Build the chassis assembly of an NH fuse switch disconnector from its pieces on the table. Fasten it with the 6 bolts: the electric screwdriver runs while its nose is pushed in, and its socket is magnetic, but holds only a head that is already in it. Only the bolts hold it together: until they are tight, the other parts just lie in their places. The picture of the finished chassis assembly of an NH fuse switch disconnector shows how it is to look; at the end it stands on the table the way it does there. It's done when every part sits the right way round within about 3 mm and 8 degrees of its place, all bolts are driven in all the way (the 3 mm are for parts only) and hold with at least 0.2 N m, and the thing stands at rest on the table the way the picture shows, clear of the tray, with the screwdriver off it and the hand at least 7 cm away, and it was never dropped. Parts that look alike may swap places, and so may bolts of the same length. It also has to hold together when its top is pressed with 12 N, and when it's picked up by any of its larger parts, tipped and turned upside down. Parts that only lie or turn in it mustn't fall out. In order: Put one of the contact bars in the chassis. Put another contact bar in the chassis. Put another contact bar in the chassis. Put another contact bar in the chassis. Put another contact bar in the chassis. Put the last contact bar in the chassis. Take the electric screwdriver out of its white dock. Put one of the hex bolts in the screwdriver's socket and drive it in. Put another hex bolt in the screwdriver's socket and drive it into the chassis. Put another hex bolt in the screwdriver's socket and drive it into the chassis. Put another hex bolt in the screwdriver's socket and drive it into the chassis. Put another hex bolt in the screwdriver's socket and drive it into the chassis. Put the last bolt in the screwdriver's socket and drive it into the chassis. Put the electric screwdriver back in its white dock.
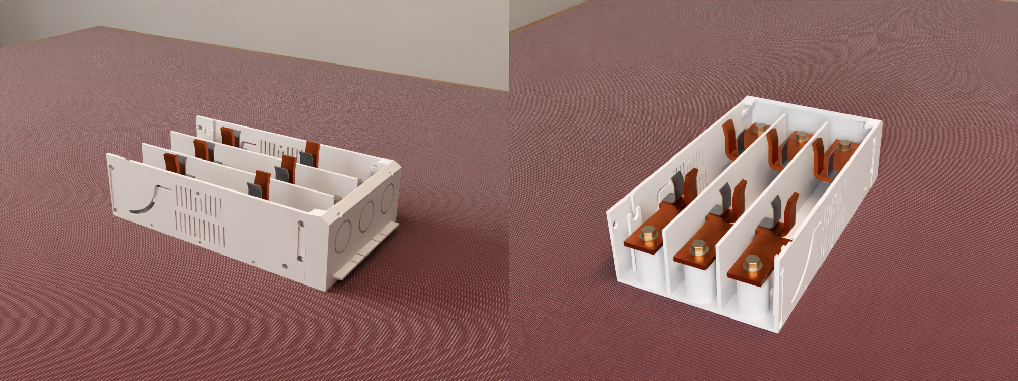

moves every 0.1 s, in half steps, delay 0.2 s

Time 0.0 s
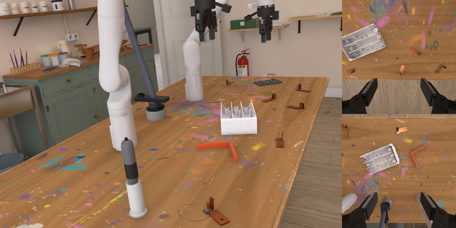C519 R532535552500600500451500413086e455453537 L604549617500600500548500587086e582471692

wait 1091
R502502498500502500460 L500502500500498500460
R506506496500510500460 L502506504500490500460
R514516493500522500460 L506514508500480500460
R527528487500538500460 L509524515500464500460
R537540482500554500478 L511534521500452500480e480486507
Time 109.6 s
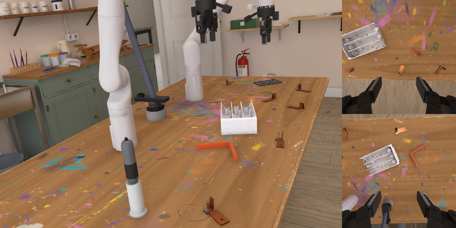C519 R533536552500600500447500415063e456453537 L604550617500600500544500590061e582471692

R543546478500562500500e542508506 L515538525500444500500e464478502
R547548477500564500500e543508518 L517538527500438500500e462476498
R549550477500566498500e545510524 L515540527498436500500e455474489
R549552477500570498500e547512529 L515542525498434500500e449470477
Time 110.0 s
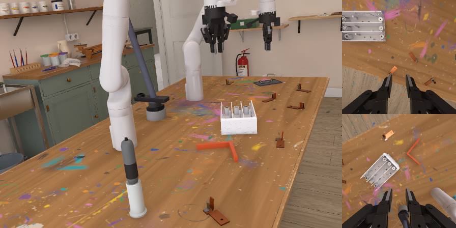C519 R541544548500600500418500443030e463455536 L607558622500600501508499600030e577468693

R547552477500572498500e548514533 L515542525500432500500e450472467
R547550475500570498500e552518539 L517542527500432498500e456478464
R545546476500568498500 L517540525500436498500e464484464
R543544478500564498500e549520525 L517536523498438500500e472488464
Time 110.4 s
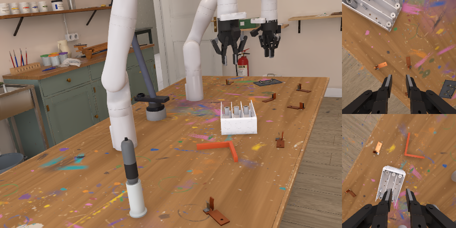C519 R552556542500600501400500493030e474457542 L611567627499600501459499591030e568463688

R543546476500564500500 L515536523498438500500e478492465
R543550474500564500500 L515538527500438498500e482494465
R546548472498566498500 L515540525500438498500e486498461
R545546474498566498500 L517542525500438498500e492502460
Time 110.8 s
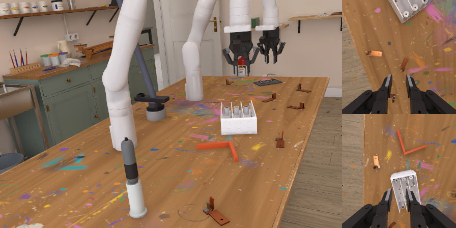C519 R561566537500600501409500541030e486462548 L614576632499600500421500562030e562461680

R545546478500564500500 L517544525500438500500e500506462
R545550478500564500500 L517546525500440500500
R543552478500564498500 L517548525500440498500
R541552478500562498500 L513554523500442498500
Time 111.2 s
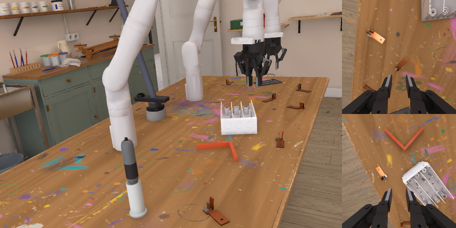C519 R571576532500600500439500579030e498469550 L618585638500600500402500519030e561461671

R543550478500562498500 L511556521500444498500
R543556478500564500500 L509562521500450500500
R543562476500564500500 L505568518500456500500
R539568476498558500500 L501564512500468500500
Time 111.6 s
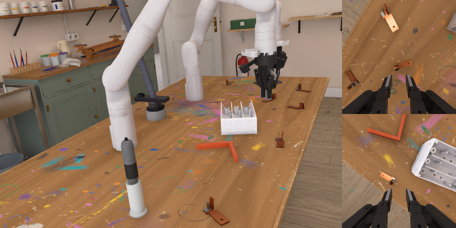C519 R581587527501600500482500598030e510478552 L621597643500600500403500476030e566464667

R533570480498548498500 L500556506500480498500
R523570489500536498500 L500544504500488498500
R516564493500524498500e530540508 L502530502
R512550499500512498500 L506514500
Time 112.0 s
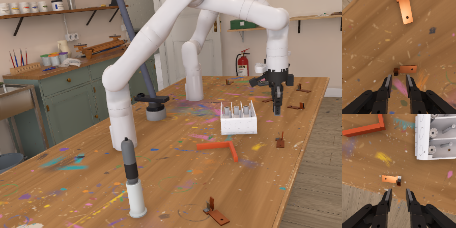C519 R588602523500600499523501597030e521490552 L621610645500600500410500456030e574469663

R506536502
R502518502
R500506502500500500500
hold
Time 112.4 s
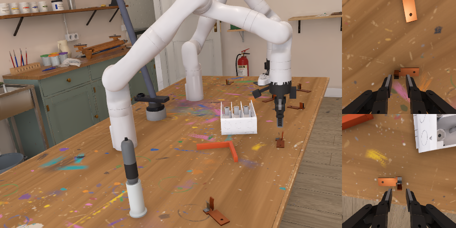C519 R590612522500600500531500595030e527496553 L622613645500600500411500455030e576471662

hold
hold
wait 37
R502506500 L500504504
R504516500 L501512510
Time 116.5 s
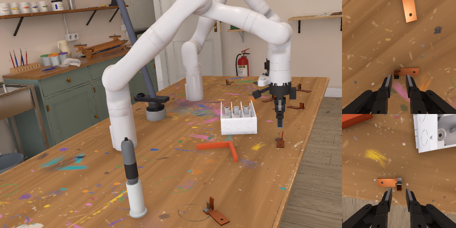C519 R590612523500600500531500595030e527497553 L622613645500600500411500455030e576471662

R504528500 L501524512
R504538498500502500500 L499532512
R504540498 L498536508
R500536500 L498534504
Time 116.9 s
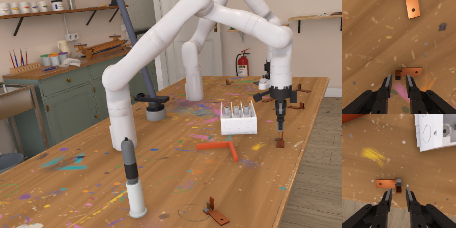C519 R591616523500600500531500595030e528499553 L622616647500600500411500455030e578472662

R500526500 L500528500
R498518500 L502518502
R498508500 L502508502
hold
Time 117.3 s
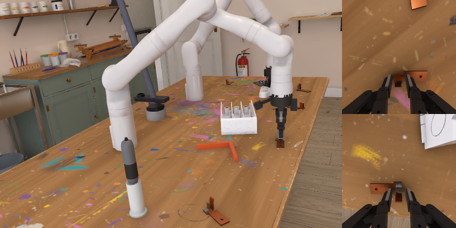C519 R591623522500600500532500595030e531503552 L622623648500600500411500455030e583476661

hold
R500500500500500500470 L500500500500500500470
hold
hold
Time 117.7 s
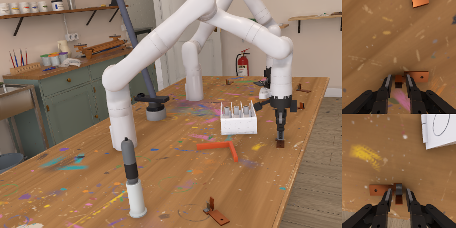C519 R591624523500600500532500595030e531503552 L622624648500600500411500455030e584476661

hold
hold
hold
hold
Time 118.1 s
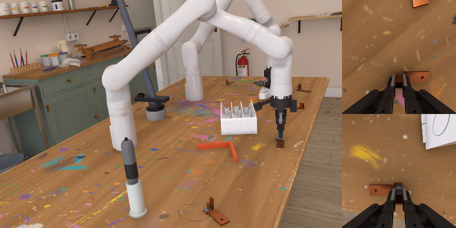C519 R591624523500600500532500595013e531503552 L622624648500600500411500455013e584476661

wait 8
R500494500
R502484500
R504460500
R500434504
R491414516500498500500
R480406531500496502500e457448524
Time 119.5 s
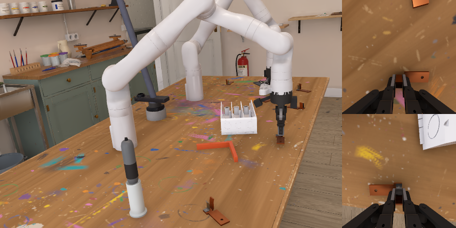C519 R591618522500600500532500595013e530501552 L622624648500600500411500455013e584476661

R469414552500492502500
R460436574500490500500
R453466592500490500500
R451490597498488502500
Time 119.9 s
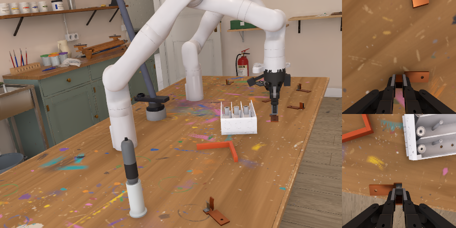C519 R586599531501600500528500596013e521490556 L622624648500600500411500455013e584476661

R451506593498488502500e457478556
R455514590500488500500
R464518574500490500500
R473522557500492500500
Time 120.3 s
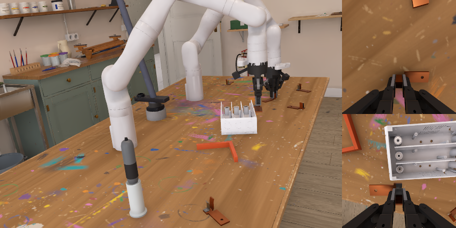C519 R576598551500600500520500598013e510481567 L622624648500600500411500455013e584476661

R480526535
R491524516
R498516504
hold
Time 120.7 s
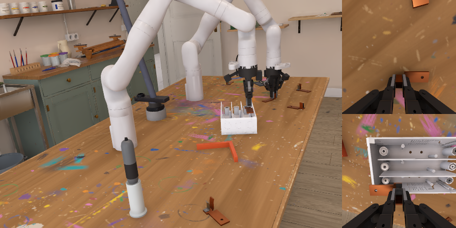C519 R571603562501600499515500599013e505480574 L622624648500600500411500455013e584476661

hold
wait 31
R500502502
R499508510
R499518514500498502500
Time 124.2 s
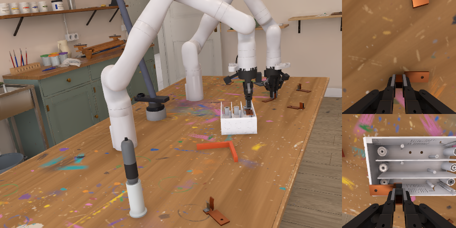C519 R571604562501600500515500599013e506481574 L622624648500600500411500455013e584476661

R501526512
R504526504
R500520500
R498514500
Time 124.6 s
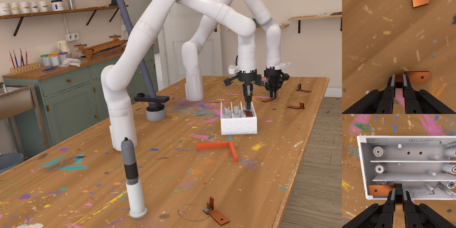C519 R571608564500600500514500599013e508483575 L622624648500600500411500455013e584476661

R498508502
R498508500
R500508500
R500508500
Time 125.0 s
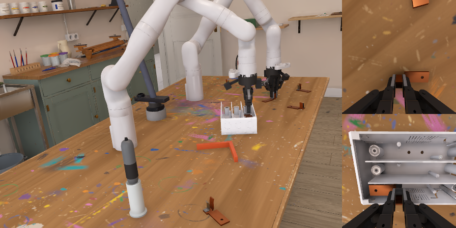C519 R571611565500600500514500599013e509484576 L622624648500600500411500455013e584476661

R500504498
hold
R500502498
R500502500
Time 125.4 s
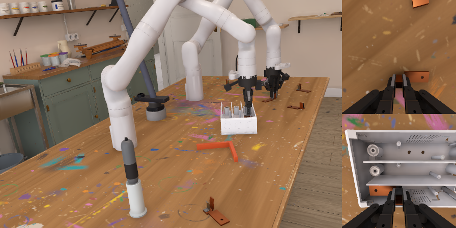C519 R571613565500600500514500599013e510485576 L622624648500600500411500455013e584476661

R500502500e500504508
R500502500
R500504502
hold
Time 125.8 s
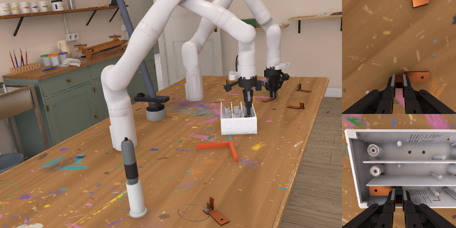C519 R571613564500600500514500599013e510485576 L622624648500600500411500455013e584476661

R500504500
R500504500
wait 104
R500506500500500500515
hold
hold
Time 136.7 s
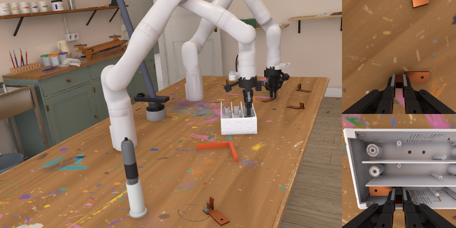C519 R571614564500600500514500599013e510486577 L622624648500600500411500455013e584476661

hold
R502496500 L500498500
R500488502 L500488498
R498476502 L502474498
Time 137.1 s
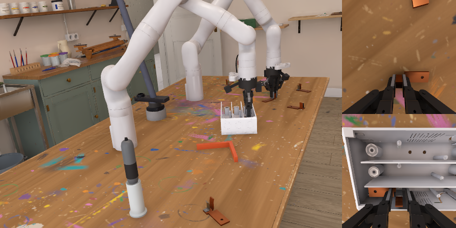C519 R571615564500600500514500599028e511486577 L622624648500600500411500455013e584476661

R498456500 L498450496
R496442492 L488432493502496502500
R488440471500496500500 L479418475500490500500
R477450449500494500505 L466420458500486500500
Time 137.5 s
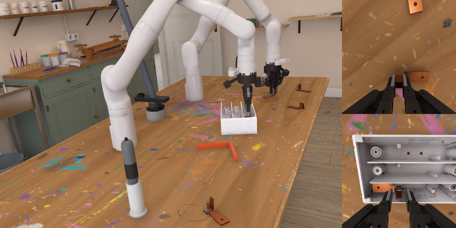C519 R570606564500600500514500599028e506482575 L621614647500600500411500454013e577471663

R470464422500492500500 L453432439502480500500
R469474412500488500500 L444452427502476502500e436480464
R465488408500488500500 L440472421500474502500
R467494416502488500500e490482457 L440484421500474500500
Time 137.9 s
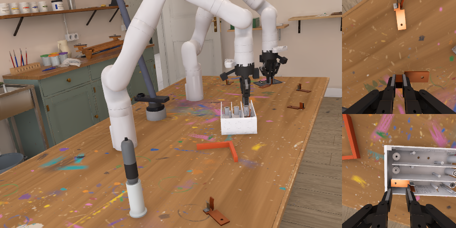C519 R565598552501600500509500600034e502475569 L613600637501600500417501444013e565465662

R465498412500488502500 L438492420500474500500
R465500408500490500500 L438496419500474502500e460502456
R465500404500490500500 L440498417500474502500
R463498406500488500503 L440500417500474500500
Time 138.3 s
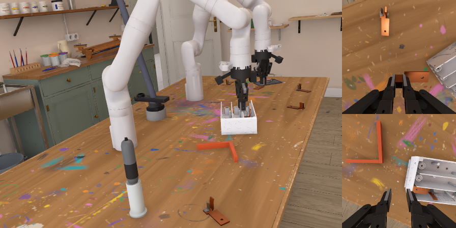C519 R558597533500600500500500600033e499471559 L600597620500600500430500428013e555463654

R461498406498488500500 L438500417500474500500
R463498406498488500500 L436500416500474500500
R463500404500488500496 L439500415500474500500
R463498402500488500500e499500450 L438504417500472500500
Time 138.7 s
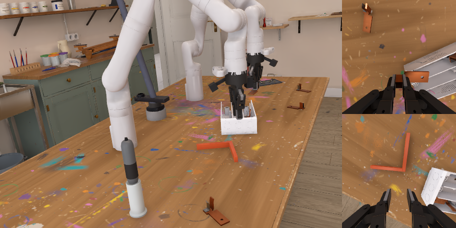C519 R550596512501600500491500600036e497468547 L587597602500600500446500416013e547464644

R461496402500488500500 L438504417498472500500
R459498404500488500500 L434506420498472500500
R459500402500488500500 L436506422500474500500
R467502408500488500500 L442508425500476500500
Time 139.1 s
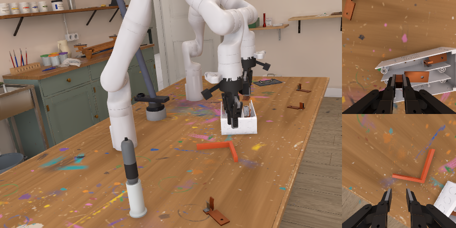C519 R541596491501600500482500598031e496468536 L574598584500600500464500407013e539468635

R467502408498488502500 L451512435500478500500
R461504406500488502500 L461520448498482500500
R459504406500488500500e499514444 L476524467498490502500
R457506404500488500500 L491520483498496502500
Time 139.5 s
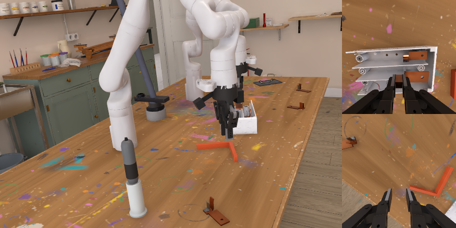C519 R533596471500600500472500596031e496469523 L562600569501600501482501402013e531473625

R461508404500488500500 L500514494500498500500
R461510400500490500500
R467514404500488498500 L500502500
R469516408500488498500
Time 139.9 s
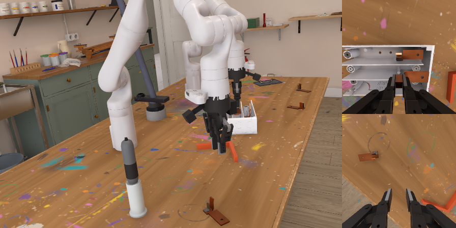C519 R525598450500600500464500593031e495473510 L560604566500600500485500401013e530476621

R470524420498490500500e501532442
R474536432498492500500
R479544451500494500500
R482544465500496500500
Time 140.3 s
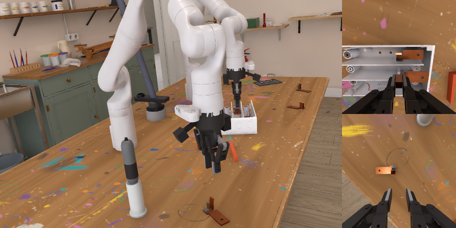C519 R518602432500600500456500590031e494479495 L560604566500600500485500401013e530476620

R491538481
R494530492
R498518500
hold
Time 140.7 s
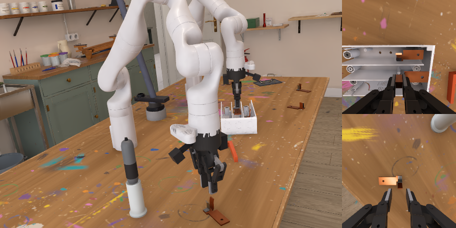C519 R515611425500600500454500589031e495486486 L560604566500600500485500401013e530476620

hold
hold
hold
hold
hold
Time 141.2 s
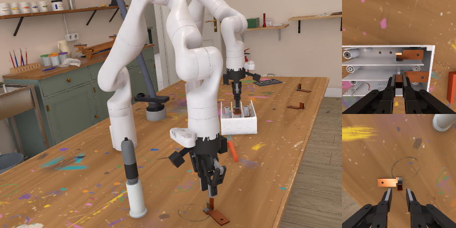C519 R514612425500600500454500589031e495486486 L560604566500600500485500401013e530476620

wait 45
R500502500 L500502500
R502510502 L502512500
R502520504 L502522502
R502530506 L502530502
R500536504 L500526498
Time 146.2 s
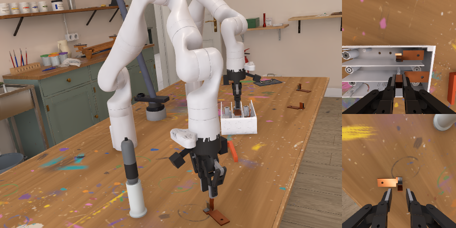C519 R515614425500600500454500589031e495487486 L560606566500600501485501401013e530476620

R500538502e517520491 L500520500
R500532500 L500512502
R502522500 L500508500
R500514500500500500469 L500506500
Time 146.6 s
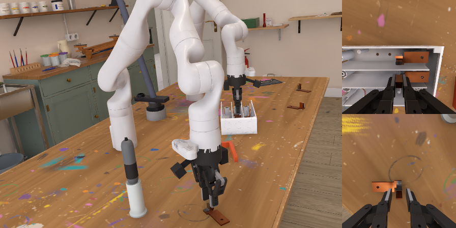C519 R515621426500600500454500589031e497490484 L560611566500600501485501401013e531479617

L500506500
L500506500
R500500500 L500506500
hold
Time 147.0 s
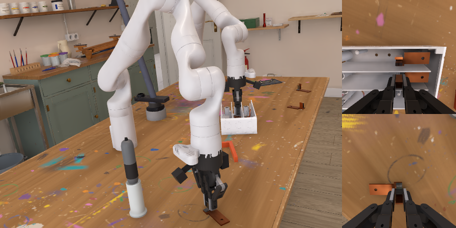C519 R515624426500600500454500589013e498492483 L560612566500600500485500401013e531479616

L502502500
L502502502
L500502502
hold
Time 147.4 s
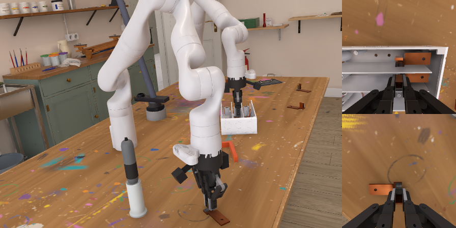C519 R515624426500600500454500589013e498492483 L560613566500600500485500401013e531480616

L498504500
L498506498
hold
L498508498
L498508500
hold
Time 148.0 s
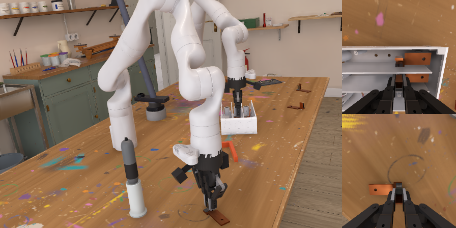C519 R515624426500600500454500589013e498492483 L560613566500600500485500401013e532480616

L498508500500498500500
hold
hold
hold
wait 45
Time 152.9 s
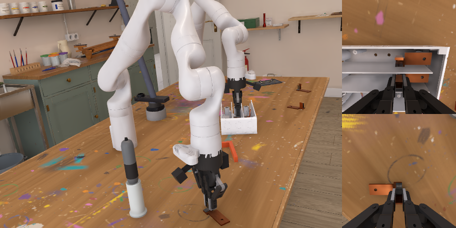C519 R515624426500600500454500589013e498492483 L560614566500600500486500401013e532480616

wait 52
L500504500500500500515
hold
hold
hold
hold
hold
hold
hold
L500498498
L500488498
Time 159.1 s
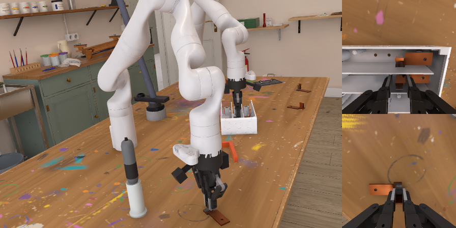C519 R515624426500600500454500589013e498492483 L560614566500600501486501401027e532481615

L500476498
L498456498500502500500
L500442504500506500500
L521438511500520500500
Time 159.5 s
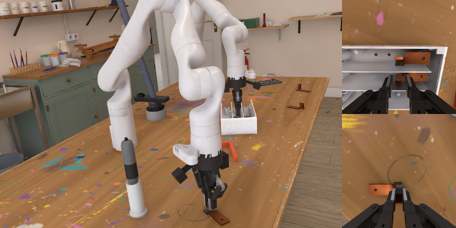C519 R515624426500600500454500589013e498492483 L560612566500600500486500401028e531479617

L547448523500538500505
L564464530500552500500e558482537
L570476532500558500500e580486540
L576490534502560500500e592494541
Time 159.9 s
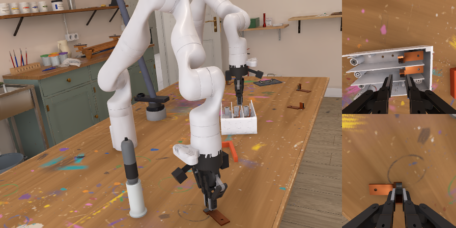C519 R515624426500600500454500589013e498492483 L565600568500600500471500404028e534474624

L578492532500560500500e592500543
L574496532500560502500e590506545
L574500534500560502500e592510547
L574504534500560500500e591516549
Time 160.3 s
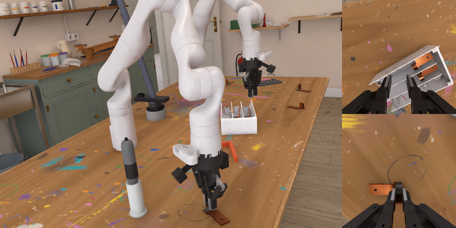C519 R515624426500600500454500589013e498492483 L580596575501600500432501427033e551472633

L576504532500560500503e589520553
L574504532500560500500e589528555
L574502532500560500496e587532557
L570500530500558502500e583536557
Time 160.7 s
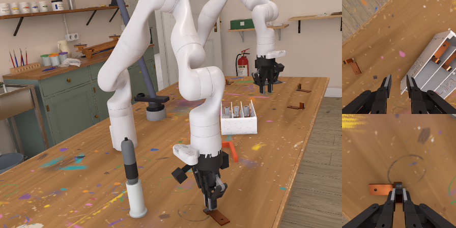C519 R515624426500600500454500589013e498492483 L596597582501600501407501464035e571475643

L568500530500558502500e579542556
L568504530500556500500e577548556
L568506530500554500500e573554554
L562510529500550500500e565554550
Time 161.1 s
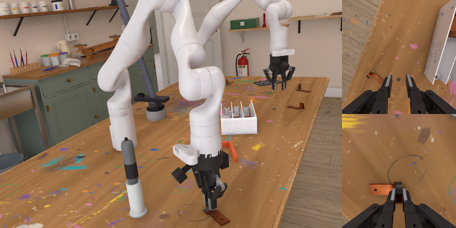C519 R515624426500600500454500589013e498492483 L612597589500600500400500509031e589483656

L555512527500544500500e558554545
L549514525500542500500e548552537
L549520525500542500500
L551532523500542500500
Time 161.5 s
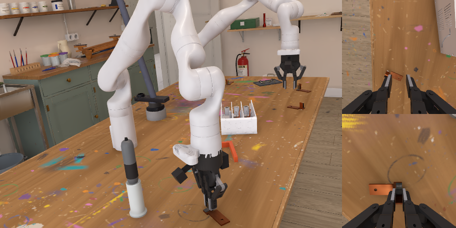C519 R515624426500600500454500589013e498492483 L625598595501600500411501545031e603494667

L545544520500538500500
L533548516500528500500
L520546507500518500500
L508534500
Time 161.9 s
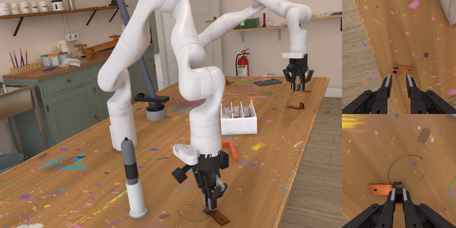C519 R515624426500600500454500589013e498492483 L636605600500600500429500570031e611503672

L502520500500502498500
hold
L500504500
L500500500500500500500
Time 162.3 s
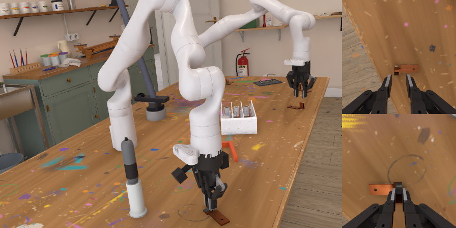C519 R515624426500600500454500589013e498492483 L638612601500600500435500576031e613508672

hold
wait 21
L502506498
L506512496
L506524496502502500500
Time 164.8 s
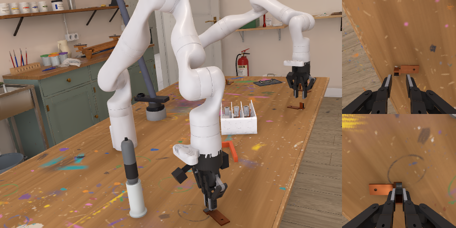C519 R515624426500600500454500589013e498492483 L638612601500600500435501576031e613508672

L508532496e512528495
L504538498
L502538502
L500528498
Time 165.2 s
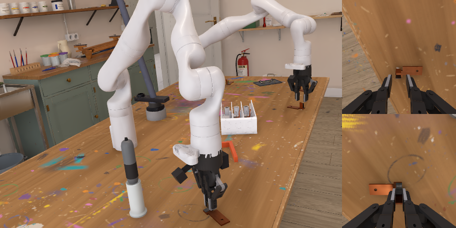C519 R515624426500600500454500589013e498492483 L639617600500600500436500577031e615512670

L498520498
L502508500
hold
hold
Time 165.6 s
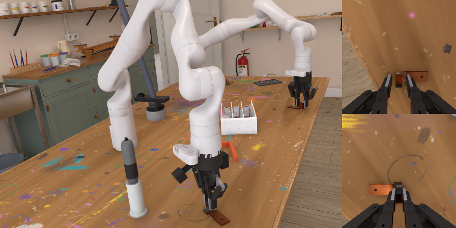C519 R515624426500600500454500589013e498492483 L640623600500600500436500576031e617515669

L500500500500500500469
hold
hold
hold
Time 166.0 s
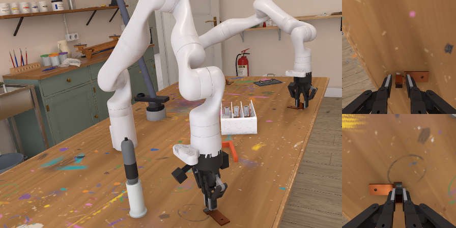C519 R515624426500600500454500589013e498492483 L640624600500600500436500576029e617515669

hold
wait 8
L500490500
L500478500
L496454498498502500500
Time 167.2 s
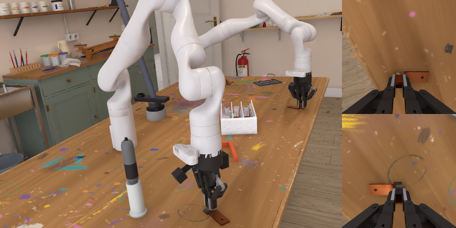C519 R515624426500600500454500589013e498492483 L640624600500600500436500576013e617515669

L490434499500504502500
L474420495500510500500
L455416487500516500500
L431428484502524500500e474454501
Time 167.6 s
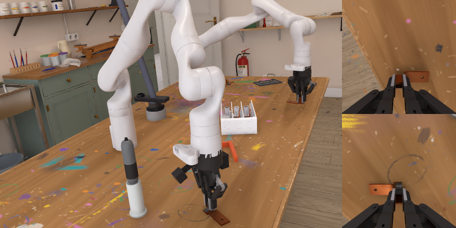C519 R515624426500600500454500589013e498492483 L639615600500600500437500577013e614510671

L413442481502532500500
L403462477502536502500
L401474473500538502500
L399490478500538502500
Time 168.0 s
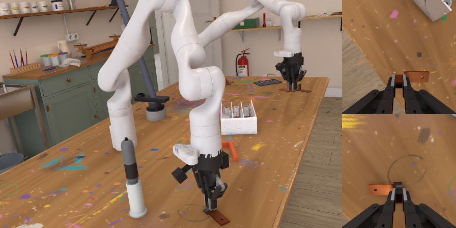C519 R515624426500600500454500589013e498492483 L625600597501600500451500587013e608500671

L397498482500538500500
L397506484500538502500e489492479
L399508482500538502500
L405514485500536500500
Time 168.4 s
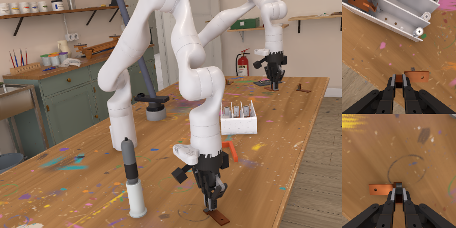C519 R515624426500600500454500589013e498492483 L603596592501600500477500597013e604494668

L413516487500532500500
L427518488500526502500e496508468
L443518489500522502500
L462520494500514500500
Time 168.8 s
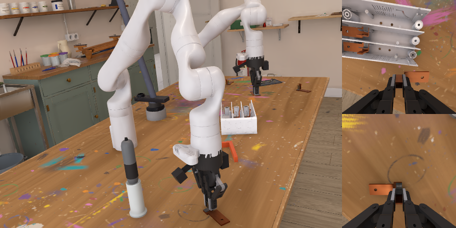C519 R515624426500600500454500589013e498492483 L583599589501600500504500600013e601493661

L480520497500506500500
L494512500
hold
hold
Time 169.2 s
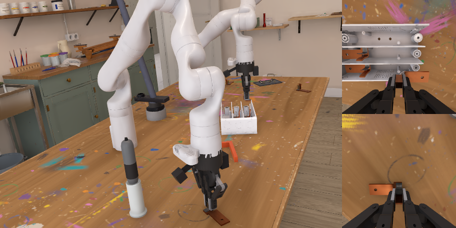C519 R515624426500600500454500589013e498492483 L574603587500600500515500599013e600495656

hold
hold
L500500500
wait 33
L500504500
L500512500
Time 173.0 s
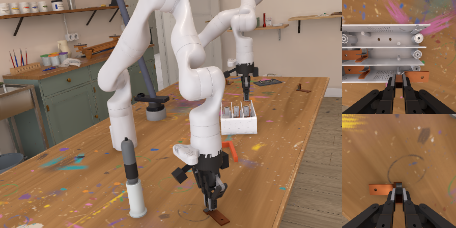C519 R515624426500600500454500589013e498492483 L573604587500600500515500599013e601495656

L500522502
L500526500
L500526500
L500520498
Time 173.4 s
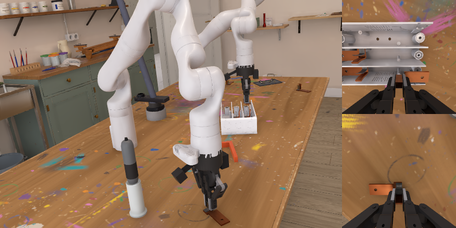C519 R515624426500600500454500589013e498492483 L574607588500600500515500599013e601496655

L498512500
L498508500
L500506500
L500506502
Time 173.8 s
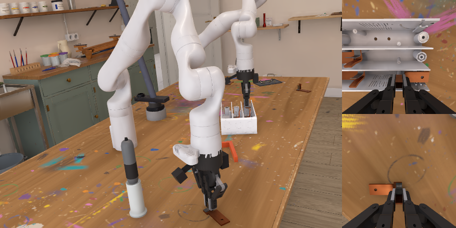C519 R515624426500600500454500589013e498492483 L573611587500600500515500599013e602498653

L500506502
hold
L500502498
hold
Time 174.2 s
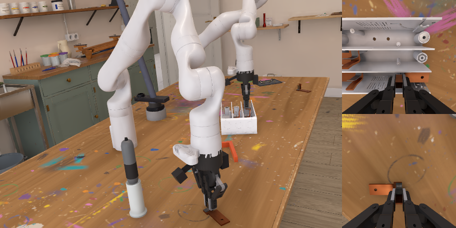C519 R515624426500600500454500589013e498492483 L573613588500600500515500599013e602499653

L500502500
L500502500
L500504500
hold
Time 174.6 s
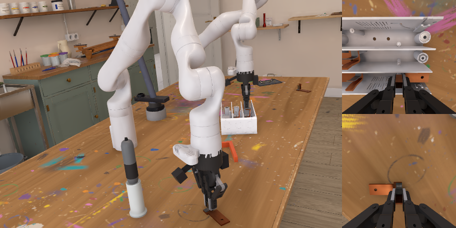C519 R515624426500600500454500589013e498492483 L573613587500600500515500599013e602499652

L502504500e506508500
L502504500
L500504500500498500500
hold
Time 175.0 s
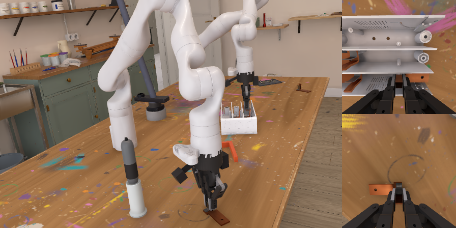C519 R515624426500600500454500589013e498492483 L573614587500600500515500599013e603500652

hold
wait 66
L500506500500500500515
hold
hold
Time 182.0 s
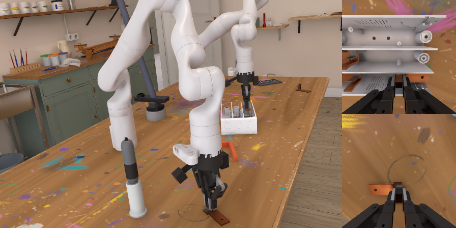C519 R515624426500600500454500589013e498492483 L573614587500600500514500599013e603500652

L500500500
L500496500
L500488500
L500478500
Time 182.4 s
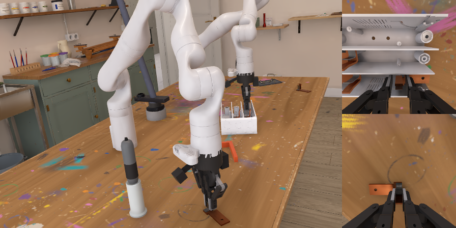C519 R515624426500600500454500589013e498492483 L573615587500600500514500599028e603501652

L502458500
L506444502
L521440517500496500500
L536450536502492500505
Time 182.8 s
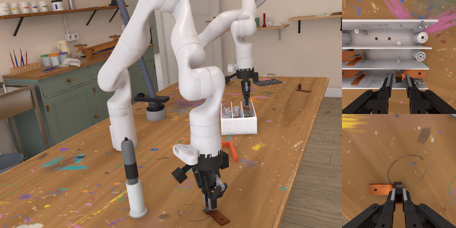C519 R515624426500600500454500589013e498492483 L574608588501600499514500599028e602498654

L555464555502488500500e508484575
L565478564500484502500
L574490570500482502500
L576496570500484500500
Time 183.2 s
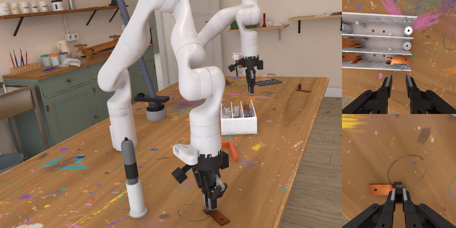C519 R515624426500600500454500589013e498492483 L582598596501600500508500600034e601492665

L578500572500484500500
L580500572502484500500e508506577
L578502574502484500500
L574500574500484500503
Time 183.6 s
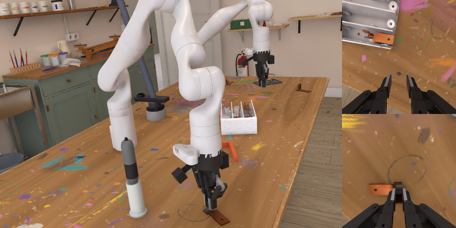C519 R515624426500600500454500589013e498492483 L599597611500600499495501600033e603490684

L574500576500482500500
L578498574500484500500
L578500572502484500494e501516556
L576502570502484500500
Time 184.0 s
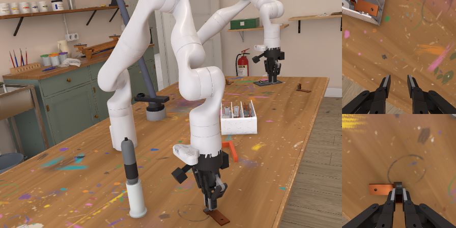C519 R515624426500600500454500589013e498492483 L615597627500600499483501599036e603492699

L574504570500484500500
L578500572500484498500
L578496572500482498500e500518540
L576496570500484500500
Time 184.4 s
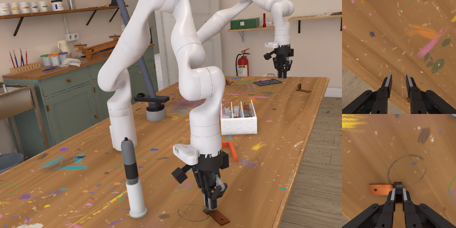C519 R515624426500600500454500589013e498492483 L632597643500600500471500596031e603495711

L576504572502484500500
L574510568502484500500
L570518568500484500500
L564522570500484498500e511532525
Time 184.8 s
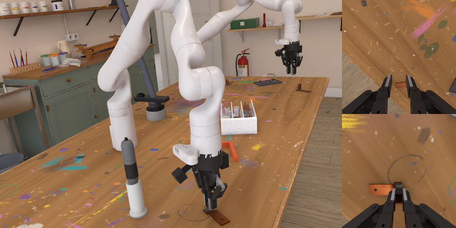C519 R515624426500600500454500589013e498492483 L649597658500600500460500592031e603499719

L555532559500486498500
L544538546500490498500
L530544534502494498500
L519544519502496498500
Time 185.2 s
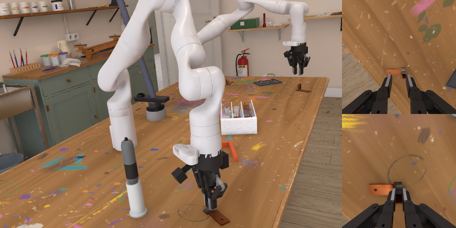C519 R515624426500600500454500589013e498492483 L662603671500600499450500587031e605506724

L510536505500498500500
L504524502
hold
L500504500
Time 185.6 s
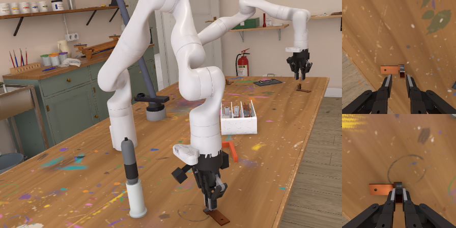C519 R515624426500600500454500589013e498492483 L666611675500600500448500585031e608512725

hold
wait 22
L500504504
L502510508
L501520514
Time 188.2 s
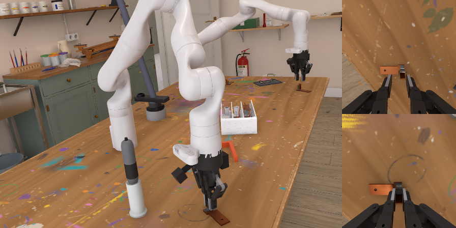C519 R515624426500600500454500589013e498492483 L666612675500600500448500585031e608512725

L503530516502500498500e503518512
L501536514
L500540506500500500500
L500532502
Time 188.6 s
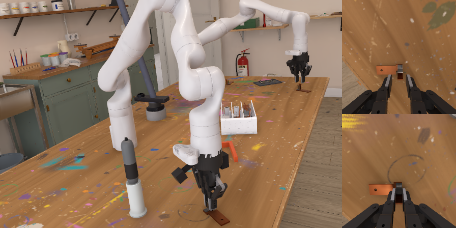C519 R515624426500600500454500589013e498492483 L666616678500600501448500585031e609515727

L498524500
L500508498
L500504498
hold
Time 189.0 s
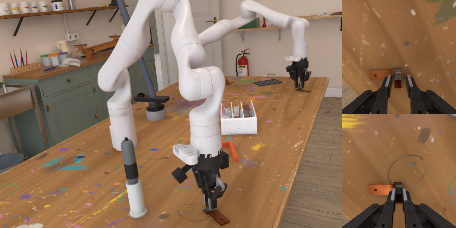C519 R515624426500600500454500589013e498492483 L666623679500600500448500585031e610518728

L502500500500500500470
hold
hold
hold
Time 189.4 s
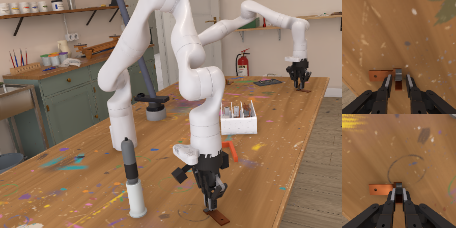C519 R515624426500600500454500589013e498492483 L666623678500600501448500585031e610519728

hold
hold
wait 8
L500492500
L500480500
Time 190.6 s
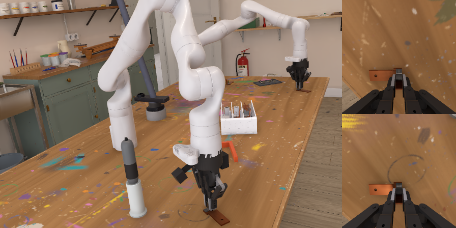C519 R515624426500600500454500589013e498492483 L666623678500600500448500585013e610519728

L496454494
L489430489500502500500
L473418476500504500500e478452495
L458420464500506500500
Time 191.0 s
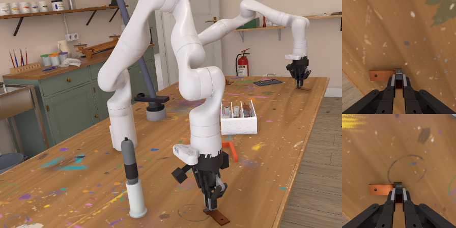C519 R515624426500600500454500589013e498492483 L666619678500600501448500585013e609516727

L445436449500508500500
L437450438500510500500
L430468432500514502500
L428476432500514502500e489470477
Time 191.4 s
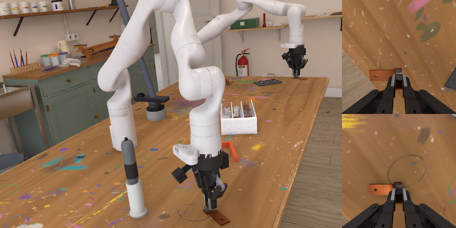C519 R515624426500600500454500589013e498492483 L658602671501600501452500587013e604504725

L422486430500512502500
L418492425500514502500
L420496424498514500500e498480464
L424498430498512500500
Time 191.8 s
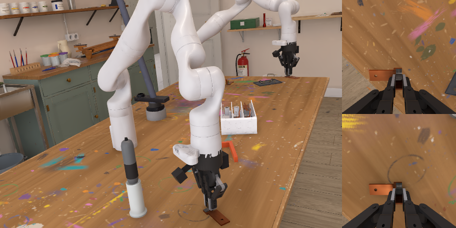C519 R515624426500600500454500589013e498492483 L642597656501600501460500592013e601497720

L426496430498514502500
L426494426500514502500
L426494426500514500500
L424494426500514500500e505490442
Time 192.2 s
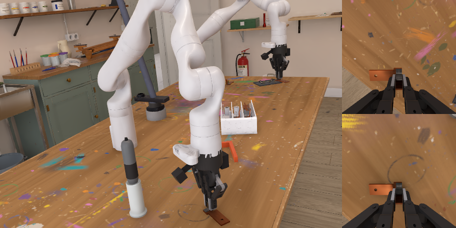C519 R515624426500600500454500589013e498492483 L625597641501600500470500595013e600492711

L424500428500512502500
L422506426500512502500
L424506426498514500500
L426502426498514500500
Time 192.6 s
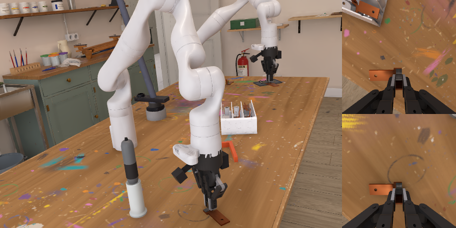C519 R515624426500600500454500589013e498492483 L609596625500600501479499598013e601489698

L428500426498514500500
L424502426500514500500e500506420
L422504424500514500500
L422506424500512502500
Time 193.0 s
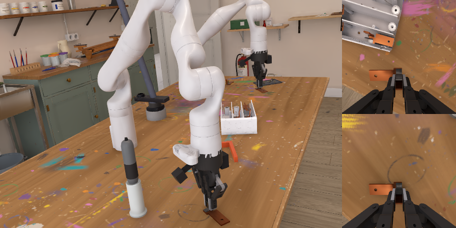C519 R515624426500600500454500589013e498492483 L592597609501600500489500599013e600488681

L422504424498512502500
L422498424498514500500
L422496422498514500500
L422500424500514500500e473518408
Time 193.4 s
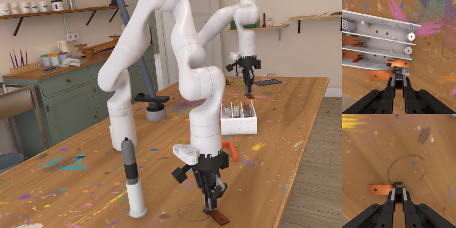C519 R515624426500600500454500589013e498492483 L575598592500600500499500600013e598490662

L424508428500512500500
L430512434498512500500
L445520447498510500500
L460526462498506500500
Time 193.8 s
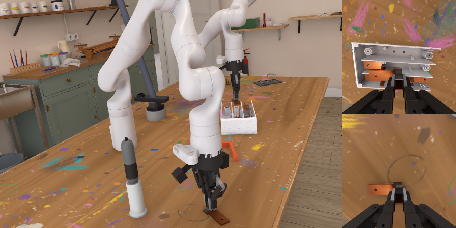C519 R515624426500600500454500589013e498492483 L559598576500600501509499600013e592493642

L475522477498504500500
L489514489
L498508498
L500504500
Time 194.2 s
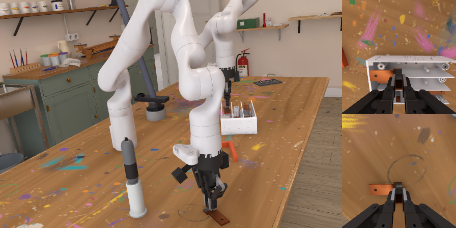C519 R515624426500600500454500589013e498492483 L549603567500600500514500599013e587497631

hold
hold
L500498500
hold
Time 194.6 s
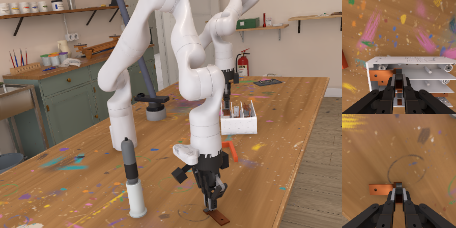C519 R515624426500600500454500589013e498492483 L549604567500600500515500599013e587497630

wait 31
L500502500
L500510500
L500518500502500500500e507518490
L500524500
L500526500
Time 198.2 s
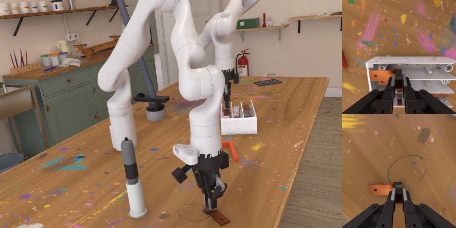C519 R515624426500600500454500589013e498492483 L549605567500600499515500599013e588498630

L500522502
L500514502
L500508500
L500506500
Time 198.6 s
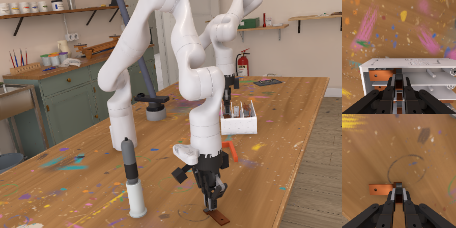C519 R515624426500600500454500589013e498492483 L549610567500600500515499599013e589501628

L500506500
L500506500
L500506502
hold
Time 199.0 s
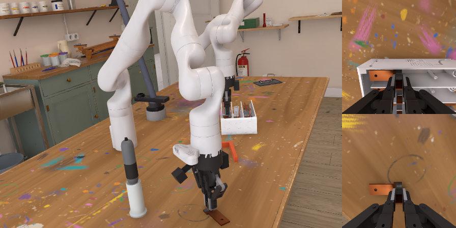C519 R515624426500600500454500589013e498492483 L549612567500600500515500599013e589502628

L500502502
L500502500
L500502500
L500502500
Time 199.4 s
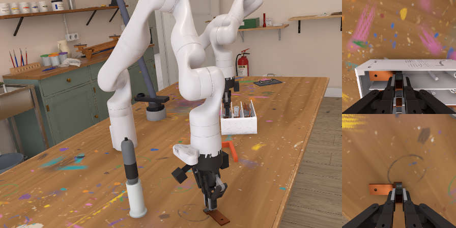C519 R515624426500600500454500589013e498492483 L549613567500600500515500599013e589502628

L500502500
L500504500
L500506500
L500506498
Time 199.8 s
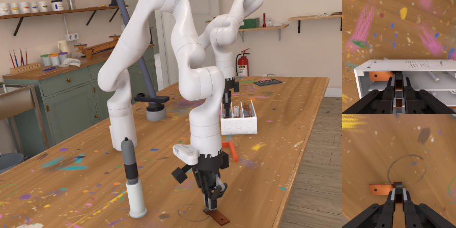C519 R515624426500600500454500589013e498492483 L549613567500600500515500599013e589502627

hold
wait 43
L500508500500500500515
hold
hold
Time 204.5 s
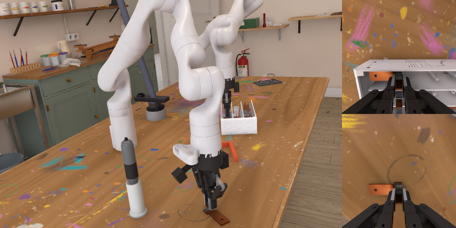C519 R515624426500600500454500589013e498492483 L549613567500600500515500599013e589502627

hold
L500496498
R500492500 L500488498
R500478500 L500478500
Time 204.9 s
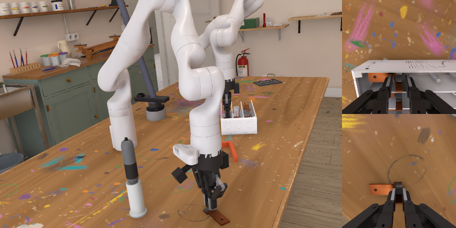C519 R515624426500600500454500589013e498492483 L549614567500600500515500599028e589503627

R504454502 L500460502
R508434506500496500500 L502444504500498500505
R513422523500488500500 L513440523500490500500
R516418541500480500500 L531450550502480500500e513460563
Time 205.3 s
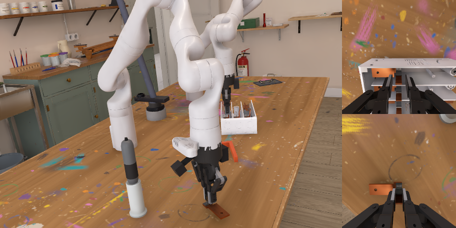C519 R515617427500600500454500589013e497489484 L549608567500600500515500599028e589500629

R522430567500470500500 L546464573502470500500
R523446585500464502500 L556476583500464500500
R525466597500460502500 L559486589500464502500
R526476602500456500500e486462565 L561494593500464502500e516468601
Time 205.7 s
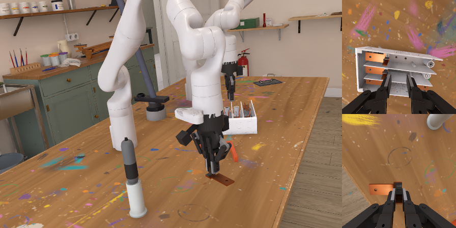C519 R519601437501600500439500579013e492478495 L556598579501600500498500600033e590491641

R526488604502454500500 L559498593500462500500
R526492602500456500500 L559500593502462500503
R526494602500456500500 L561498591502462500500
R526496602500456500500 L561500593500462502500e493480598
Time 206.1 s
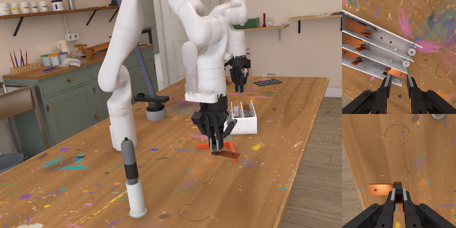C519 R525597459500600500416500555013e489470509 L569597599501600500470500595033e592483663

R528498604500456502500 L557500593500464500495
R530496604500454500500 L557500593500464500500
R530496602502454500500 L557500591500462500500e479486585
R529496598502456500500 L559500591502462500504
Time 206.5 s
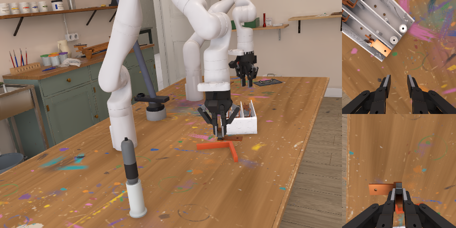C519 R531596481500600500403500525013e486465519 L582597619500600500445500584036e590477684

R531498598502456500500 L559498589502462500514
R533498600500456498500e502496536 L559498589500462500500
R532502604500456500500 L557500593500462500500
R532504606500454500500 L557500593500462500500
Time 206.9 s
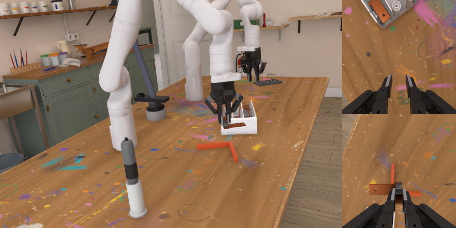C519 R537596503500600500400500491013e484463526 L595596638500600500423500564030e584474702

R532504606500454500500 L553502597500462500485e471498560
R530502606500456500500 L545504601502460500500
R528498604502456498500 L534502602502460500500
R526498606502456500500 L531498600500460498500e459496550
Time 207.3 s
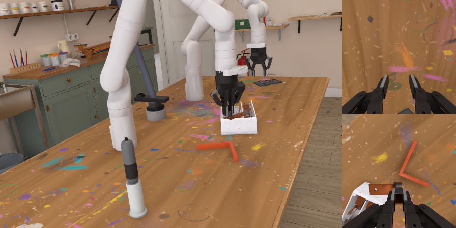C519 R544597525500600500409500458013e487463533 L606597659500600500408500540039e578473716

R530500606500454500500 L524498603500460498500
R530502606500454500500 L518500605500460500500
R530502602500456498500e528516538 L510502611502460500500
R527498600502456498500 L502504614502460500500
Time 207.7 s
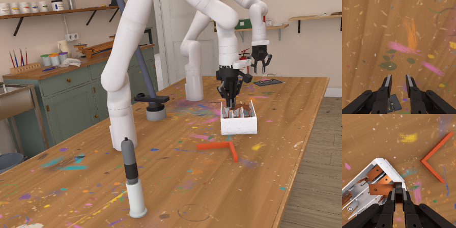C519 R551597548500600500429500430013e491465539 L612597681500600500401500511031e569473727

R525502599502456500500 L492502610500462500500
R529508596500456500500 L482498607500462500500
R527514592500458500500 L472498603500462500500
R524516581500462498500 L464500602502462500500e437492523
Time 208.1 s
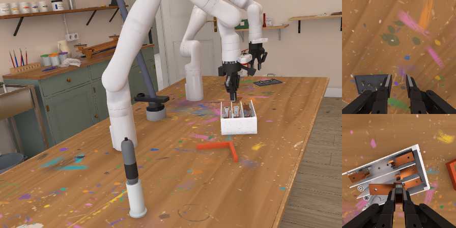C519 R557597570500600501455501411013e497468546 L612597705500600500402500481031e558472735

R520520567500470498500 L457502598502460500500
R517524553502476500500 L449500593500458500500
R512522531502486500500 L439500587500458500500
R505518516502492498500 L431500582500460500500
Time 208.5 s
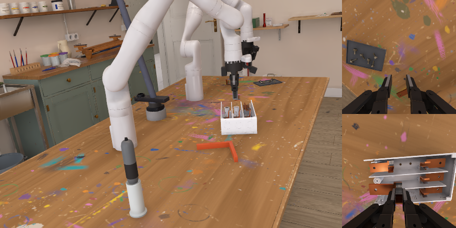C519 R561601586500600500480500402013e505474553 L604597726500600500412500453031e545470740

R500510508 L420504572500460500500
R498506500500500500500e499502510 L408510563502462500500e431486486
L415528547502468500500
L438544535500476500500
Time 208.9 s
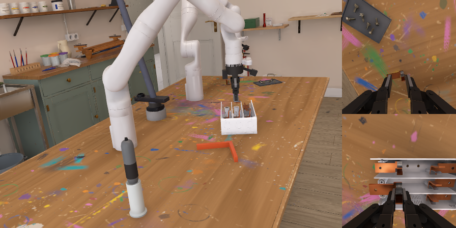C519 R562604589500600501486501401013e509478555 L588598743500600500430500429031e531467739

L461554520500484500500
L475554509500490500500
L490544499
L498530500502500500500
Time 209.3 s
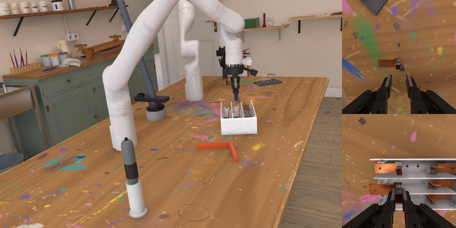C519 R562604589500600501485501401013e508477556 L576607750500600500443500418031e524468741

L502514500
hold
hold
hold
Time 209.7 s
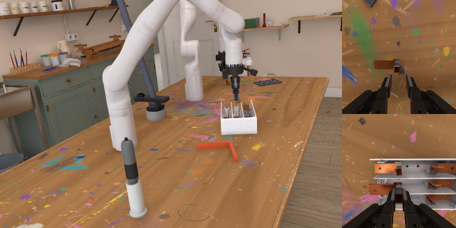C519 R562604589500600501485501401013e508477556 L575613750500600500443500418031e528470745

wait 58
R498502500 L502504500
R498510500500500502500 L506510500
R498520500 L510518499
R498528500 L512530499500502500500
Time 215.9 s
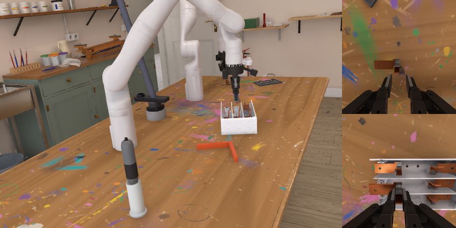C519 R562604589500600501485501401013e508477556 L575613750500600500443500418031e528470745

R500526500 L508538498
R500520500 L504536500
R500512500 L502530500
R500506500 L500520498
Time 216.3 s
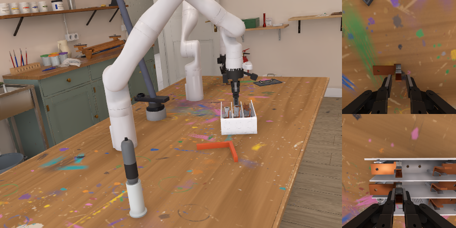C519 R562610589499600500485500401013e511480557 L577619750500600500443500418031e534474749

R500506500 L500512496500500500470
R500508502
R500508502
hold
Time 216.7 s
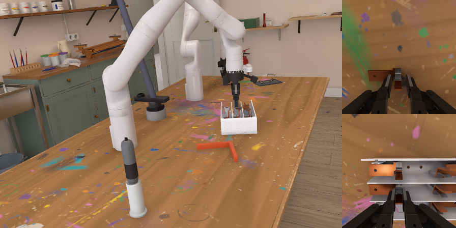C519 R562612589499600501485500401013e512481557 L578624750500600500443500418031e538476751

R498502500
hold
hold
R502500500
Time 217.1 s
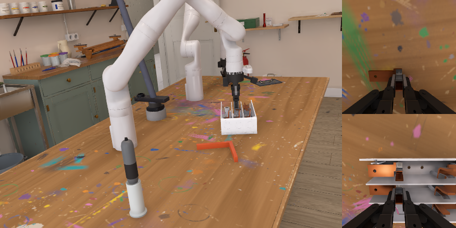C519 R562613589499600500485500401013e513481557 L578624749500600500443500418013e538476751

R502502500
R500504500
R498504500
R498504500
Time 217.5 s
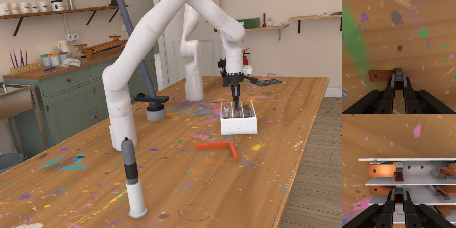C519 R562613589499600501485500401013e513481557 L578624749500600500443500418013e538476751

R498504500
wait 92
R498506500500500502515
hold
hold
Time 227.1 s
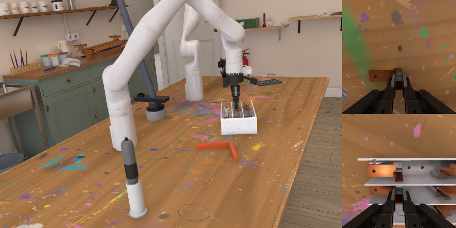C519 R562614589500600500485500401013e513481557 L578624750500600500443500418013e538476751

hold
hold
R502498500
R502492500 L500494502
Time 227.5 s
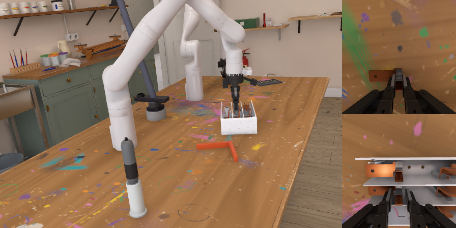C519 R562615589499600500485500401028e513482557 L578624750500600500443500418013e538476751

R500482498 L500482502
R500462498 L504462502
R500440498 L506440500e459474474
R500416498 L514418495
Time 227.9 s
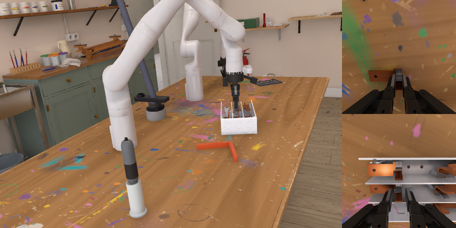C519 R562612589499600500485500401028e513481557 L578621750500600500443500418013e537475750

R500404494500504500500 L527404487500498502500
R499398490500510500500 L547412475500496502500
R493400482500518500500e448462491 L568434462498494500500e520486471
R488404469498528498533 L579462446498494500500
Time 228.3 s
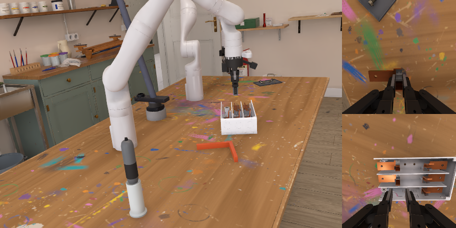C519 R562591588500600501482501402028e503472553 L584601747500600501444501417013e529466738

R484408457498540498500 L580484436500494500500
R479418447498552498500 L572498424500492500500
R476438435498564498500 L565498411500492500500e563504483
R470462430498570500500 L555498405500492500500
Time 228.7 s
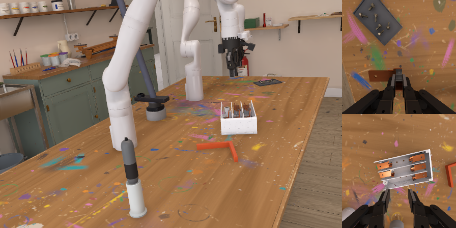C519 R559573581502600500460501409051e493466551 L598596736500600500448500415013e536466735

R470482430498570500500e452480497 L543502402500494498500
R470492432496568498500 L537502404500494498500
R472496434496566498500 L530498399500494500500
R474496432496568498500 L524496399500492500500
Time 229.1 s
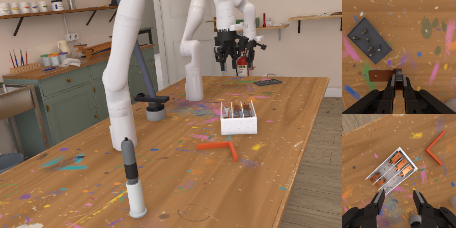C519 R553566566503600498420501440061e481460548 L609596716500600500452500412013e550466730

R472498428496570500500 L516498397500492498500
R472498426496570500500 L508500396498494498500
R470498424494570502500 L500498392498494498500
R472496424494570502500 L490498393500492500500e527496453
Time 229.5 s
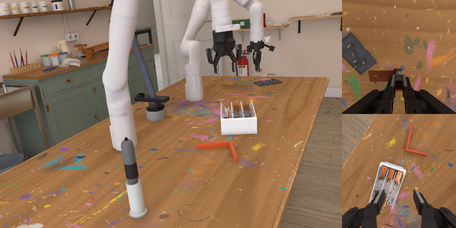C519 R546565551501600494401501488061e473457547 L614596694500600501458500409013e559465720

R472498422496570502500 L480500397500492500500
R474498422496572502500 L469502400500494500500
R470500424496572502500 L461502404498494500500
R468502426496570504500 L451502409498492500500
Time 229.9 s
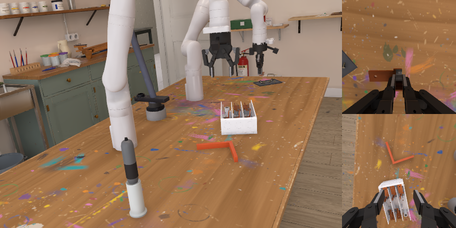C519 R541564535497600492409500540061e470456545 L611596671500600501463500407013e565464709

R466502426496570504500 L443498411500492500500
R468502424496570504500 L439496413500494500500e495492450
R470500424498570504500e518506495 L438500417500494500500
R472498426498570504500 L436500416498492500500
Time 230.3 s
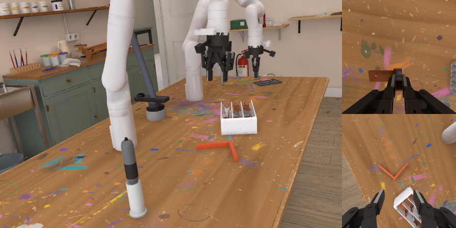C519 R534565518490599492442500582061e471457543 L600596651500600501468501405013e565462697

R466500428498572504500 L434500416500492500500
R462502432500572504500 L433500414500494500500
R460502434500570504500 L433502412500494500500
R457504436500570506500 L431502410498494500500e503506440
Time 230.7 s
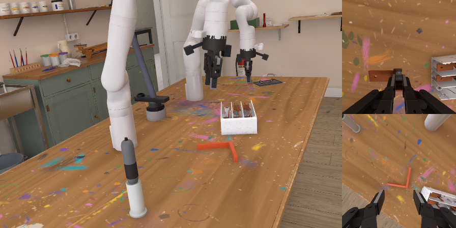C519 R527565503485599498493501600061e475458541 L586597633500600501474501404013e563461686

R457502436502570506500 L431502414498494500500
R457502436502570504500 L430502416500492500500
R457502438502570502500 L433504414500492500500
R455502439504572502500 L436508416500494500500
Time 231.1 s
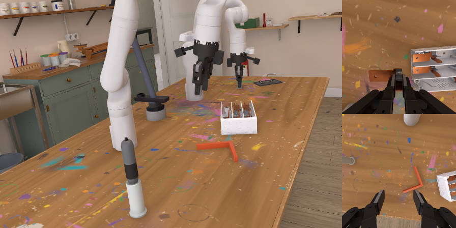C519 R518565489483598508544500590061e479460536 L571597615501600500478500402013e563462672

R451498437504572504500e522514463 L444514423498494500500
R447498437504570504500 L455520435498494500500
R447498443504570502500 L463524448e505524444
R447500447504570500500 L472522462500498500500
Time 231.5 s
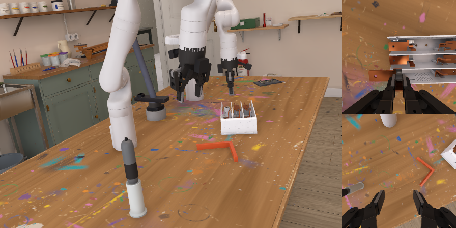C519 R507565475488598518584500554061e483462528 L558600598500600500484500401013e562465656

R447500449504570500500 L481518479
R445500449504572500500 L490514493
R445496449504572500500
R445496447504570500500e499514454
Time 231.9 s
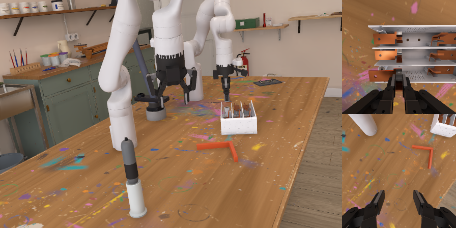C519 R496565464499597525600500504061e485464519 L553604591501600500485501401013e563469646

R445498445504570498500
R445502443502570496500
R443502443502572496500
R443500445504572498500e491516451
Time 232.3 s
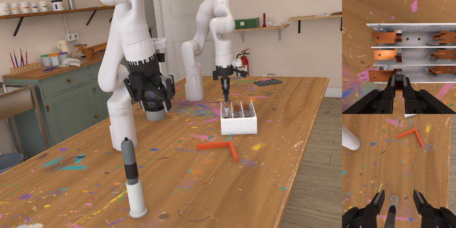C519 R484564452513596525588500452061e484467509 L552605591500600500485500401013e563470646

R441500443502570496500
R447504445502568496500
R449508447500566496500
R457512452500560496500
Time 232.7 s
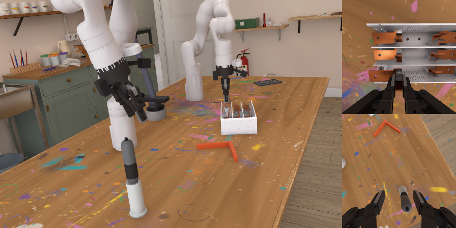C519 R471564440526595516551500414061e481470498 L552605591500600500485500401013e563469646

R460512458500550498500e496514472
R472512470500536498500
R483512483498522498500
R488508491498512500500
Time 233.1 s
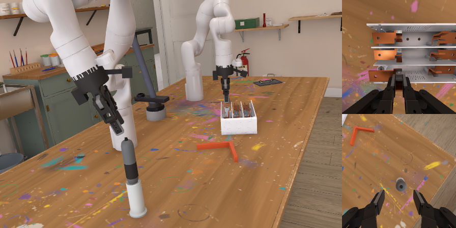C519 R462567430533594505512501401061e478473491 L552605591500600500485500401013e563469646

R496506498
hold
R500500500500500500500
hold
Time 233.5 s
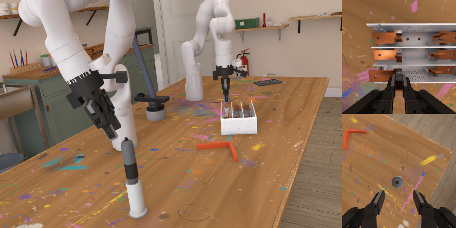C519 R460569429534594502504500400061e478474489 L552605591500600500485500401013e563469646

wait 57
R502504500 L500506500
R508512502 L498516500
R512524505 L498524500
R516536505 L498524498
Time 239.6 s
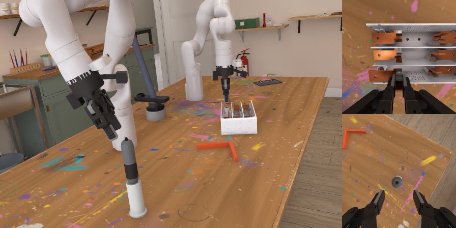C519 R460569429534594502504500400061e478474489 L552606591500600500485500401013e563470646

R516542505 L500522500
R516542503 L500516502
R512540503e519516491 L500508502
R514540503 L500506500
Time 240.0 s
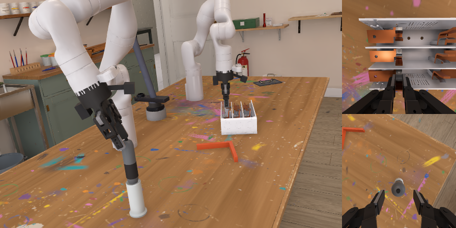C519 R464577430534594502504501400061e481476488 L552611591500600500485500401013e564472642

R512532503 L500508500
R506522502500500500460 L498508500
R502510500500500500460 L498506500
R500504500500500500460
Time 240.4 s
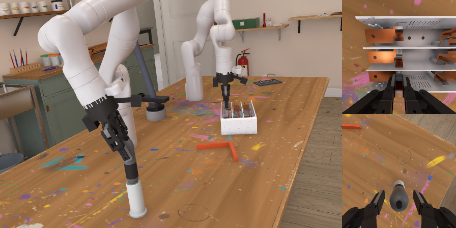C519 R466585430534594502504501400061e484479486 L552612591500600500485500401013e564473641

L500502500
R500500500500500500460 L498502500
hold
L500502500
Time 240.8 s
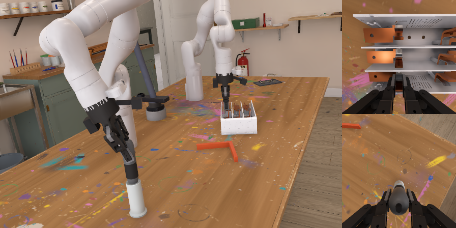C519 R466585430534594502504500400033e484480486 L552613591500600500485500401013e564473640

L502502500
hold
L500502500
L500504500
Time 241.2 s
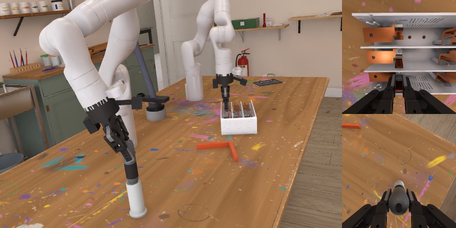C519 R466585430534594502504501400033e484480486 L552614591500600500485500401013e564473639

hold
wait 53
L500502500500500500515
L500504500
hold
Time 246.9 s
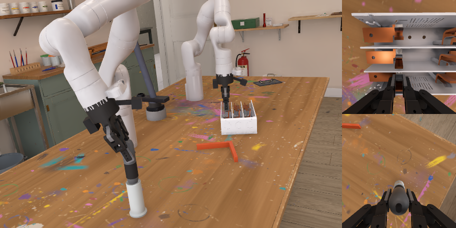C519 R466585430534594502504501400033e484480486 L552614591501600500485500401013e564473639

hold
hold
R500494500 L500492500
R500484502 L500484500
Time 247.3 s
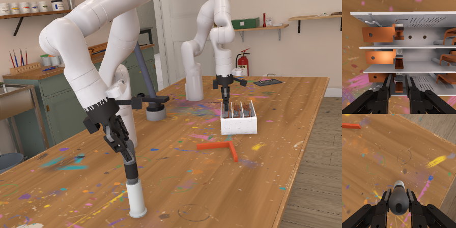C519 R466585430534594502504501400033e484480486 L552615591501600500485501401028e564474639

R500464502 L500466500
R500446498 L500448502
R500428496 L515438511500492500500
R502412500e488474533 L534442530502480502485e503474562
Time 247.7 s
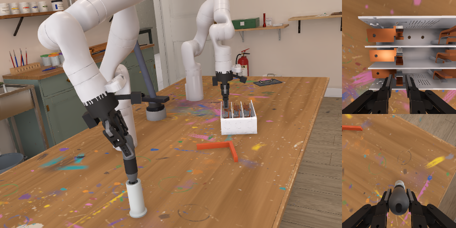C519 R466581430534594502504501400033e483478487 L552609591501600500485500401028e563472641

R506398502 L557456547502466504500
R506394506 L567472558500458506500
R513404523500496500500 L572486566500452506500
R529420548500492500500e490466566 L572492568500452504500
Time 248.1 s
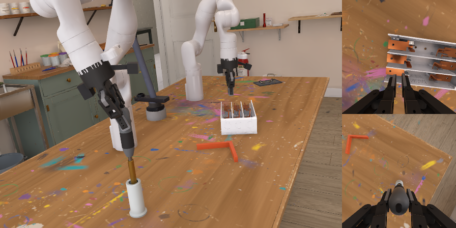C519 R467561430533594502504500400033e481472494 L560598598499600500503500400013e562466654

R546442567500488500500 L574498572500452504500
R552464577500486498500 L576500574500452504500
R556480583500484498500e487468591 L574500576498450506500
R559486589502484500500 L570500574498450504500
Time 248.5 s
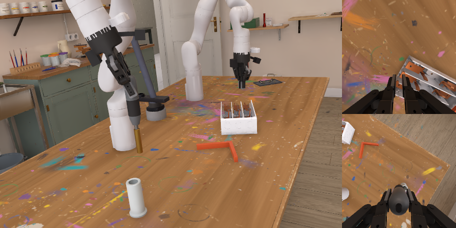C519 R474546441533594503510500401033e478465509 L576597613496600499538500408013e562462667

R559490589502484500500 L568502576498452504500
R557494585502486500500e421468584 L568502578498452504500e508500544
R558496581500486500500e386468568 L566500580498452502500
R556496577500486500500e379476547 L556502577498456502500
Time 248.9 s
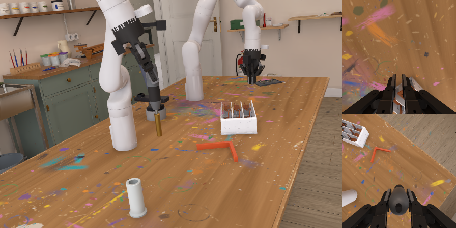C519 R486544460533594507521500402033e473458529 L591597629494600495569500428013e563461677

R556498575500486500500 L550502577498456502500
R556494573500486500500 L550502581498456502500
R560492575500484500500 L550502583496454500500
R560494581500484498500 L545502587496452500500
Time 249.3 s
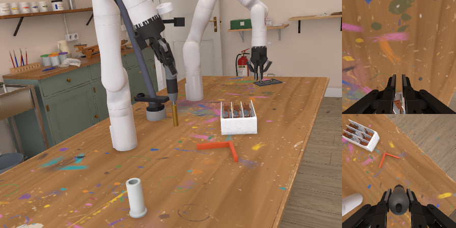C519 R499544476532594511531500405033e448453540 L603597646495599491589501455013e564461685

R559496587500484498500 L541502592496452502500e498502540
R561498585500486500500 L539500596496452500500
R566500584500486500500 L535500600496452500500
R566502584502484500500 L528498602496452500500
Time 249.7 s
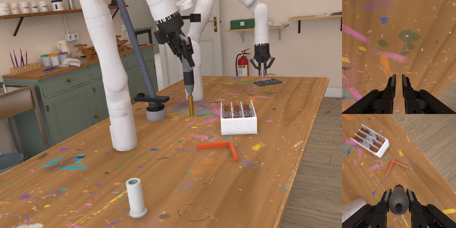C519 R512543494530594514542500409033e433453538 L613598666498599486599500489013e563461693

R563502586502484498500 L526498604496450500500
R561500585500484498500 L526498602496452498500e494504538
R561498587500484498500 L528498602496452498500
R561496589500486500500 L528502602496452498500
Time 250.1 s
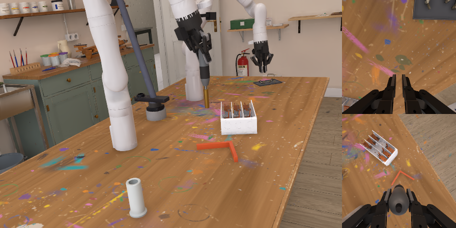C519 R526544512529594518552501414033e437453539 L619597687504599483597500526013e562461700

R561496593500486500500 L526508602496452498500
R559494591500484498500 L525516597498454498500
R557494587502484498500 L521526589498458498500
R558494583502484500500 L520540575498466498500e526524543
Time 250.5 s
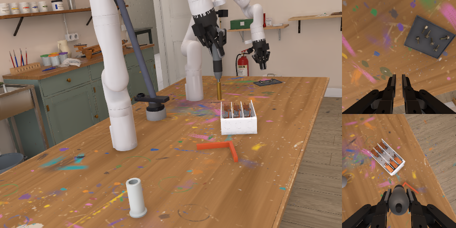C519 R541543534526594521562500422033e446452542 L625599712512598484579500561013e563464709

R558498581500484500500 L519548563498472498500
R555500585500484500500e556510539 L510552537500480498500
R555500585500486498500 L505548520500488498500
R560498583500486498500 L502536506
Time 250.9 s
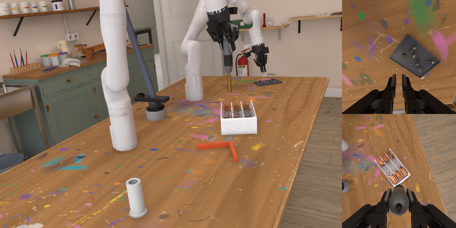C519 R552543550523594524570500429033e455453547 L629607724516598485565501576013e568468717

R562496580502486500500 L502524502502498500500
R562496578502484500500 L502510500
R562494578500484498500 L498504498500500500500
R562496583500484498500
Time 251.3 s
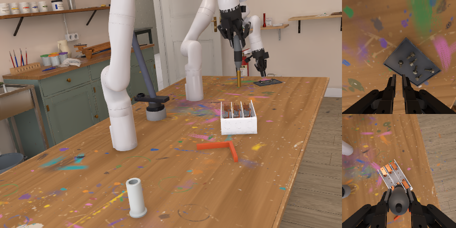C519 R564543568520594526577501437033e469457556 L629614726517598486562500579013e573472720

R561498587502486500500
R564500584502486500500
R562500581502486498500e570546540
R558500577502486498500
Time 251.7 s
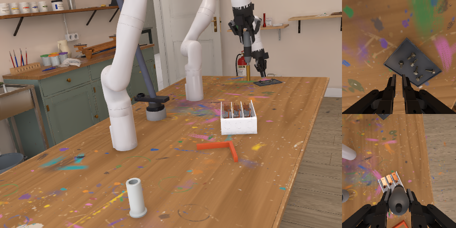C519 R578542586517594528584501446033e483463564 L629614726517597486562500579013e573472721

R552500573500486498500
R545500559500488498500
R535500548502492498500
R526500533502496498500
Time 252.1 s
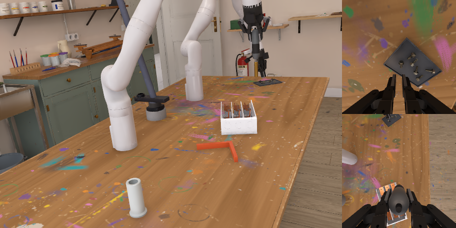C519 R590543602514594530589500455033e499474571 L629614726517598486562500578013e573472720

R517500523502496500500
R508500508
R502500502
R500496502500500498500
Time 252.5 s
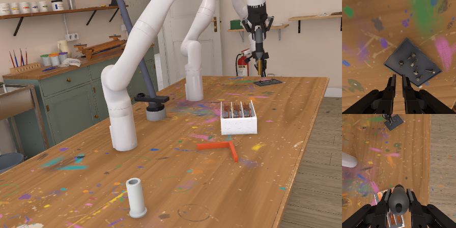C519 R595543609513594531591501459033e507481573 L629614726517597486562500578013e573472720

hold
hold
hold
hold
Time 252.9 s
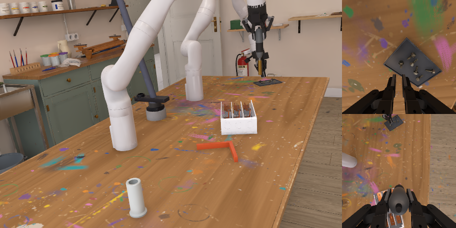C519 R595543609514594531591500459033e507481573 L629614726517597486562500578013e573472720

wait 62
L500500500500500500505
L502504502504500504500
L502508502507500510500
L504516502513498517497
L504520504517498521500
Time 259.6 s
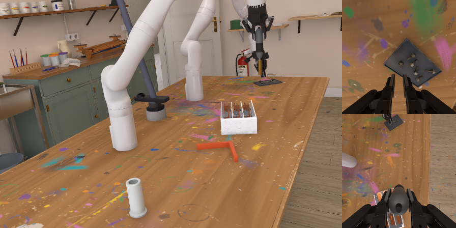C519 R595543609514594531591500459033e507481573 L629614726516598487562500578018e574472720

L506526502517498521500
L504530504513498515500
L502526502508500508500
L498520502
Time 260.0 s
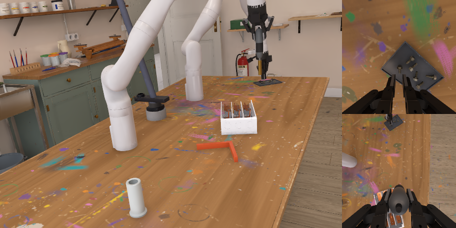C519 R595543609514594531591500459033e507481573 L630618727503600497561500579015e584476709

L500514498
L500514500
L502512500
L502510500
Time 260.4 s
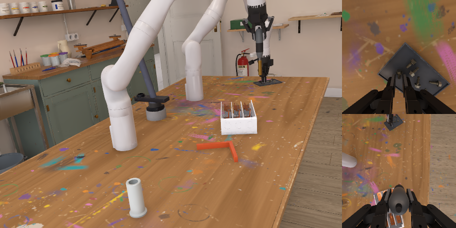C519 R595543609514594531591500459033e507481573 L630623727500600500561500579015e589479706

hold
hold
L500500500500500500485
hold
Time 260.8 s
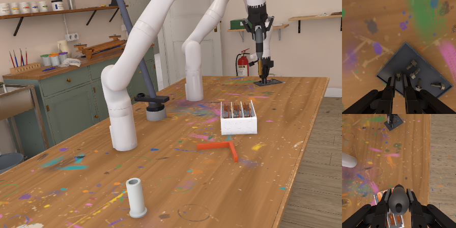C519 R595543609514594531591500459033e507481573 L631625727500600500561500579015e591481707

hold
hold
hold
hold
hold
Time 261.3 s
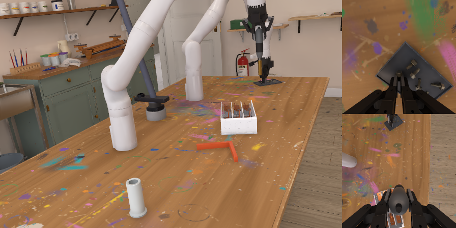C519 R595543609514594531591500459033e507481573 L631625727500600500561500579005e591481707

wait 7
L500498500
L500490500
L500478498
L500454496500506500500
L500434492500514500500e458464494
L501422486500534500500
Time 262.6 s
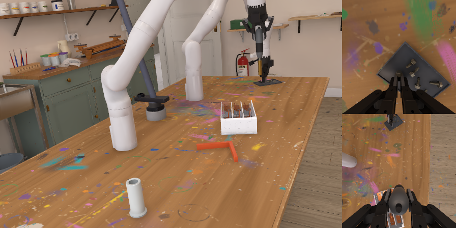C519 R595543609514594531591500459033e507481573 L630622727500600500561500579005e588478705

L497428478500556502500
L497444474502568502500
L497464474502572502500
L494482472502572502500
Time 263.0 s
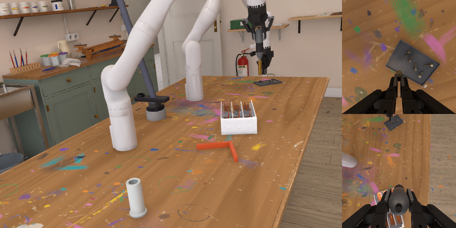C519 R595543609514594531591500459033e507481573 L630608724500600500579500562005e579471705

L493488474502570502500
L494492472502570500500
L494492472502570500500e481492509
L492494469502572498500
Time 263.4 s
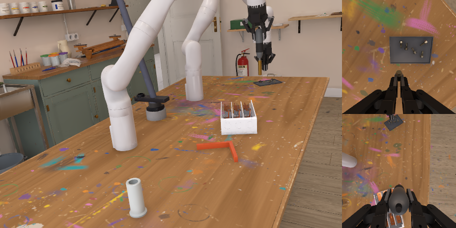C519 R595543609514594531591500459033e507481573 L629602717500600503600500506005e573468704

L494496470502572498500
L494496470502570498500
L496490470502570500500
L496490472502570498500e481496521
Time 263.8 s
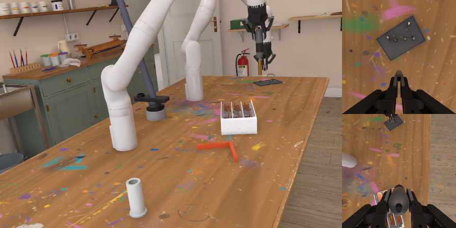C519 R595543609514594531591500459033e507481573 L628601712502600504592500460005e570466706

L495492474500568498500
L493492474500566498500
L495490474500564498500
L495492474500564498500
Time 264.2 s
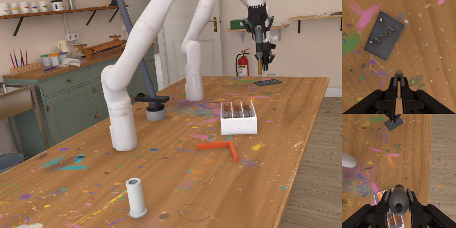C519 R595543609514594531591500459033e507481573 L627599706505600504559500419005e567465709

L496494472500564500500
L498492472500564498500e491504526
L497492474498564498500
L495494476498562498500
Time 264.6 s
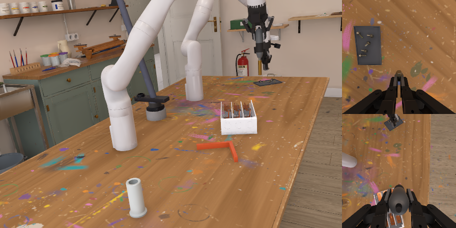C519 R595543609514594531591500459033e507481573 L626597700507600502514501401005e564464711

L495494476498562500500
L495494478498562500500
L495494478498562498500
L495494476498562498500
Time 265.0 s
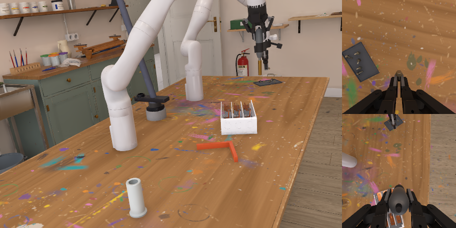C519 R595543609514594531591500459033e507481573 L625596694508600497467500406005e562465717

L493494474498564498500
L493492476498564498500e508518536
L491494473496564500500
L492496469494564498500
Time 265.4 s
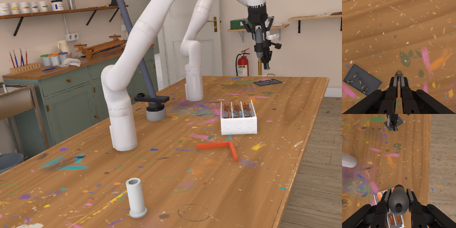C519 R595543609514594531591500459033e507481573 L624594689508599493427501431005e562467723

L490498463490564497500
L488498457486562497500
L489498451482558497500
L485496441476556501500
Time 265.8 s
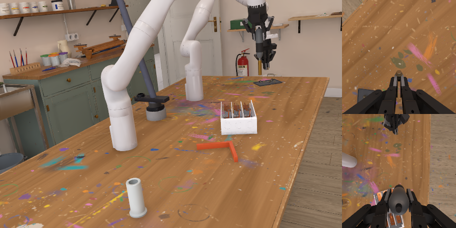C519 R595543609514594531591500459033e507481573 L622593682504599486404500474005e564472731

L482496433468556504500
L476496421460552508500e564604574
L469498408451548513500
L464500398445540521500
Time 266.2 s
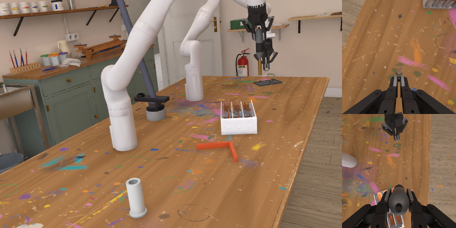C519 R595543609514594531591500459033e507481573 L619592670495595469401500517005e570484744

L458504392442532529500
L460502390440522533500
L464500392438512535500
L469502400442506533500
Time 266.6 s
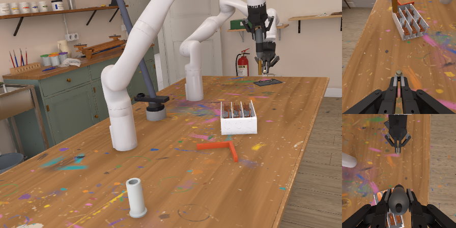C519 R595543609514594531591500459033e507481573 L611592649470575441411500546005e587513756

L469508406448502531500
L469510416463500524500
L468510430477498515500
L467510442488498507500
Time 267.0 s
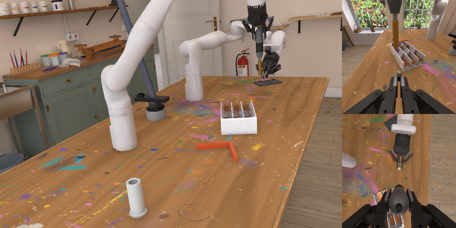C519 R595543609514594531591500459033e507481573 L604592627452535420414500552005e600551756

L469514452e515536479
L476512463
L485506475500500500500
L495504488
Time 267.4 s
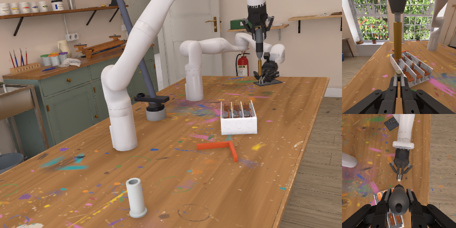C519 R595543609514594531591500459033e507481573 L598595614450522416414500551005e604565752

hold
hold
hold
hold
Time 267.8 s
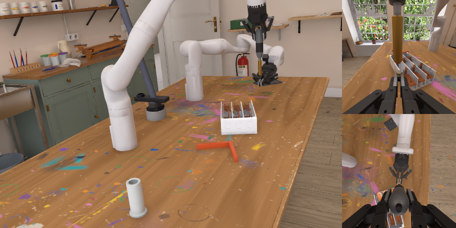C519 R595543609514594531591500459033e507481573 L596596611450522416414500551005e605566750

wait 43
R500500500
R500508502
R500516502
R498516502
R498510500
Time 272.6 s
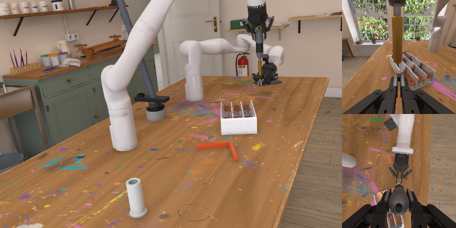C519 R595544609514594531591500459033e507481573 L596596611450522416414500551005e605566750

R498506500
R500508500
R500510500
R500508502
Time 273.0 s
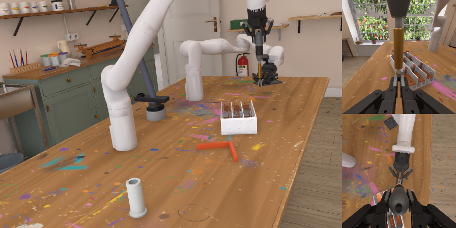C519 R594547609514594531591500459033e506481574 L596596611450522416414500551005e605566750

R500506502
R500504500
R500506498
R500506498
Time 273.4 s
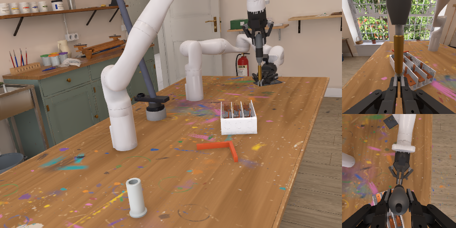C519 R595549609514594531591500459033e506481574 L596596611450522416414500551005e605566750

R500510498
R502514500 L498496500
R502516500
R502512500
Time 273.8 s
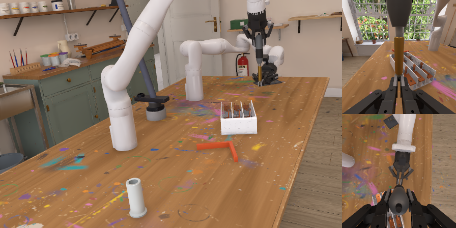C519 R595550609514594531591500459033e506480574 L596596611450523416414500551005e605566750

hold
hold
hold
R500508498
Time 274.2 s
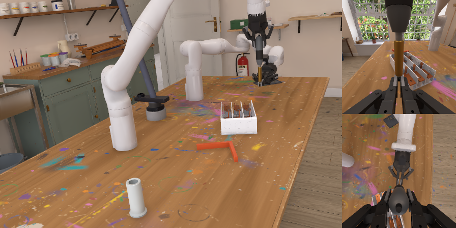C519 R595551609513594531591501459033e506481574 L596596611450523416414500551005e605566750

R500506498
R500504498
R500500498
R500500498
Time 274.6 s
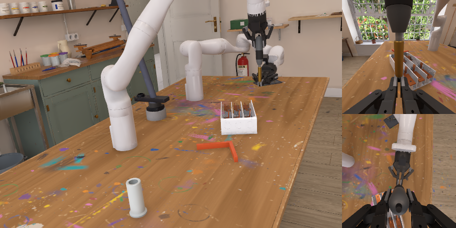C519 R595551609513594532591501459033e506481574 L595596611450523416414500551005e605566749

R500500498
hold
hold
hold
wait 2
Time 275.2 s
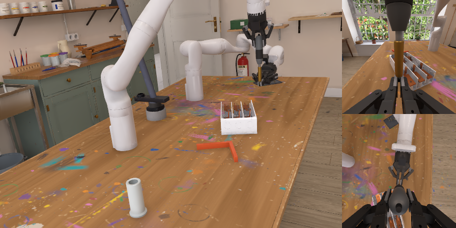C519 R595550609514594532591501459033e506481574 L595595611450522416414500551005e605566750

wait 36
L500500500500500500514
L500500500500500500509
hold
hold
L502498502
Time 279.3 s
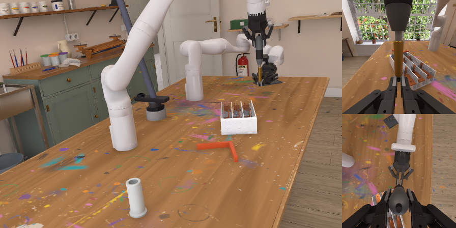C519 R595551609514594531591500458033e506480574 L595596611450523416414500551016e605566749

R498490502 L506498508
R496482500 L511496519
R487478483 L522494537502500500500
R472478464 L531488554504500498500
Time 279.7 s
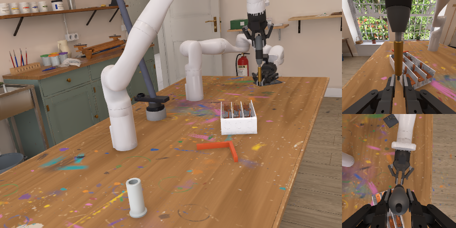C519 R594550609513594531591501459033e506481575 L596595612450522416414500551015e605566750

R455484441 L542486572517500491500
R442486429 L542486582529502484500
R436490418 L539490592541500474500
R432494416 L535498598552500469500
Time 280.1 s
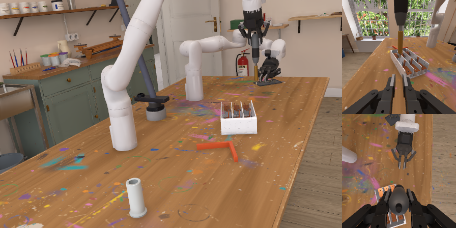C519 R587547600514594531591500459033e499474571 L603593625452531418414500551015e601558755

R430498416 L536500602556500467500
R428498416e438464465 L538502602556498469500
R427504416 L538504604552496471500
R424510418 L536504602549494475496e450390471
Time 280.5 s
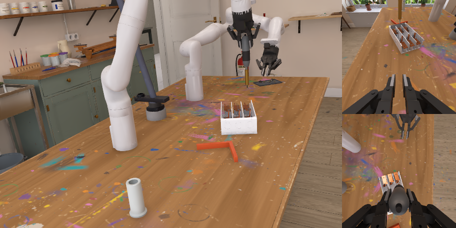C519 R572546582514594531591500459033e485464562 L611592646463568436414501550015e593525757

R430516424 L536506602545492476500
R434520432 L537508598541492478500
R443530439 L537510600539490482500
R453534447 L537510600535488484500
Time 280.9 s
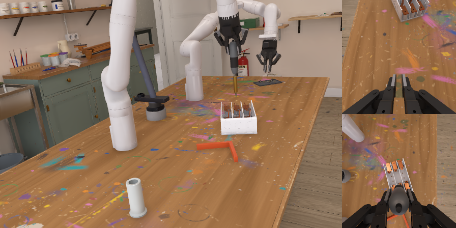C519 R557549566514594531591500459033e471457554 L619593668481591462411500546011e582501752

R466540464 L538512602531484488500
R479544479 L541514598527484489500e482480493
R489538489 L541514596521482491500
R494524496 L537516596516480495500
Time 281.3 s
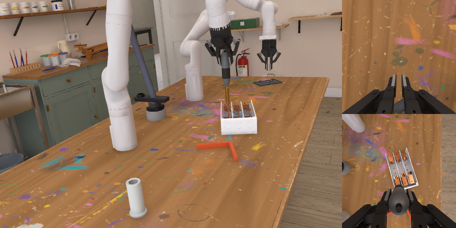C519 R548558556514594531591500459033e465455550 L628596689493598484407500537011e575490747

R498510498 L537516596512478497500
L537520594510478497500
L535526592508478498500
L535532588506478498500e509528523
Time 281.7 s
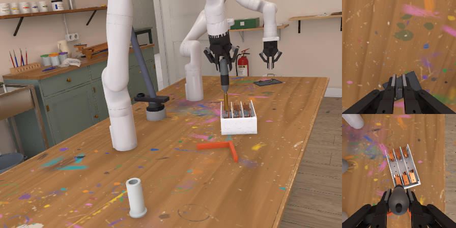C519 R547563555514594531591500459033e466456550 L636599710499600494403500522011e573489748

L534536580506478498500
L530538570506482498500
L525538549504488498500
L516540533504492500500
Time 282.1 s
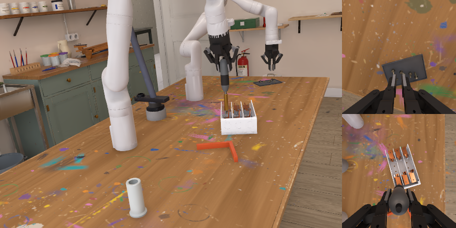C519 R547563555514594531591500459033e466456550 L644606728500600498400500506011e574495752

L509530517502496500500
L506518504
L502508502
L500504498
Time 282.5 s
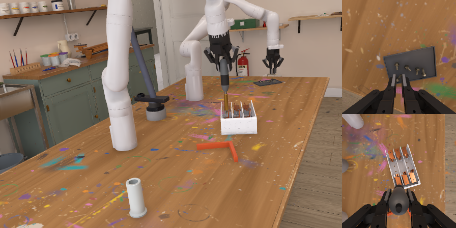C519 R547563555514594531591500459033e466456550 L647613735500600500400500501011e578500754

hold
hold
hold
hold
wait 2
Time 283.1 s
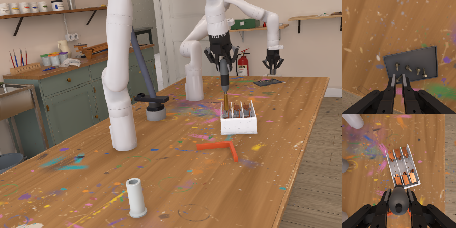C519 R547563555514594531591500459033e466456550 L647614735500600500400500501011e578501754

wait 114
R500500500 L500502500
R502508500 L502508500500498500500
R502516502 L502518498
R500526502 L502528498e510518507
R498528500 L500534498500498500500
R500522498 L500530498
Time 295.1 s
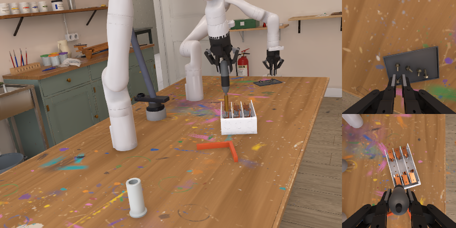C519 R547565555513594531591500459033e468456550 L647616735500600500400500500011e579501754

R500512498 L502522498
R500508500 L502518498
R500506500 L500516500
R500502500 L500512500
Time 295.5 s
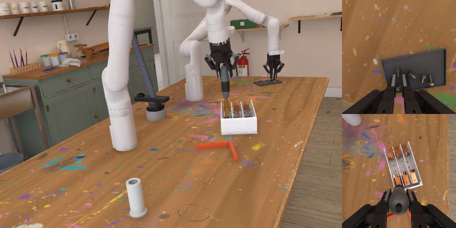C519 R547570555514594531591500459033e470457550 L647622734500600500400500499011e581505755

L500512500
hold
hold
hold
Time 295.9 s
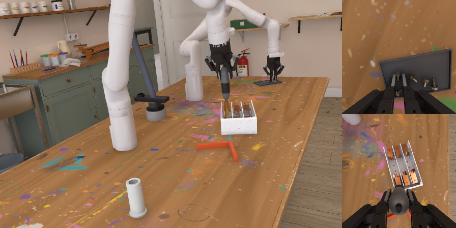C519 R547571555514594531591500459033e470457550 L647625734500600500400500499011e582507756

R498498500 L500500500500500500495
R498500500 L500500500500500500495
L500500500500500500495
L500502500500500500494
hold
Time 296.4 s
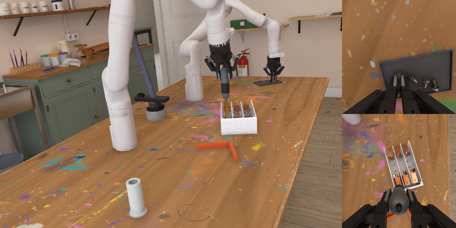C519 R547571555514594531591500459033e470457550 L647625734500600500400500499005e582506755

hold
hold
hold
hold
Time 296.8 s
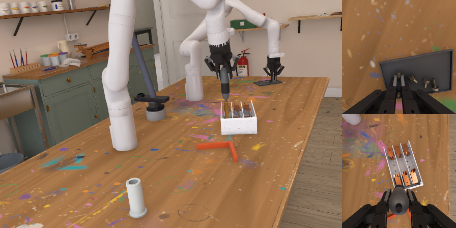C519 R547571555514594531591500459033e470457550 L648625734500600500400500499005e582506755

R500500500
hold
R500500500
R500500500
hold
R500502500
R502504500
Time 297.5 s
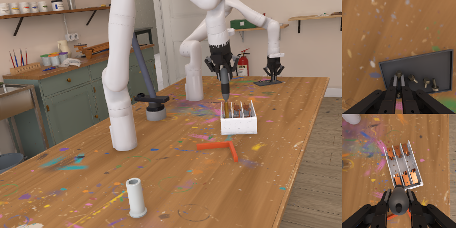C519 R547571555514594531591500459033e470457550 L648625734500600500400500499005e582507756

R502504500
R502504500
hold
hold
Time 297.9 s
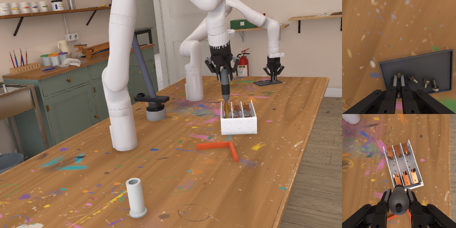C519 R547572555514594531591500459033e471457551 L648625734500600500400500499005e582507756

R500498498
hold
hold
hold
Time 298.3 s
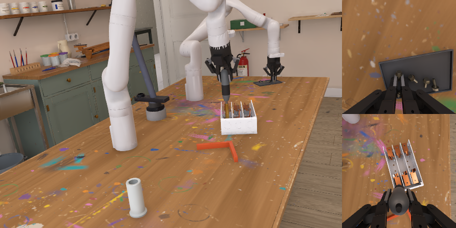C519 R547573555514594531591500459033e472457551 L648625734500600500400500499005e582507756

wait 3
L500500500
R500502500 L500490500
R500504498 L500476500
R500506498 L500450496500502498500
R500504500 L497434488500504500500e480468493
R498506500 L490424467498508502500
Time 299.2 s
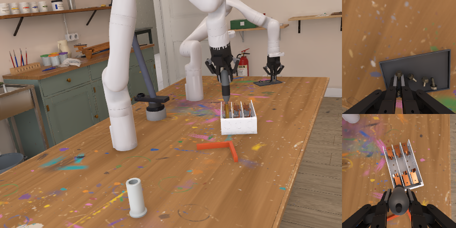C519 R547574555514594531591500459033e472457551 L647623734500600500400500499005e582505755

R498506500 L483428449496514502500
R500510500 L472436430496518502500
R500510502 L464450420494520502500
R500512502 L461464410494522502500e485472483
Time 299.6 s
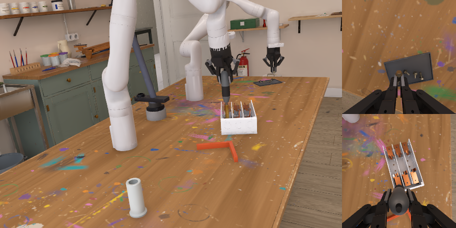C519 R547574555513594531591501459033e473457551 L645608727500600498400500506005e577497752

R500510500 L461474410492524502500
R500510500 L459478406490524503500
R500510500 L461478406486522503500
L459482404482520507500
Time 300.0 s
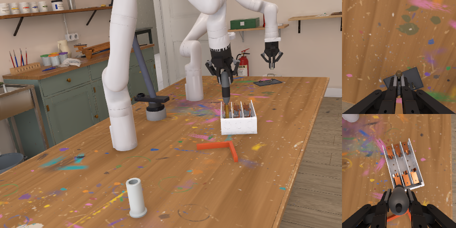C519 R547575555513594531591501459033e473458551 L637599709499600494402500522005e574490748

R500510500 L457488404479518509500e514516507
R498510500 L457490402475518511500
R498510502 L459488402471516512500
R498510502 L461488402465512516500
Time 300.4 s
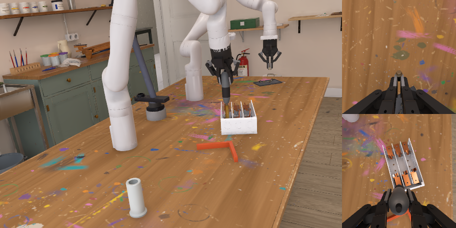C519 R547575555513594531591501459033e474458551 L628595688494598483407500536005e575489747

L461492400463512518500
L461494400459510522500
R500510500 L459494400455508524500e550598533
L459496400450506527500
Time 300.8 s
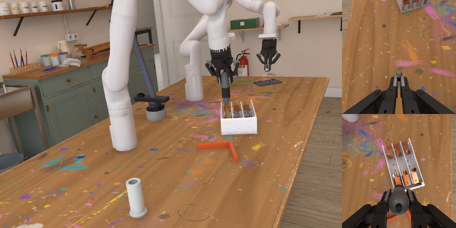C519 R547576555513594531591501459033e473458551 L619593667481591463411500546005e581498750

R500512502 L459498400448504529500
L464500398446502531500
R498510502 L466500398444502533500
R498510500 L465504406448500531500
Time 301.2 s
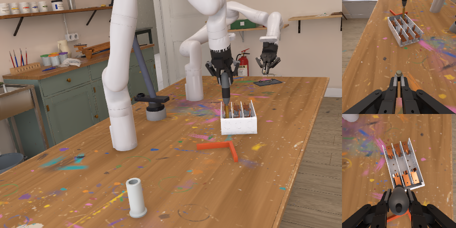C519 R547576555513594531591501459033e474458551 L610591646463568437414500551005e592521756

L467510414459500526500
L468512424471498516500e521616481
L471512436483498511500
R500510502 L475512447492498506500
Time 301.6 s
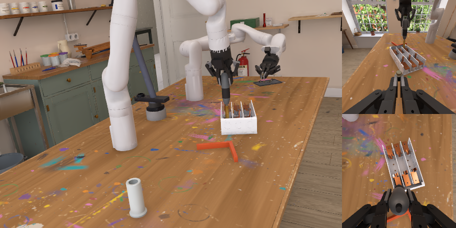C519 R547576555513594531591500459033e474458551 L603592625451532419415500552005e601553756

L476514455
L482510469
R498510500 L489506481
hold
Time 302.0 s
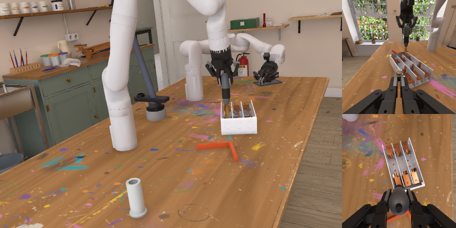C519 R547576555513594531591501459033e474458551 L597595613449522417415499552005e605565750

L498502498
hold
hold
hold
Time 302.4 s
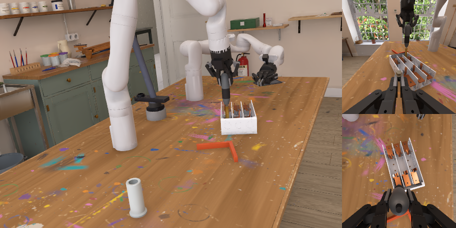C519 R547576555513594531592500460033e474458551 L595595610450522416414500551005e606565749

hold
hold
R498510502
R498510500
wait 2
R498512500
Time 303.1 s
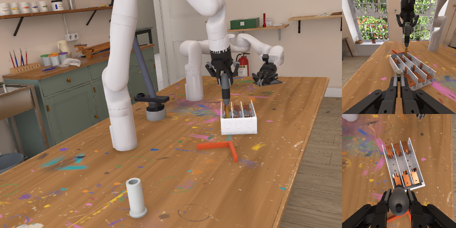C519 R547577555514594531591500459033e474458551 L595595611450522416414500551005e606565749

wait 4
R498512500
hold
hold
hold
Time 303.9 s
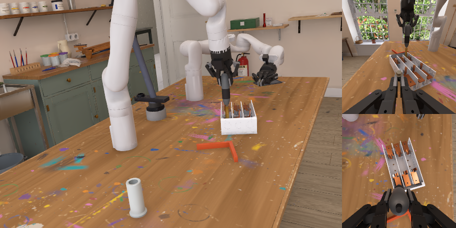C519 R547577555514594531591500459033e474458551 L595595611450522416414500551005e606565749

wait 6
R498508500
R498500500
R500492502
R500486502
R498476502
R498460502
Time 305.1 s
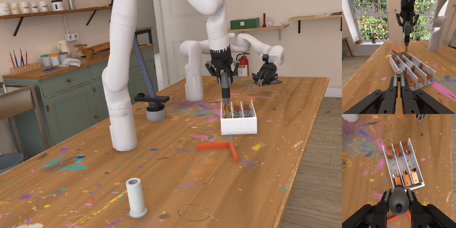C519 R547576555513594531591500459033e473458551 L595595611450522416414500551005e606565749

R500442502
R504422504
R513410513
R527410527e491498510
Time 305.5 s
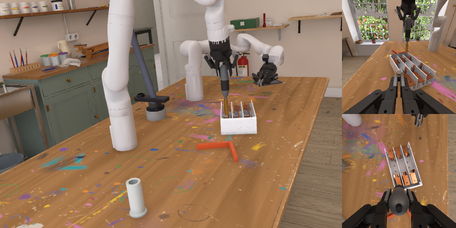C519 R547566555514594531591500459033e469456550 L595595611450522416414500551005e606565749

R543422548
R559442565
R568464578
R572478580 L500500500498500500500
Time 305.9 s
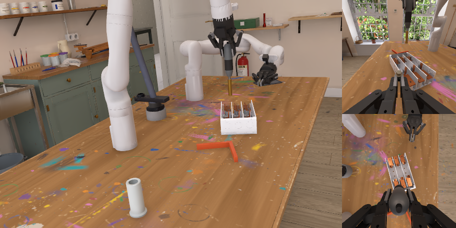C519 R554548562514594530591500458033e466456551 L595595611450522416414499551005e606565749

R574486580
R571492586
R569496588
R572498584
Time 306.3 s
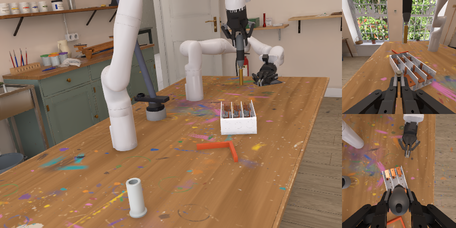C519 R569544580513594531591501459033e479460559 L595596610450522416414500551005e606566749

R572498582
R572498576e572554540
R563498566
R549500553
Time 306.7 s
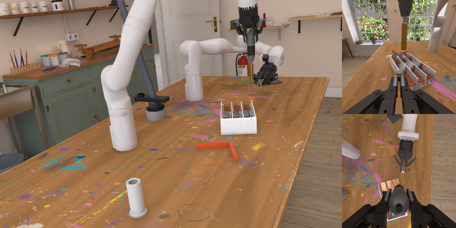C519 R584543598513594530591501459033e493470568 L595595610450522416414500551005e606566749

R536498538
R523498523
R513498511
hold
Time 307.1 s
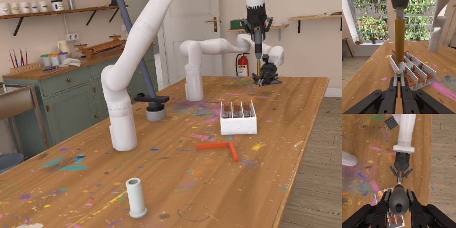C519 R594544608513594531591501459033e506480573 L595595610450522416414500551005e606566749

hold
hold
hold
hold
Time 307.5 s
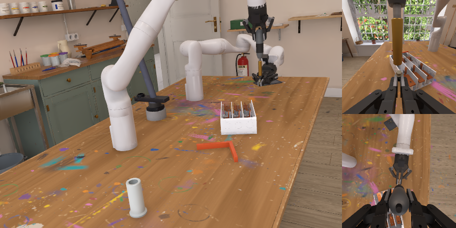C519 R595544609514594531591500459033e507482573 L595596611450522416414500551005e606566749

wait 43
R498502500
R498510500
R498514502
R498514500
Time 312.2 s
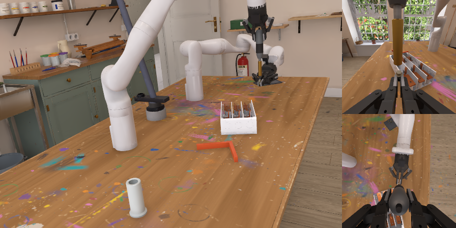C519 R595544609514594531591500459033e507481573 L595596611450522416414500551005e606566749

R498510500
R498506498
R498504500
R498504500
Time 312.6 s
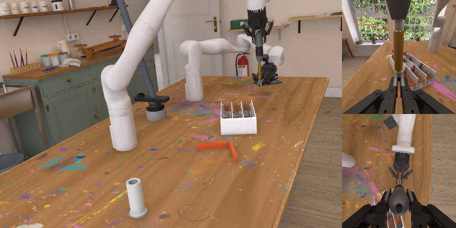C519 R595547609514594531591500459033e506481574 L595596610450522416414500551005e606566749

R500506502
R500506500
R500506500
R500506500
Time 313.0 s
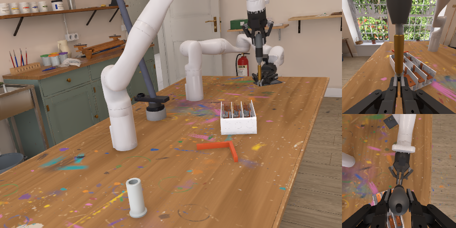C519 R594549609514594531591500459033e506480574 L595596610450522416414500551005e606566749

R500506500 L500498500
R500512500
R500516500
R500516500
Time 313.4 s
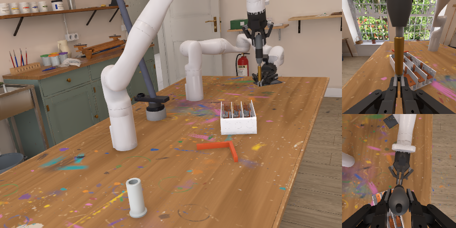C519 R594550609514594531591500459033e505480574 L595596611450522416414500551005e606566749

R500516500
R500514500
hold
hold
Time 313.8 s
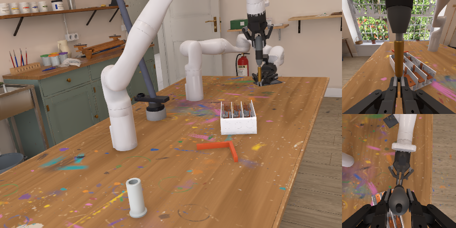C519 R594551609514594531591500459033e505480574 L595596611450523417414500552005e606566749

R500508500
R500504500
R500502500
R500498500
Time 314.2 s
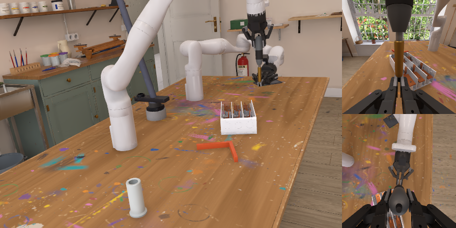C519 R594551609514594531591500459033e505480575 L595596610450522416414500552005e606566749

R500498498
hold
hold
hold
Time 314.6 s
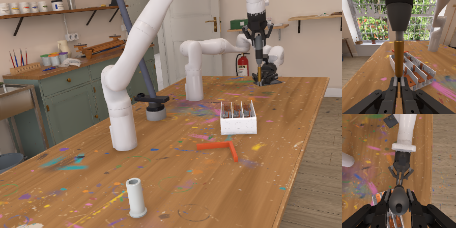C519 R594550609514594531591500459033e505480574 L595595610450522416414500551005e606566749

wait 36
L500500500500500500514
L500500500500500500509
hold
hold
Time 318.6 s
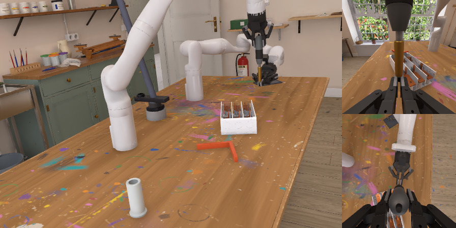C519 R594551609514594531591500459033e505480574 L595595610450522416414500551006e606566749

R498490502 L504500506
R498484500 L509498515
R495480490 L520492533502500498500
R483482473 L529488554504500496500
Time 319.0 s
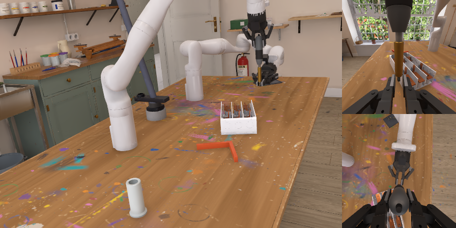C519 R594551609513594531591500459033e505480574 L595595611450522416414500552015e606566749

R471484450 L538486574514500493500
R458486434 L537490590529500484500
R448490421 L539492598541500474500
R446494417 L536494604554498469500
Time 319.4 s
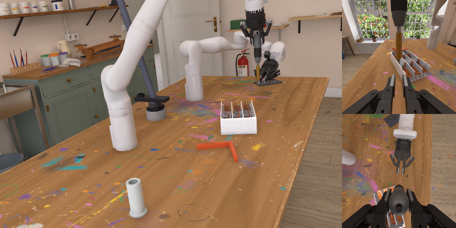C519 R591547604514594531591500459033e501476572 L601594622451528417414500551015e601559755

R447494415e452464469 L536494604560492467500
R445496415 L538494604560486469500
R444500417 L538498604560480473500e426342468
R447506415 L538498604557472477500
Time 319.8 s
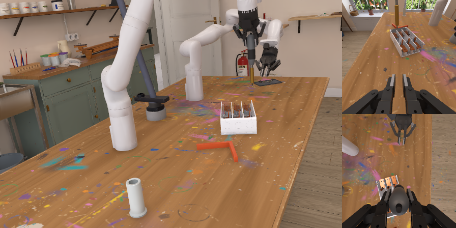C519 R580546586514594531591500459033e490467564 L610592644463564433412501548015e591523758

R447512415 L540500606553462481500
R446518419 L538500612549452487500
R452528429 L536502608542444492500
R459538444 L535504594534440496500
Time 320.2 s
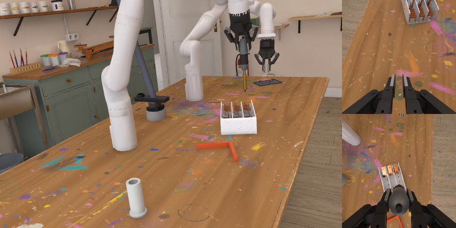C519 R568548568514594531591500459033e480461556 L618592666488591460404499529015e575493750

R470544460 L532508580526436499500
R482546471 L530510572520434503500
R489542481 L526510566514432505500e500480466
R494530492 L525512557510432503500
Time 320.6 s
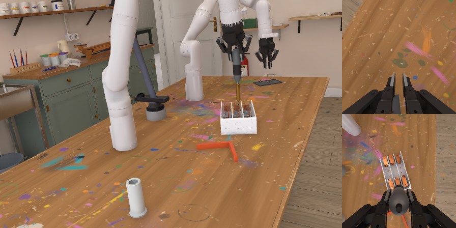C519 R559556556514594531591500459033e475458552 L626593687502599483401500484015e565476737

R500514498 L523514555508432502500
L521516553506430502500
R500500502 L521516557504428502500
L519514557502428502500e510502493
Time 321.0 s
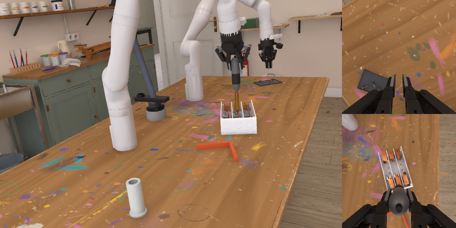C519 R557563553514594531591500459033e477459551 L631595700505600493422500438015e566473731

R500498500 L519512559502428502500
L519514557502428502500
L519516555502428502500
L519516555502428502500
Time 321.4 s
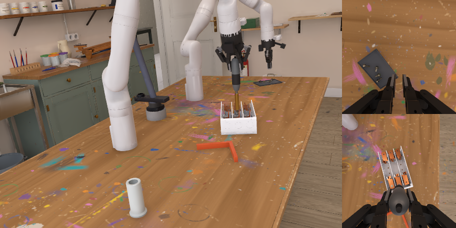C519 R557563553514594531591500459033e477459551 L636598713505600498466500406015e569473728

L521516557500428504500
L519518555500428504500
L519522555500430504500e530524508
L519524551500436502500
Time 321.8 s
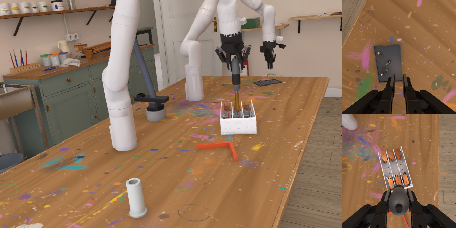C519 R557563553514594531591500459033e477459551 L640602725503600500519500402015e574476727

L515530549500442502500
L514536535500452502500
L511540525500466500500
L507532514500482500500
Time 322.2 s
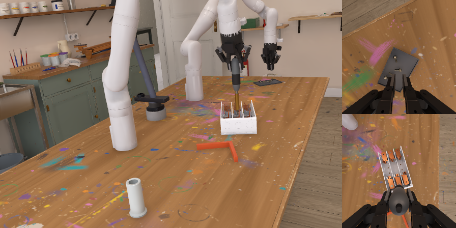C519 R557563553514594531591500459033e477459551 L644607737500600501564500423015e580481728

L504518508
hold
hold
L500500500
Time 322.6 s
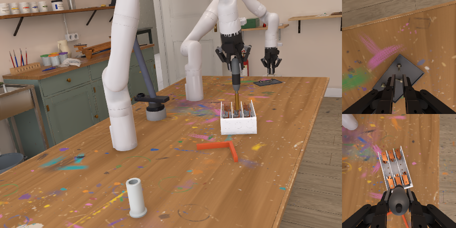C519 R557563553514594531591500459033e477459551 L645614740500600500575500434015e585485730

hold
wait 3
L500500500500498500500
hold
hold
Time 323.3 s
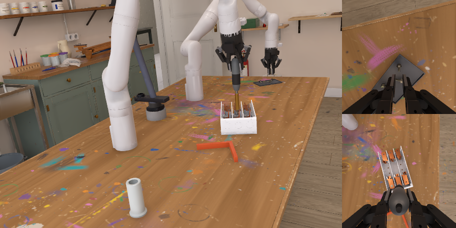C519 R557563553514594531591500459033e477459551 L645614740500600500575500434015e585485729

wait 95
R500502500 L500504500
R500512500 L498512500500502500500
R500522500 L496524498
R500528498 L496532498
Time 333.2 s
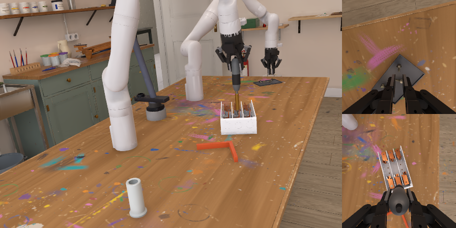C519 R558563553514594531591500459033e477459551 L645615740500600500576500435015e585485729

R500524498 L498532498
R500516498 L498528500
R500508500 L500520500
R500506500 L500516502
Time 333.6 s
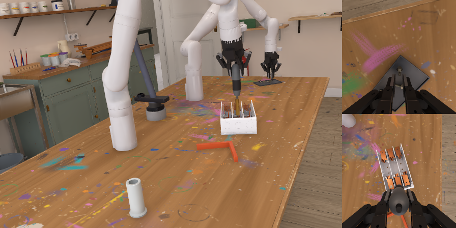C519 R558569553513594531591500459033e479460552 L645621740500600500575501434015e587488730

R500506500 L500514500
L500512500
R500500500 L502508500
hold
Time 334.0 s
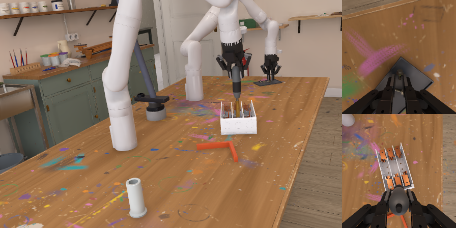C519 R558571553514594531591500459033e480460552 L645624740500600500575501434015e589490731

L502502500500500500485
L500502500
R500500500
hold
hold
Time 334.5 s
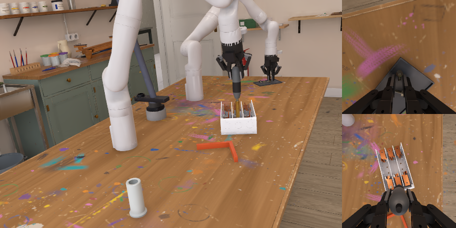C519 R558571553514594531591500459033e480460552 L645625740500600500575500434010e589490731

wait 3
R500500500
hold
R502500500
hold
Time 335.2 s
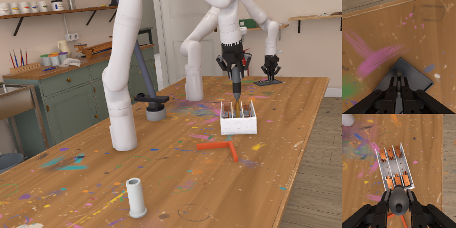C519 R558571553514594531591500459033e480460552 L645625740500600500575500434005e589490731

R500500500
R498502500
R498504500
R500502500
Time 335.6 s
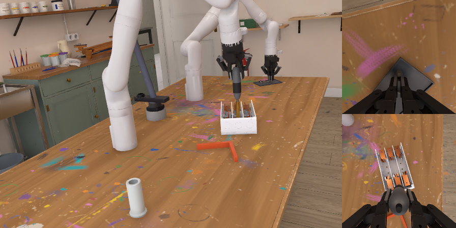C519 R558572553513594531591500459033e481460552 L645625740500600500575500434005e589490731

R500502498
hold
hold
hold
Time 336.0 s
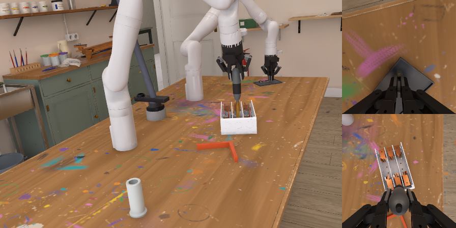C519 R558572553514594531591500459033e481460552 L645625740500600500575500434005e589490731

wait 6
R500500500 L500494500
R500504500 L500482498
R500506500 L502458498500504498500e478478499
R500508500 L502434496500510498500
R500506500 L495422482500528500500
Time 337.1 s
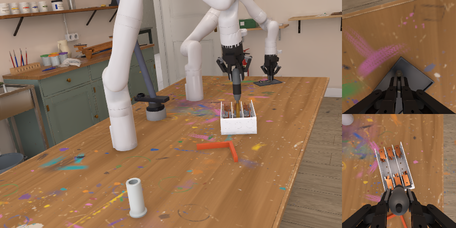C519 R558573553514594531591500459033e481461552 L645624740499600500575501434005e589490731

R500506500 L488418461502550500500
R500508500 L481434449502564498500
R500512500 L479456445502570496500e458468496
R500512502 L479476445500572498500
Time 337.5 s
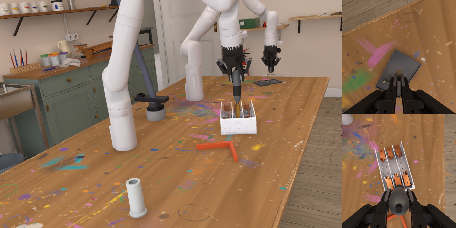C519 R558574553513594531591501459033e482461552 L644608736501600501560500420005e581481728

R500512502 L483482443500572498500
L481484443498572498500
L479486443498572498500
R500510502 L481486443498572496500
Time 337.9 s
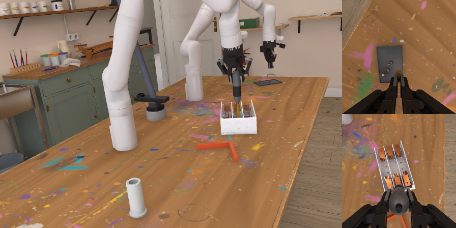C519 R558575553513594531591501459033e483461552 L639601724504600501510501401005e573475727

L481486441498572496500
L479490445498572498500e483500517
R500510502 L477490445498572498500
L477490445496570498500
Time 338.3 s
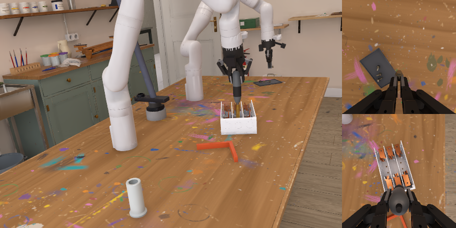C519 R558575553513594531591501459033e483461552 L635598711506600498457501410005e568473728

R500512500 L479488443496570498500
L479488439494572498500
L476490429490572497500e504522532
L474494424484568497500
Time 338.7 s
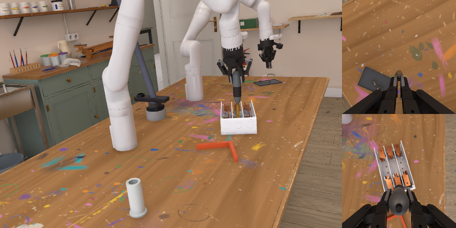C519 R558576553513594531591501459033e483461552 L630595699506600493417501445005e565473731

L472496420480566499500
R498510502 L471496414472564500500
L467494404464560504500
L463496400457554510500
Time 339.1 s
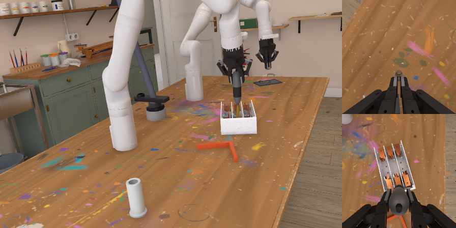C519 R558576553513594531591501459033e483461552 L625594683502598481400500494005e567478739

R500510502 L462500396453546515500
L462502396449538521500e581638553
R500512502 L460500396445530525500
R498512502 L460498396442520529500
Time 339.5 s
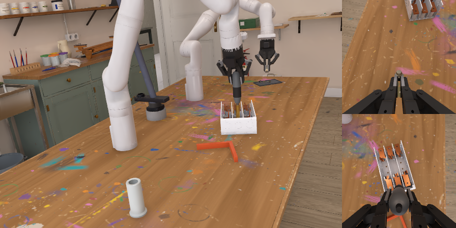C519 R558576553513594531591501459033e483461552 L617592662484588456406500534005e578496751

L460498396440514533500
L459502400442508535500
R500510502 L461506406446502531500
L463508414459500526500
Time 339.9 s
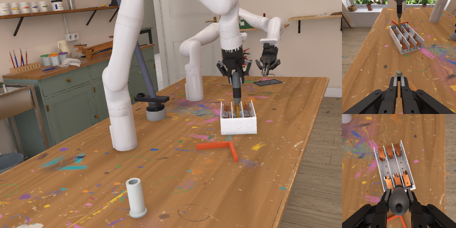C519 R558576553514594531591500459033e483461552 L608592640459558430414500550005e594530757

L466510424473498517500
R498510502 L468512434485498509500
L469512444494498504500
R500510502 L474512457
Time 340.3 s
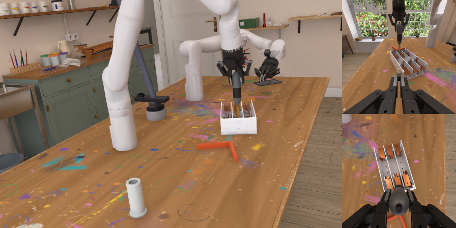C519 R558577553513594531591501459033e483461552 L600593621450526417415500552005e602560755

L484510471
L493508486
hold
hold
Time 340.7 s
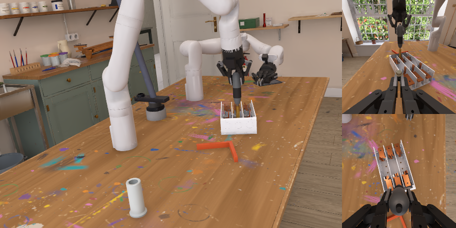C519 R558577553514594531591500459033e483461552 L595595611450522416414500551005e605565750

hold
R500510500
hold
hold
R498512502
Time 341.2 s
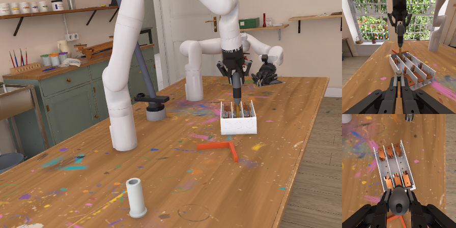C519 R558577553513594531591501459033e483461552 L595596611450522416414500551005e605565750

hold
hold
hold
hold
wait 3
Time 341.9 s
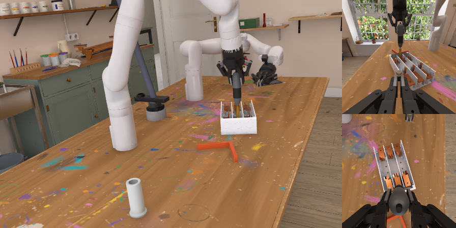C519 R558577553514594531591500459033e483461552 L595596611450523416414500551005e605565750

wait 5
R498510502
R498502502
R498494502
R498490502
R500484500
R500470500
R502454500e484494505
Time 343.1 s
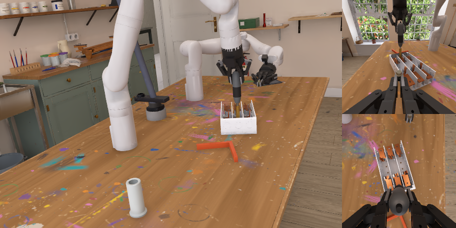C519 R558576553514594531591500459033e482461552 L595596611450523416414500551005e605565750

R500438502
R504422506
R513410521
R524414537
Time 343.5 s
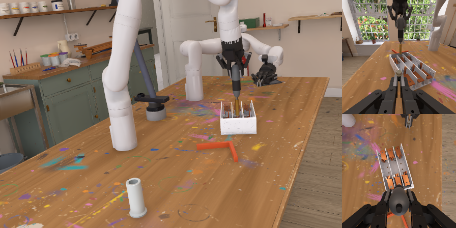C519 R558567554513594531591500459033e479460552 L595596611450523416414500551005e605565750

R537424556
R546446571
R554470581
R559484585
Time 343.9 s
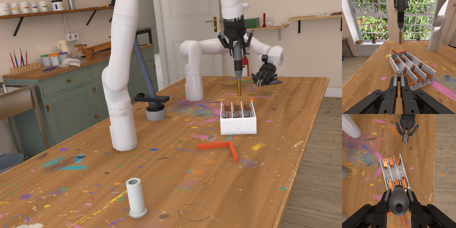C519 R562549561514594530591500458033e476459553 L595596611450523416414500551005e605565750

R559492589
R559494591
R557496589e552536543
R557498585
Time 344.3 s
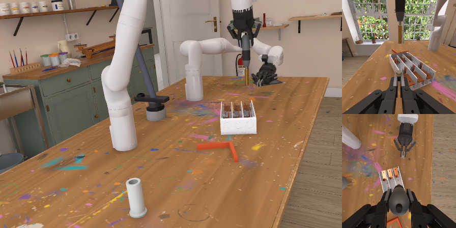C519 R575544579513594530591501459033e486464560 L595596611450523416414500551005e605565750

R554498577
R550496573
R543494562
R533494548
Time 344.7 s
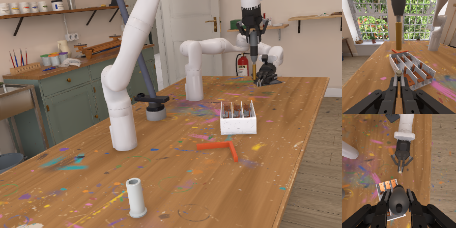C519 R587544597513594530591501459033e498473569 L595596611450523416414500551005e605565750

R522496531
R513500519
R506500508
hold
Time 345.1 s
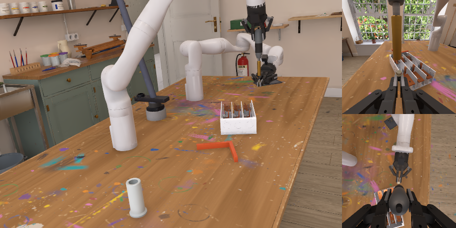C519 R594543608513594530591500459033e506480573 L595596611450523416414500551005e605565750

hold
hold
hold
R500498500
hold
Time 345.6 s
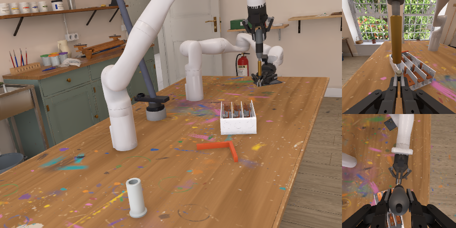C519 R595544609514594531591500459033e507481573 L595596611450523416414500551005e605565750

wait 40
R498504500
R496512502
R496516502
R498514502
R498510500
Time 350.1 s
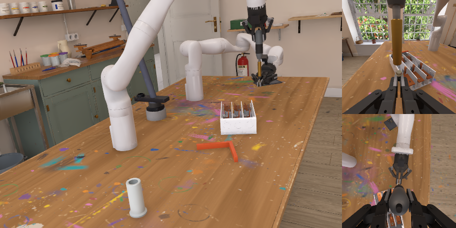C519 R594545609514594531591500459033e506481573 L595596611450523416414500551005e605565750

R498508502
R498506502
R500506502
R500506500
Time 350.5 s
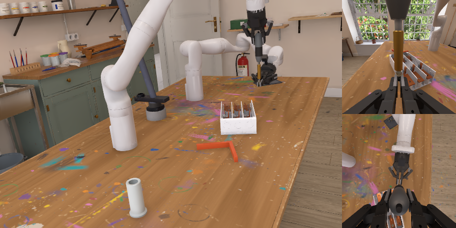C519 R594548609514594531591500459033e505480574 L595596611450523416414500551005e605565750

hold
R498502500
R498504500
R500508500
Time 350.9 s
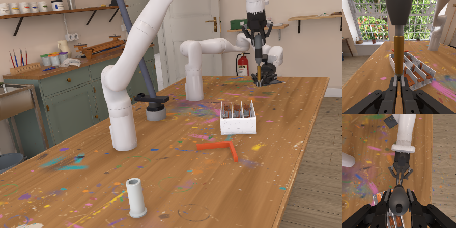C519 R594549610514594531591500459033e505480574 L595596611450523416414500551005e605565750

R500512500
R500516500
R500518500
R500516502
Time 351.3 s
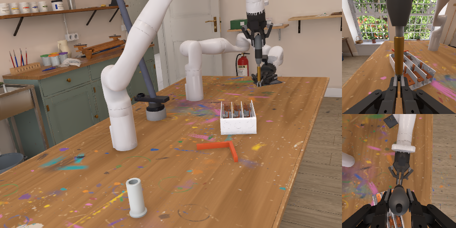C519 R594550610514594531591500459033e505480575 L595596611450523416414500551005e605565750

R500516500
L500494500498500502500
hold
R502504500
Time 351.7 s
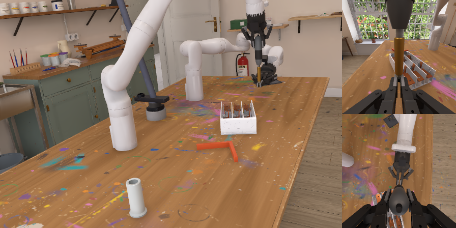C519 R594551610514594531591500459033e504480575 L595596611450524417414500551005e606564749

R502502500
R502500500
R500498498
R500498500
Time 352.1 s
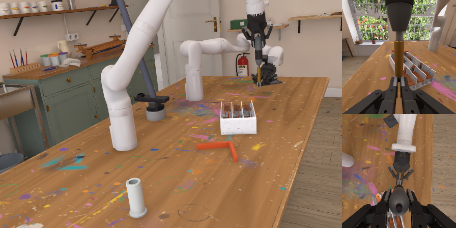C519 R594551610514594531591500459033e505480575 L595596611450522416414500551005e605565750

hold
hold
hold
hold
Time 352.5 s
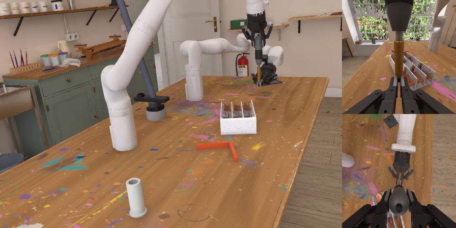C519 R594551610514594531591500459033e505480575 L595596611450522416414500551005e605565750

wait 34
L500500498500500500514
L500500498500500500509
R500498500 L500500500
hold
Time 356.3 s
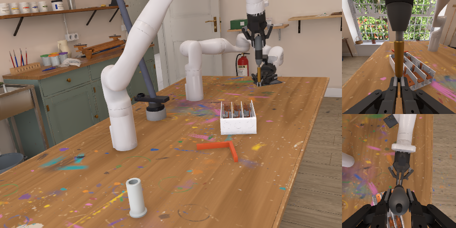C519 R594551610514594531591500459033e505480575 L595596611450522416414500551012e605565750

hold
hold
R500494500 L502500502
R500486498 L509496513
R498480492 L519492527502500498500
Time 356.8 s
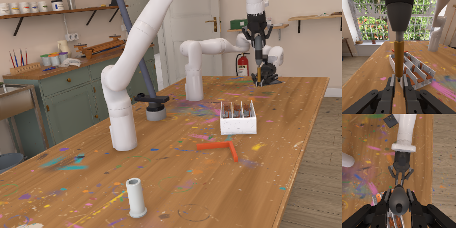C519 R594551610514594531591500459033e505480575 L595596611450522416414500551015e605565750

R491478475 L532488546504500496500
R484480457 L537488564510500493500e480456527
R473484438 L543488587525500485500
R466490424e459462474 L537488596541500478500
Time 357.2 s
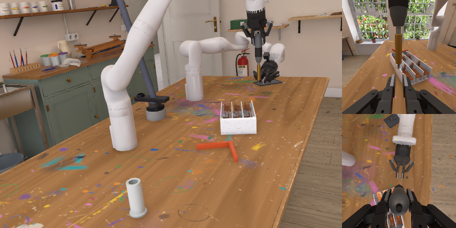C519 R593548606514594531591500459033e505479573 L600594618451525417414500551015e604562752

R461494414 L536492602554498469500
R459496412500500500500 L534496606558498467500
R457500410 L536498610558494467500
R457506410 L538500614558488471500e431350476
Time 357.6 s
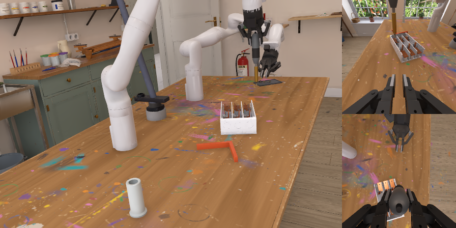C519 R586546590514594531591500459033e496471567 L608592639459557429413500550015e596535758

R459508408 L538502614553484475500
R461512410 L538504612549480477495
R465518414 L538504608547476481500
R470526424 L536504602543472486500
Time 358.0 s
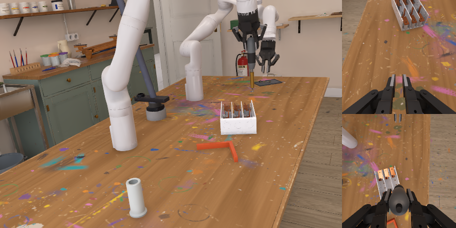C519 R576548570514594531591500459033e488465559 L616592663480587455409500541015e582503754

R475536439 L538510604537466490500
R483540453 L536514606532460492500
R488544469 L534516606528456496500e477468477
R493540482 L530516604522452497500
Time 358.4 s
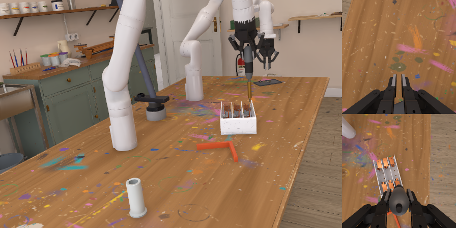C519 R570554555514594532591500459033e485462553 L624594686495598479402499519010e571486746

R496530492 L528518604516446499500
R498514496 L528520602512442501500
L528526606510440503500
L528530604508442502500e511518517
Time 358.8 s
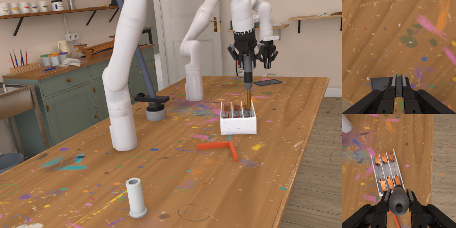C519 R569562552514594531591500459033e487463551 L631598708501600493402500481010e567481742

R500498502 L523538595506448502500
L518544579504456502500
L513548555504468500500
L512542535504480500500
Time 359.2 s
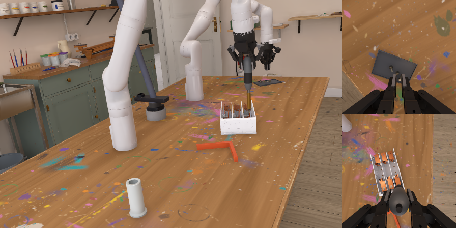C519 R569563552514594531591500459033e487463551 L636605730500600499418500443010e569484745

L509528515502490500500
L506514504
L502508500
L500506500
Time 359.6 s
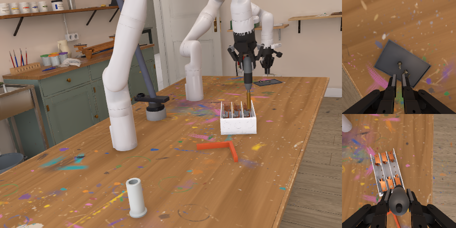C519 R569563552514594531591500459033e487463551 L639612736500600500427500432010e574489747

L500504498
L500504498
hold
hold
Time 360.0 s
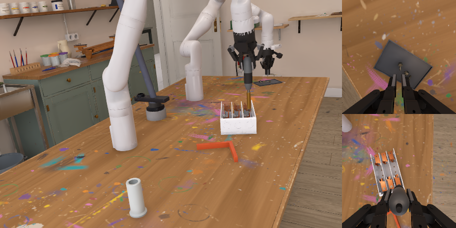C519 R569563552514594531591500459033e487463551 L639613736500600500426500432010e574490747

hold
hold
L502500500
hold
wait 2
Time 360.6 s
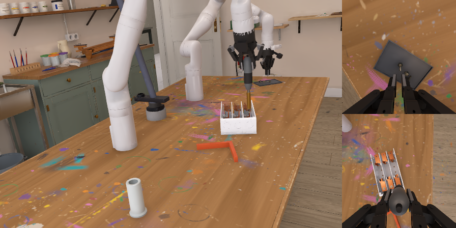C519 R569563552514594531591500459033e487463551 L639614736500600500426501432010e575490747

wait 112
R500500500 L500502500500500500504
R498508500 L498510500
R498520500 L498520498
R498528500 L498530496500500500497
R500526498 L500532496
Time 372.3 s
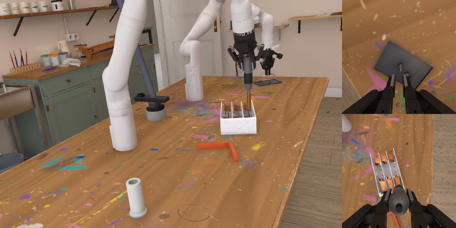C519 R569563552514594531591500459033e487463551 L639614736500600500426501432014e575490747

R500518498e510506507 L498530498
R500512500 L502520498
R500508502 L502516500
R498508500 L500516500
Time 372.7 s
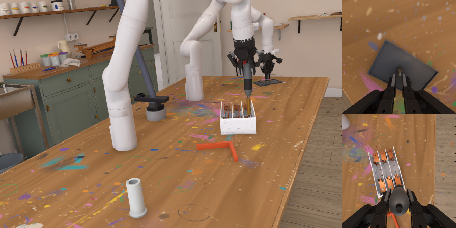C519 R569569552514594531591500459033e489464552 L639621736500600500426500432011e578493748

L500514500
R498500498 L500508500
R500498498 L500504500
hold
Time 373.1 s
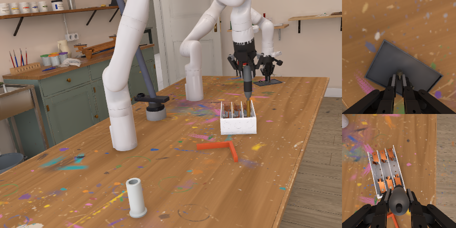C519 R568571552514594531591500459033e490464553 L639624735500600500426500433011e579495748

hold
L500500500500500500489
R500500500
hold
hold
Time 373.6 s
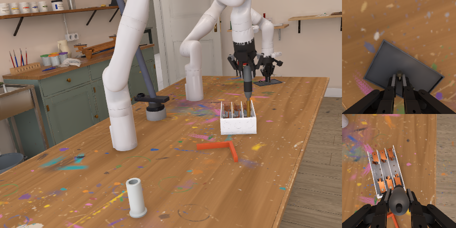C519 R568571552514594531591500459033e490464552 L639625735500600500426500433011e579495748

hold
R500500498
hold
R500500500
hold
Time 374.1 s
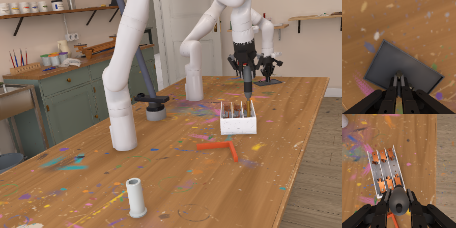C519 R568571552514594531591500459033e490465552 L639625735500600500426500432005e579495748

R500500500
R500500500
R500502500
R500504500
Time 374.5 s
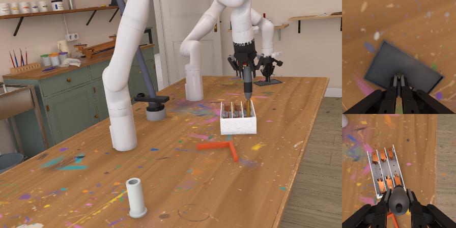C519 R568572552514594531591500459033e490465553 L639625735500600500426500432005e579495748

R498504500
hold
hold
R500498500
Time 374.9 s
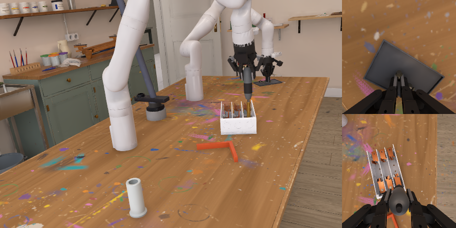C519 R568573552514594531591500459033e490465553 L639625735500600500426500432005e579495748

hold
hold
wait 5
R500500500 L500494500
R502502500 L500484500
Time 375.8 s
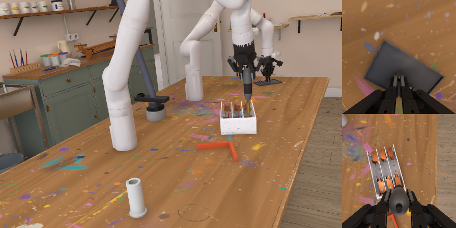C519 R568573552514594531591500459033e490465552 L639625735500600500426500432005e579495748

R502506500 L500464496
R502506500 L496440492498504500500
R500506498 L493422478498516500500e462464492
R502506498 L485418453496530500500
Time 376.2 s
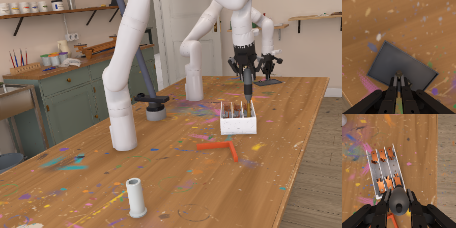C519 R569574552514594531591500459033e491465553 L639620735501600500426501433005e578493747

R500510498 L478430427496542500500
R500514500 L475444412496552498500
R498512500 L473458400494558498500
R498512500 L472468396492560500500e490490495
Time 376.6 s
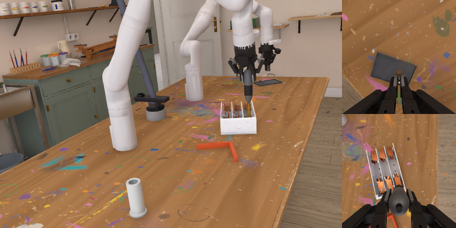C519 R569575551513594531591501459033e492466552 L635603723502600498412501453005e570484744

R498512500 L470474396488558499500
L468480396484554501500
R498512502 L466484394478550501500
L466486390474546503500e521532527
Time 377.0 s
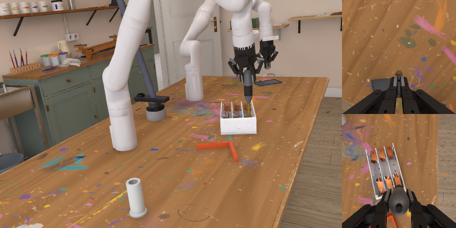C519 R569575551514594531591501459033e492466552 L629596701501600491400500495005e567481742

L466488388470540506500
L464490390465536510500
L464494394459532514500
R500512502 L468494398455526518500
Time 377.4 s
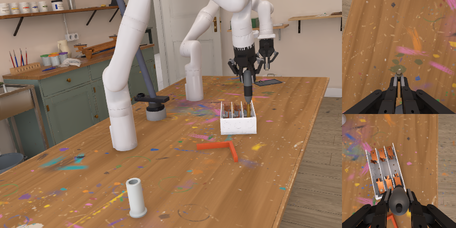C519 R568575552514594531591500459033e491465552 L621593678492596473404500528005e571486746

L466496398453522523500
L466498392448518527500e574632534
L464500388444514529500
R498512502 L464498390442508533500
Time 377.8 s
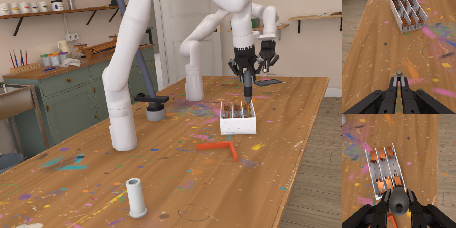C519 R569576552514594531591500459033e492466552 L613592655473581447411500546005e582503753

L466498394442504533500
L467504400446502531500
R500510502 L469508410454500528500
L470512420469498518500
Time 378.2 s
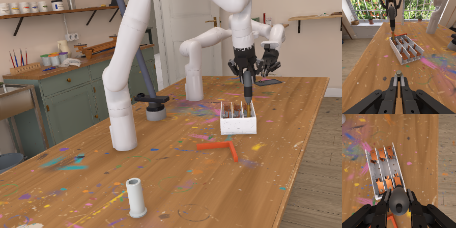C519 R568576552514594531591500459033e492466552 L606591632454545423414500552005e597536757

R500512502 L470516432483498511500e519580475
L469516440494498506500
L476514455498498502500
R500512502 L486510471
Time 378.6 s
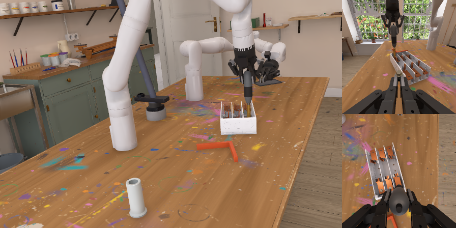C519 R569576552514594531591500459033e492466552 L599594616449523417415500552005e603562753

L493506484
L496502494500500500500
hold
hold
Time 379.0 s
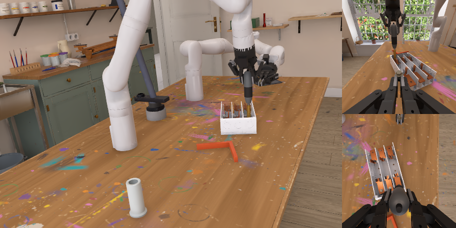C519 R569576552513594531591500459033e492466553 L596595610450522416414500551005e606565749

hold
hold
R500512502
hold
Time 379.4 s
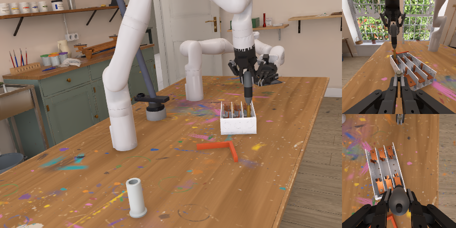C519 R569577552513594531591500459033e492466552 L596595610450522416414500551005e606565749

hold
R498512502
hold
hold
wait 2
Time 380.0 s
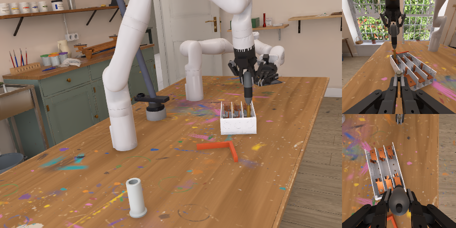C519 R568577552514594531591500459033e492466552 L596595610450522416414500551005e606565749

hold
R500512500
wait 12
R498510502
R500502502
R500494502
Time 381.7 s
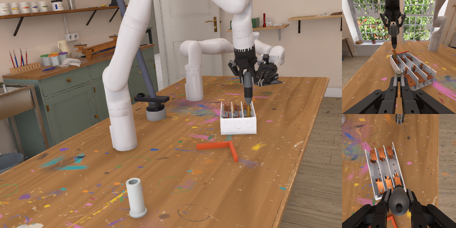C519 R569577552514594531591501459033e492466552 L596595610450522416414500551005e606565749

R500490502
R498484502
R500470502
R500452502
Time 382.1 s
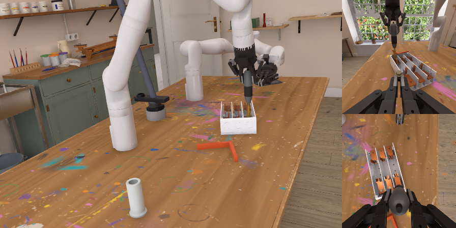C519 R568576552514594531591500459033e492466552 L596595610450522416414500551005e606565749

R498438500
R504422508
R511410521
R520414541
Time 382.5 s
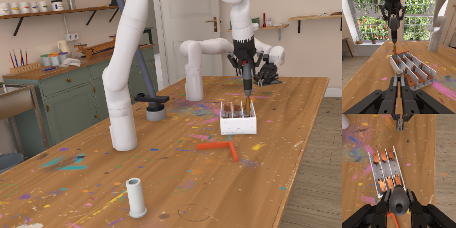C519 R568567552514594531591500459033e488464552 L596595610450522416414500551005e606565749

R529424560
R534448578
R539468588
R543480594e530522540
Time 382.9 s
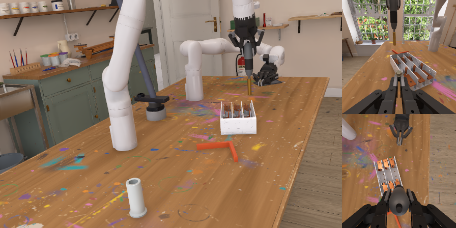C519 R572549560514594531591500459033e485462554 L596595610450522416414500552005e606565749

R543490592
R541494592
R543498594
R541500594
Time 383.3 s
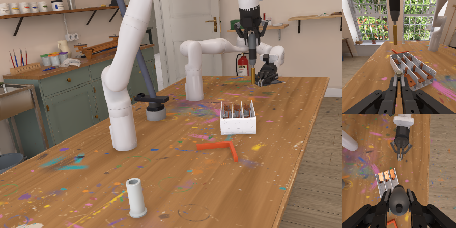C519 R582544582513594531591500459033e494469564 L596595610450522416414500552005e606565749

R539500586
R536494572
R529494560
R520496543502500498500
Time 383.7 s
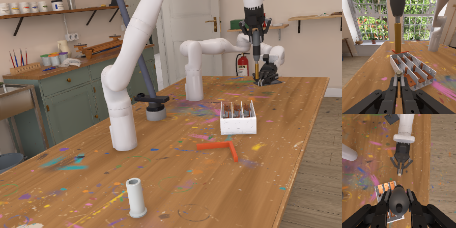C519 R590544599514594531591500459033e501475570 L596595610450522416414500552005e606565749

R513498527
R507496514
hold
hold
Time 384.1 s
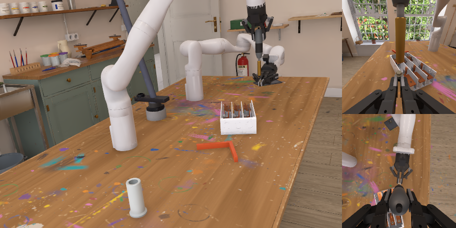C519 R594543609514594531591500459033e506480573 L596595610450522416414500551005e606565749

R500498498
hold
hold
hold
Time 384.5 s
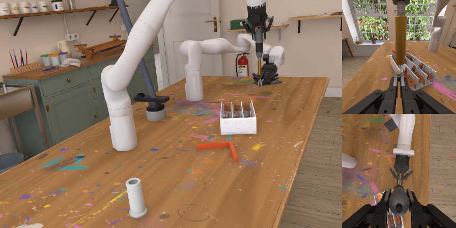C519 R595543610514594531591500459033e506481573 L596595610450522416414500551005e606565749

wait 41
R500500500
R500506498
R500514496
R500516498
R500512500
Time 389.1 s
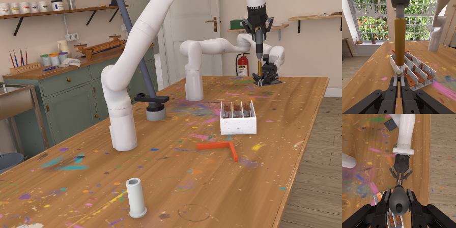C519 R595545609514594531591500459033e506481573 L596595610450522416414500551005e606565749

R500508498
R500506496
R500506498
R498506500
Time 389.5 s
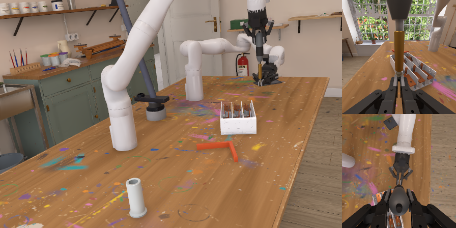C519 R595548609514594531591500459033e506480573 L596595610450522416414500551005e606565749

R498504500
R500502500
R500502500
R500508500
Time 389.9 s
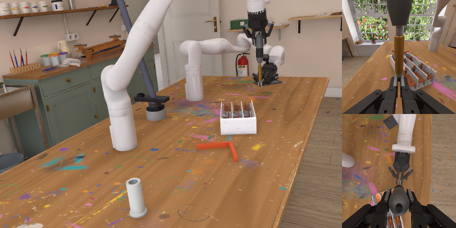C519 R595549609514594531591500459033e505480574 L596595610450522416414500551005e606565749

R500512500
R500514500
R500516500
R500516500
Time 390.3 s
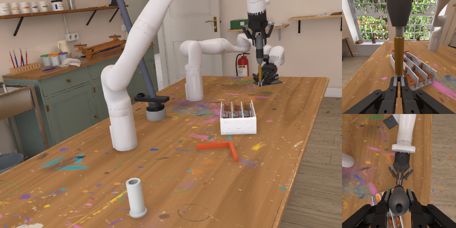C519 R595550609514594532591500459033e505480574 L596596610450523416414500551005e606565749

hold
R500508500
hold
hold
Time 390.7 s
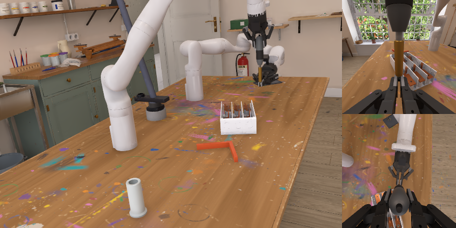C519 R595551609514594532591500459033e505480574 L596596610450523417414500552005e606565749

R500506500
R500502500 L500496500
R500500500
R500500500
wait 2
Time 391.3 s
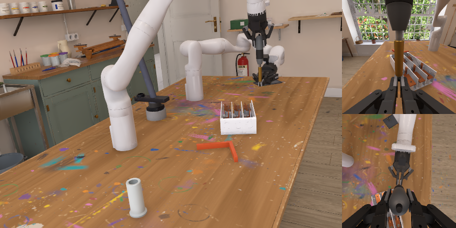C519 R595551609514594531591500459033e505480574 L596596610450522416414500551005e606565749

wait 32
L500498500500500500514
L500498500500500500509
hold
hold
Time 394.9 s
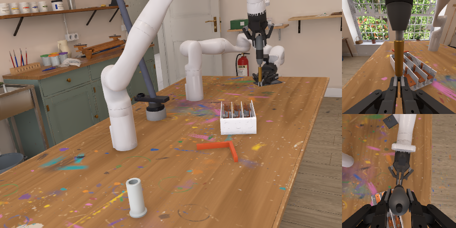C519 R595551609514594531591500459033e505480574 L596596610450522416414500551006e606565749

R500494500 L502500502
R500488500 L505498510
R496480500 L513494525
R480474497 L525488549504500498500
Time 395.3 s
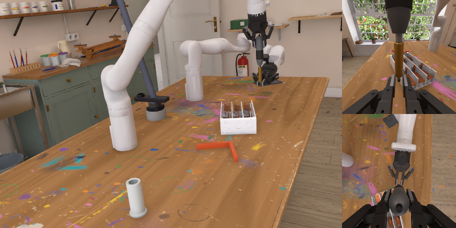C519 R595551609514594531591500459033e505480574 L596595610450522417414500552015e606565749

R460478496e458470504 L536486570510500495500
R436482496 L543486587523500487500
R418488496 L545490597537500478500
R404494491 L542494602550500471500
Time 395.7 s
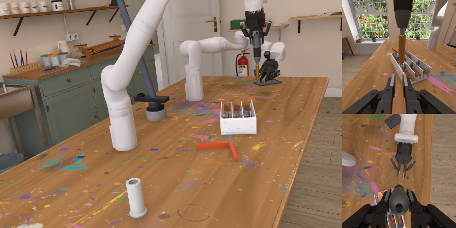C519 R590547608514594532591500459033e501477574 L601593620451526417414500551015e602560754

R400502489 L540500606558500467500
R407514487 L538500610560498467500
R419526486 L536500614558496467500e439350477
R435540486 L532502614554494471500
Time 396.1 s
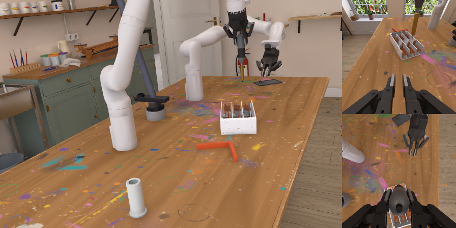C519 R571547607515594532591500459033e482465571 L610592641460560431414500551015e594528757

R448544491 L530506614549492475496
R466546496 L530508612545490476500
R482542499 L530510612541486480500
R494530500 L528508608537484484506
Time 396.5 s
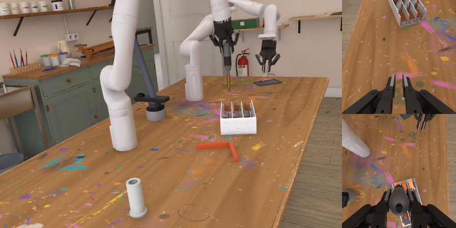C519 R557555604515594532591500459033e470459566 L617592665478588458411500546015e581500752

R500518500 L526508608533482488514
L522512605527480489500e466470494
L520518607521478491500
L524522609516476495500
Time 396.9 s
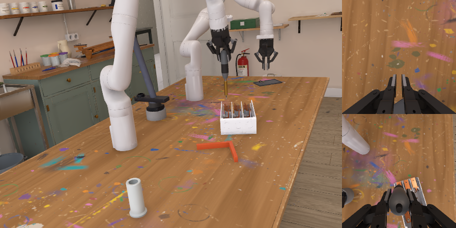C519 R554562604514594532591500459033e470459566 L623594689493598482407500536011e571487747

L528526608512474497485
L524532605510472499500
L520536603508472498500e497522526
L519536593506474498500
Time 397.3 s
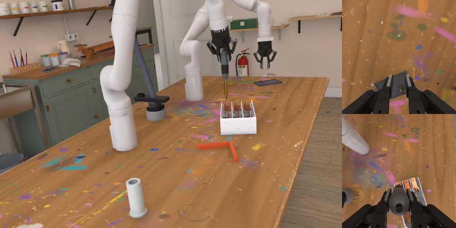C519 R554562604514594531591500459033e470459566 L629599712499600494402500518026e566486749

L513540583506478500500
L509540561504484500500
L506540540504490498500
L503530520502494498500
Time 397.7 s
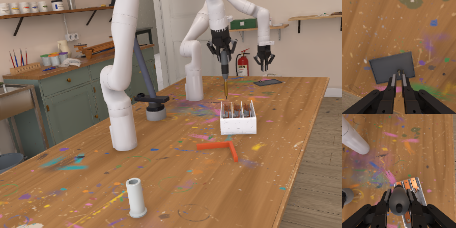C519 R554562604514594531591500459033e470459566 L632607732500600498400500499011e566491755

L502520506
L500510500
hold
hold
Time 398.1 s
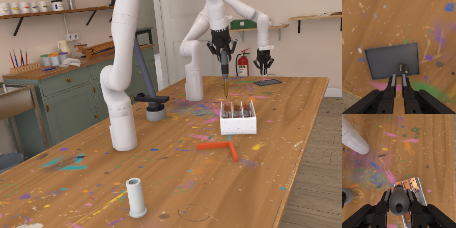C519 R554562604514594531591500459033e470459567 L633614738500600499400500494011e568495757

hold
hold
hold
hold
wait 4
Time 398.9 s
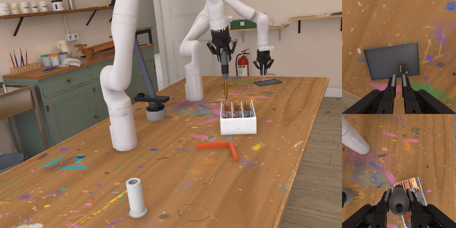C519 R554562604514594531591500459033e470459567 L633614738500600500400500494011e568494757

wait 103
R500504500 L500502496500500500507
R500514498 L499508488
R500524498 L497514478
R500528498 L498520470500502500500
R502526500 L500524472e518510495
R502518500 L497526480
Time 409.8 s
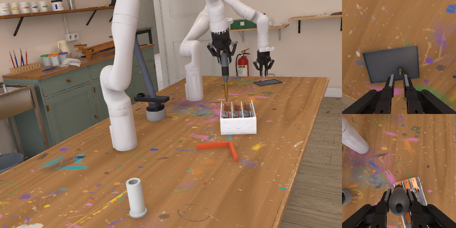C519 R555565604514594532591500459033e471460567 L633616735500600499400500494018e569495756

R500510500 L496522494
R498508498 L498516498
R498508498 L500512500
L500508500
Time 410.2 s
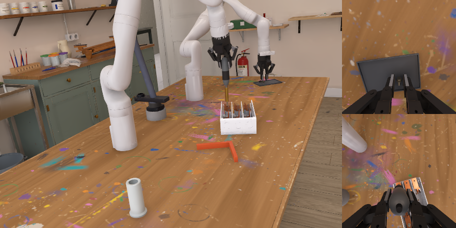C519 R555570604514594531591500459033e473461568 L632621731500600500400500495018e572496756

R500500500 L498508500
R500498500 L500506500
hold
hold
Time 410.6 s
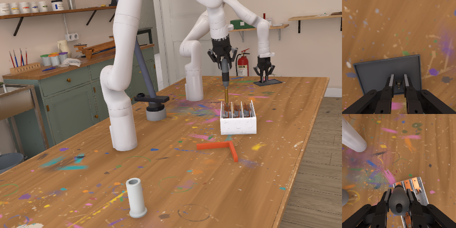C519 R555571604514594532591500459033e474461568 L632623731500600500400500495018e573497756

L500500500500500500490
hold
R500500500
hold
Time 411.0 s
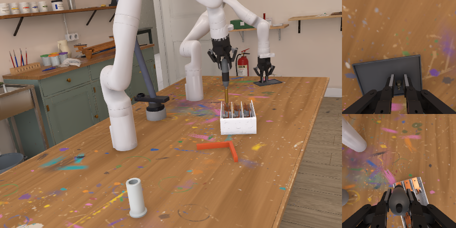C519 R555571604514594531591500459033e474461568 L632623731500600500400500495014e573498756

hold
R500500500 L498502500500500500497
hold
R500500500
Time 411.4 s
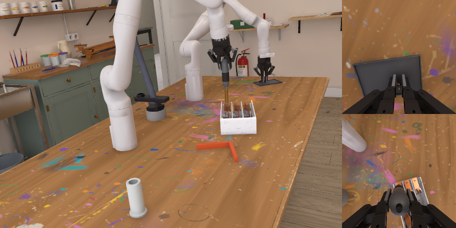C519 R555571604514594531591500459033e474461568 L632623731500600500400500495010e573497756

R500500500
R500504500
R500506500
hold
R498500498
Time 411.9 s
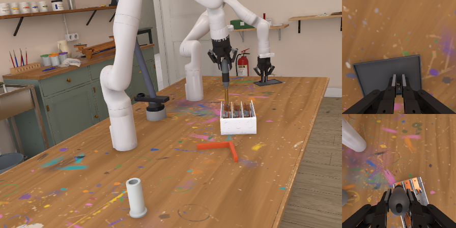C519 R555572604514594531591500459033e474461568 L632623731500600500400500495010e573497756

hold
R500498500
hold
hold
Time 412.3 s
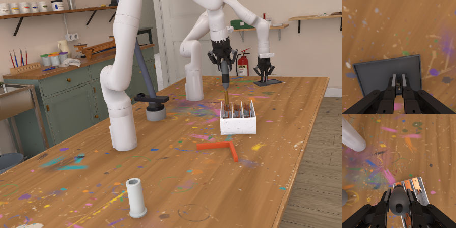C519 R554573604514594532591500459033e474461568 L632623731500600500400500495010e573497756

hold
hold
hold
hold
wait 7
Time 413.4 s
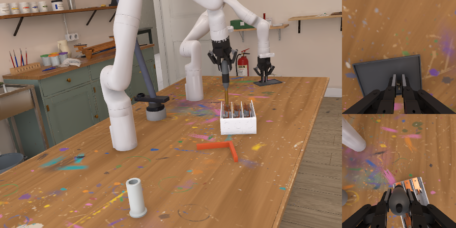C519 R555573604514594531591500459033e474461569 L632623731500600500400500495010e573497756

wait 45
R500500500 L504500498
R500504500 L510498497
R500508500 L516498495
R502508500 L520500493
R502506500 L516506493
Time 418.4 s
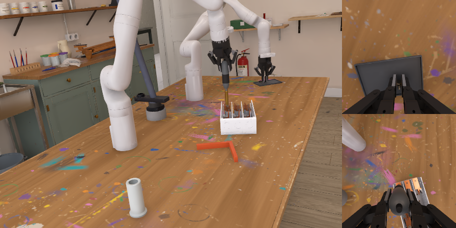C519 R555574604514594531591500459033e474461569 L633623731500600500400500495008e573498756

R500508500 L508508496
R498498500 L498496502500500500504
hold
L498496502
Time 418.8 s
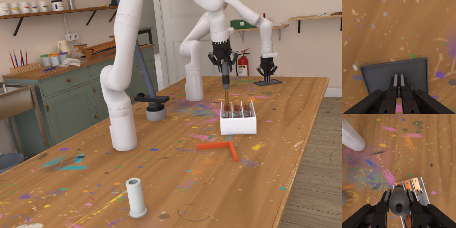C519 R555575604514594531591500459033e475462569 L636623730500600500400500495004e576499755

hold
hold
hold
hold
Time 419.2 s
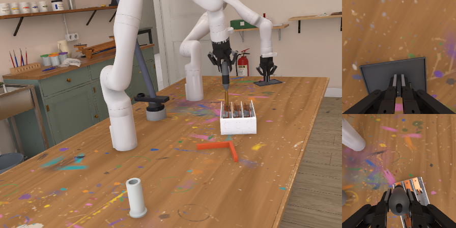C519 R555574604514594531591500459033e475461569 L635623730500600500400500495007e575498755

hold
hold
hold
hold
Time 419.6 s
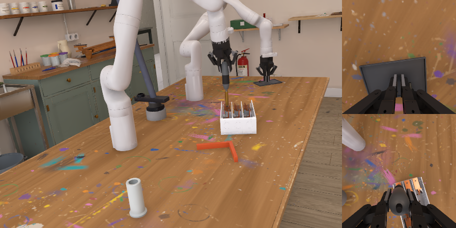C519 R555574604514594531591500459033e475461569 L635623730500600500400500495007e575498755

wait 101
L500498500
R500500498 L500490500
R500502498 L500478500500498500507
R502504498 L502470504500490500500
R502506500 L501468510500480500500
R500508502 L503478518500462500500
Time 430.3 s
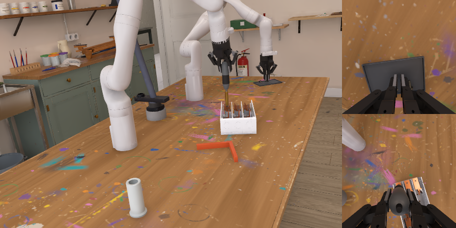C519 R555574604514594532591500459033e475461569 L635619730500600500400500494007e574497754

R498512500 L503486526500444500500
R500512500 L502492530500436500500
R500510500500500500500 L502492532502438500500e494488492
L503494526500446500500
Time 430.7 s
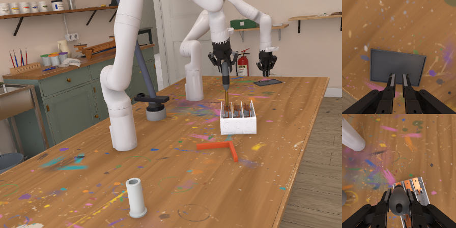C519 R555575604514594532591500459033e475462569 L636615735500600500408500462014e572493752

R500512500 L501496520500458500500
L501498514500474500500
R498510502 L502500506500488500500
L500502502500494500500
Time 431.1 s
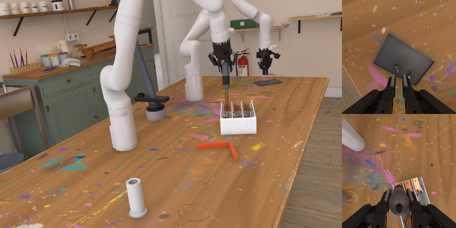C519 R555575604513594531591501459033e476462569 L637614740500600500427500431014e572491750

R498512500 L500500500500496500500
hold
L502500502502498500500
R500510500 L502500502
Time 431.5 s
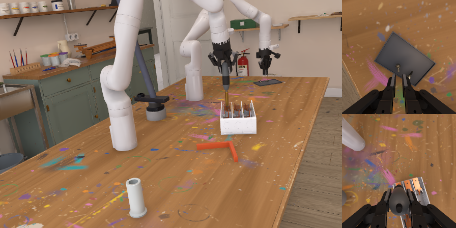C519 R555575604514594531591501459033e476462569 L637614740500600500431500428014e572490750

hold
R500512498
hold
hold
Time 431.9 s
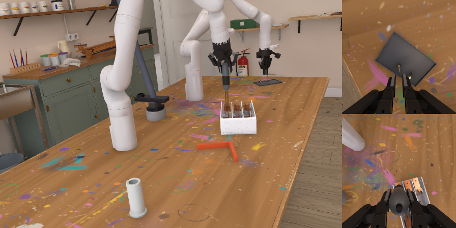C519 R555575604513594531591501459033e476462569 L637614741500600501431501427014e572490749

R500510500
R500512500
hold
hold
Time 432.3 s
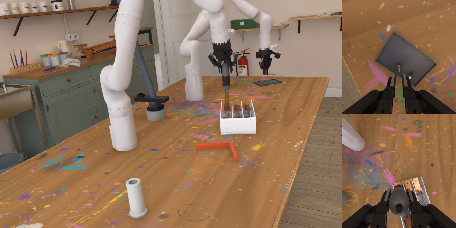C519 R555576604513594532591501459033e476462569 L637614741500600501431501427014e572490749

R498510500
R498510500
R498512500
hold
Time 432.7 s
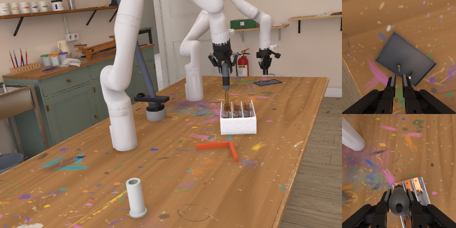C519 R555576604514594532591501459033e476462569 L637614741500600501431501427014e572490749

R500512500
R500512500
hold
R500512500
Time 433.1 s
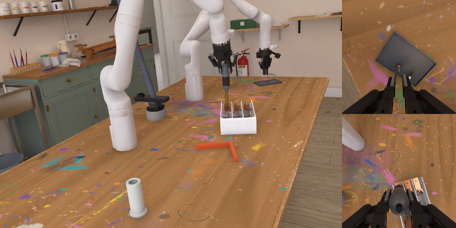C519 R555576604513594532591501459033e476462569 L637614741500600501431501427014e572490749

R500510502
hold
hold
R496512500
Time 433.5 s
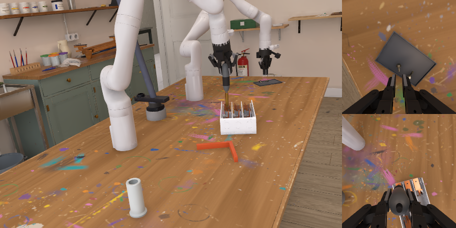C519 R555576604514594532591501459032e476462569 L637614741500600501431501427014e572490749

hold
hold
R498512498
hold
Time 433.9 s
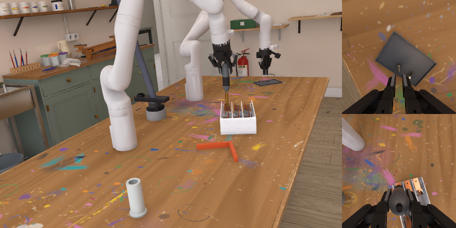C519 R555577604514594532591500459032e476462569 L637614741500600501431501427014e572490749

hold
R496512498
hold
hold
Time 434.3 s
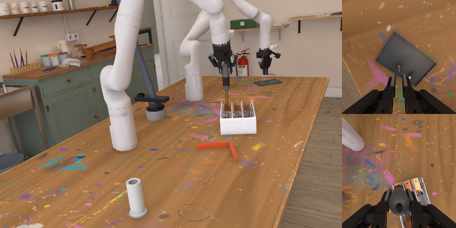C519 R555577604514594532591501459032e476462569 L637614741500600501431501427014e572490749

hold
R498514498
hold
hold
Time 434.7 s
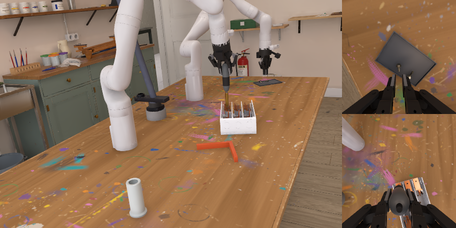C519 R555577604514594532591500459032e476462569 L637614741500600501431501427014e572490749

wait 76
R498510498 L500502500500498500500
R498504498 L500510500498496500500
R498496498 L498518500498494500500
R498490498 L498528502500492500500
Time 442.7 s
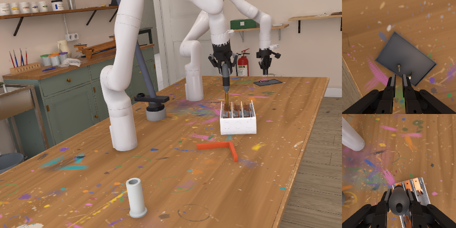C519 R555577604514594532591500459032e476462569 L637614741500600501432501427014e572490749

R498484498 L500530502500492500500
R500472498 L498528500
R504460500 L500518502
R500448502 L500514496
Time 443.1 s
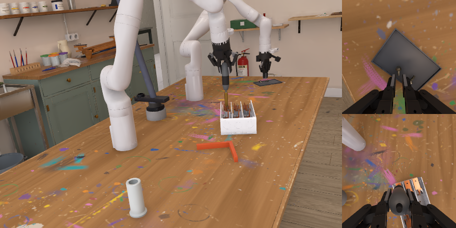C519 R555574604514594532591501459032e476462569 L636620741500600500436500423014e574493750

R502430502 L498512498
R518410501 L500508494
R534408504 L502506494
R558420507 L500508496
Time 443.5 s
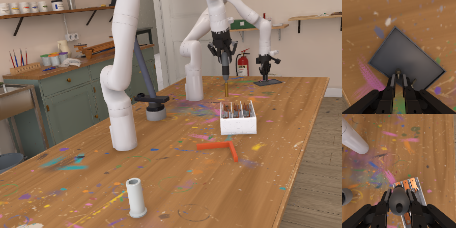C519 R556561604514594531591500459032e472460567 L636623741500600500436500423014e576494751

R578442510 L498510500500500500486
R589464513
R595478513
R596488511
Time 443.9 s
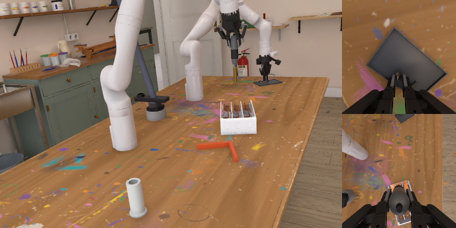C519 R569546606513594531591501459032e478462569 L637624740500600500436501423014e576494750

R590494511
R574496510
R554496507
R534496504
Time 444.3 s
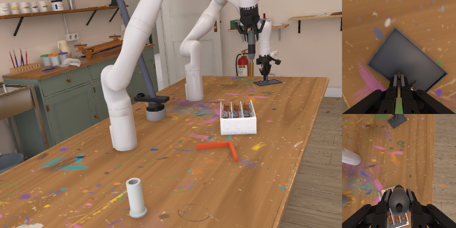C519 R588544608513594531591501459032e498474573 L637624740501600500436501423005e576494750

R518496503
R508498502
R504498502500500498500
R502500500
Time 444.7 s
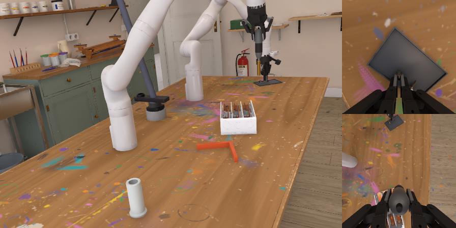C519 R594543609514594531591501459032e506480572 L637624740501600500436501423005e576494750

hold
R500498500
hold
hold
R500500500
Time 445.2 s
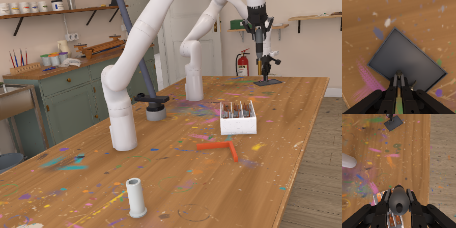C519 R595544609514594531591500459032e506480572 L637624740501600500436501423005e576494750

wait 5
L498504498
L498496498
L498484496
L500456496500502500500
L501434490500508500500e470470492
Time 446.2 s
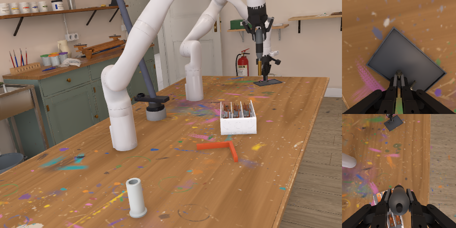C519 R595544609514594531591500459032e506480573 L636624740500600500436500423005e576494750

L496424470498520498500
L487424445496534498500
L480434425496546498500
L477452413496554498500
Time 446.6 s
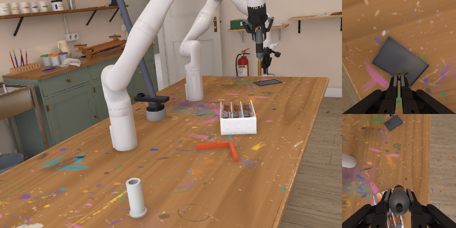C519 R595544609514594531591500459032e506480573 L636610735501600499428500430005e571488748

L473466404494558498500
L473470400492558500500e490492495
R500498500 L475478401490558499500
L478486399488556499500
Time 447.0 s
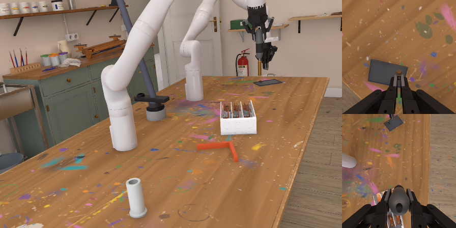C519 R595544609514594531591500459032e506480573 L630599716503600496407501464005e565481744

L478488399482552499500
L478488397478548501500e521532525
L474486396474544505500
L470486396470540506500
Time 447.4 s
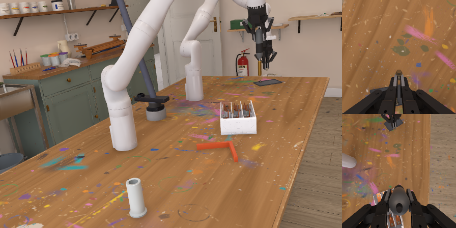C519 R595544609514594531591500459032e506480573 L625596694500599485400500504005e566482744

L470486396465536510500
L470490396461532514500
L472492396457526518500
L472494394455522520500e568610530
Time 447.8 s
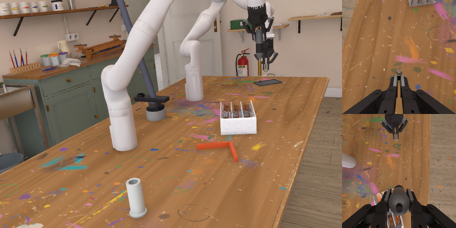C519 R595544609514594531591500459032e506480573 L619593672488593465406500533005e573491750

L468498396453518523500
L466504398448514527500
L467506400444510531500
L469504400442506533500
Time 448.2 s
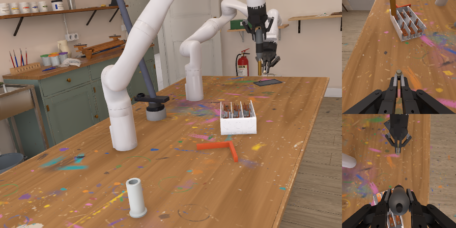C519 R595544609514594531591500459032e506480573 L612592649467573440412500548005e587513756

L465506404448502531500
L463510410457500526500
L464512424469500518500
L469514436481498511500
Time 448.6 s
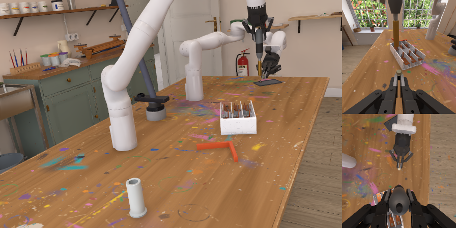C519 R595544609514594531591500459032e506480573 L605593629452536420415500552005e599548757

L473512448492498506500
L474510457
L484508471500498500500
L493506486
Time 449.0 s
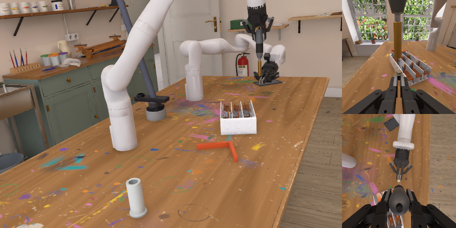C519 R595544609514594531591500459032e506480573 L598595615449522417415500552005e604566752

L498502494
L500500498
L498500498
L498502498
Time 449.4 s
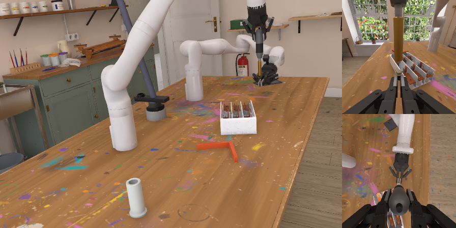C519 R595544609514594531591500459032e506480573 L596596612450522416414500551005e605567750

L498502498
L500500498
hold
hold
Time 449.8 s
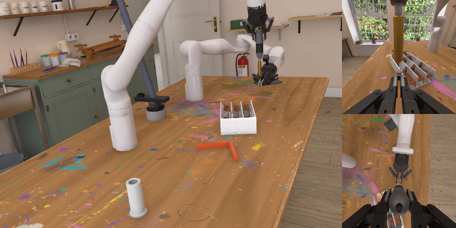C519 R595544609514594531591500459032e506480573 L596596611450522416414500551005e605567750

L500500500
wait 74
R500500500
R500508500
R498518500
R500518502
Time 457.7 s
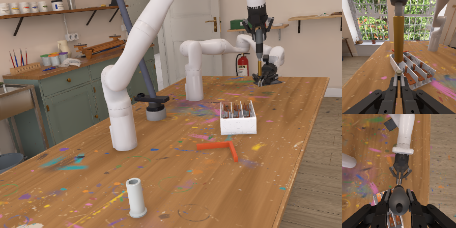C519 R595544609514594531591500459032e506480573 L596596611450522416414500551005e605567750

R502512502
R500508500
R500510500
R500508500 L500498500
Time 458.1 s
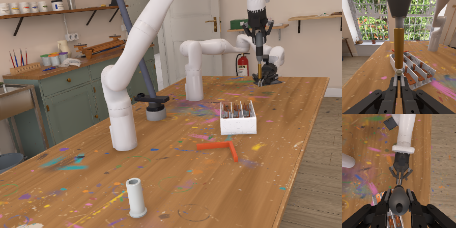C519 R595547609514594532591500459032e506480573 L596596611450522416414500551005e605567750

R500504498
R498504498
R500502498
R500504500
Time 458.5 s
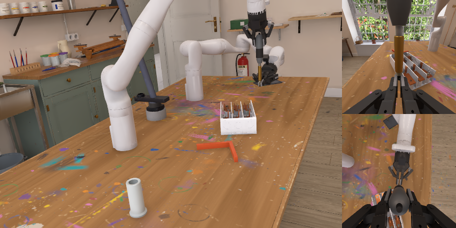C519 R595550609514594531591500459032e506480573 L596596611450522416414500551005e605566750

R500508500
R500512500
R500514500e499504512
R500518500
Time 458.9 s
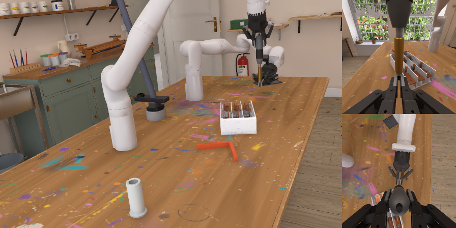C519 R595551609514594532591500459032e505480573 L596596611450522416414500551005e605566750

R500520500
hold
hold
hold
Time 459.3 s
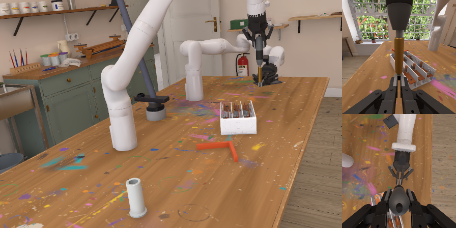C519 R595552609514594532591500459032e505480575 L596597611450523417414500551005e605566750

R502508502
R502504502
R500498502 L498498498
R502496502
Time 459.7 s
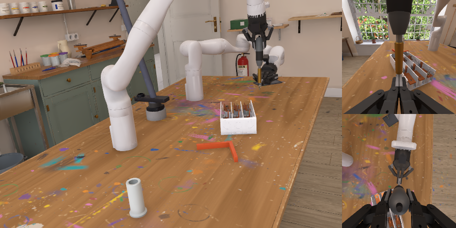C519 R595553609514594531591500459032e505481575 L596596611450523416414500551000e605566750

R502494502
hold
hold
R500498500500500500500 L500500500
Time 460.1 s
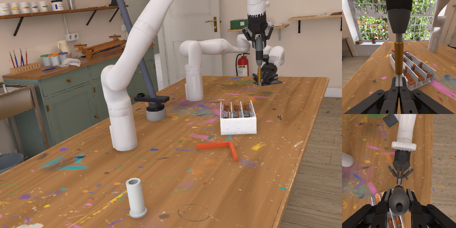C519 R595552609514594531591500459032e506481575 L596596611450522416414500552000e605566750

hold
hold
hold
hold
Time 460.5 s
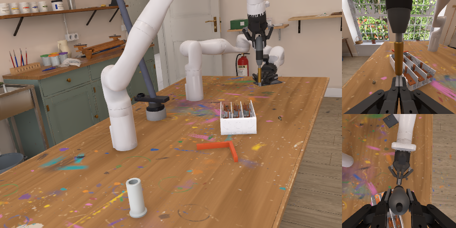C519 R595552609514594531591500459032e505481575 L596596611450522416414500552000e605567750

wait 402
R498496498 L502500502
R496490496 L505498510
R493480488 L511494523
R482472467 L520492535502500500500
R469470444 L526492537506498498515
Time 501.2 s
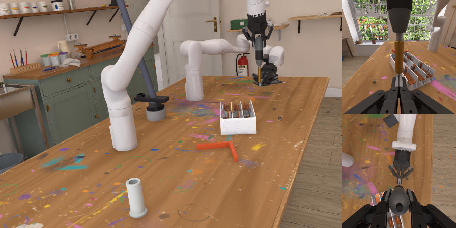C519 R594551609514594531591500459032e505480575 L596596612450522416414500551000e605566750

R458474426 L523494519520492499500
R450482419 L512498497536488502500
R454490419 L501502476545484511500e518350457
R458494424 L498506468549480519500
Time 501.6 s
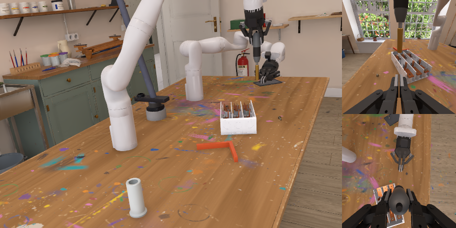C519 R588546598514594531591500459032e498473569 L601595618452528417413497549013e603559754

R458496426 L494506464547476529500
R454496421500500500500 L496506464542472534500
R450496417 L496508462538468538500
R448500419 L496506460536464542500
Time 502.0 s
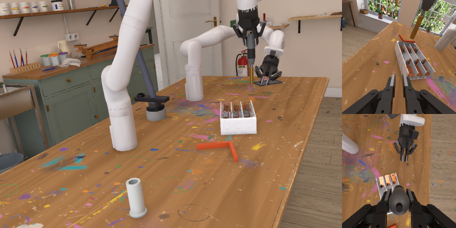C519 R579545582514594531591500459032e489466562 L601595612458549424410470531015e607529742

R450500421 L498506462534462542500
R452500419 L498506464532462540500
R454500419500500500500 L500508468534462536500
R456498423e473490480 L498506472534464530500
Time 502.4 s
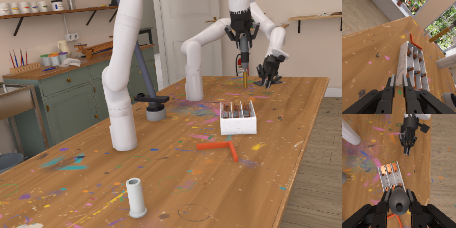C519 R567545562515594532591500459032e478459552 L600597603461558429423437491015e609511723

R456494427 L500504472535464526500
R456496431 L499506474535464524500
R458498432 L501506474533462522500
R460500434 L501508474533462520500
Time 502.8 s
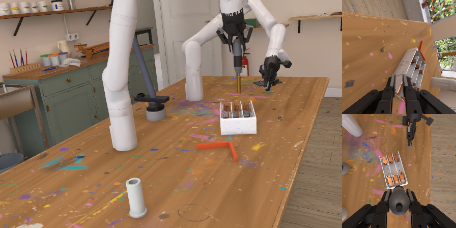C519 R558545548515594532591499459032e473457549 L600599598465566433443428459015e606500711

R462498432502500500500 L501506476531464518500
R464498434 L503504476529464516500
R464498434 L505506480527464516500
R463498436 L499506480527464516500
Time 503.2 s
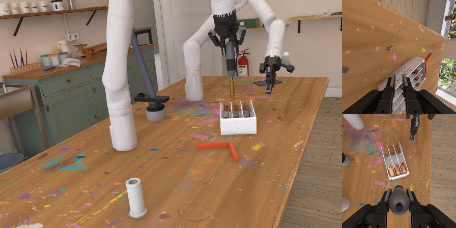C519 R549545533515593532591499459032e469456544 L600600592471576442470435430015e600487693

R464500434 L501504482527462514500e449460411
R463498436 L501502480527462514500e437462400
R463498438 L505504480527458514500e436468396
R463498442 L507506478527454514500e433478398
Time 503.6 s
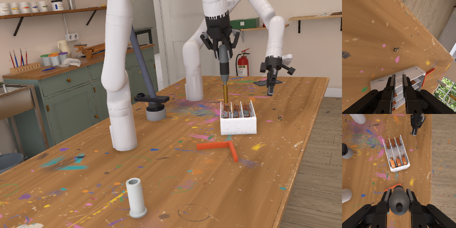C519 R541545519515593533591500459032e468456541 L601601588476583450499449414015e591479676

R469498450 L507504478525454511500e433486404
R476498461 L505506482526456509500e435492410
R482500471500500500500 L505508484524456507500e437498414
R487500481 L505506484524456507500e436504416
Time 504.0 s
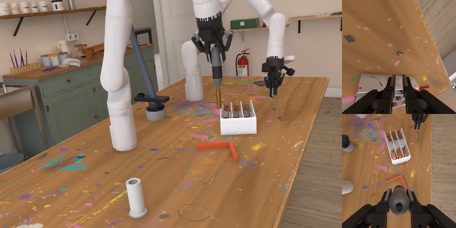C519 R534544507515593533591500459032e469456537 L602602583482590460534467412015e578474655

R495500490 L507506484522456505500e438510419
R500500496 L507506484522456505500e440516421
R500500496 L507508484520452505500e440524421
L507508484520450503500e438532419
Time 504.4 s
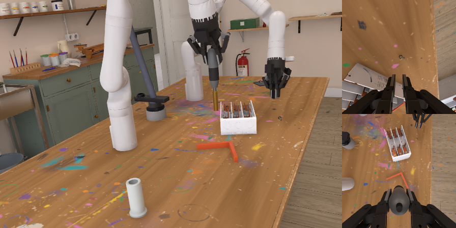C519 R531545502515593533591500459032e469456536 L603603580488595470563484424015e564475637

R498498498 L507510484520450501500e436538418
R498498498 L509508484518452499500e436544422
R498498498 L509510488518452499500e438552422
L509512488518450499500e442566421
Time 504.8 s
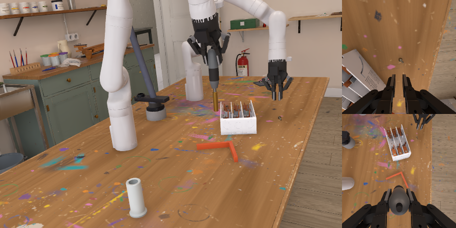C519 R531545502515593533591500459032e470456536 L605604576494598481587495451015e551481620

L507518486518450499500e448580419
L507526486516456499500
L505536490514464501500
L504536496510476503500
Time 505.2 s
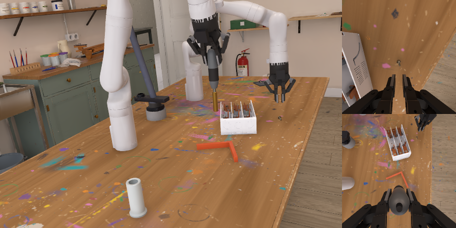C519 R530545501515593533591500459032e470456536 L606606574500600492599499485015e539494604

L500528498
L502514500502496500500
hold
hold
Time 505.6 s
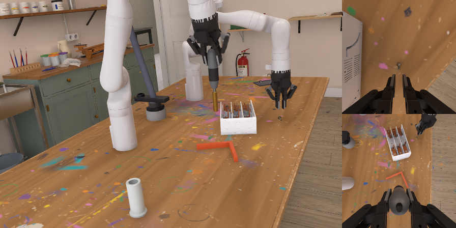C519 R530545502515593533591500459032e470456536 L607613572500600500600500504015e538504597

hold
hold
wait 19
L500508500
L500518500
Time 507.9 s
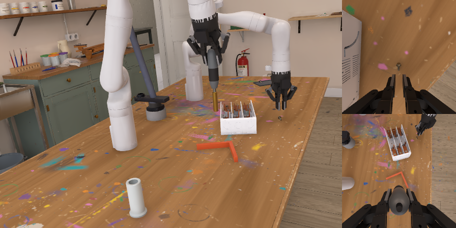C519 R530545502515593533591500459032e470456536 L607614572500600500600500505015e538504597

L498528500
L498532498
L498530500
L500526504
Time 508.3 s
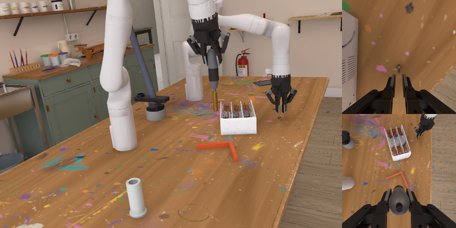C519 R530545502515593533591500459032e470456536 L607618572500600500600500505015e539506596

L500518502
L500516500
L500514500
L500512500
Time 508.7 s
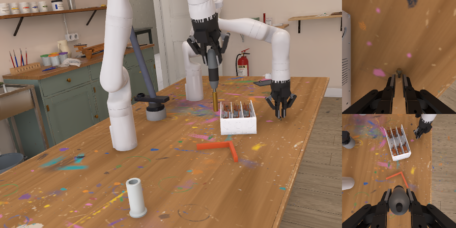C519 R530545502515593533591500459032e470456536 L606623572500600500600500505015e540509595

L500508500
hold
hold
L500500500500500500485
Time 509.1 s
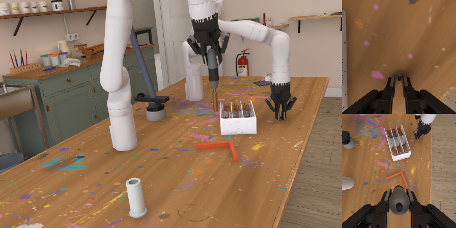C519 R530545502515593533591500459032e470456536 L607625572500600500600500505015e540510594

hold
hold
hold
hold
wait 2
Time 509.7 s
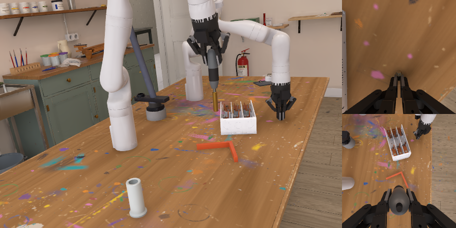C519 R530545502515593533591500459032e470456536 L607625572500600500600500505005e540510594

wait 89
L500500500500500500514
L500500500500500500504
hold
hold
hold
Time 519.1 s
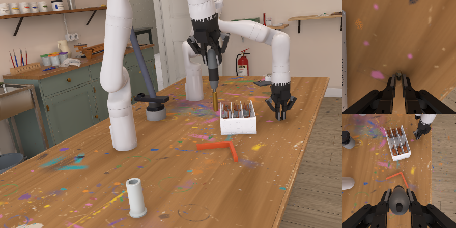C519 R530545502515593533591500459032e470456536 L607625572500600500600500505021e540510594

hold
L498502500
L500504500
L500504498
hold
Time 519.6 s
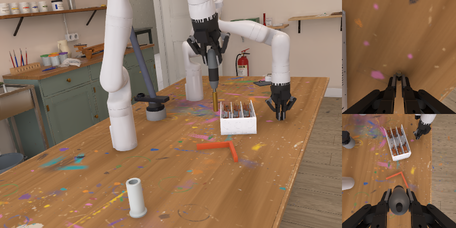C519 R530545502515593533591500459032e470456536 L606625572500600500600500505010e540510594

hold
hold
L500500502500500500490
hold
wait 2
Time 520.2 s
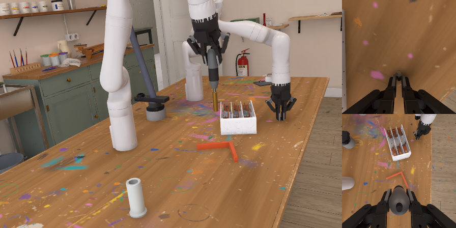C519 R530545502515593533591500459032e470456536 L607626572500600500600500505010e540510594

hold
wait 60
L500496500
L500486500
L500464500
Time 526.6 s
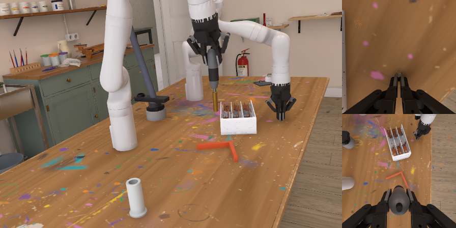C519 R530545502515593533591500459032e470456536 L607626572500600500600500505005e540510594

L500436498
L498414496498506500500
L500402500494516500500e488442533
L498412506490530499500
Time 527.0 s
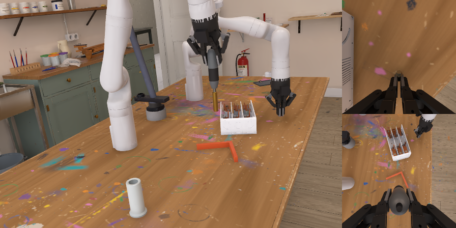C519 R530545502515593533591500459032e470456536 L606618572500600500600500505005e539506596

L495440512486542501500e516420565
L493466516484548501500e540416580
L493480516482550501500e549426585
L491488512480550501500e552440581
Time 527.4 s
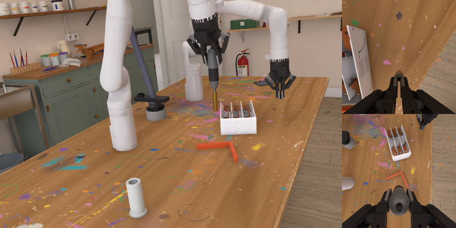C519 R530545502515593533591500459032e470456536 L606601573500600493599499484005e539491606

L491498516482550501500e556454575
L493498516482550499500e558462577
L493496514480550497500e558468577
L493496516480548495500e558476575
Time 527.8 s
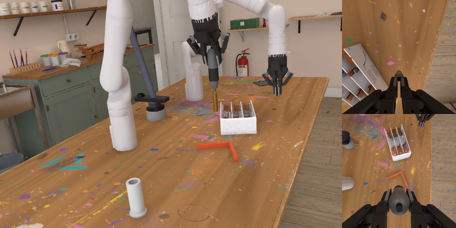C519 R530545502515593533591500459032e470456536 L604599576494598481586495449005e550478623

L495496518480546495500e556480575
L495496516480544495500e558486575
L493498516478544495500e558492577
L493498516476544493500e558496579
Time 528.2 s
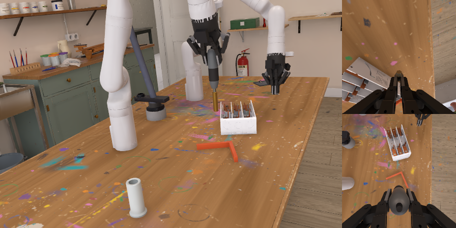C519 R530545502515593533591500459032e470456536 L603598579489595471561484423005e563473639

L493498518476542491500e558502579
R504498504 L493498520476542491500e562510583
R507498510 L493498520475544489500e565518590
R513498519 L495498520473546486500e569526596
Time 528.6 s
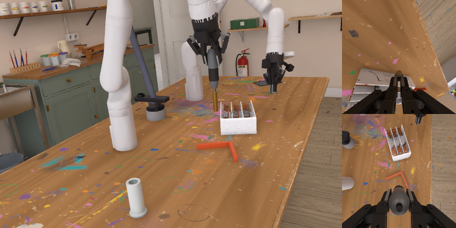C519 R530545502515593533591500459032e470456536 L602598583483590461532467411005e575472655

R520498535 L495498520469546484500e570536606
R529498552 L495500524467546484500e574548614
R537500564 L495500526467544482500e572562620
R542498568 L497498524467542482500e568574618
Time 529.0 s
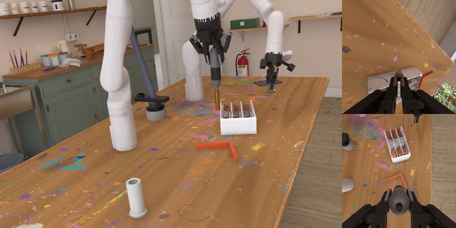C519 R534545508515593533591500459032e469456538 L600597588476583449492446416005e592479682

R544496575 L499496522467542482500
R542492572 L499498524467540480500e547576597
R542490572 L497500526465538478500
R542492572 L497500526465536478500
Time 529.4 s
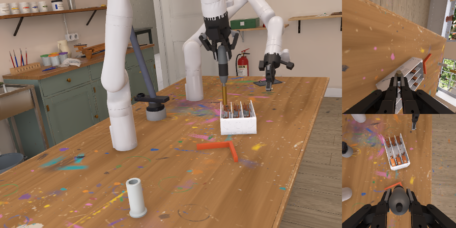C519 R542545520515593533591500459032e469456541 L600597592470574440463433435005e601490699

R542498574 L498498528465536476500
R542502574 L498498530463536474500
R544500579 L500498532464538470500
R544498583e520508529 L500498534466540466500
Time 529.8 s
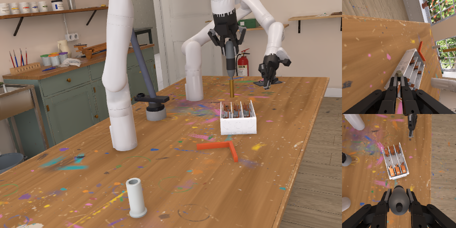C519 R551544536515593533591500459032e470456545 L599596598465564432436430468005e608507718

R546498583 L502498536466538462500
R550500583 L502500536466536460500
R552500583 L502498534464534458500
R552500579 L504496532462530462500
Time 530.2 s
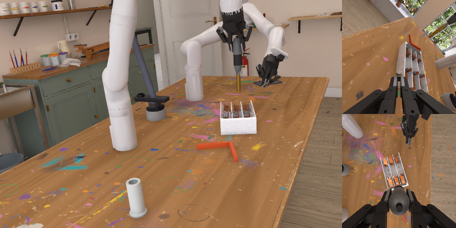C519 R561544554515593532591500459032e474458550 L599596605459555427416446506005e609524734

R550500577 L504496532460526466500e483612561
R550500581 L498498528455522474500
R547498587 L493498520453520481500
R549498591 L484504499458516492500
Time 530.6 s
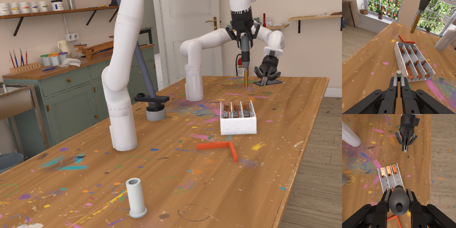C519 R572545571515593532591500459032e483462557 L600595613457545422410478537005e607544747

R551498595 L477508479470510500500e499596490
R553496591 L479508473484506503500
R551496585 L487504481494502502500
R546496571 L495502490
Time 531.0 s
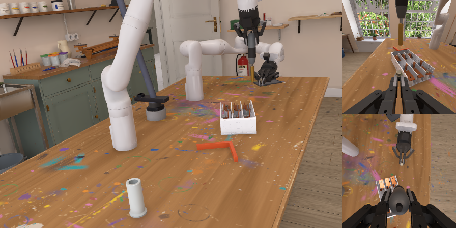C519 R583545590515593532591500459032e492468565 L597596613451525416414499550005e604570751

R537498556
R524498531
R513498515
R506498506
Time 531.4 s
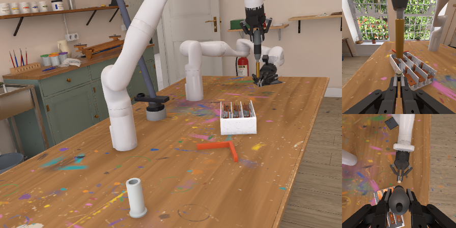C519 R592544606515594532591500459032e503477571 L595596610450522416414500551005e604573749

R504496504
R502496502
hold
R500498500
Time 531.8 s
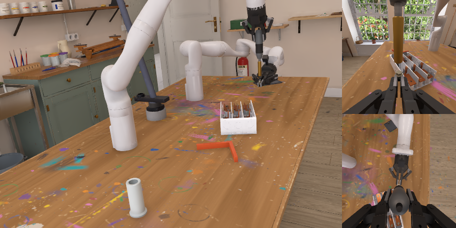C519 R594544609515593533591500459032e505479572 L595596610450522416414500551005e604573750

R500498502
hold
hold
hold
hold
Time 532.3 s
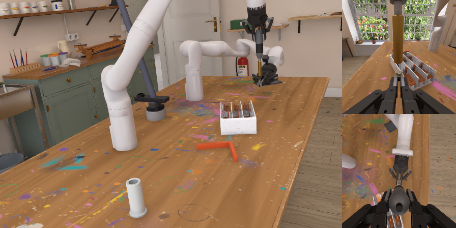C519 R595544609515593533591500459032e505479572 L595596610450522416414500551005e604573750

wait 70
R500506500
R498514500
R498518502
R500512502
R500508500
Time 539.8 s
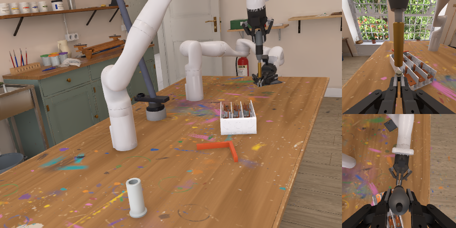C519 R594546609515593533591500459032e505479572 L595596610450522416414500551005e604573750

R498508500
R500506500e498500508 L500498500
R500504500
R500506498
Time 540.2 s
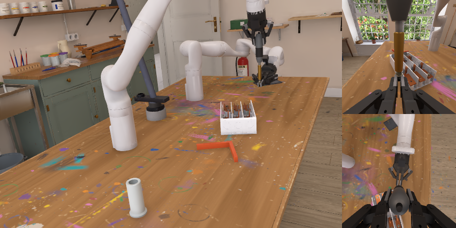C519 R594549609515593533591500459032e504479573 L595596610450522416414500551005e604573750

R498506500
R498504500
R500506500
R500512500
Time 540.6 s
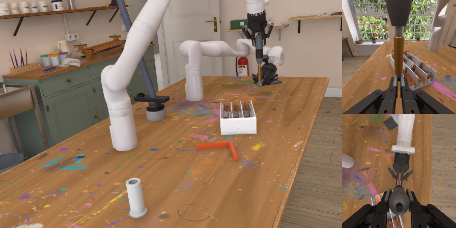C519 R594550609515593533591500459032e504479574 L595596610450522416414500551005e604573750

R498516500
R498518500
R500516500
R500518500
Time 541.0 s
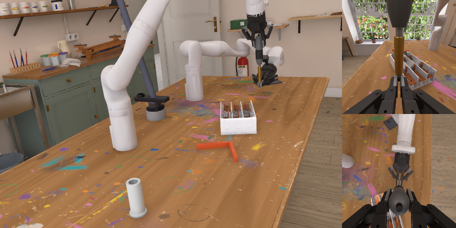C519 R594551609516593533591499459032e503479574 L595597610450523416414500551005e604573750

hold
hold
R500506500
R500506500
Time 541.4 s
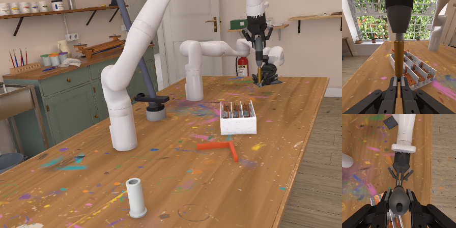C519 R594552609516593533591499459032e503479574 L595596610450523416414500551005e605573749

R500504500
R500502500
R500500500
hold
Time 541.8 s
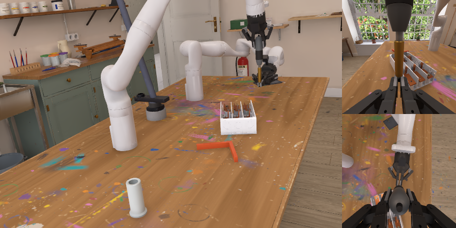C519 R594552609516593533591499459032e503479574 L595596610450522416414500551005e604573750

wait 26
L500500500500500500514
L500500500500500500509
hold
hold
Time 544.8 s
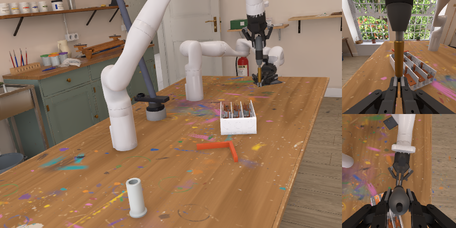C519 R594552609515593533591499459032e504479574 L595596610450522416414500551005e604573750

R500492502 L504496506
R500484500 L509494515
R490476497 L520492533
R474476495 L531490552504500498500
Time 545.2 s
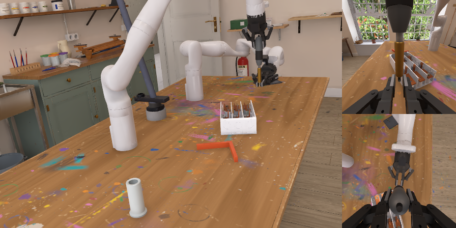C519 R594552609515593533591500459032e504479574 L595596611450522416414500551015e604573750

R451480489 L542488574515500491500
R427486482 L541486590529502482500
R413494475 L541490600543500474500
R407508475 L536498604556498469500
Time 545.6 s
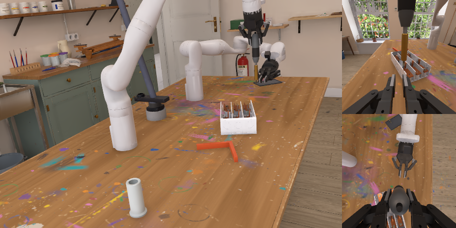C519 R589548608515593533591500459032e498474573 L601594621451527417414500551015e601566755

R419530480 L538502606562492467500
R443544487 L538500606564484467500e439318489
R466548492500500502500 L538500608562476471500
R484544497 L534500610559466475500
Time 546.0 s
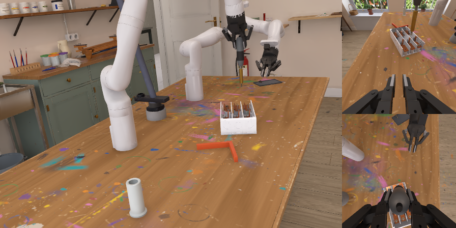C519 R570550603516593533591499459032e480463568 L610593643463565433412500548015e593530759

R496532500 L528500610555456481500
R500522502 L522500601549448489500
R500510500 L521502593540440494500e434386428
R500502500 L519504583532434498500e443392407
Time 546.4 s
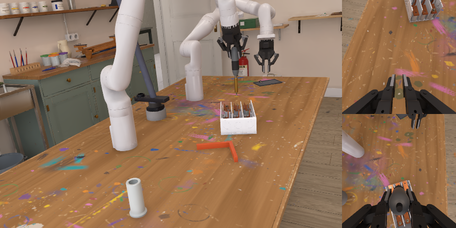C519 R566560602515593533591500459032e479462568 L617593666490592462403499525015e576496753

R498502498 L514506571524432501500e456404393
R500502500 L511504561518430503500e468424394
R500502500 L509504555512428503500e477442403
L509506547506428502500e487458413
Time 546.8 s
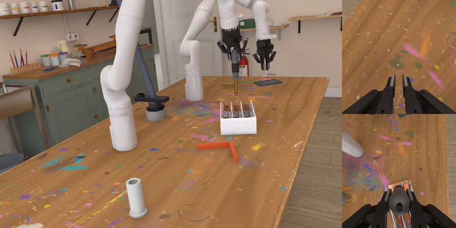C519 R566562602515593533591500459032e479463568 L621594685503599485403499478015e564474735

L510508541504428502500e494470424
L508508538504428500500e502478428
L508508538504428500500e506484432
L506508540502428502500e511490439
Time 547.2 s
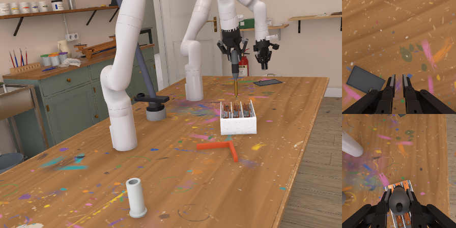C519 R566563602515593533591500459032e479463568 L624596695506600493428499430015e561465716

L506506540502428502500e515494443
L506506540502432502500e517498449
L506506538502434502500
L506508538502434502500
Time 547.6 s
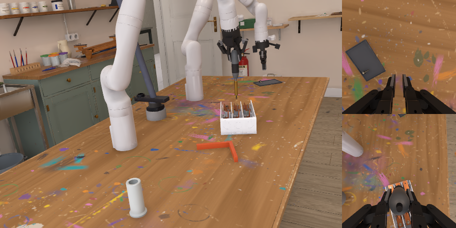C519 R566562602515593533591500459032e479463568 L625597704507600498475500403015e563462703

L504510538500434502500
L502510538500434502500
L502510538500432504500
L506508536500430502500
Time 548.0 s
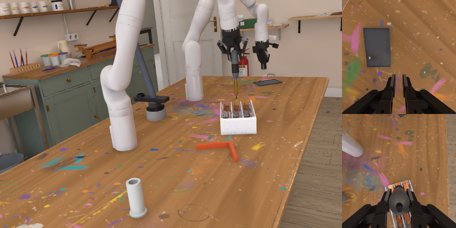C519 R566562602515593533591500459032e479463568 L626599712506600501525499403015e567464698

L504510542500428502500
L506510540498428502500
L504510540498428502500
L502514538498428502500
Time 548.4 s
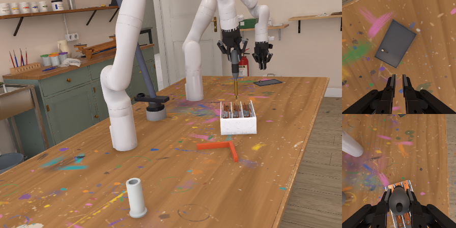C519 R566562602515593533591500459032e479463568 L627601720503600503570500429015e573466696

L504518540498428502500
L504524540498432502500
L506528534498438500500
L503536526498450500500
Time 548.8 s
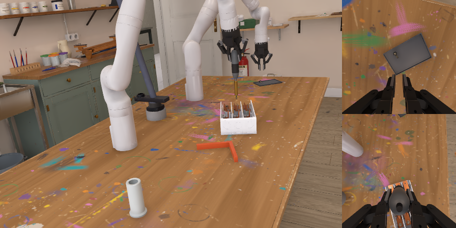C519 R566562602515593533591500459032e479463568 L628604729500600502597500476015e579470696

L503538522500462500500
L499532512500478500500
L502522504500490498500
L500512502
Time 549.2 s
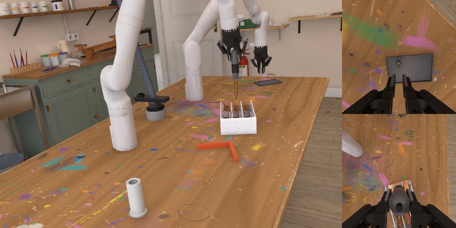C519 R566562602515593533591500459032e479463568 L628611735500600500599500515015e587476698

hold
hold
hold
hold
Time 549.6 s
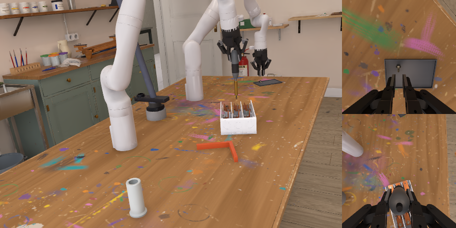C519 R566562602515593533591500459032e479463568 L628614736500600500598500519015e588477699

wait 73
R498502500 L500502500
R496512500 L500510498
R496522500 L500522496500498502500
R498528500 L498532494
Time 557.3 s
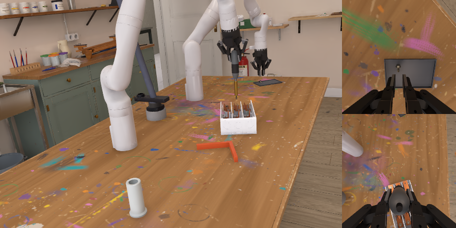C519 R565563602515593533591500459032e479463568 L629614736501600500598499519015e588477699

R498526500 L498532496500498500500
R500520498 L498526498
R500512498 L500518500
R500508498 L500516498
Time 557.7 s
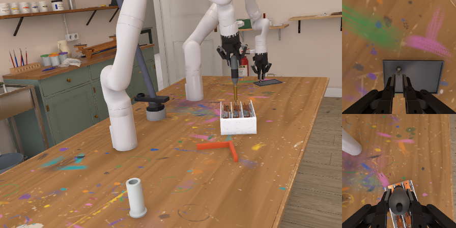C519 R565569603515593533591500459032e480463569 L628620735500600500598500521015e592480699

R498506500 L500514502
L500512502
L500510502
R500498502
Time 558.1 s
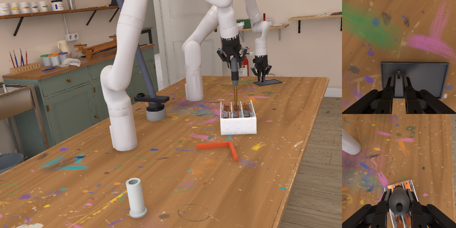C519 R565571602515593533591500459032e481464569 L628624735500600500598500521015e594482700

hold
L500498500500500500485
hold
R500500498 L500500500
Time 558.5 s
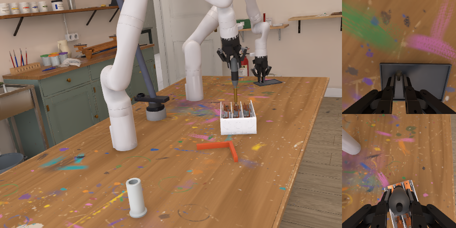C519 R565571603515593533591500459032e481464569 L628625735500600500598500521015e594483701

hold
hold
hold
hold
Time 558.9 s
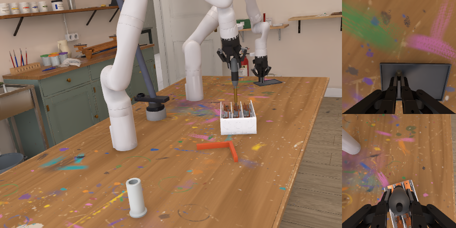C519 R565571602515593533591500459032e481464569 L628625735500600500598500521005e594483701

R500500500
hold
R500500500
R500500500
R500502500
R500504500
R500504500
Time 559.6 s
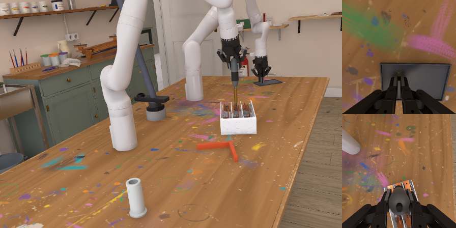C519 R565572602515593533591500459032e481464569 L628625735500600500598500521005e594483701

R500504500
hold
hold
hold
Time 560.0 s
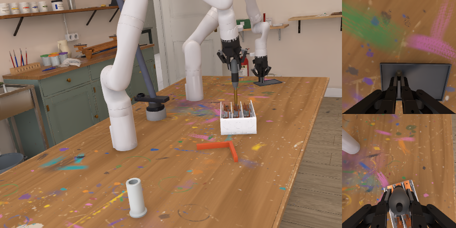C519 R565573602515593533591500459032e482464569 L628625735500600500598500521005e594483701

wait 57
R500500500 L500496500
R500502500e500502508 L500486502
R500506498 L502468502500502500500
R500508498 L500446498500508500500
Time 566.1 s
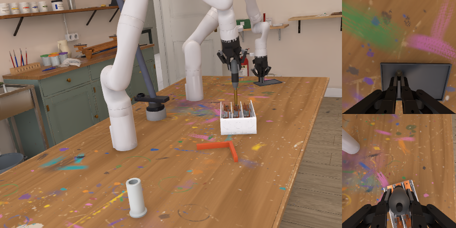C519 R565573602515593533591500459032e482464569 L628624735500600500598500521005e594483701

R500508498 L499430488500524500500
R500506500 L495424474502546500500
R500508500 L496434460502564500500
R500510498 L496452458504572500500
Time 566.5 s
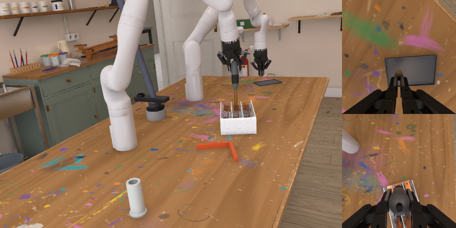C519 R565574602515593533591500459032e482465570 L628612734500600500600500508005e588477699

R498512500 L494470460504572500500
R498512500 L494482458502572500500
L492488458502572500500
R500510500 L492490458502572498500
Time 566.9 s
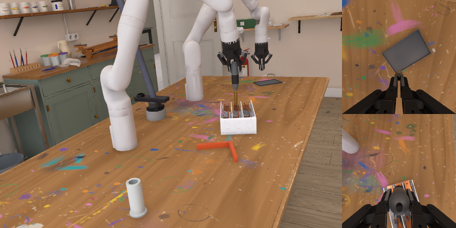C519 R565575602515593533591500459032e483465570 L627602725502600503590500456005e577469695

L492488458500572498500
L492490462500570498500
L494490464500568498500
R500510502 L496492462500568498500e475490517
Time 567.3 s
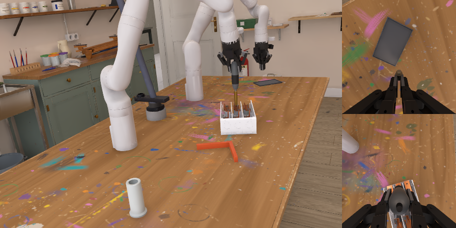C519 R565575602515593533591500459032e483465571 L626600716504600502554500416005e571465695

L496492460500568498500
R498510500 L496492460500570498500e476494535
L496490460498572496500e475498551
R498510500 L494490460498572498500e479500557
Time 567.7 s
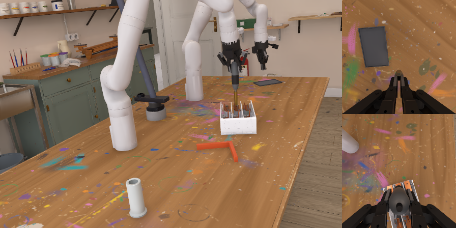C519 R565575602515593533591500459032e483465571 L625598707506600501505500400005e566463698

L494492460498572498500e485506559
L496494462498570498500e491510560
R500510500 L496494464496566498500
L494492462496566498500
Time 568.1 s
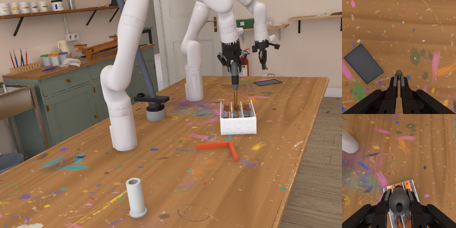C519 R565576602515593533591500459032e483465571 L623596699507600497452501412005e561463709

R498510502 L494492460496566498500
R498510502 L492492458496564500500
R498510502 L494492456494564498500e510516533
R500510500 L495492452490564497500
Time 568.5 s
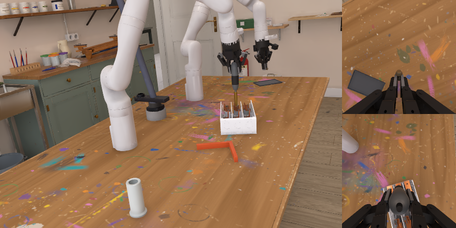C519 R565576602515593533591500459032e483465571 L622595690506599491416501446005e560464716

L493494450486560497500
R500510500 L489496445480558499500
R500510500 L484496433474558501500
L480498423468556502500
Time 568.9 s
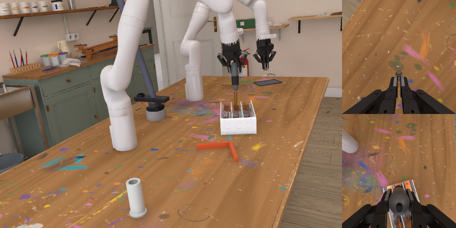C519 R565576602515593533591500459032e483465571 L621593679502598482401500490005e562468723

R500510500 L473500412460552508500
L469504404451548515500
R500510500 L466504396445540521500
L462502392440532527500
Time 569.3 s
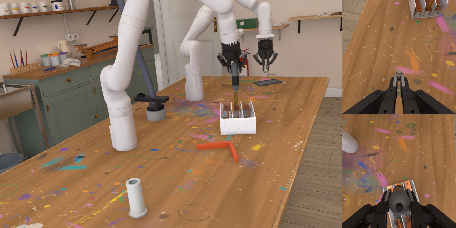C519 R565576602515593533591500459032e483465571 L616592662487590459405500530005e571479737

R500510500 L460502390438522533500
R498510498 L460504390436512537500
L460506392440506535500
L460508398448502531500
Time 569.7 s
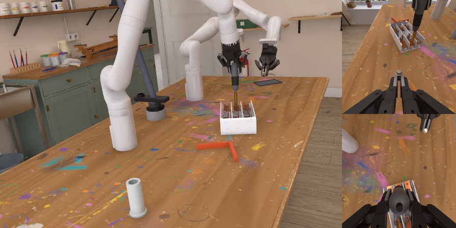C519 R565577602515593533591500459032e483465571 L608592639460560431413500550005e591510750

L463510410465500522500
R500510500 L466512426479498515500
L471510438490498507500
R500512500 L473512448494498504500
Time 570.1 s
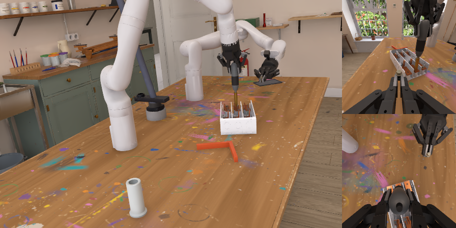C519 R565577602516593534591500459032e483465570 L600594619450526417414500552005e604546751

L480510463
L487506479
R500512498 L494504492502500500500
hold
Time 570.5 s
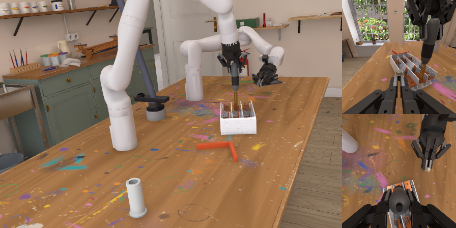C519 R565577602515593533591500459032e483465571 L595596609450521416414501551005e608555747

L500502500
hold
hold
hold
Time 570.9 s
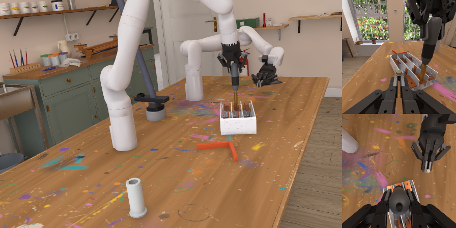C519 R565577602515593534591500459032e484465571 L594596609450522416414500551005e608555746

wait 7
R498510498
R498504498
R498496498
R498490498
R498486498
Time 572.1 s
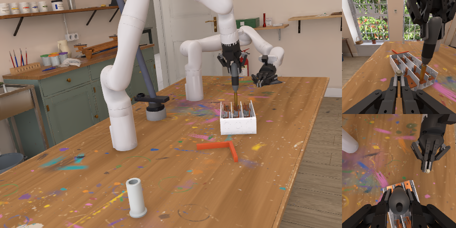C519 R565576602515593534591500459032e483465570 L594596609450522416414500551005e608554746

R500474498
R502456498
R504440498
R506426504
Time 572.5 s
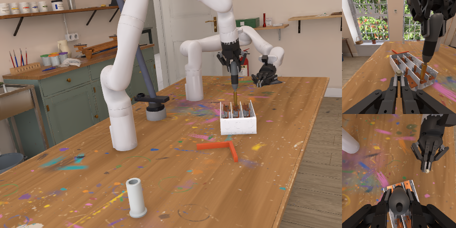C519 R565574602515593534591500459032e482464570 L594596609450522416414500551005e608555746

R522412505
R538410506
R560420505
R574438510
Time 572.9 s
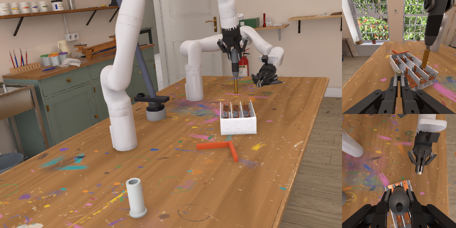C519 R567559603515593533591500459032e479463568 L594596609450522416414500551005e608555746

R581462512
R579478514
R565490512
R549492511502500496500
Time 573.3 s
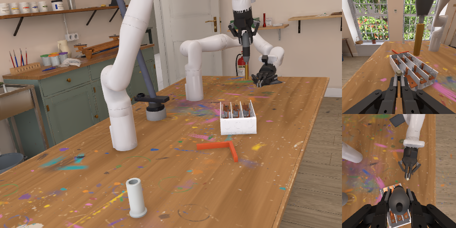C519 R581545604515593533591500459032e491469570 L594596609450522416414500551005e608554746

R536494508
R522498505
R510500503
hold
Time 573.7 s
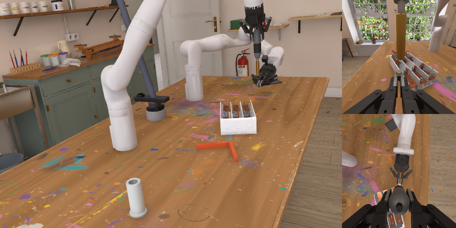C519 R592543606516593533591499459032e502476571 L594596609450522416414500551005e608554746

hold
hold
hold
hold
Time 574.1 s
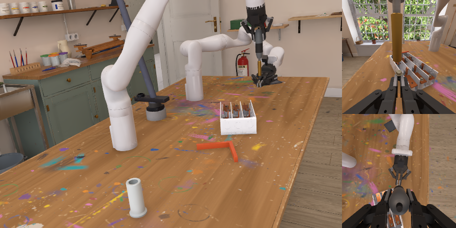C519 R594543607516593533591499459032e503477571 L594596609450522416414500551005e608555746

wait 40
R498506500
R496516500
R496520500
R496514500
R498508500
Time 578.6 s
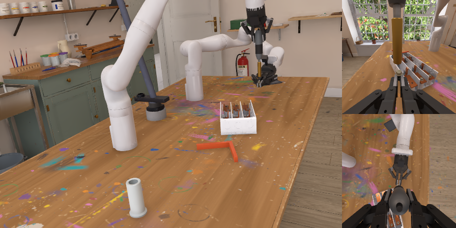C519 R593545607516593533591499459032e502477572 L594596609450522416414500551005e608555746

R498508502
R498508500 L500498500
R498510500
R498506500
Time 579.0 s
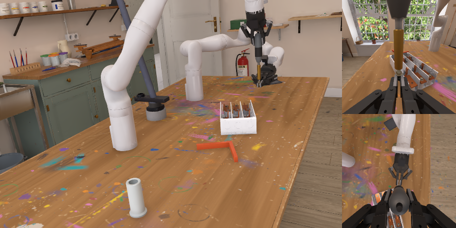C519 R593548607516593533591499459032e502476572 L594596609450522416414500551005e608555746

R498502500
R498502500
R500508500
R500512500
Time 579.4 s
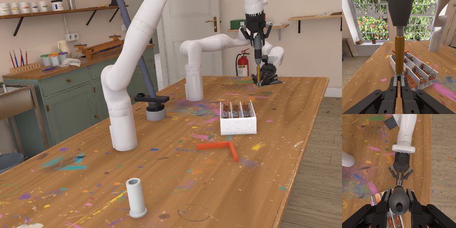C519 R592550607516593533591499459032e501476572 L594596609450522416414500551005e608554746

R500516500
R500520500
R500520500
R500518500
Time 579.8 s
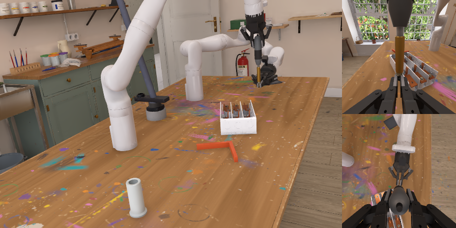C519 R592551607516593534591499459032e501476572 L594597609450523416414500551005e608554746

hold
R500516500
R500508500
R500506500
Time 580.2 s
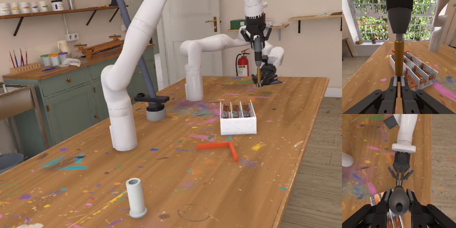C519 R593552607516593534591499459032e501476572 L594597609450523416414500551005e608554746

R500502500
R500500500
R500498500
R500500500
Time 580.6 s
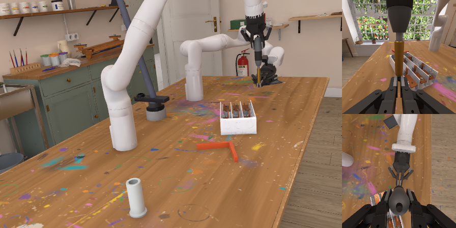C519 R593552607516593533591499459032e501476572 L594596609450522416414500551005e608554746

hold
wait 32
L500500500500500500514
L500500500500500500509
hold
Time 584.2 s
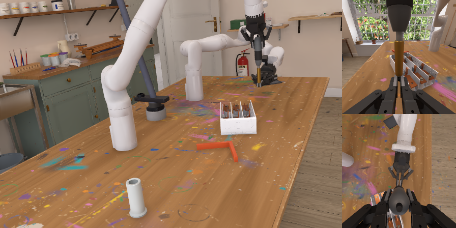C519 R593552607516593533591499459032e501476572 L594596609450522416414500551005e608554746

hold
R498494500500500500500
R500488500 L504500506
R500480500 L511496515
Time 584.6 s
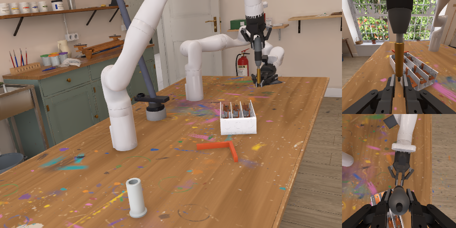C519 R593552607516593533591499459032e501476572 L594596609450522416414500551015e608554746

R488476493 L524490535502500500500
R471476486e468478498 L533480556506502498500
R449484483502500500500 L538474576515500491500
R433500478 L535472588523500485500
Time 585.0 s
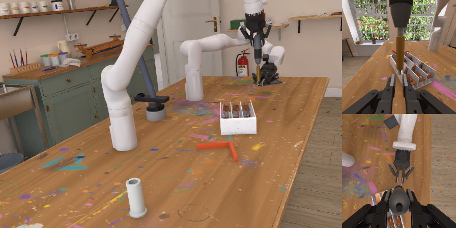C519 R592549606516593533591499459032e500476572 L597595612450522416414500551015e607553748

R439526477 L529470594533502480500e451372521
R457544482 L519466593539502478500
R475556489 L513466583539502478500
R486554491 L508470571533502480500
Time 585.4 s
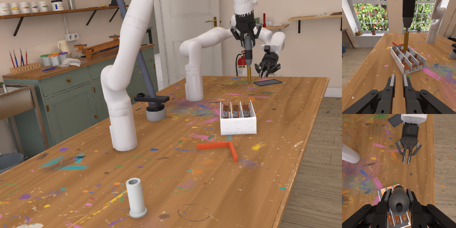C519 R580550602517593534591499458032e488467570 L604589630453540421414500551015e598533754

R494540496 L505478550525502485500
R498526500 L504488532517500491500
R500512502 L503496516508500496500
hold
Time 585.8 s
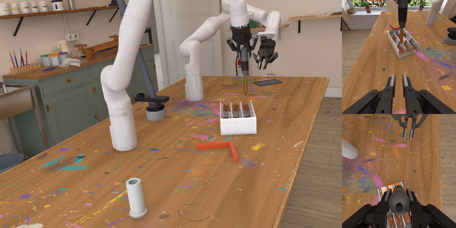C519 R576561600516593534591500459032e487467570 L607583646461564434414501551015e586508753

R500498500
hold
hold
hold
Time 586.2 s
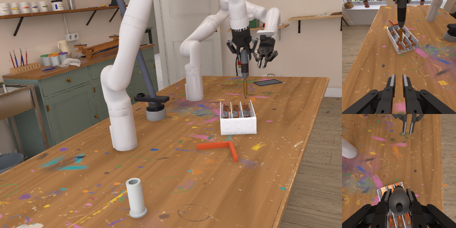C519 R576563601516593533591500459032e488467570 L607582648462567436414500551015e585505752

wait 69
R498502500
R496512502
R494522502
R496528504
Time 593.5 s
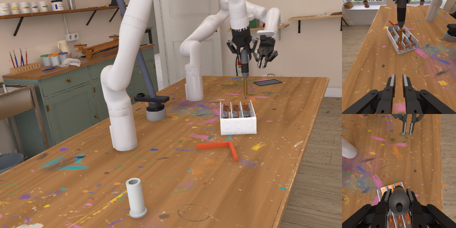C519 R576563601516593533591499459032e488467570 L607582648462567436414500551015e585505752

R496524502
R498516500
R500508498
R502508498
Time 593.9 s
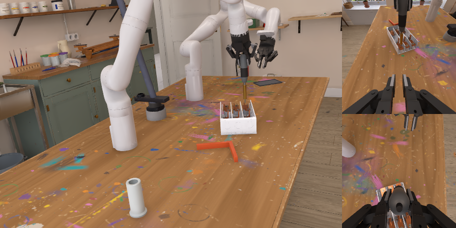C519 R575569601516593534591500459032e488468571 L607582648462567436414500551015e585505752

hold
R500502500
R500500500
R500500500
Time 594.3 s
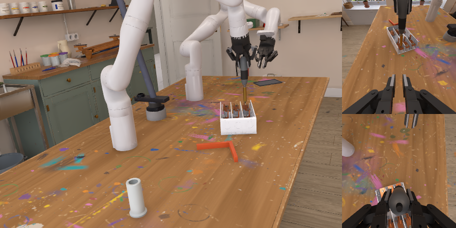C519 R575571601516593534591500459032e489468571 L607582648462567436414500551015e585505752

R500500500
hold
R500500500
R500502500
hold
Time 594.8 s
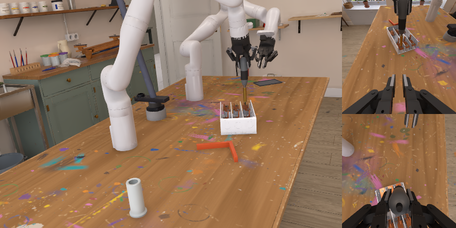C519 R575571601516593534591499459032e489468571 L607582648462567436414500551015e585505752

R498500498
R498500500
R500502500
R500504500
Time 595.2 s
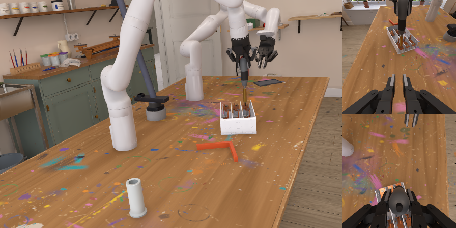C519 R575572601516593533591499459032e489468571 L607582648462567436414500551015e585505752

R500504500
R500502500
hold
hold
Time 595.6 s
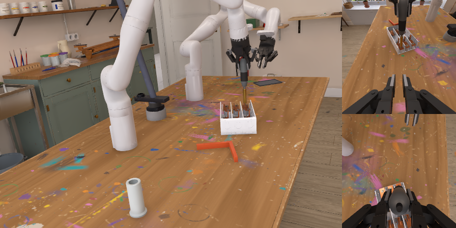C519 R575573601516593533591499459032e489468571 L607582648462567436414500551015e585505752

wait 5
R500500500
R500502500
R500506500
R500506500
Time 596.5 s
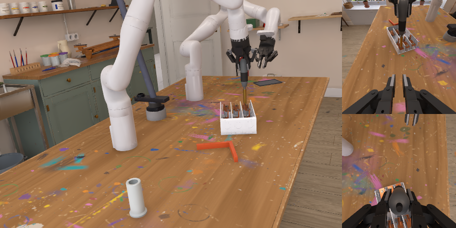C519 R575573601516593533591499459032e489468571 L607582648462567436414500551015e585505752

R500506500
R500506500
R498508500
R498510498
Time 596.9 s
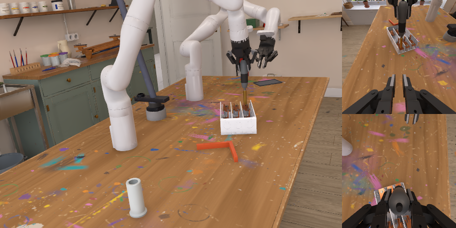C519 R575574601516593533591499459032e490469571 L607582648462567436414500551015e585505752

R498512498
R500512498
hold
hold
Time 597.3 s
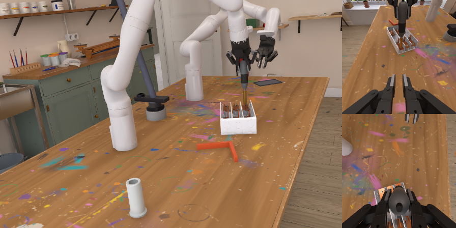C519 R575575601516593534591499459032e490469571 L607582648462567436414500551015e585505752

R500512500
hold
hold
hold
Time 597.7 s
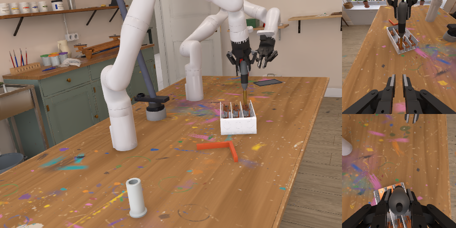C519 R575575601516593534591500459032e490469571 L607582648462567436414500551015e585505752

hold
R500510500
hold
hold
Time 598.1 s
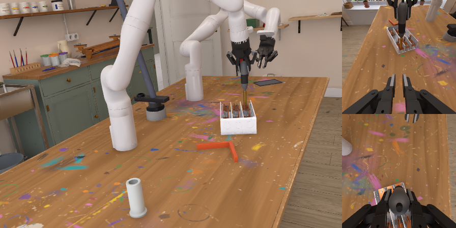C519 R575575601516593534591500459032e491469571 L607582648462567436414500551015e585505752

hold
hold
R500512500
hold
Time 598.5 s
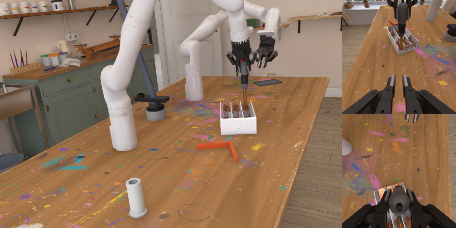C519 R575576601516593534591500459032e491469571 L607582648462567436414500551015e585505752

R498512498
hold
R498512500
hold
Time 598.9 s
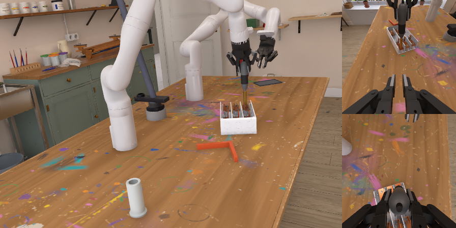C519 R575576601516593534591499459032e491469571 L607582648462567436414500551015e585505752

hold
hold
hold
R500512500
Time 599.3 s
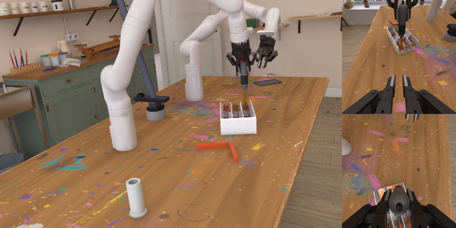C519 R575576601516593534591499459032e491469571 L607582648462567436414500551015e585505752

hold
hold
hold
R498512500
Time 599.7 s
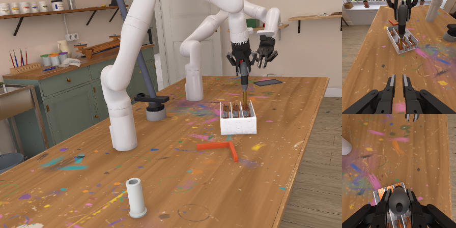C519 R575576601516593534591500459032e491469571 L607582648462567436414500551015e585505752

hold
hold
hold
hold
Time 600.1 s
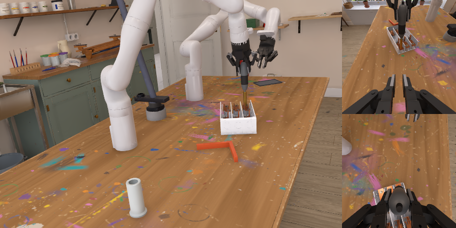C519 R575577601516593534591500459032e491469571 L607582648462567436414500551015e585505752

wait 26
R500506500
R500500498
R500492500
R498486500
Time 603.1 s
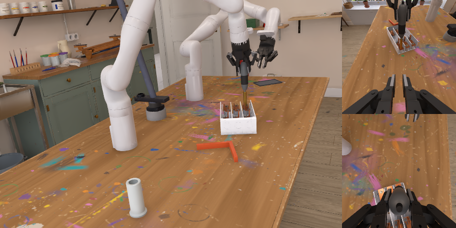C519 R575576601516593534591500459032e491469571 L607582648462567436414500551015e585505752

R500474500
R500458498
R500446494
R496440492
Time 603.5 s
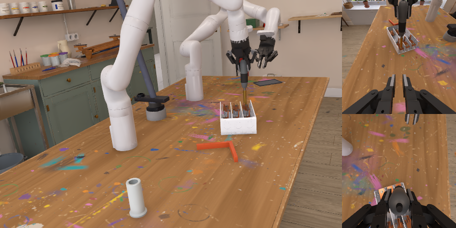C519 R575573601516593534591499459032e490469571 L607582648462567436414500551015e585505752

R484434471
R467440446
R454460423
R447472415502502500500e448470459
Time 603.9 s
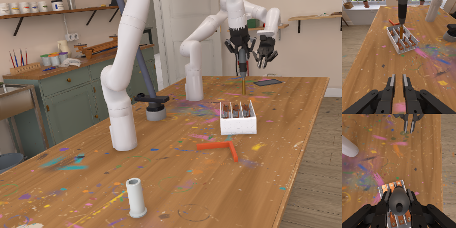C519 R572560597516593533591499459032e485465568 L607582648462567436414500551015e585505752

R443484411
R443490407
R443498405
R441502405
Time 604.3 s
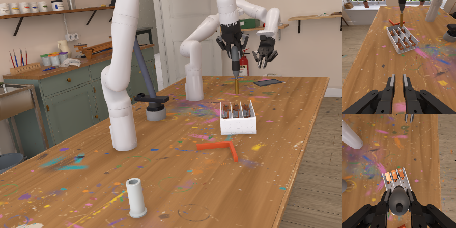C519 R561555578517592534591499458032e474459559 L607582648462567436414500551015e585505752

R441498407
R443492409
R443494411498502502500
R443502413
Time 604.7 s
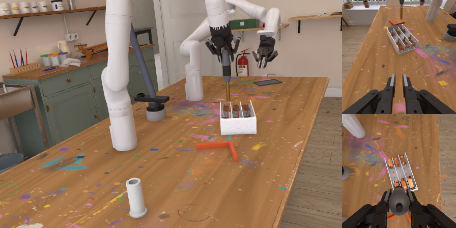C519 R548555558517593534591499458032e464455550 L607582648462567436414500551015e585505752

R441504409
R437502406
R437498406500502500500
R441498413
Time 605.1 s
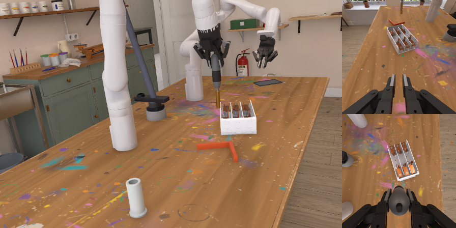C519 R535555538517593533590499457032e456453544 L607582648462567436414500551015e585505752

R445500413
R443500409
R443500407
R443500405e539506490
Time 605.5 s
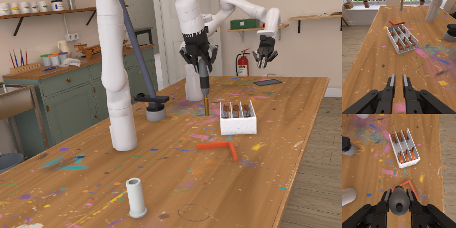C519 R523555519517593533590499456032e453453541 L607582648462567436414500551015e585505752

R445504407500502502500
R447506409
R445506411
R441500411
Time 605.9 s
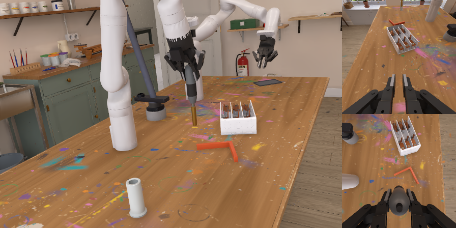C519 R510556499517593533590499456032e460454538 L607582648462567436414500551015e585505752

R441496409
R441496409500502500500
R443498411
R443500413
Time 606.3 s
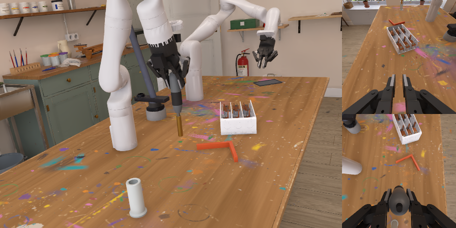C519 R498556480517593533590500455032e470457529 L607582648462567436414500551015e585505752

R447502413
R447504411e522536419
R445502409500502500500
R441500409
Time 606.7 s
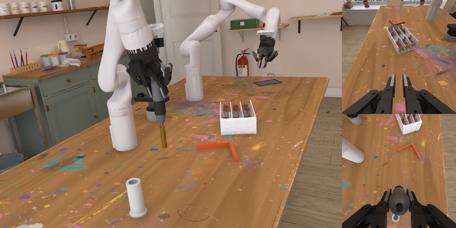C519 R486556461517593533589500455032e477463512 L607582648462567436414500551015e585505752

R443500413
R448504421
R458506434498502500500
R465508444
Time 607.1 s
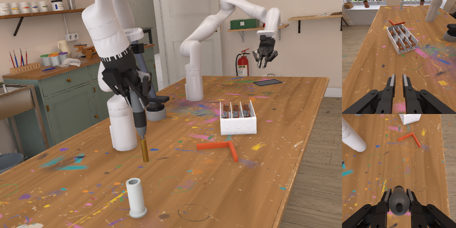C519 R473556442517593534589500454032e477472493 L607582648462567436414500551015e585505752

R478510463
R487512479
R497506490
R498502496
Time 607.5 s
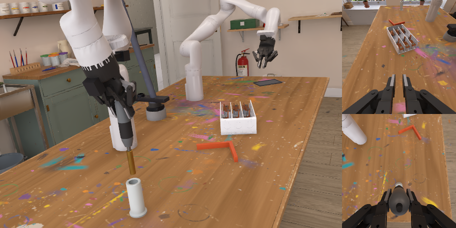C519 R467559431518593533589500454032e473478481 L607582648462567436414500551015e585505752

hold
hold
hold
hold
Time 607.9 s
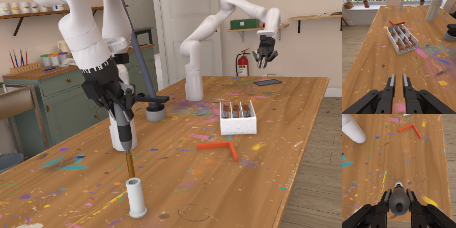C519 R466560430518593533589499454032e473479479 L607582648462567436414500551015e585505752

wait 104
R500502500
R498514502e510506497
R498532502
R500552502
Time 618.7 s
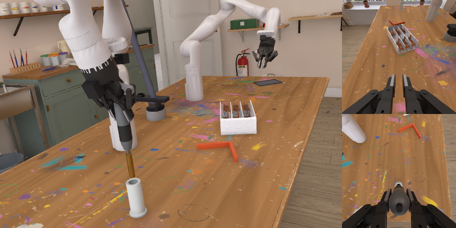C519 R466560431518593532589499454032e473479480 L607582648462567436414500551015e585505752

R502564500
R504566500
R502560498
R500552498
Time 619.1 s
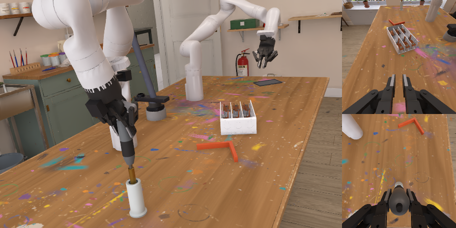C519 R466572431518593533589500454032e476482478 L607582648462567436414500551015e585505752

R500544498
R498530500
R498520500
R500516500
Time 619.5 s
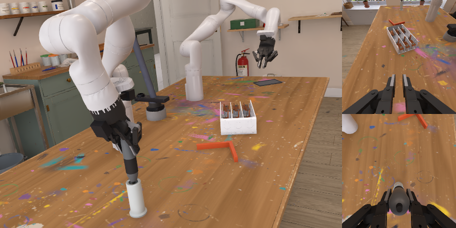C519 R467583431518593533589499454032e478485475 L607582648462567436414500551015e585505752

R502512498
hold
hold
hold
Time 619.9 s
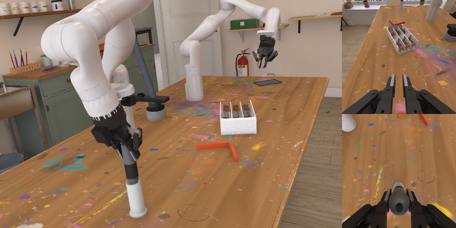C519 R466586430517593533589500454032e478486474 L607582648462567436414500551015e585505752

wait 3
R502506500500500498528
hold
hold
R502504500500500500500
hold
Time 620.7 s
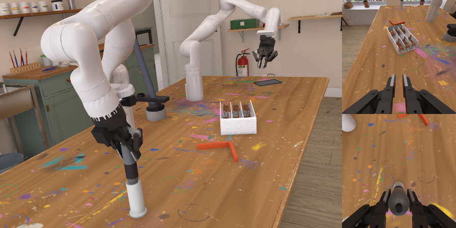C519 R467586430518593533589500454047e478486474 L607582648462567436414500551015e585505752

hold
hold
R498492498
R494482494
R491462485
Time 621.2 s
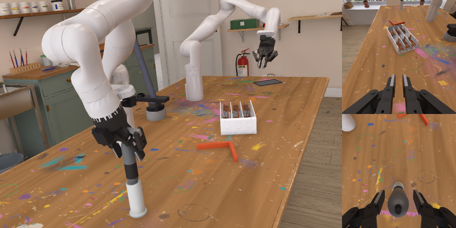C519 R467586430518593533589500454060e478487474 L607582648462567436414500551015e585505752

R489444479
R487430485e484490501
R484426499
R485436525
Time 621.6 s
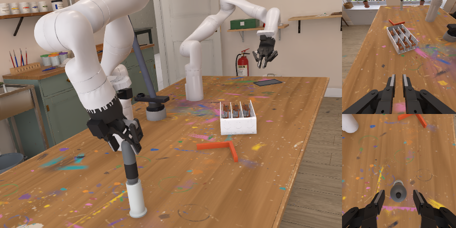C519 R465579428518593532589499454060e476485474 L607582648462567436414500551015e585505752

R485452551
R489470559
R491476554
R490484540
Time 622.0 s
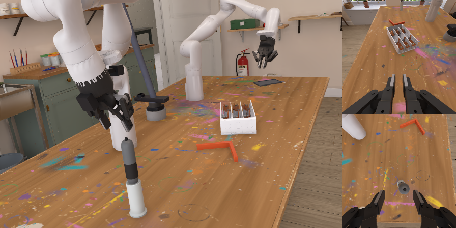C519 R462565432518593532588499453060e473479480 L607582648462567436414500551015e585505752

R497490524
R497496510
hold
R500500502
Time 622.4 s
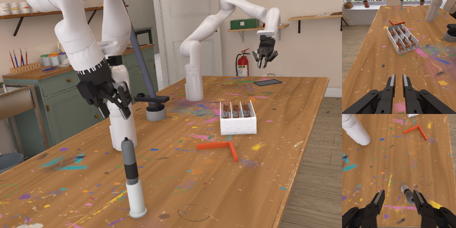C519 R460561441518593532588499453060e472473488 L607582648462567436414500551015e585505752

hold
hold
hold
hold
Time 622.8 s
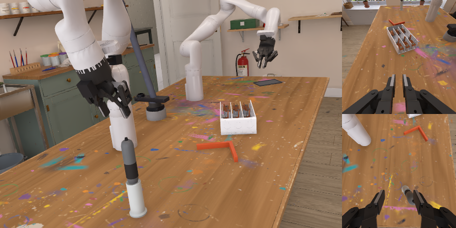C519 R460561442518593533588500453060e472473488 L607582648462567436414500551015e585505752

hold
hold
hold
hold
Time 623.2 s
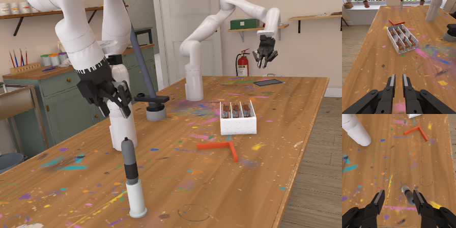C519 R460561442518593533589500453060e472473488 L607582648462567436414500551015e585505752

done
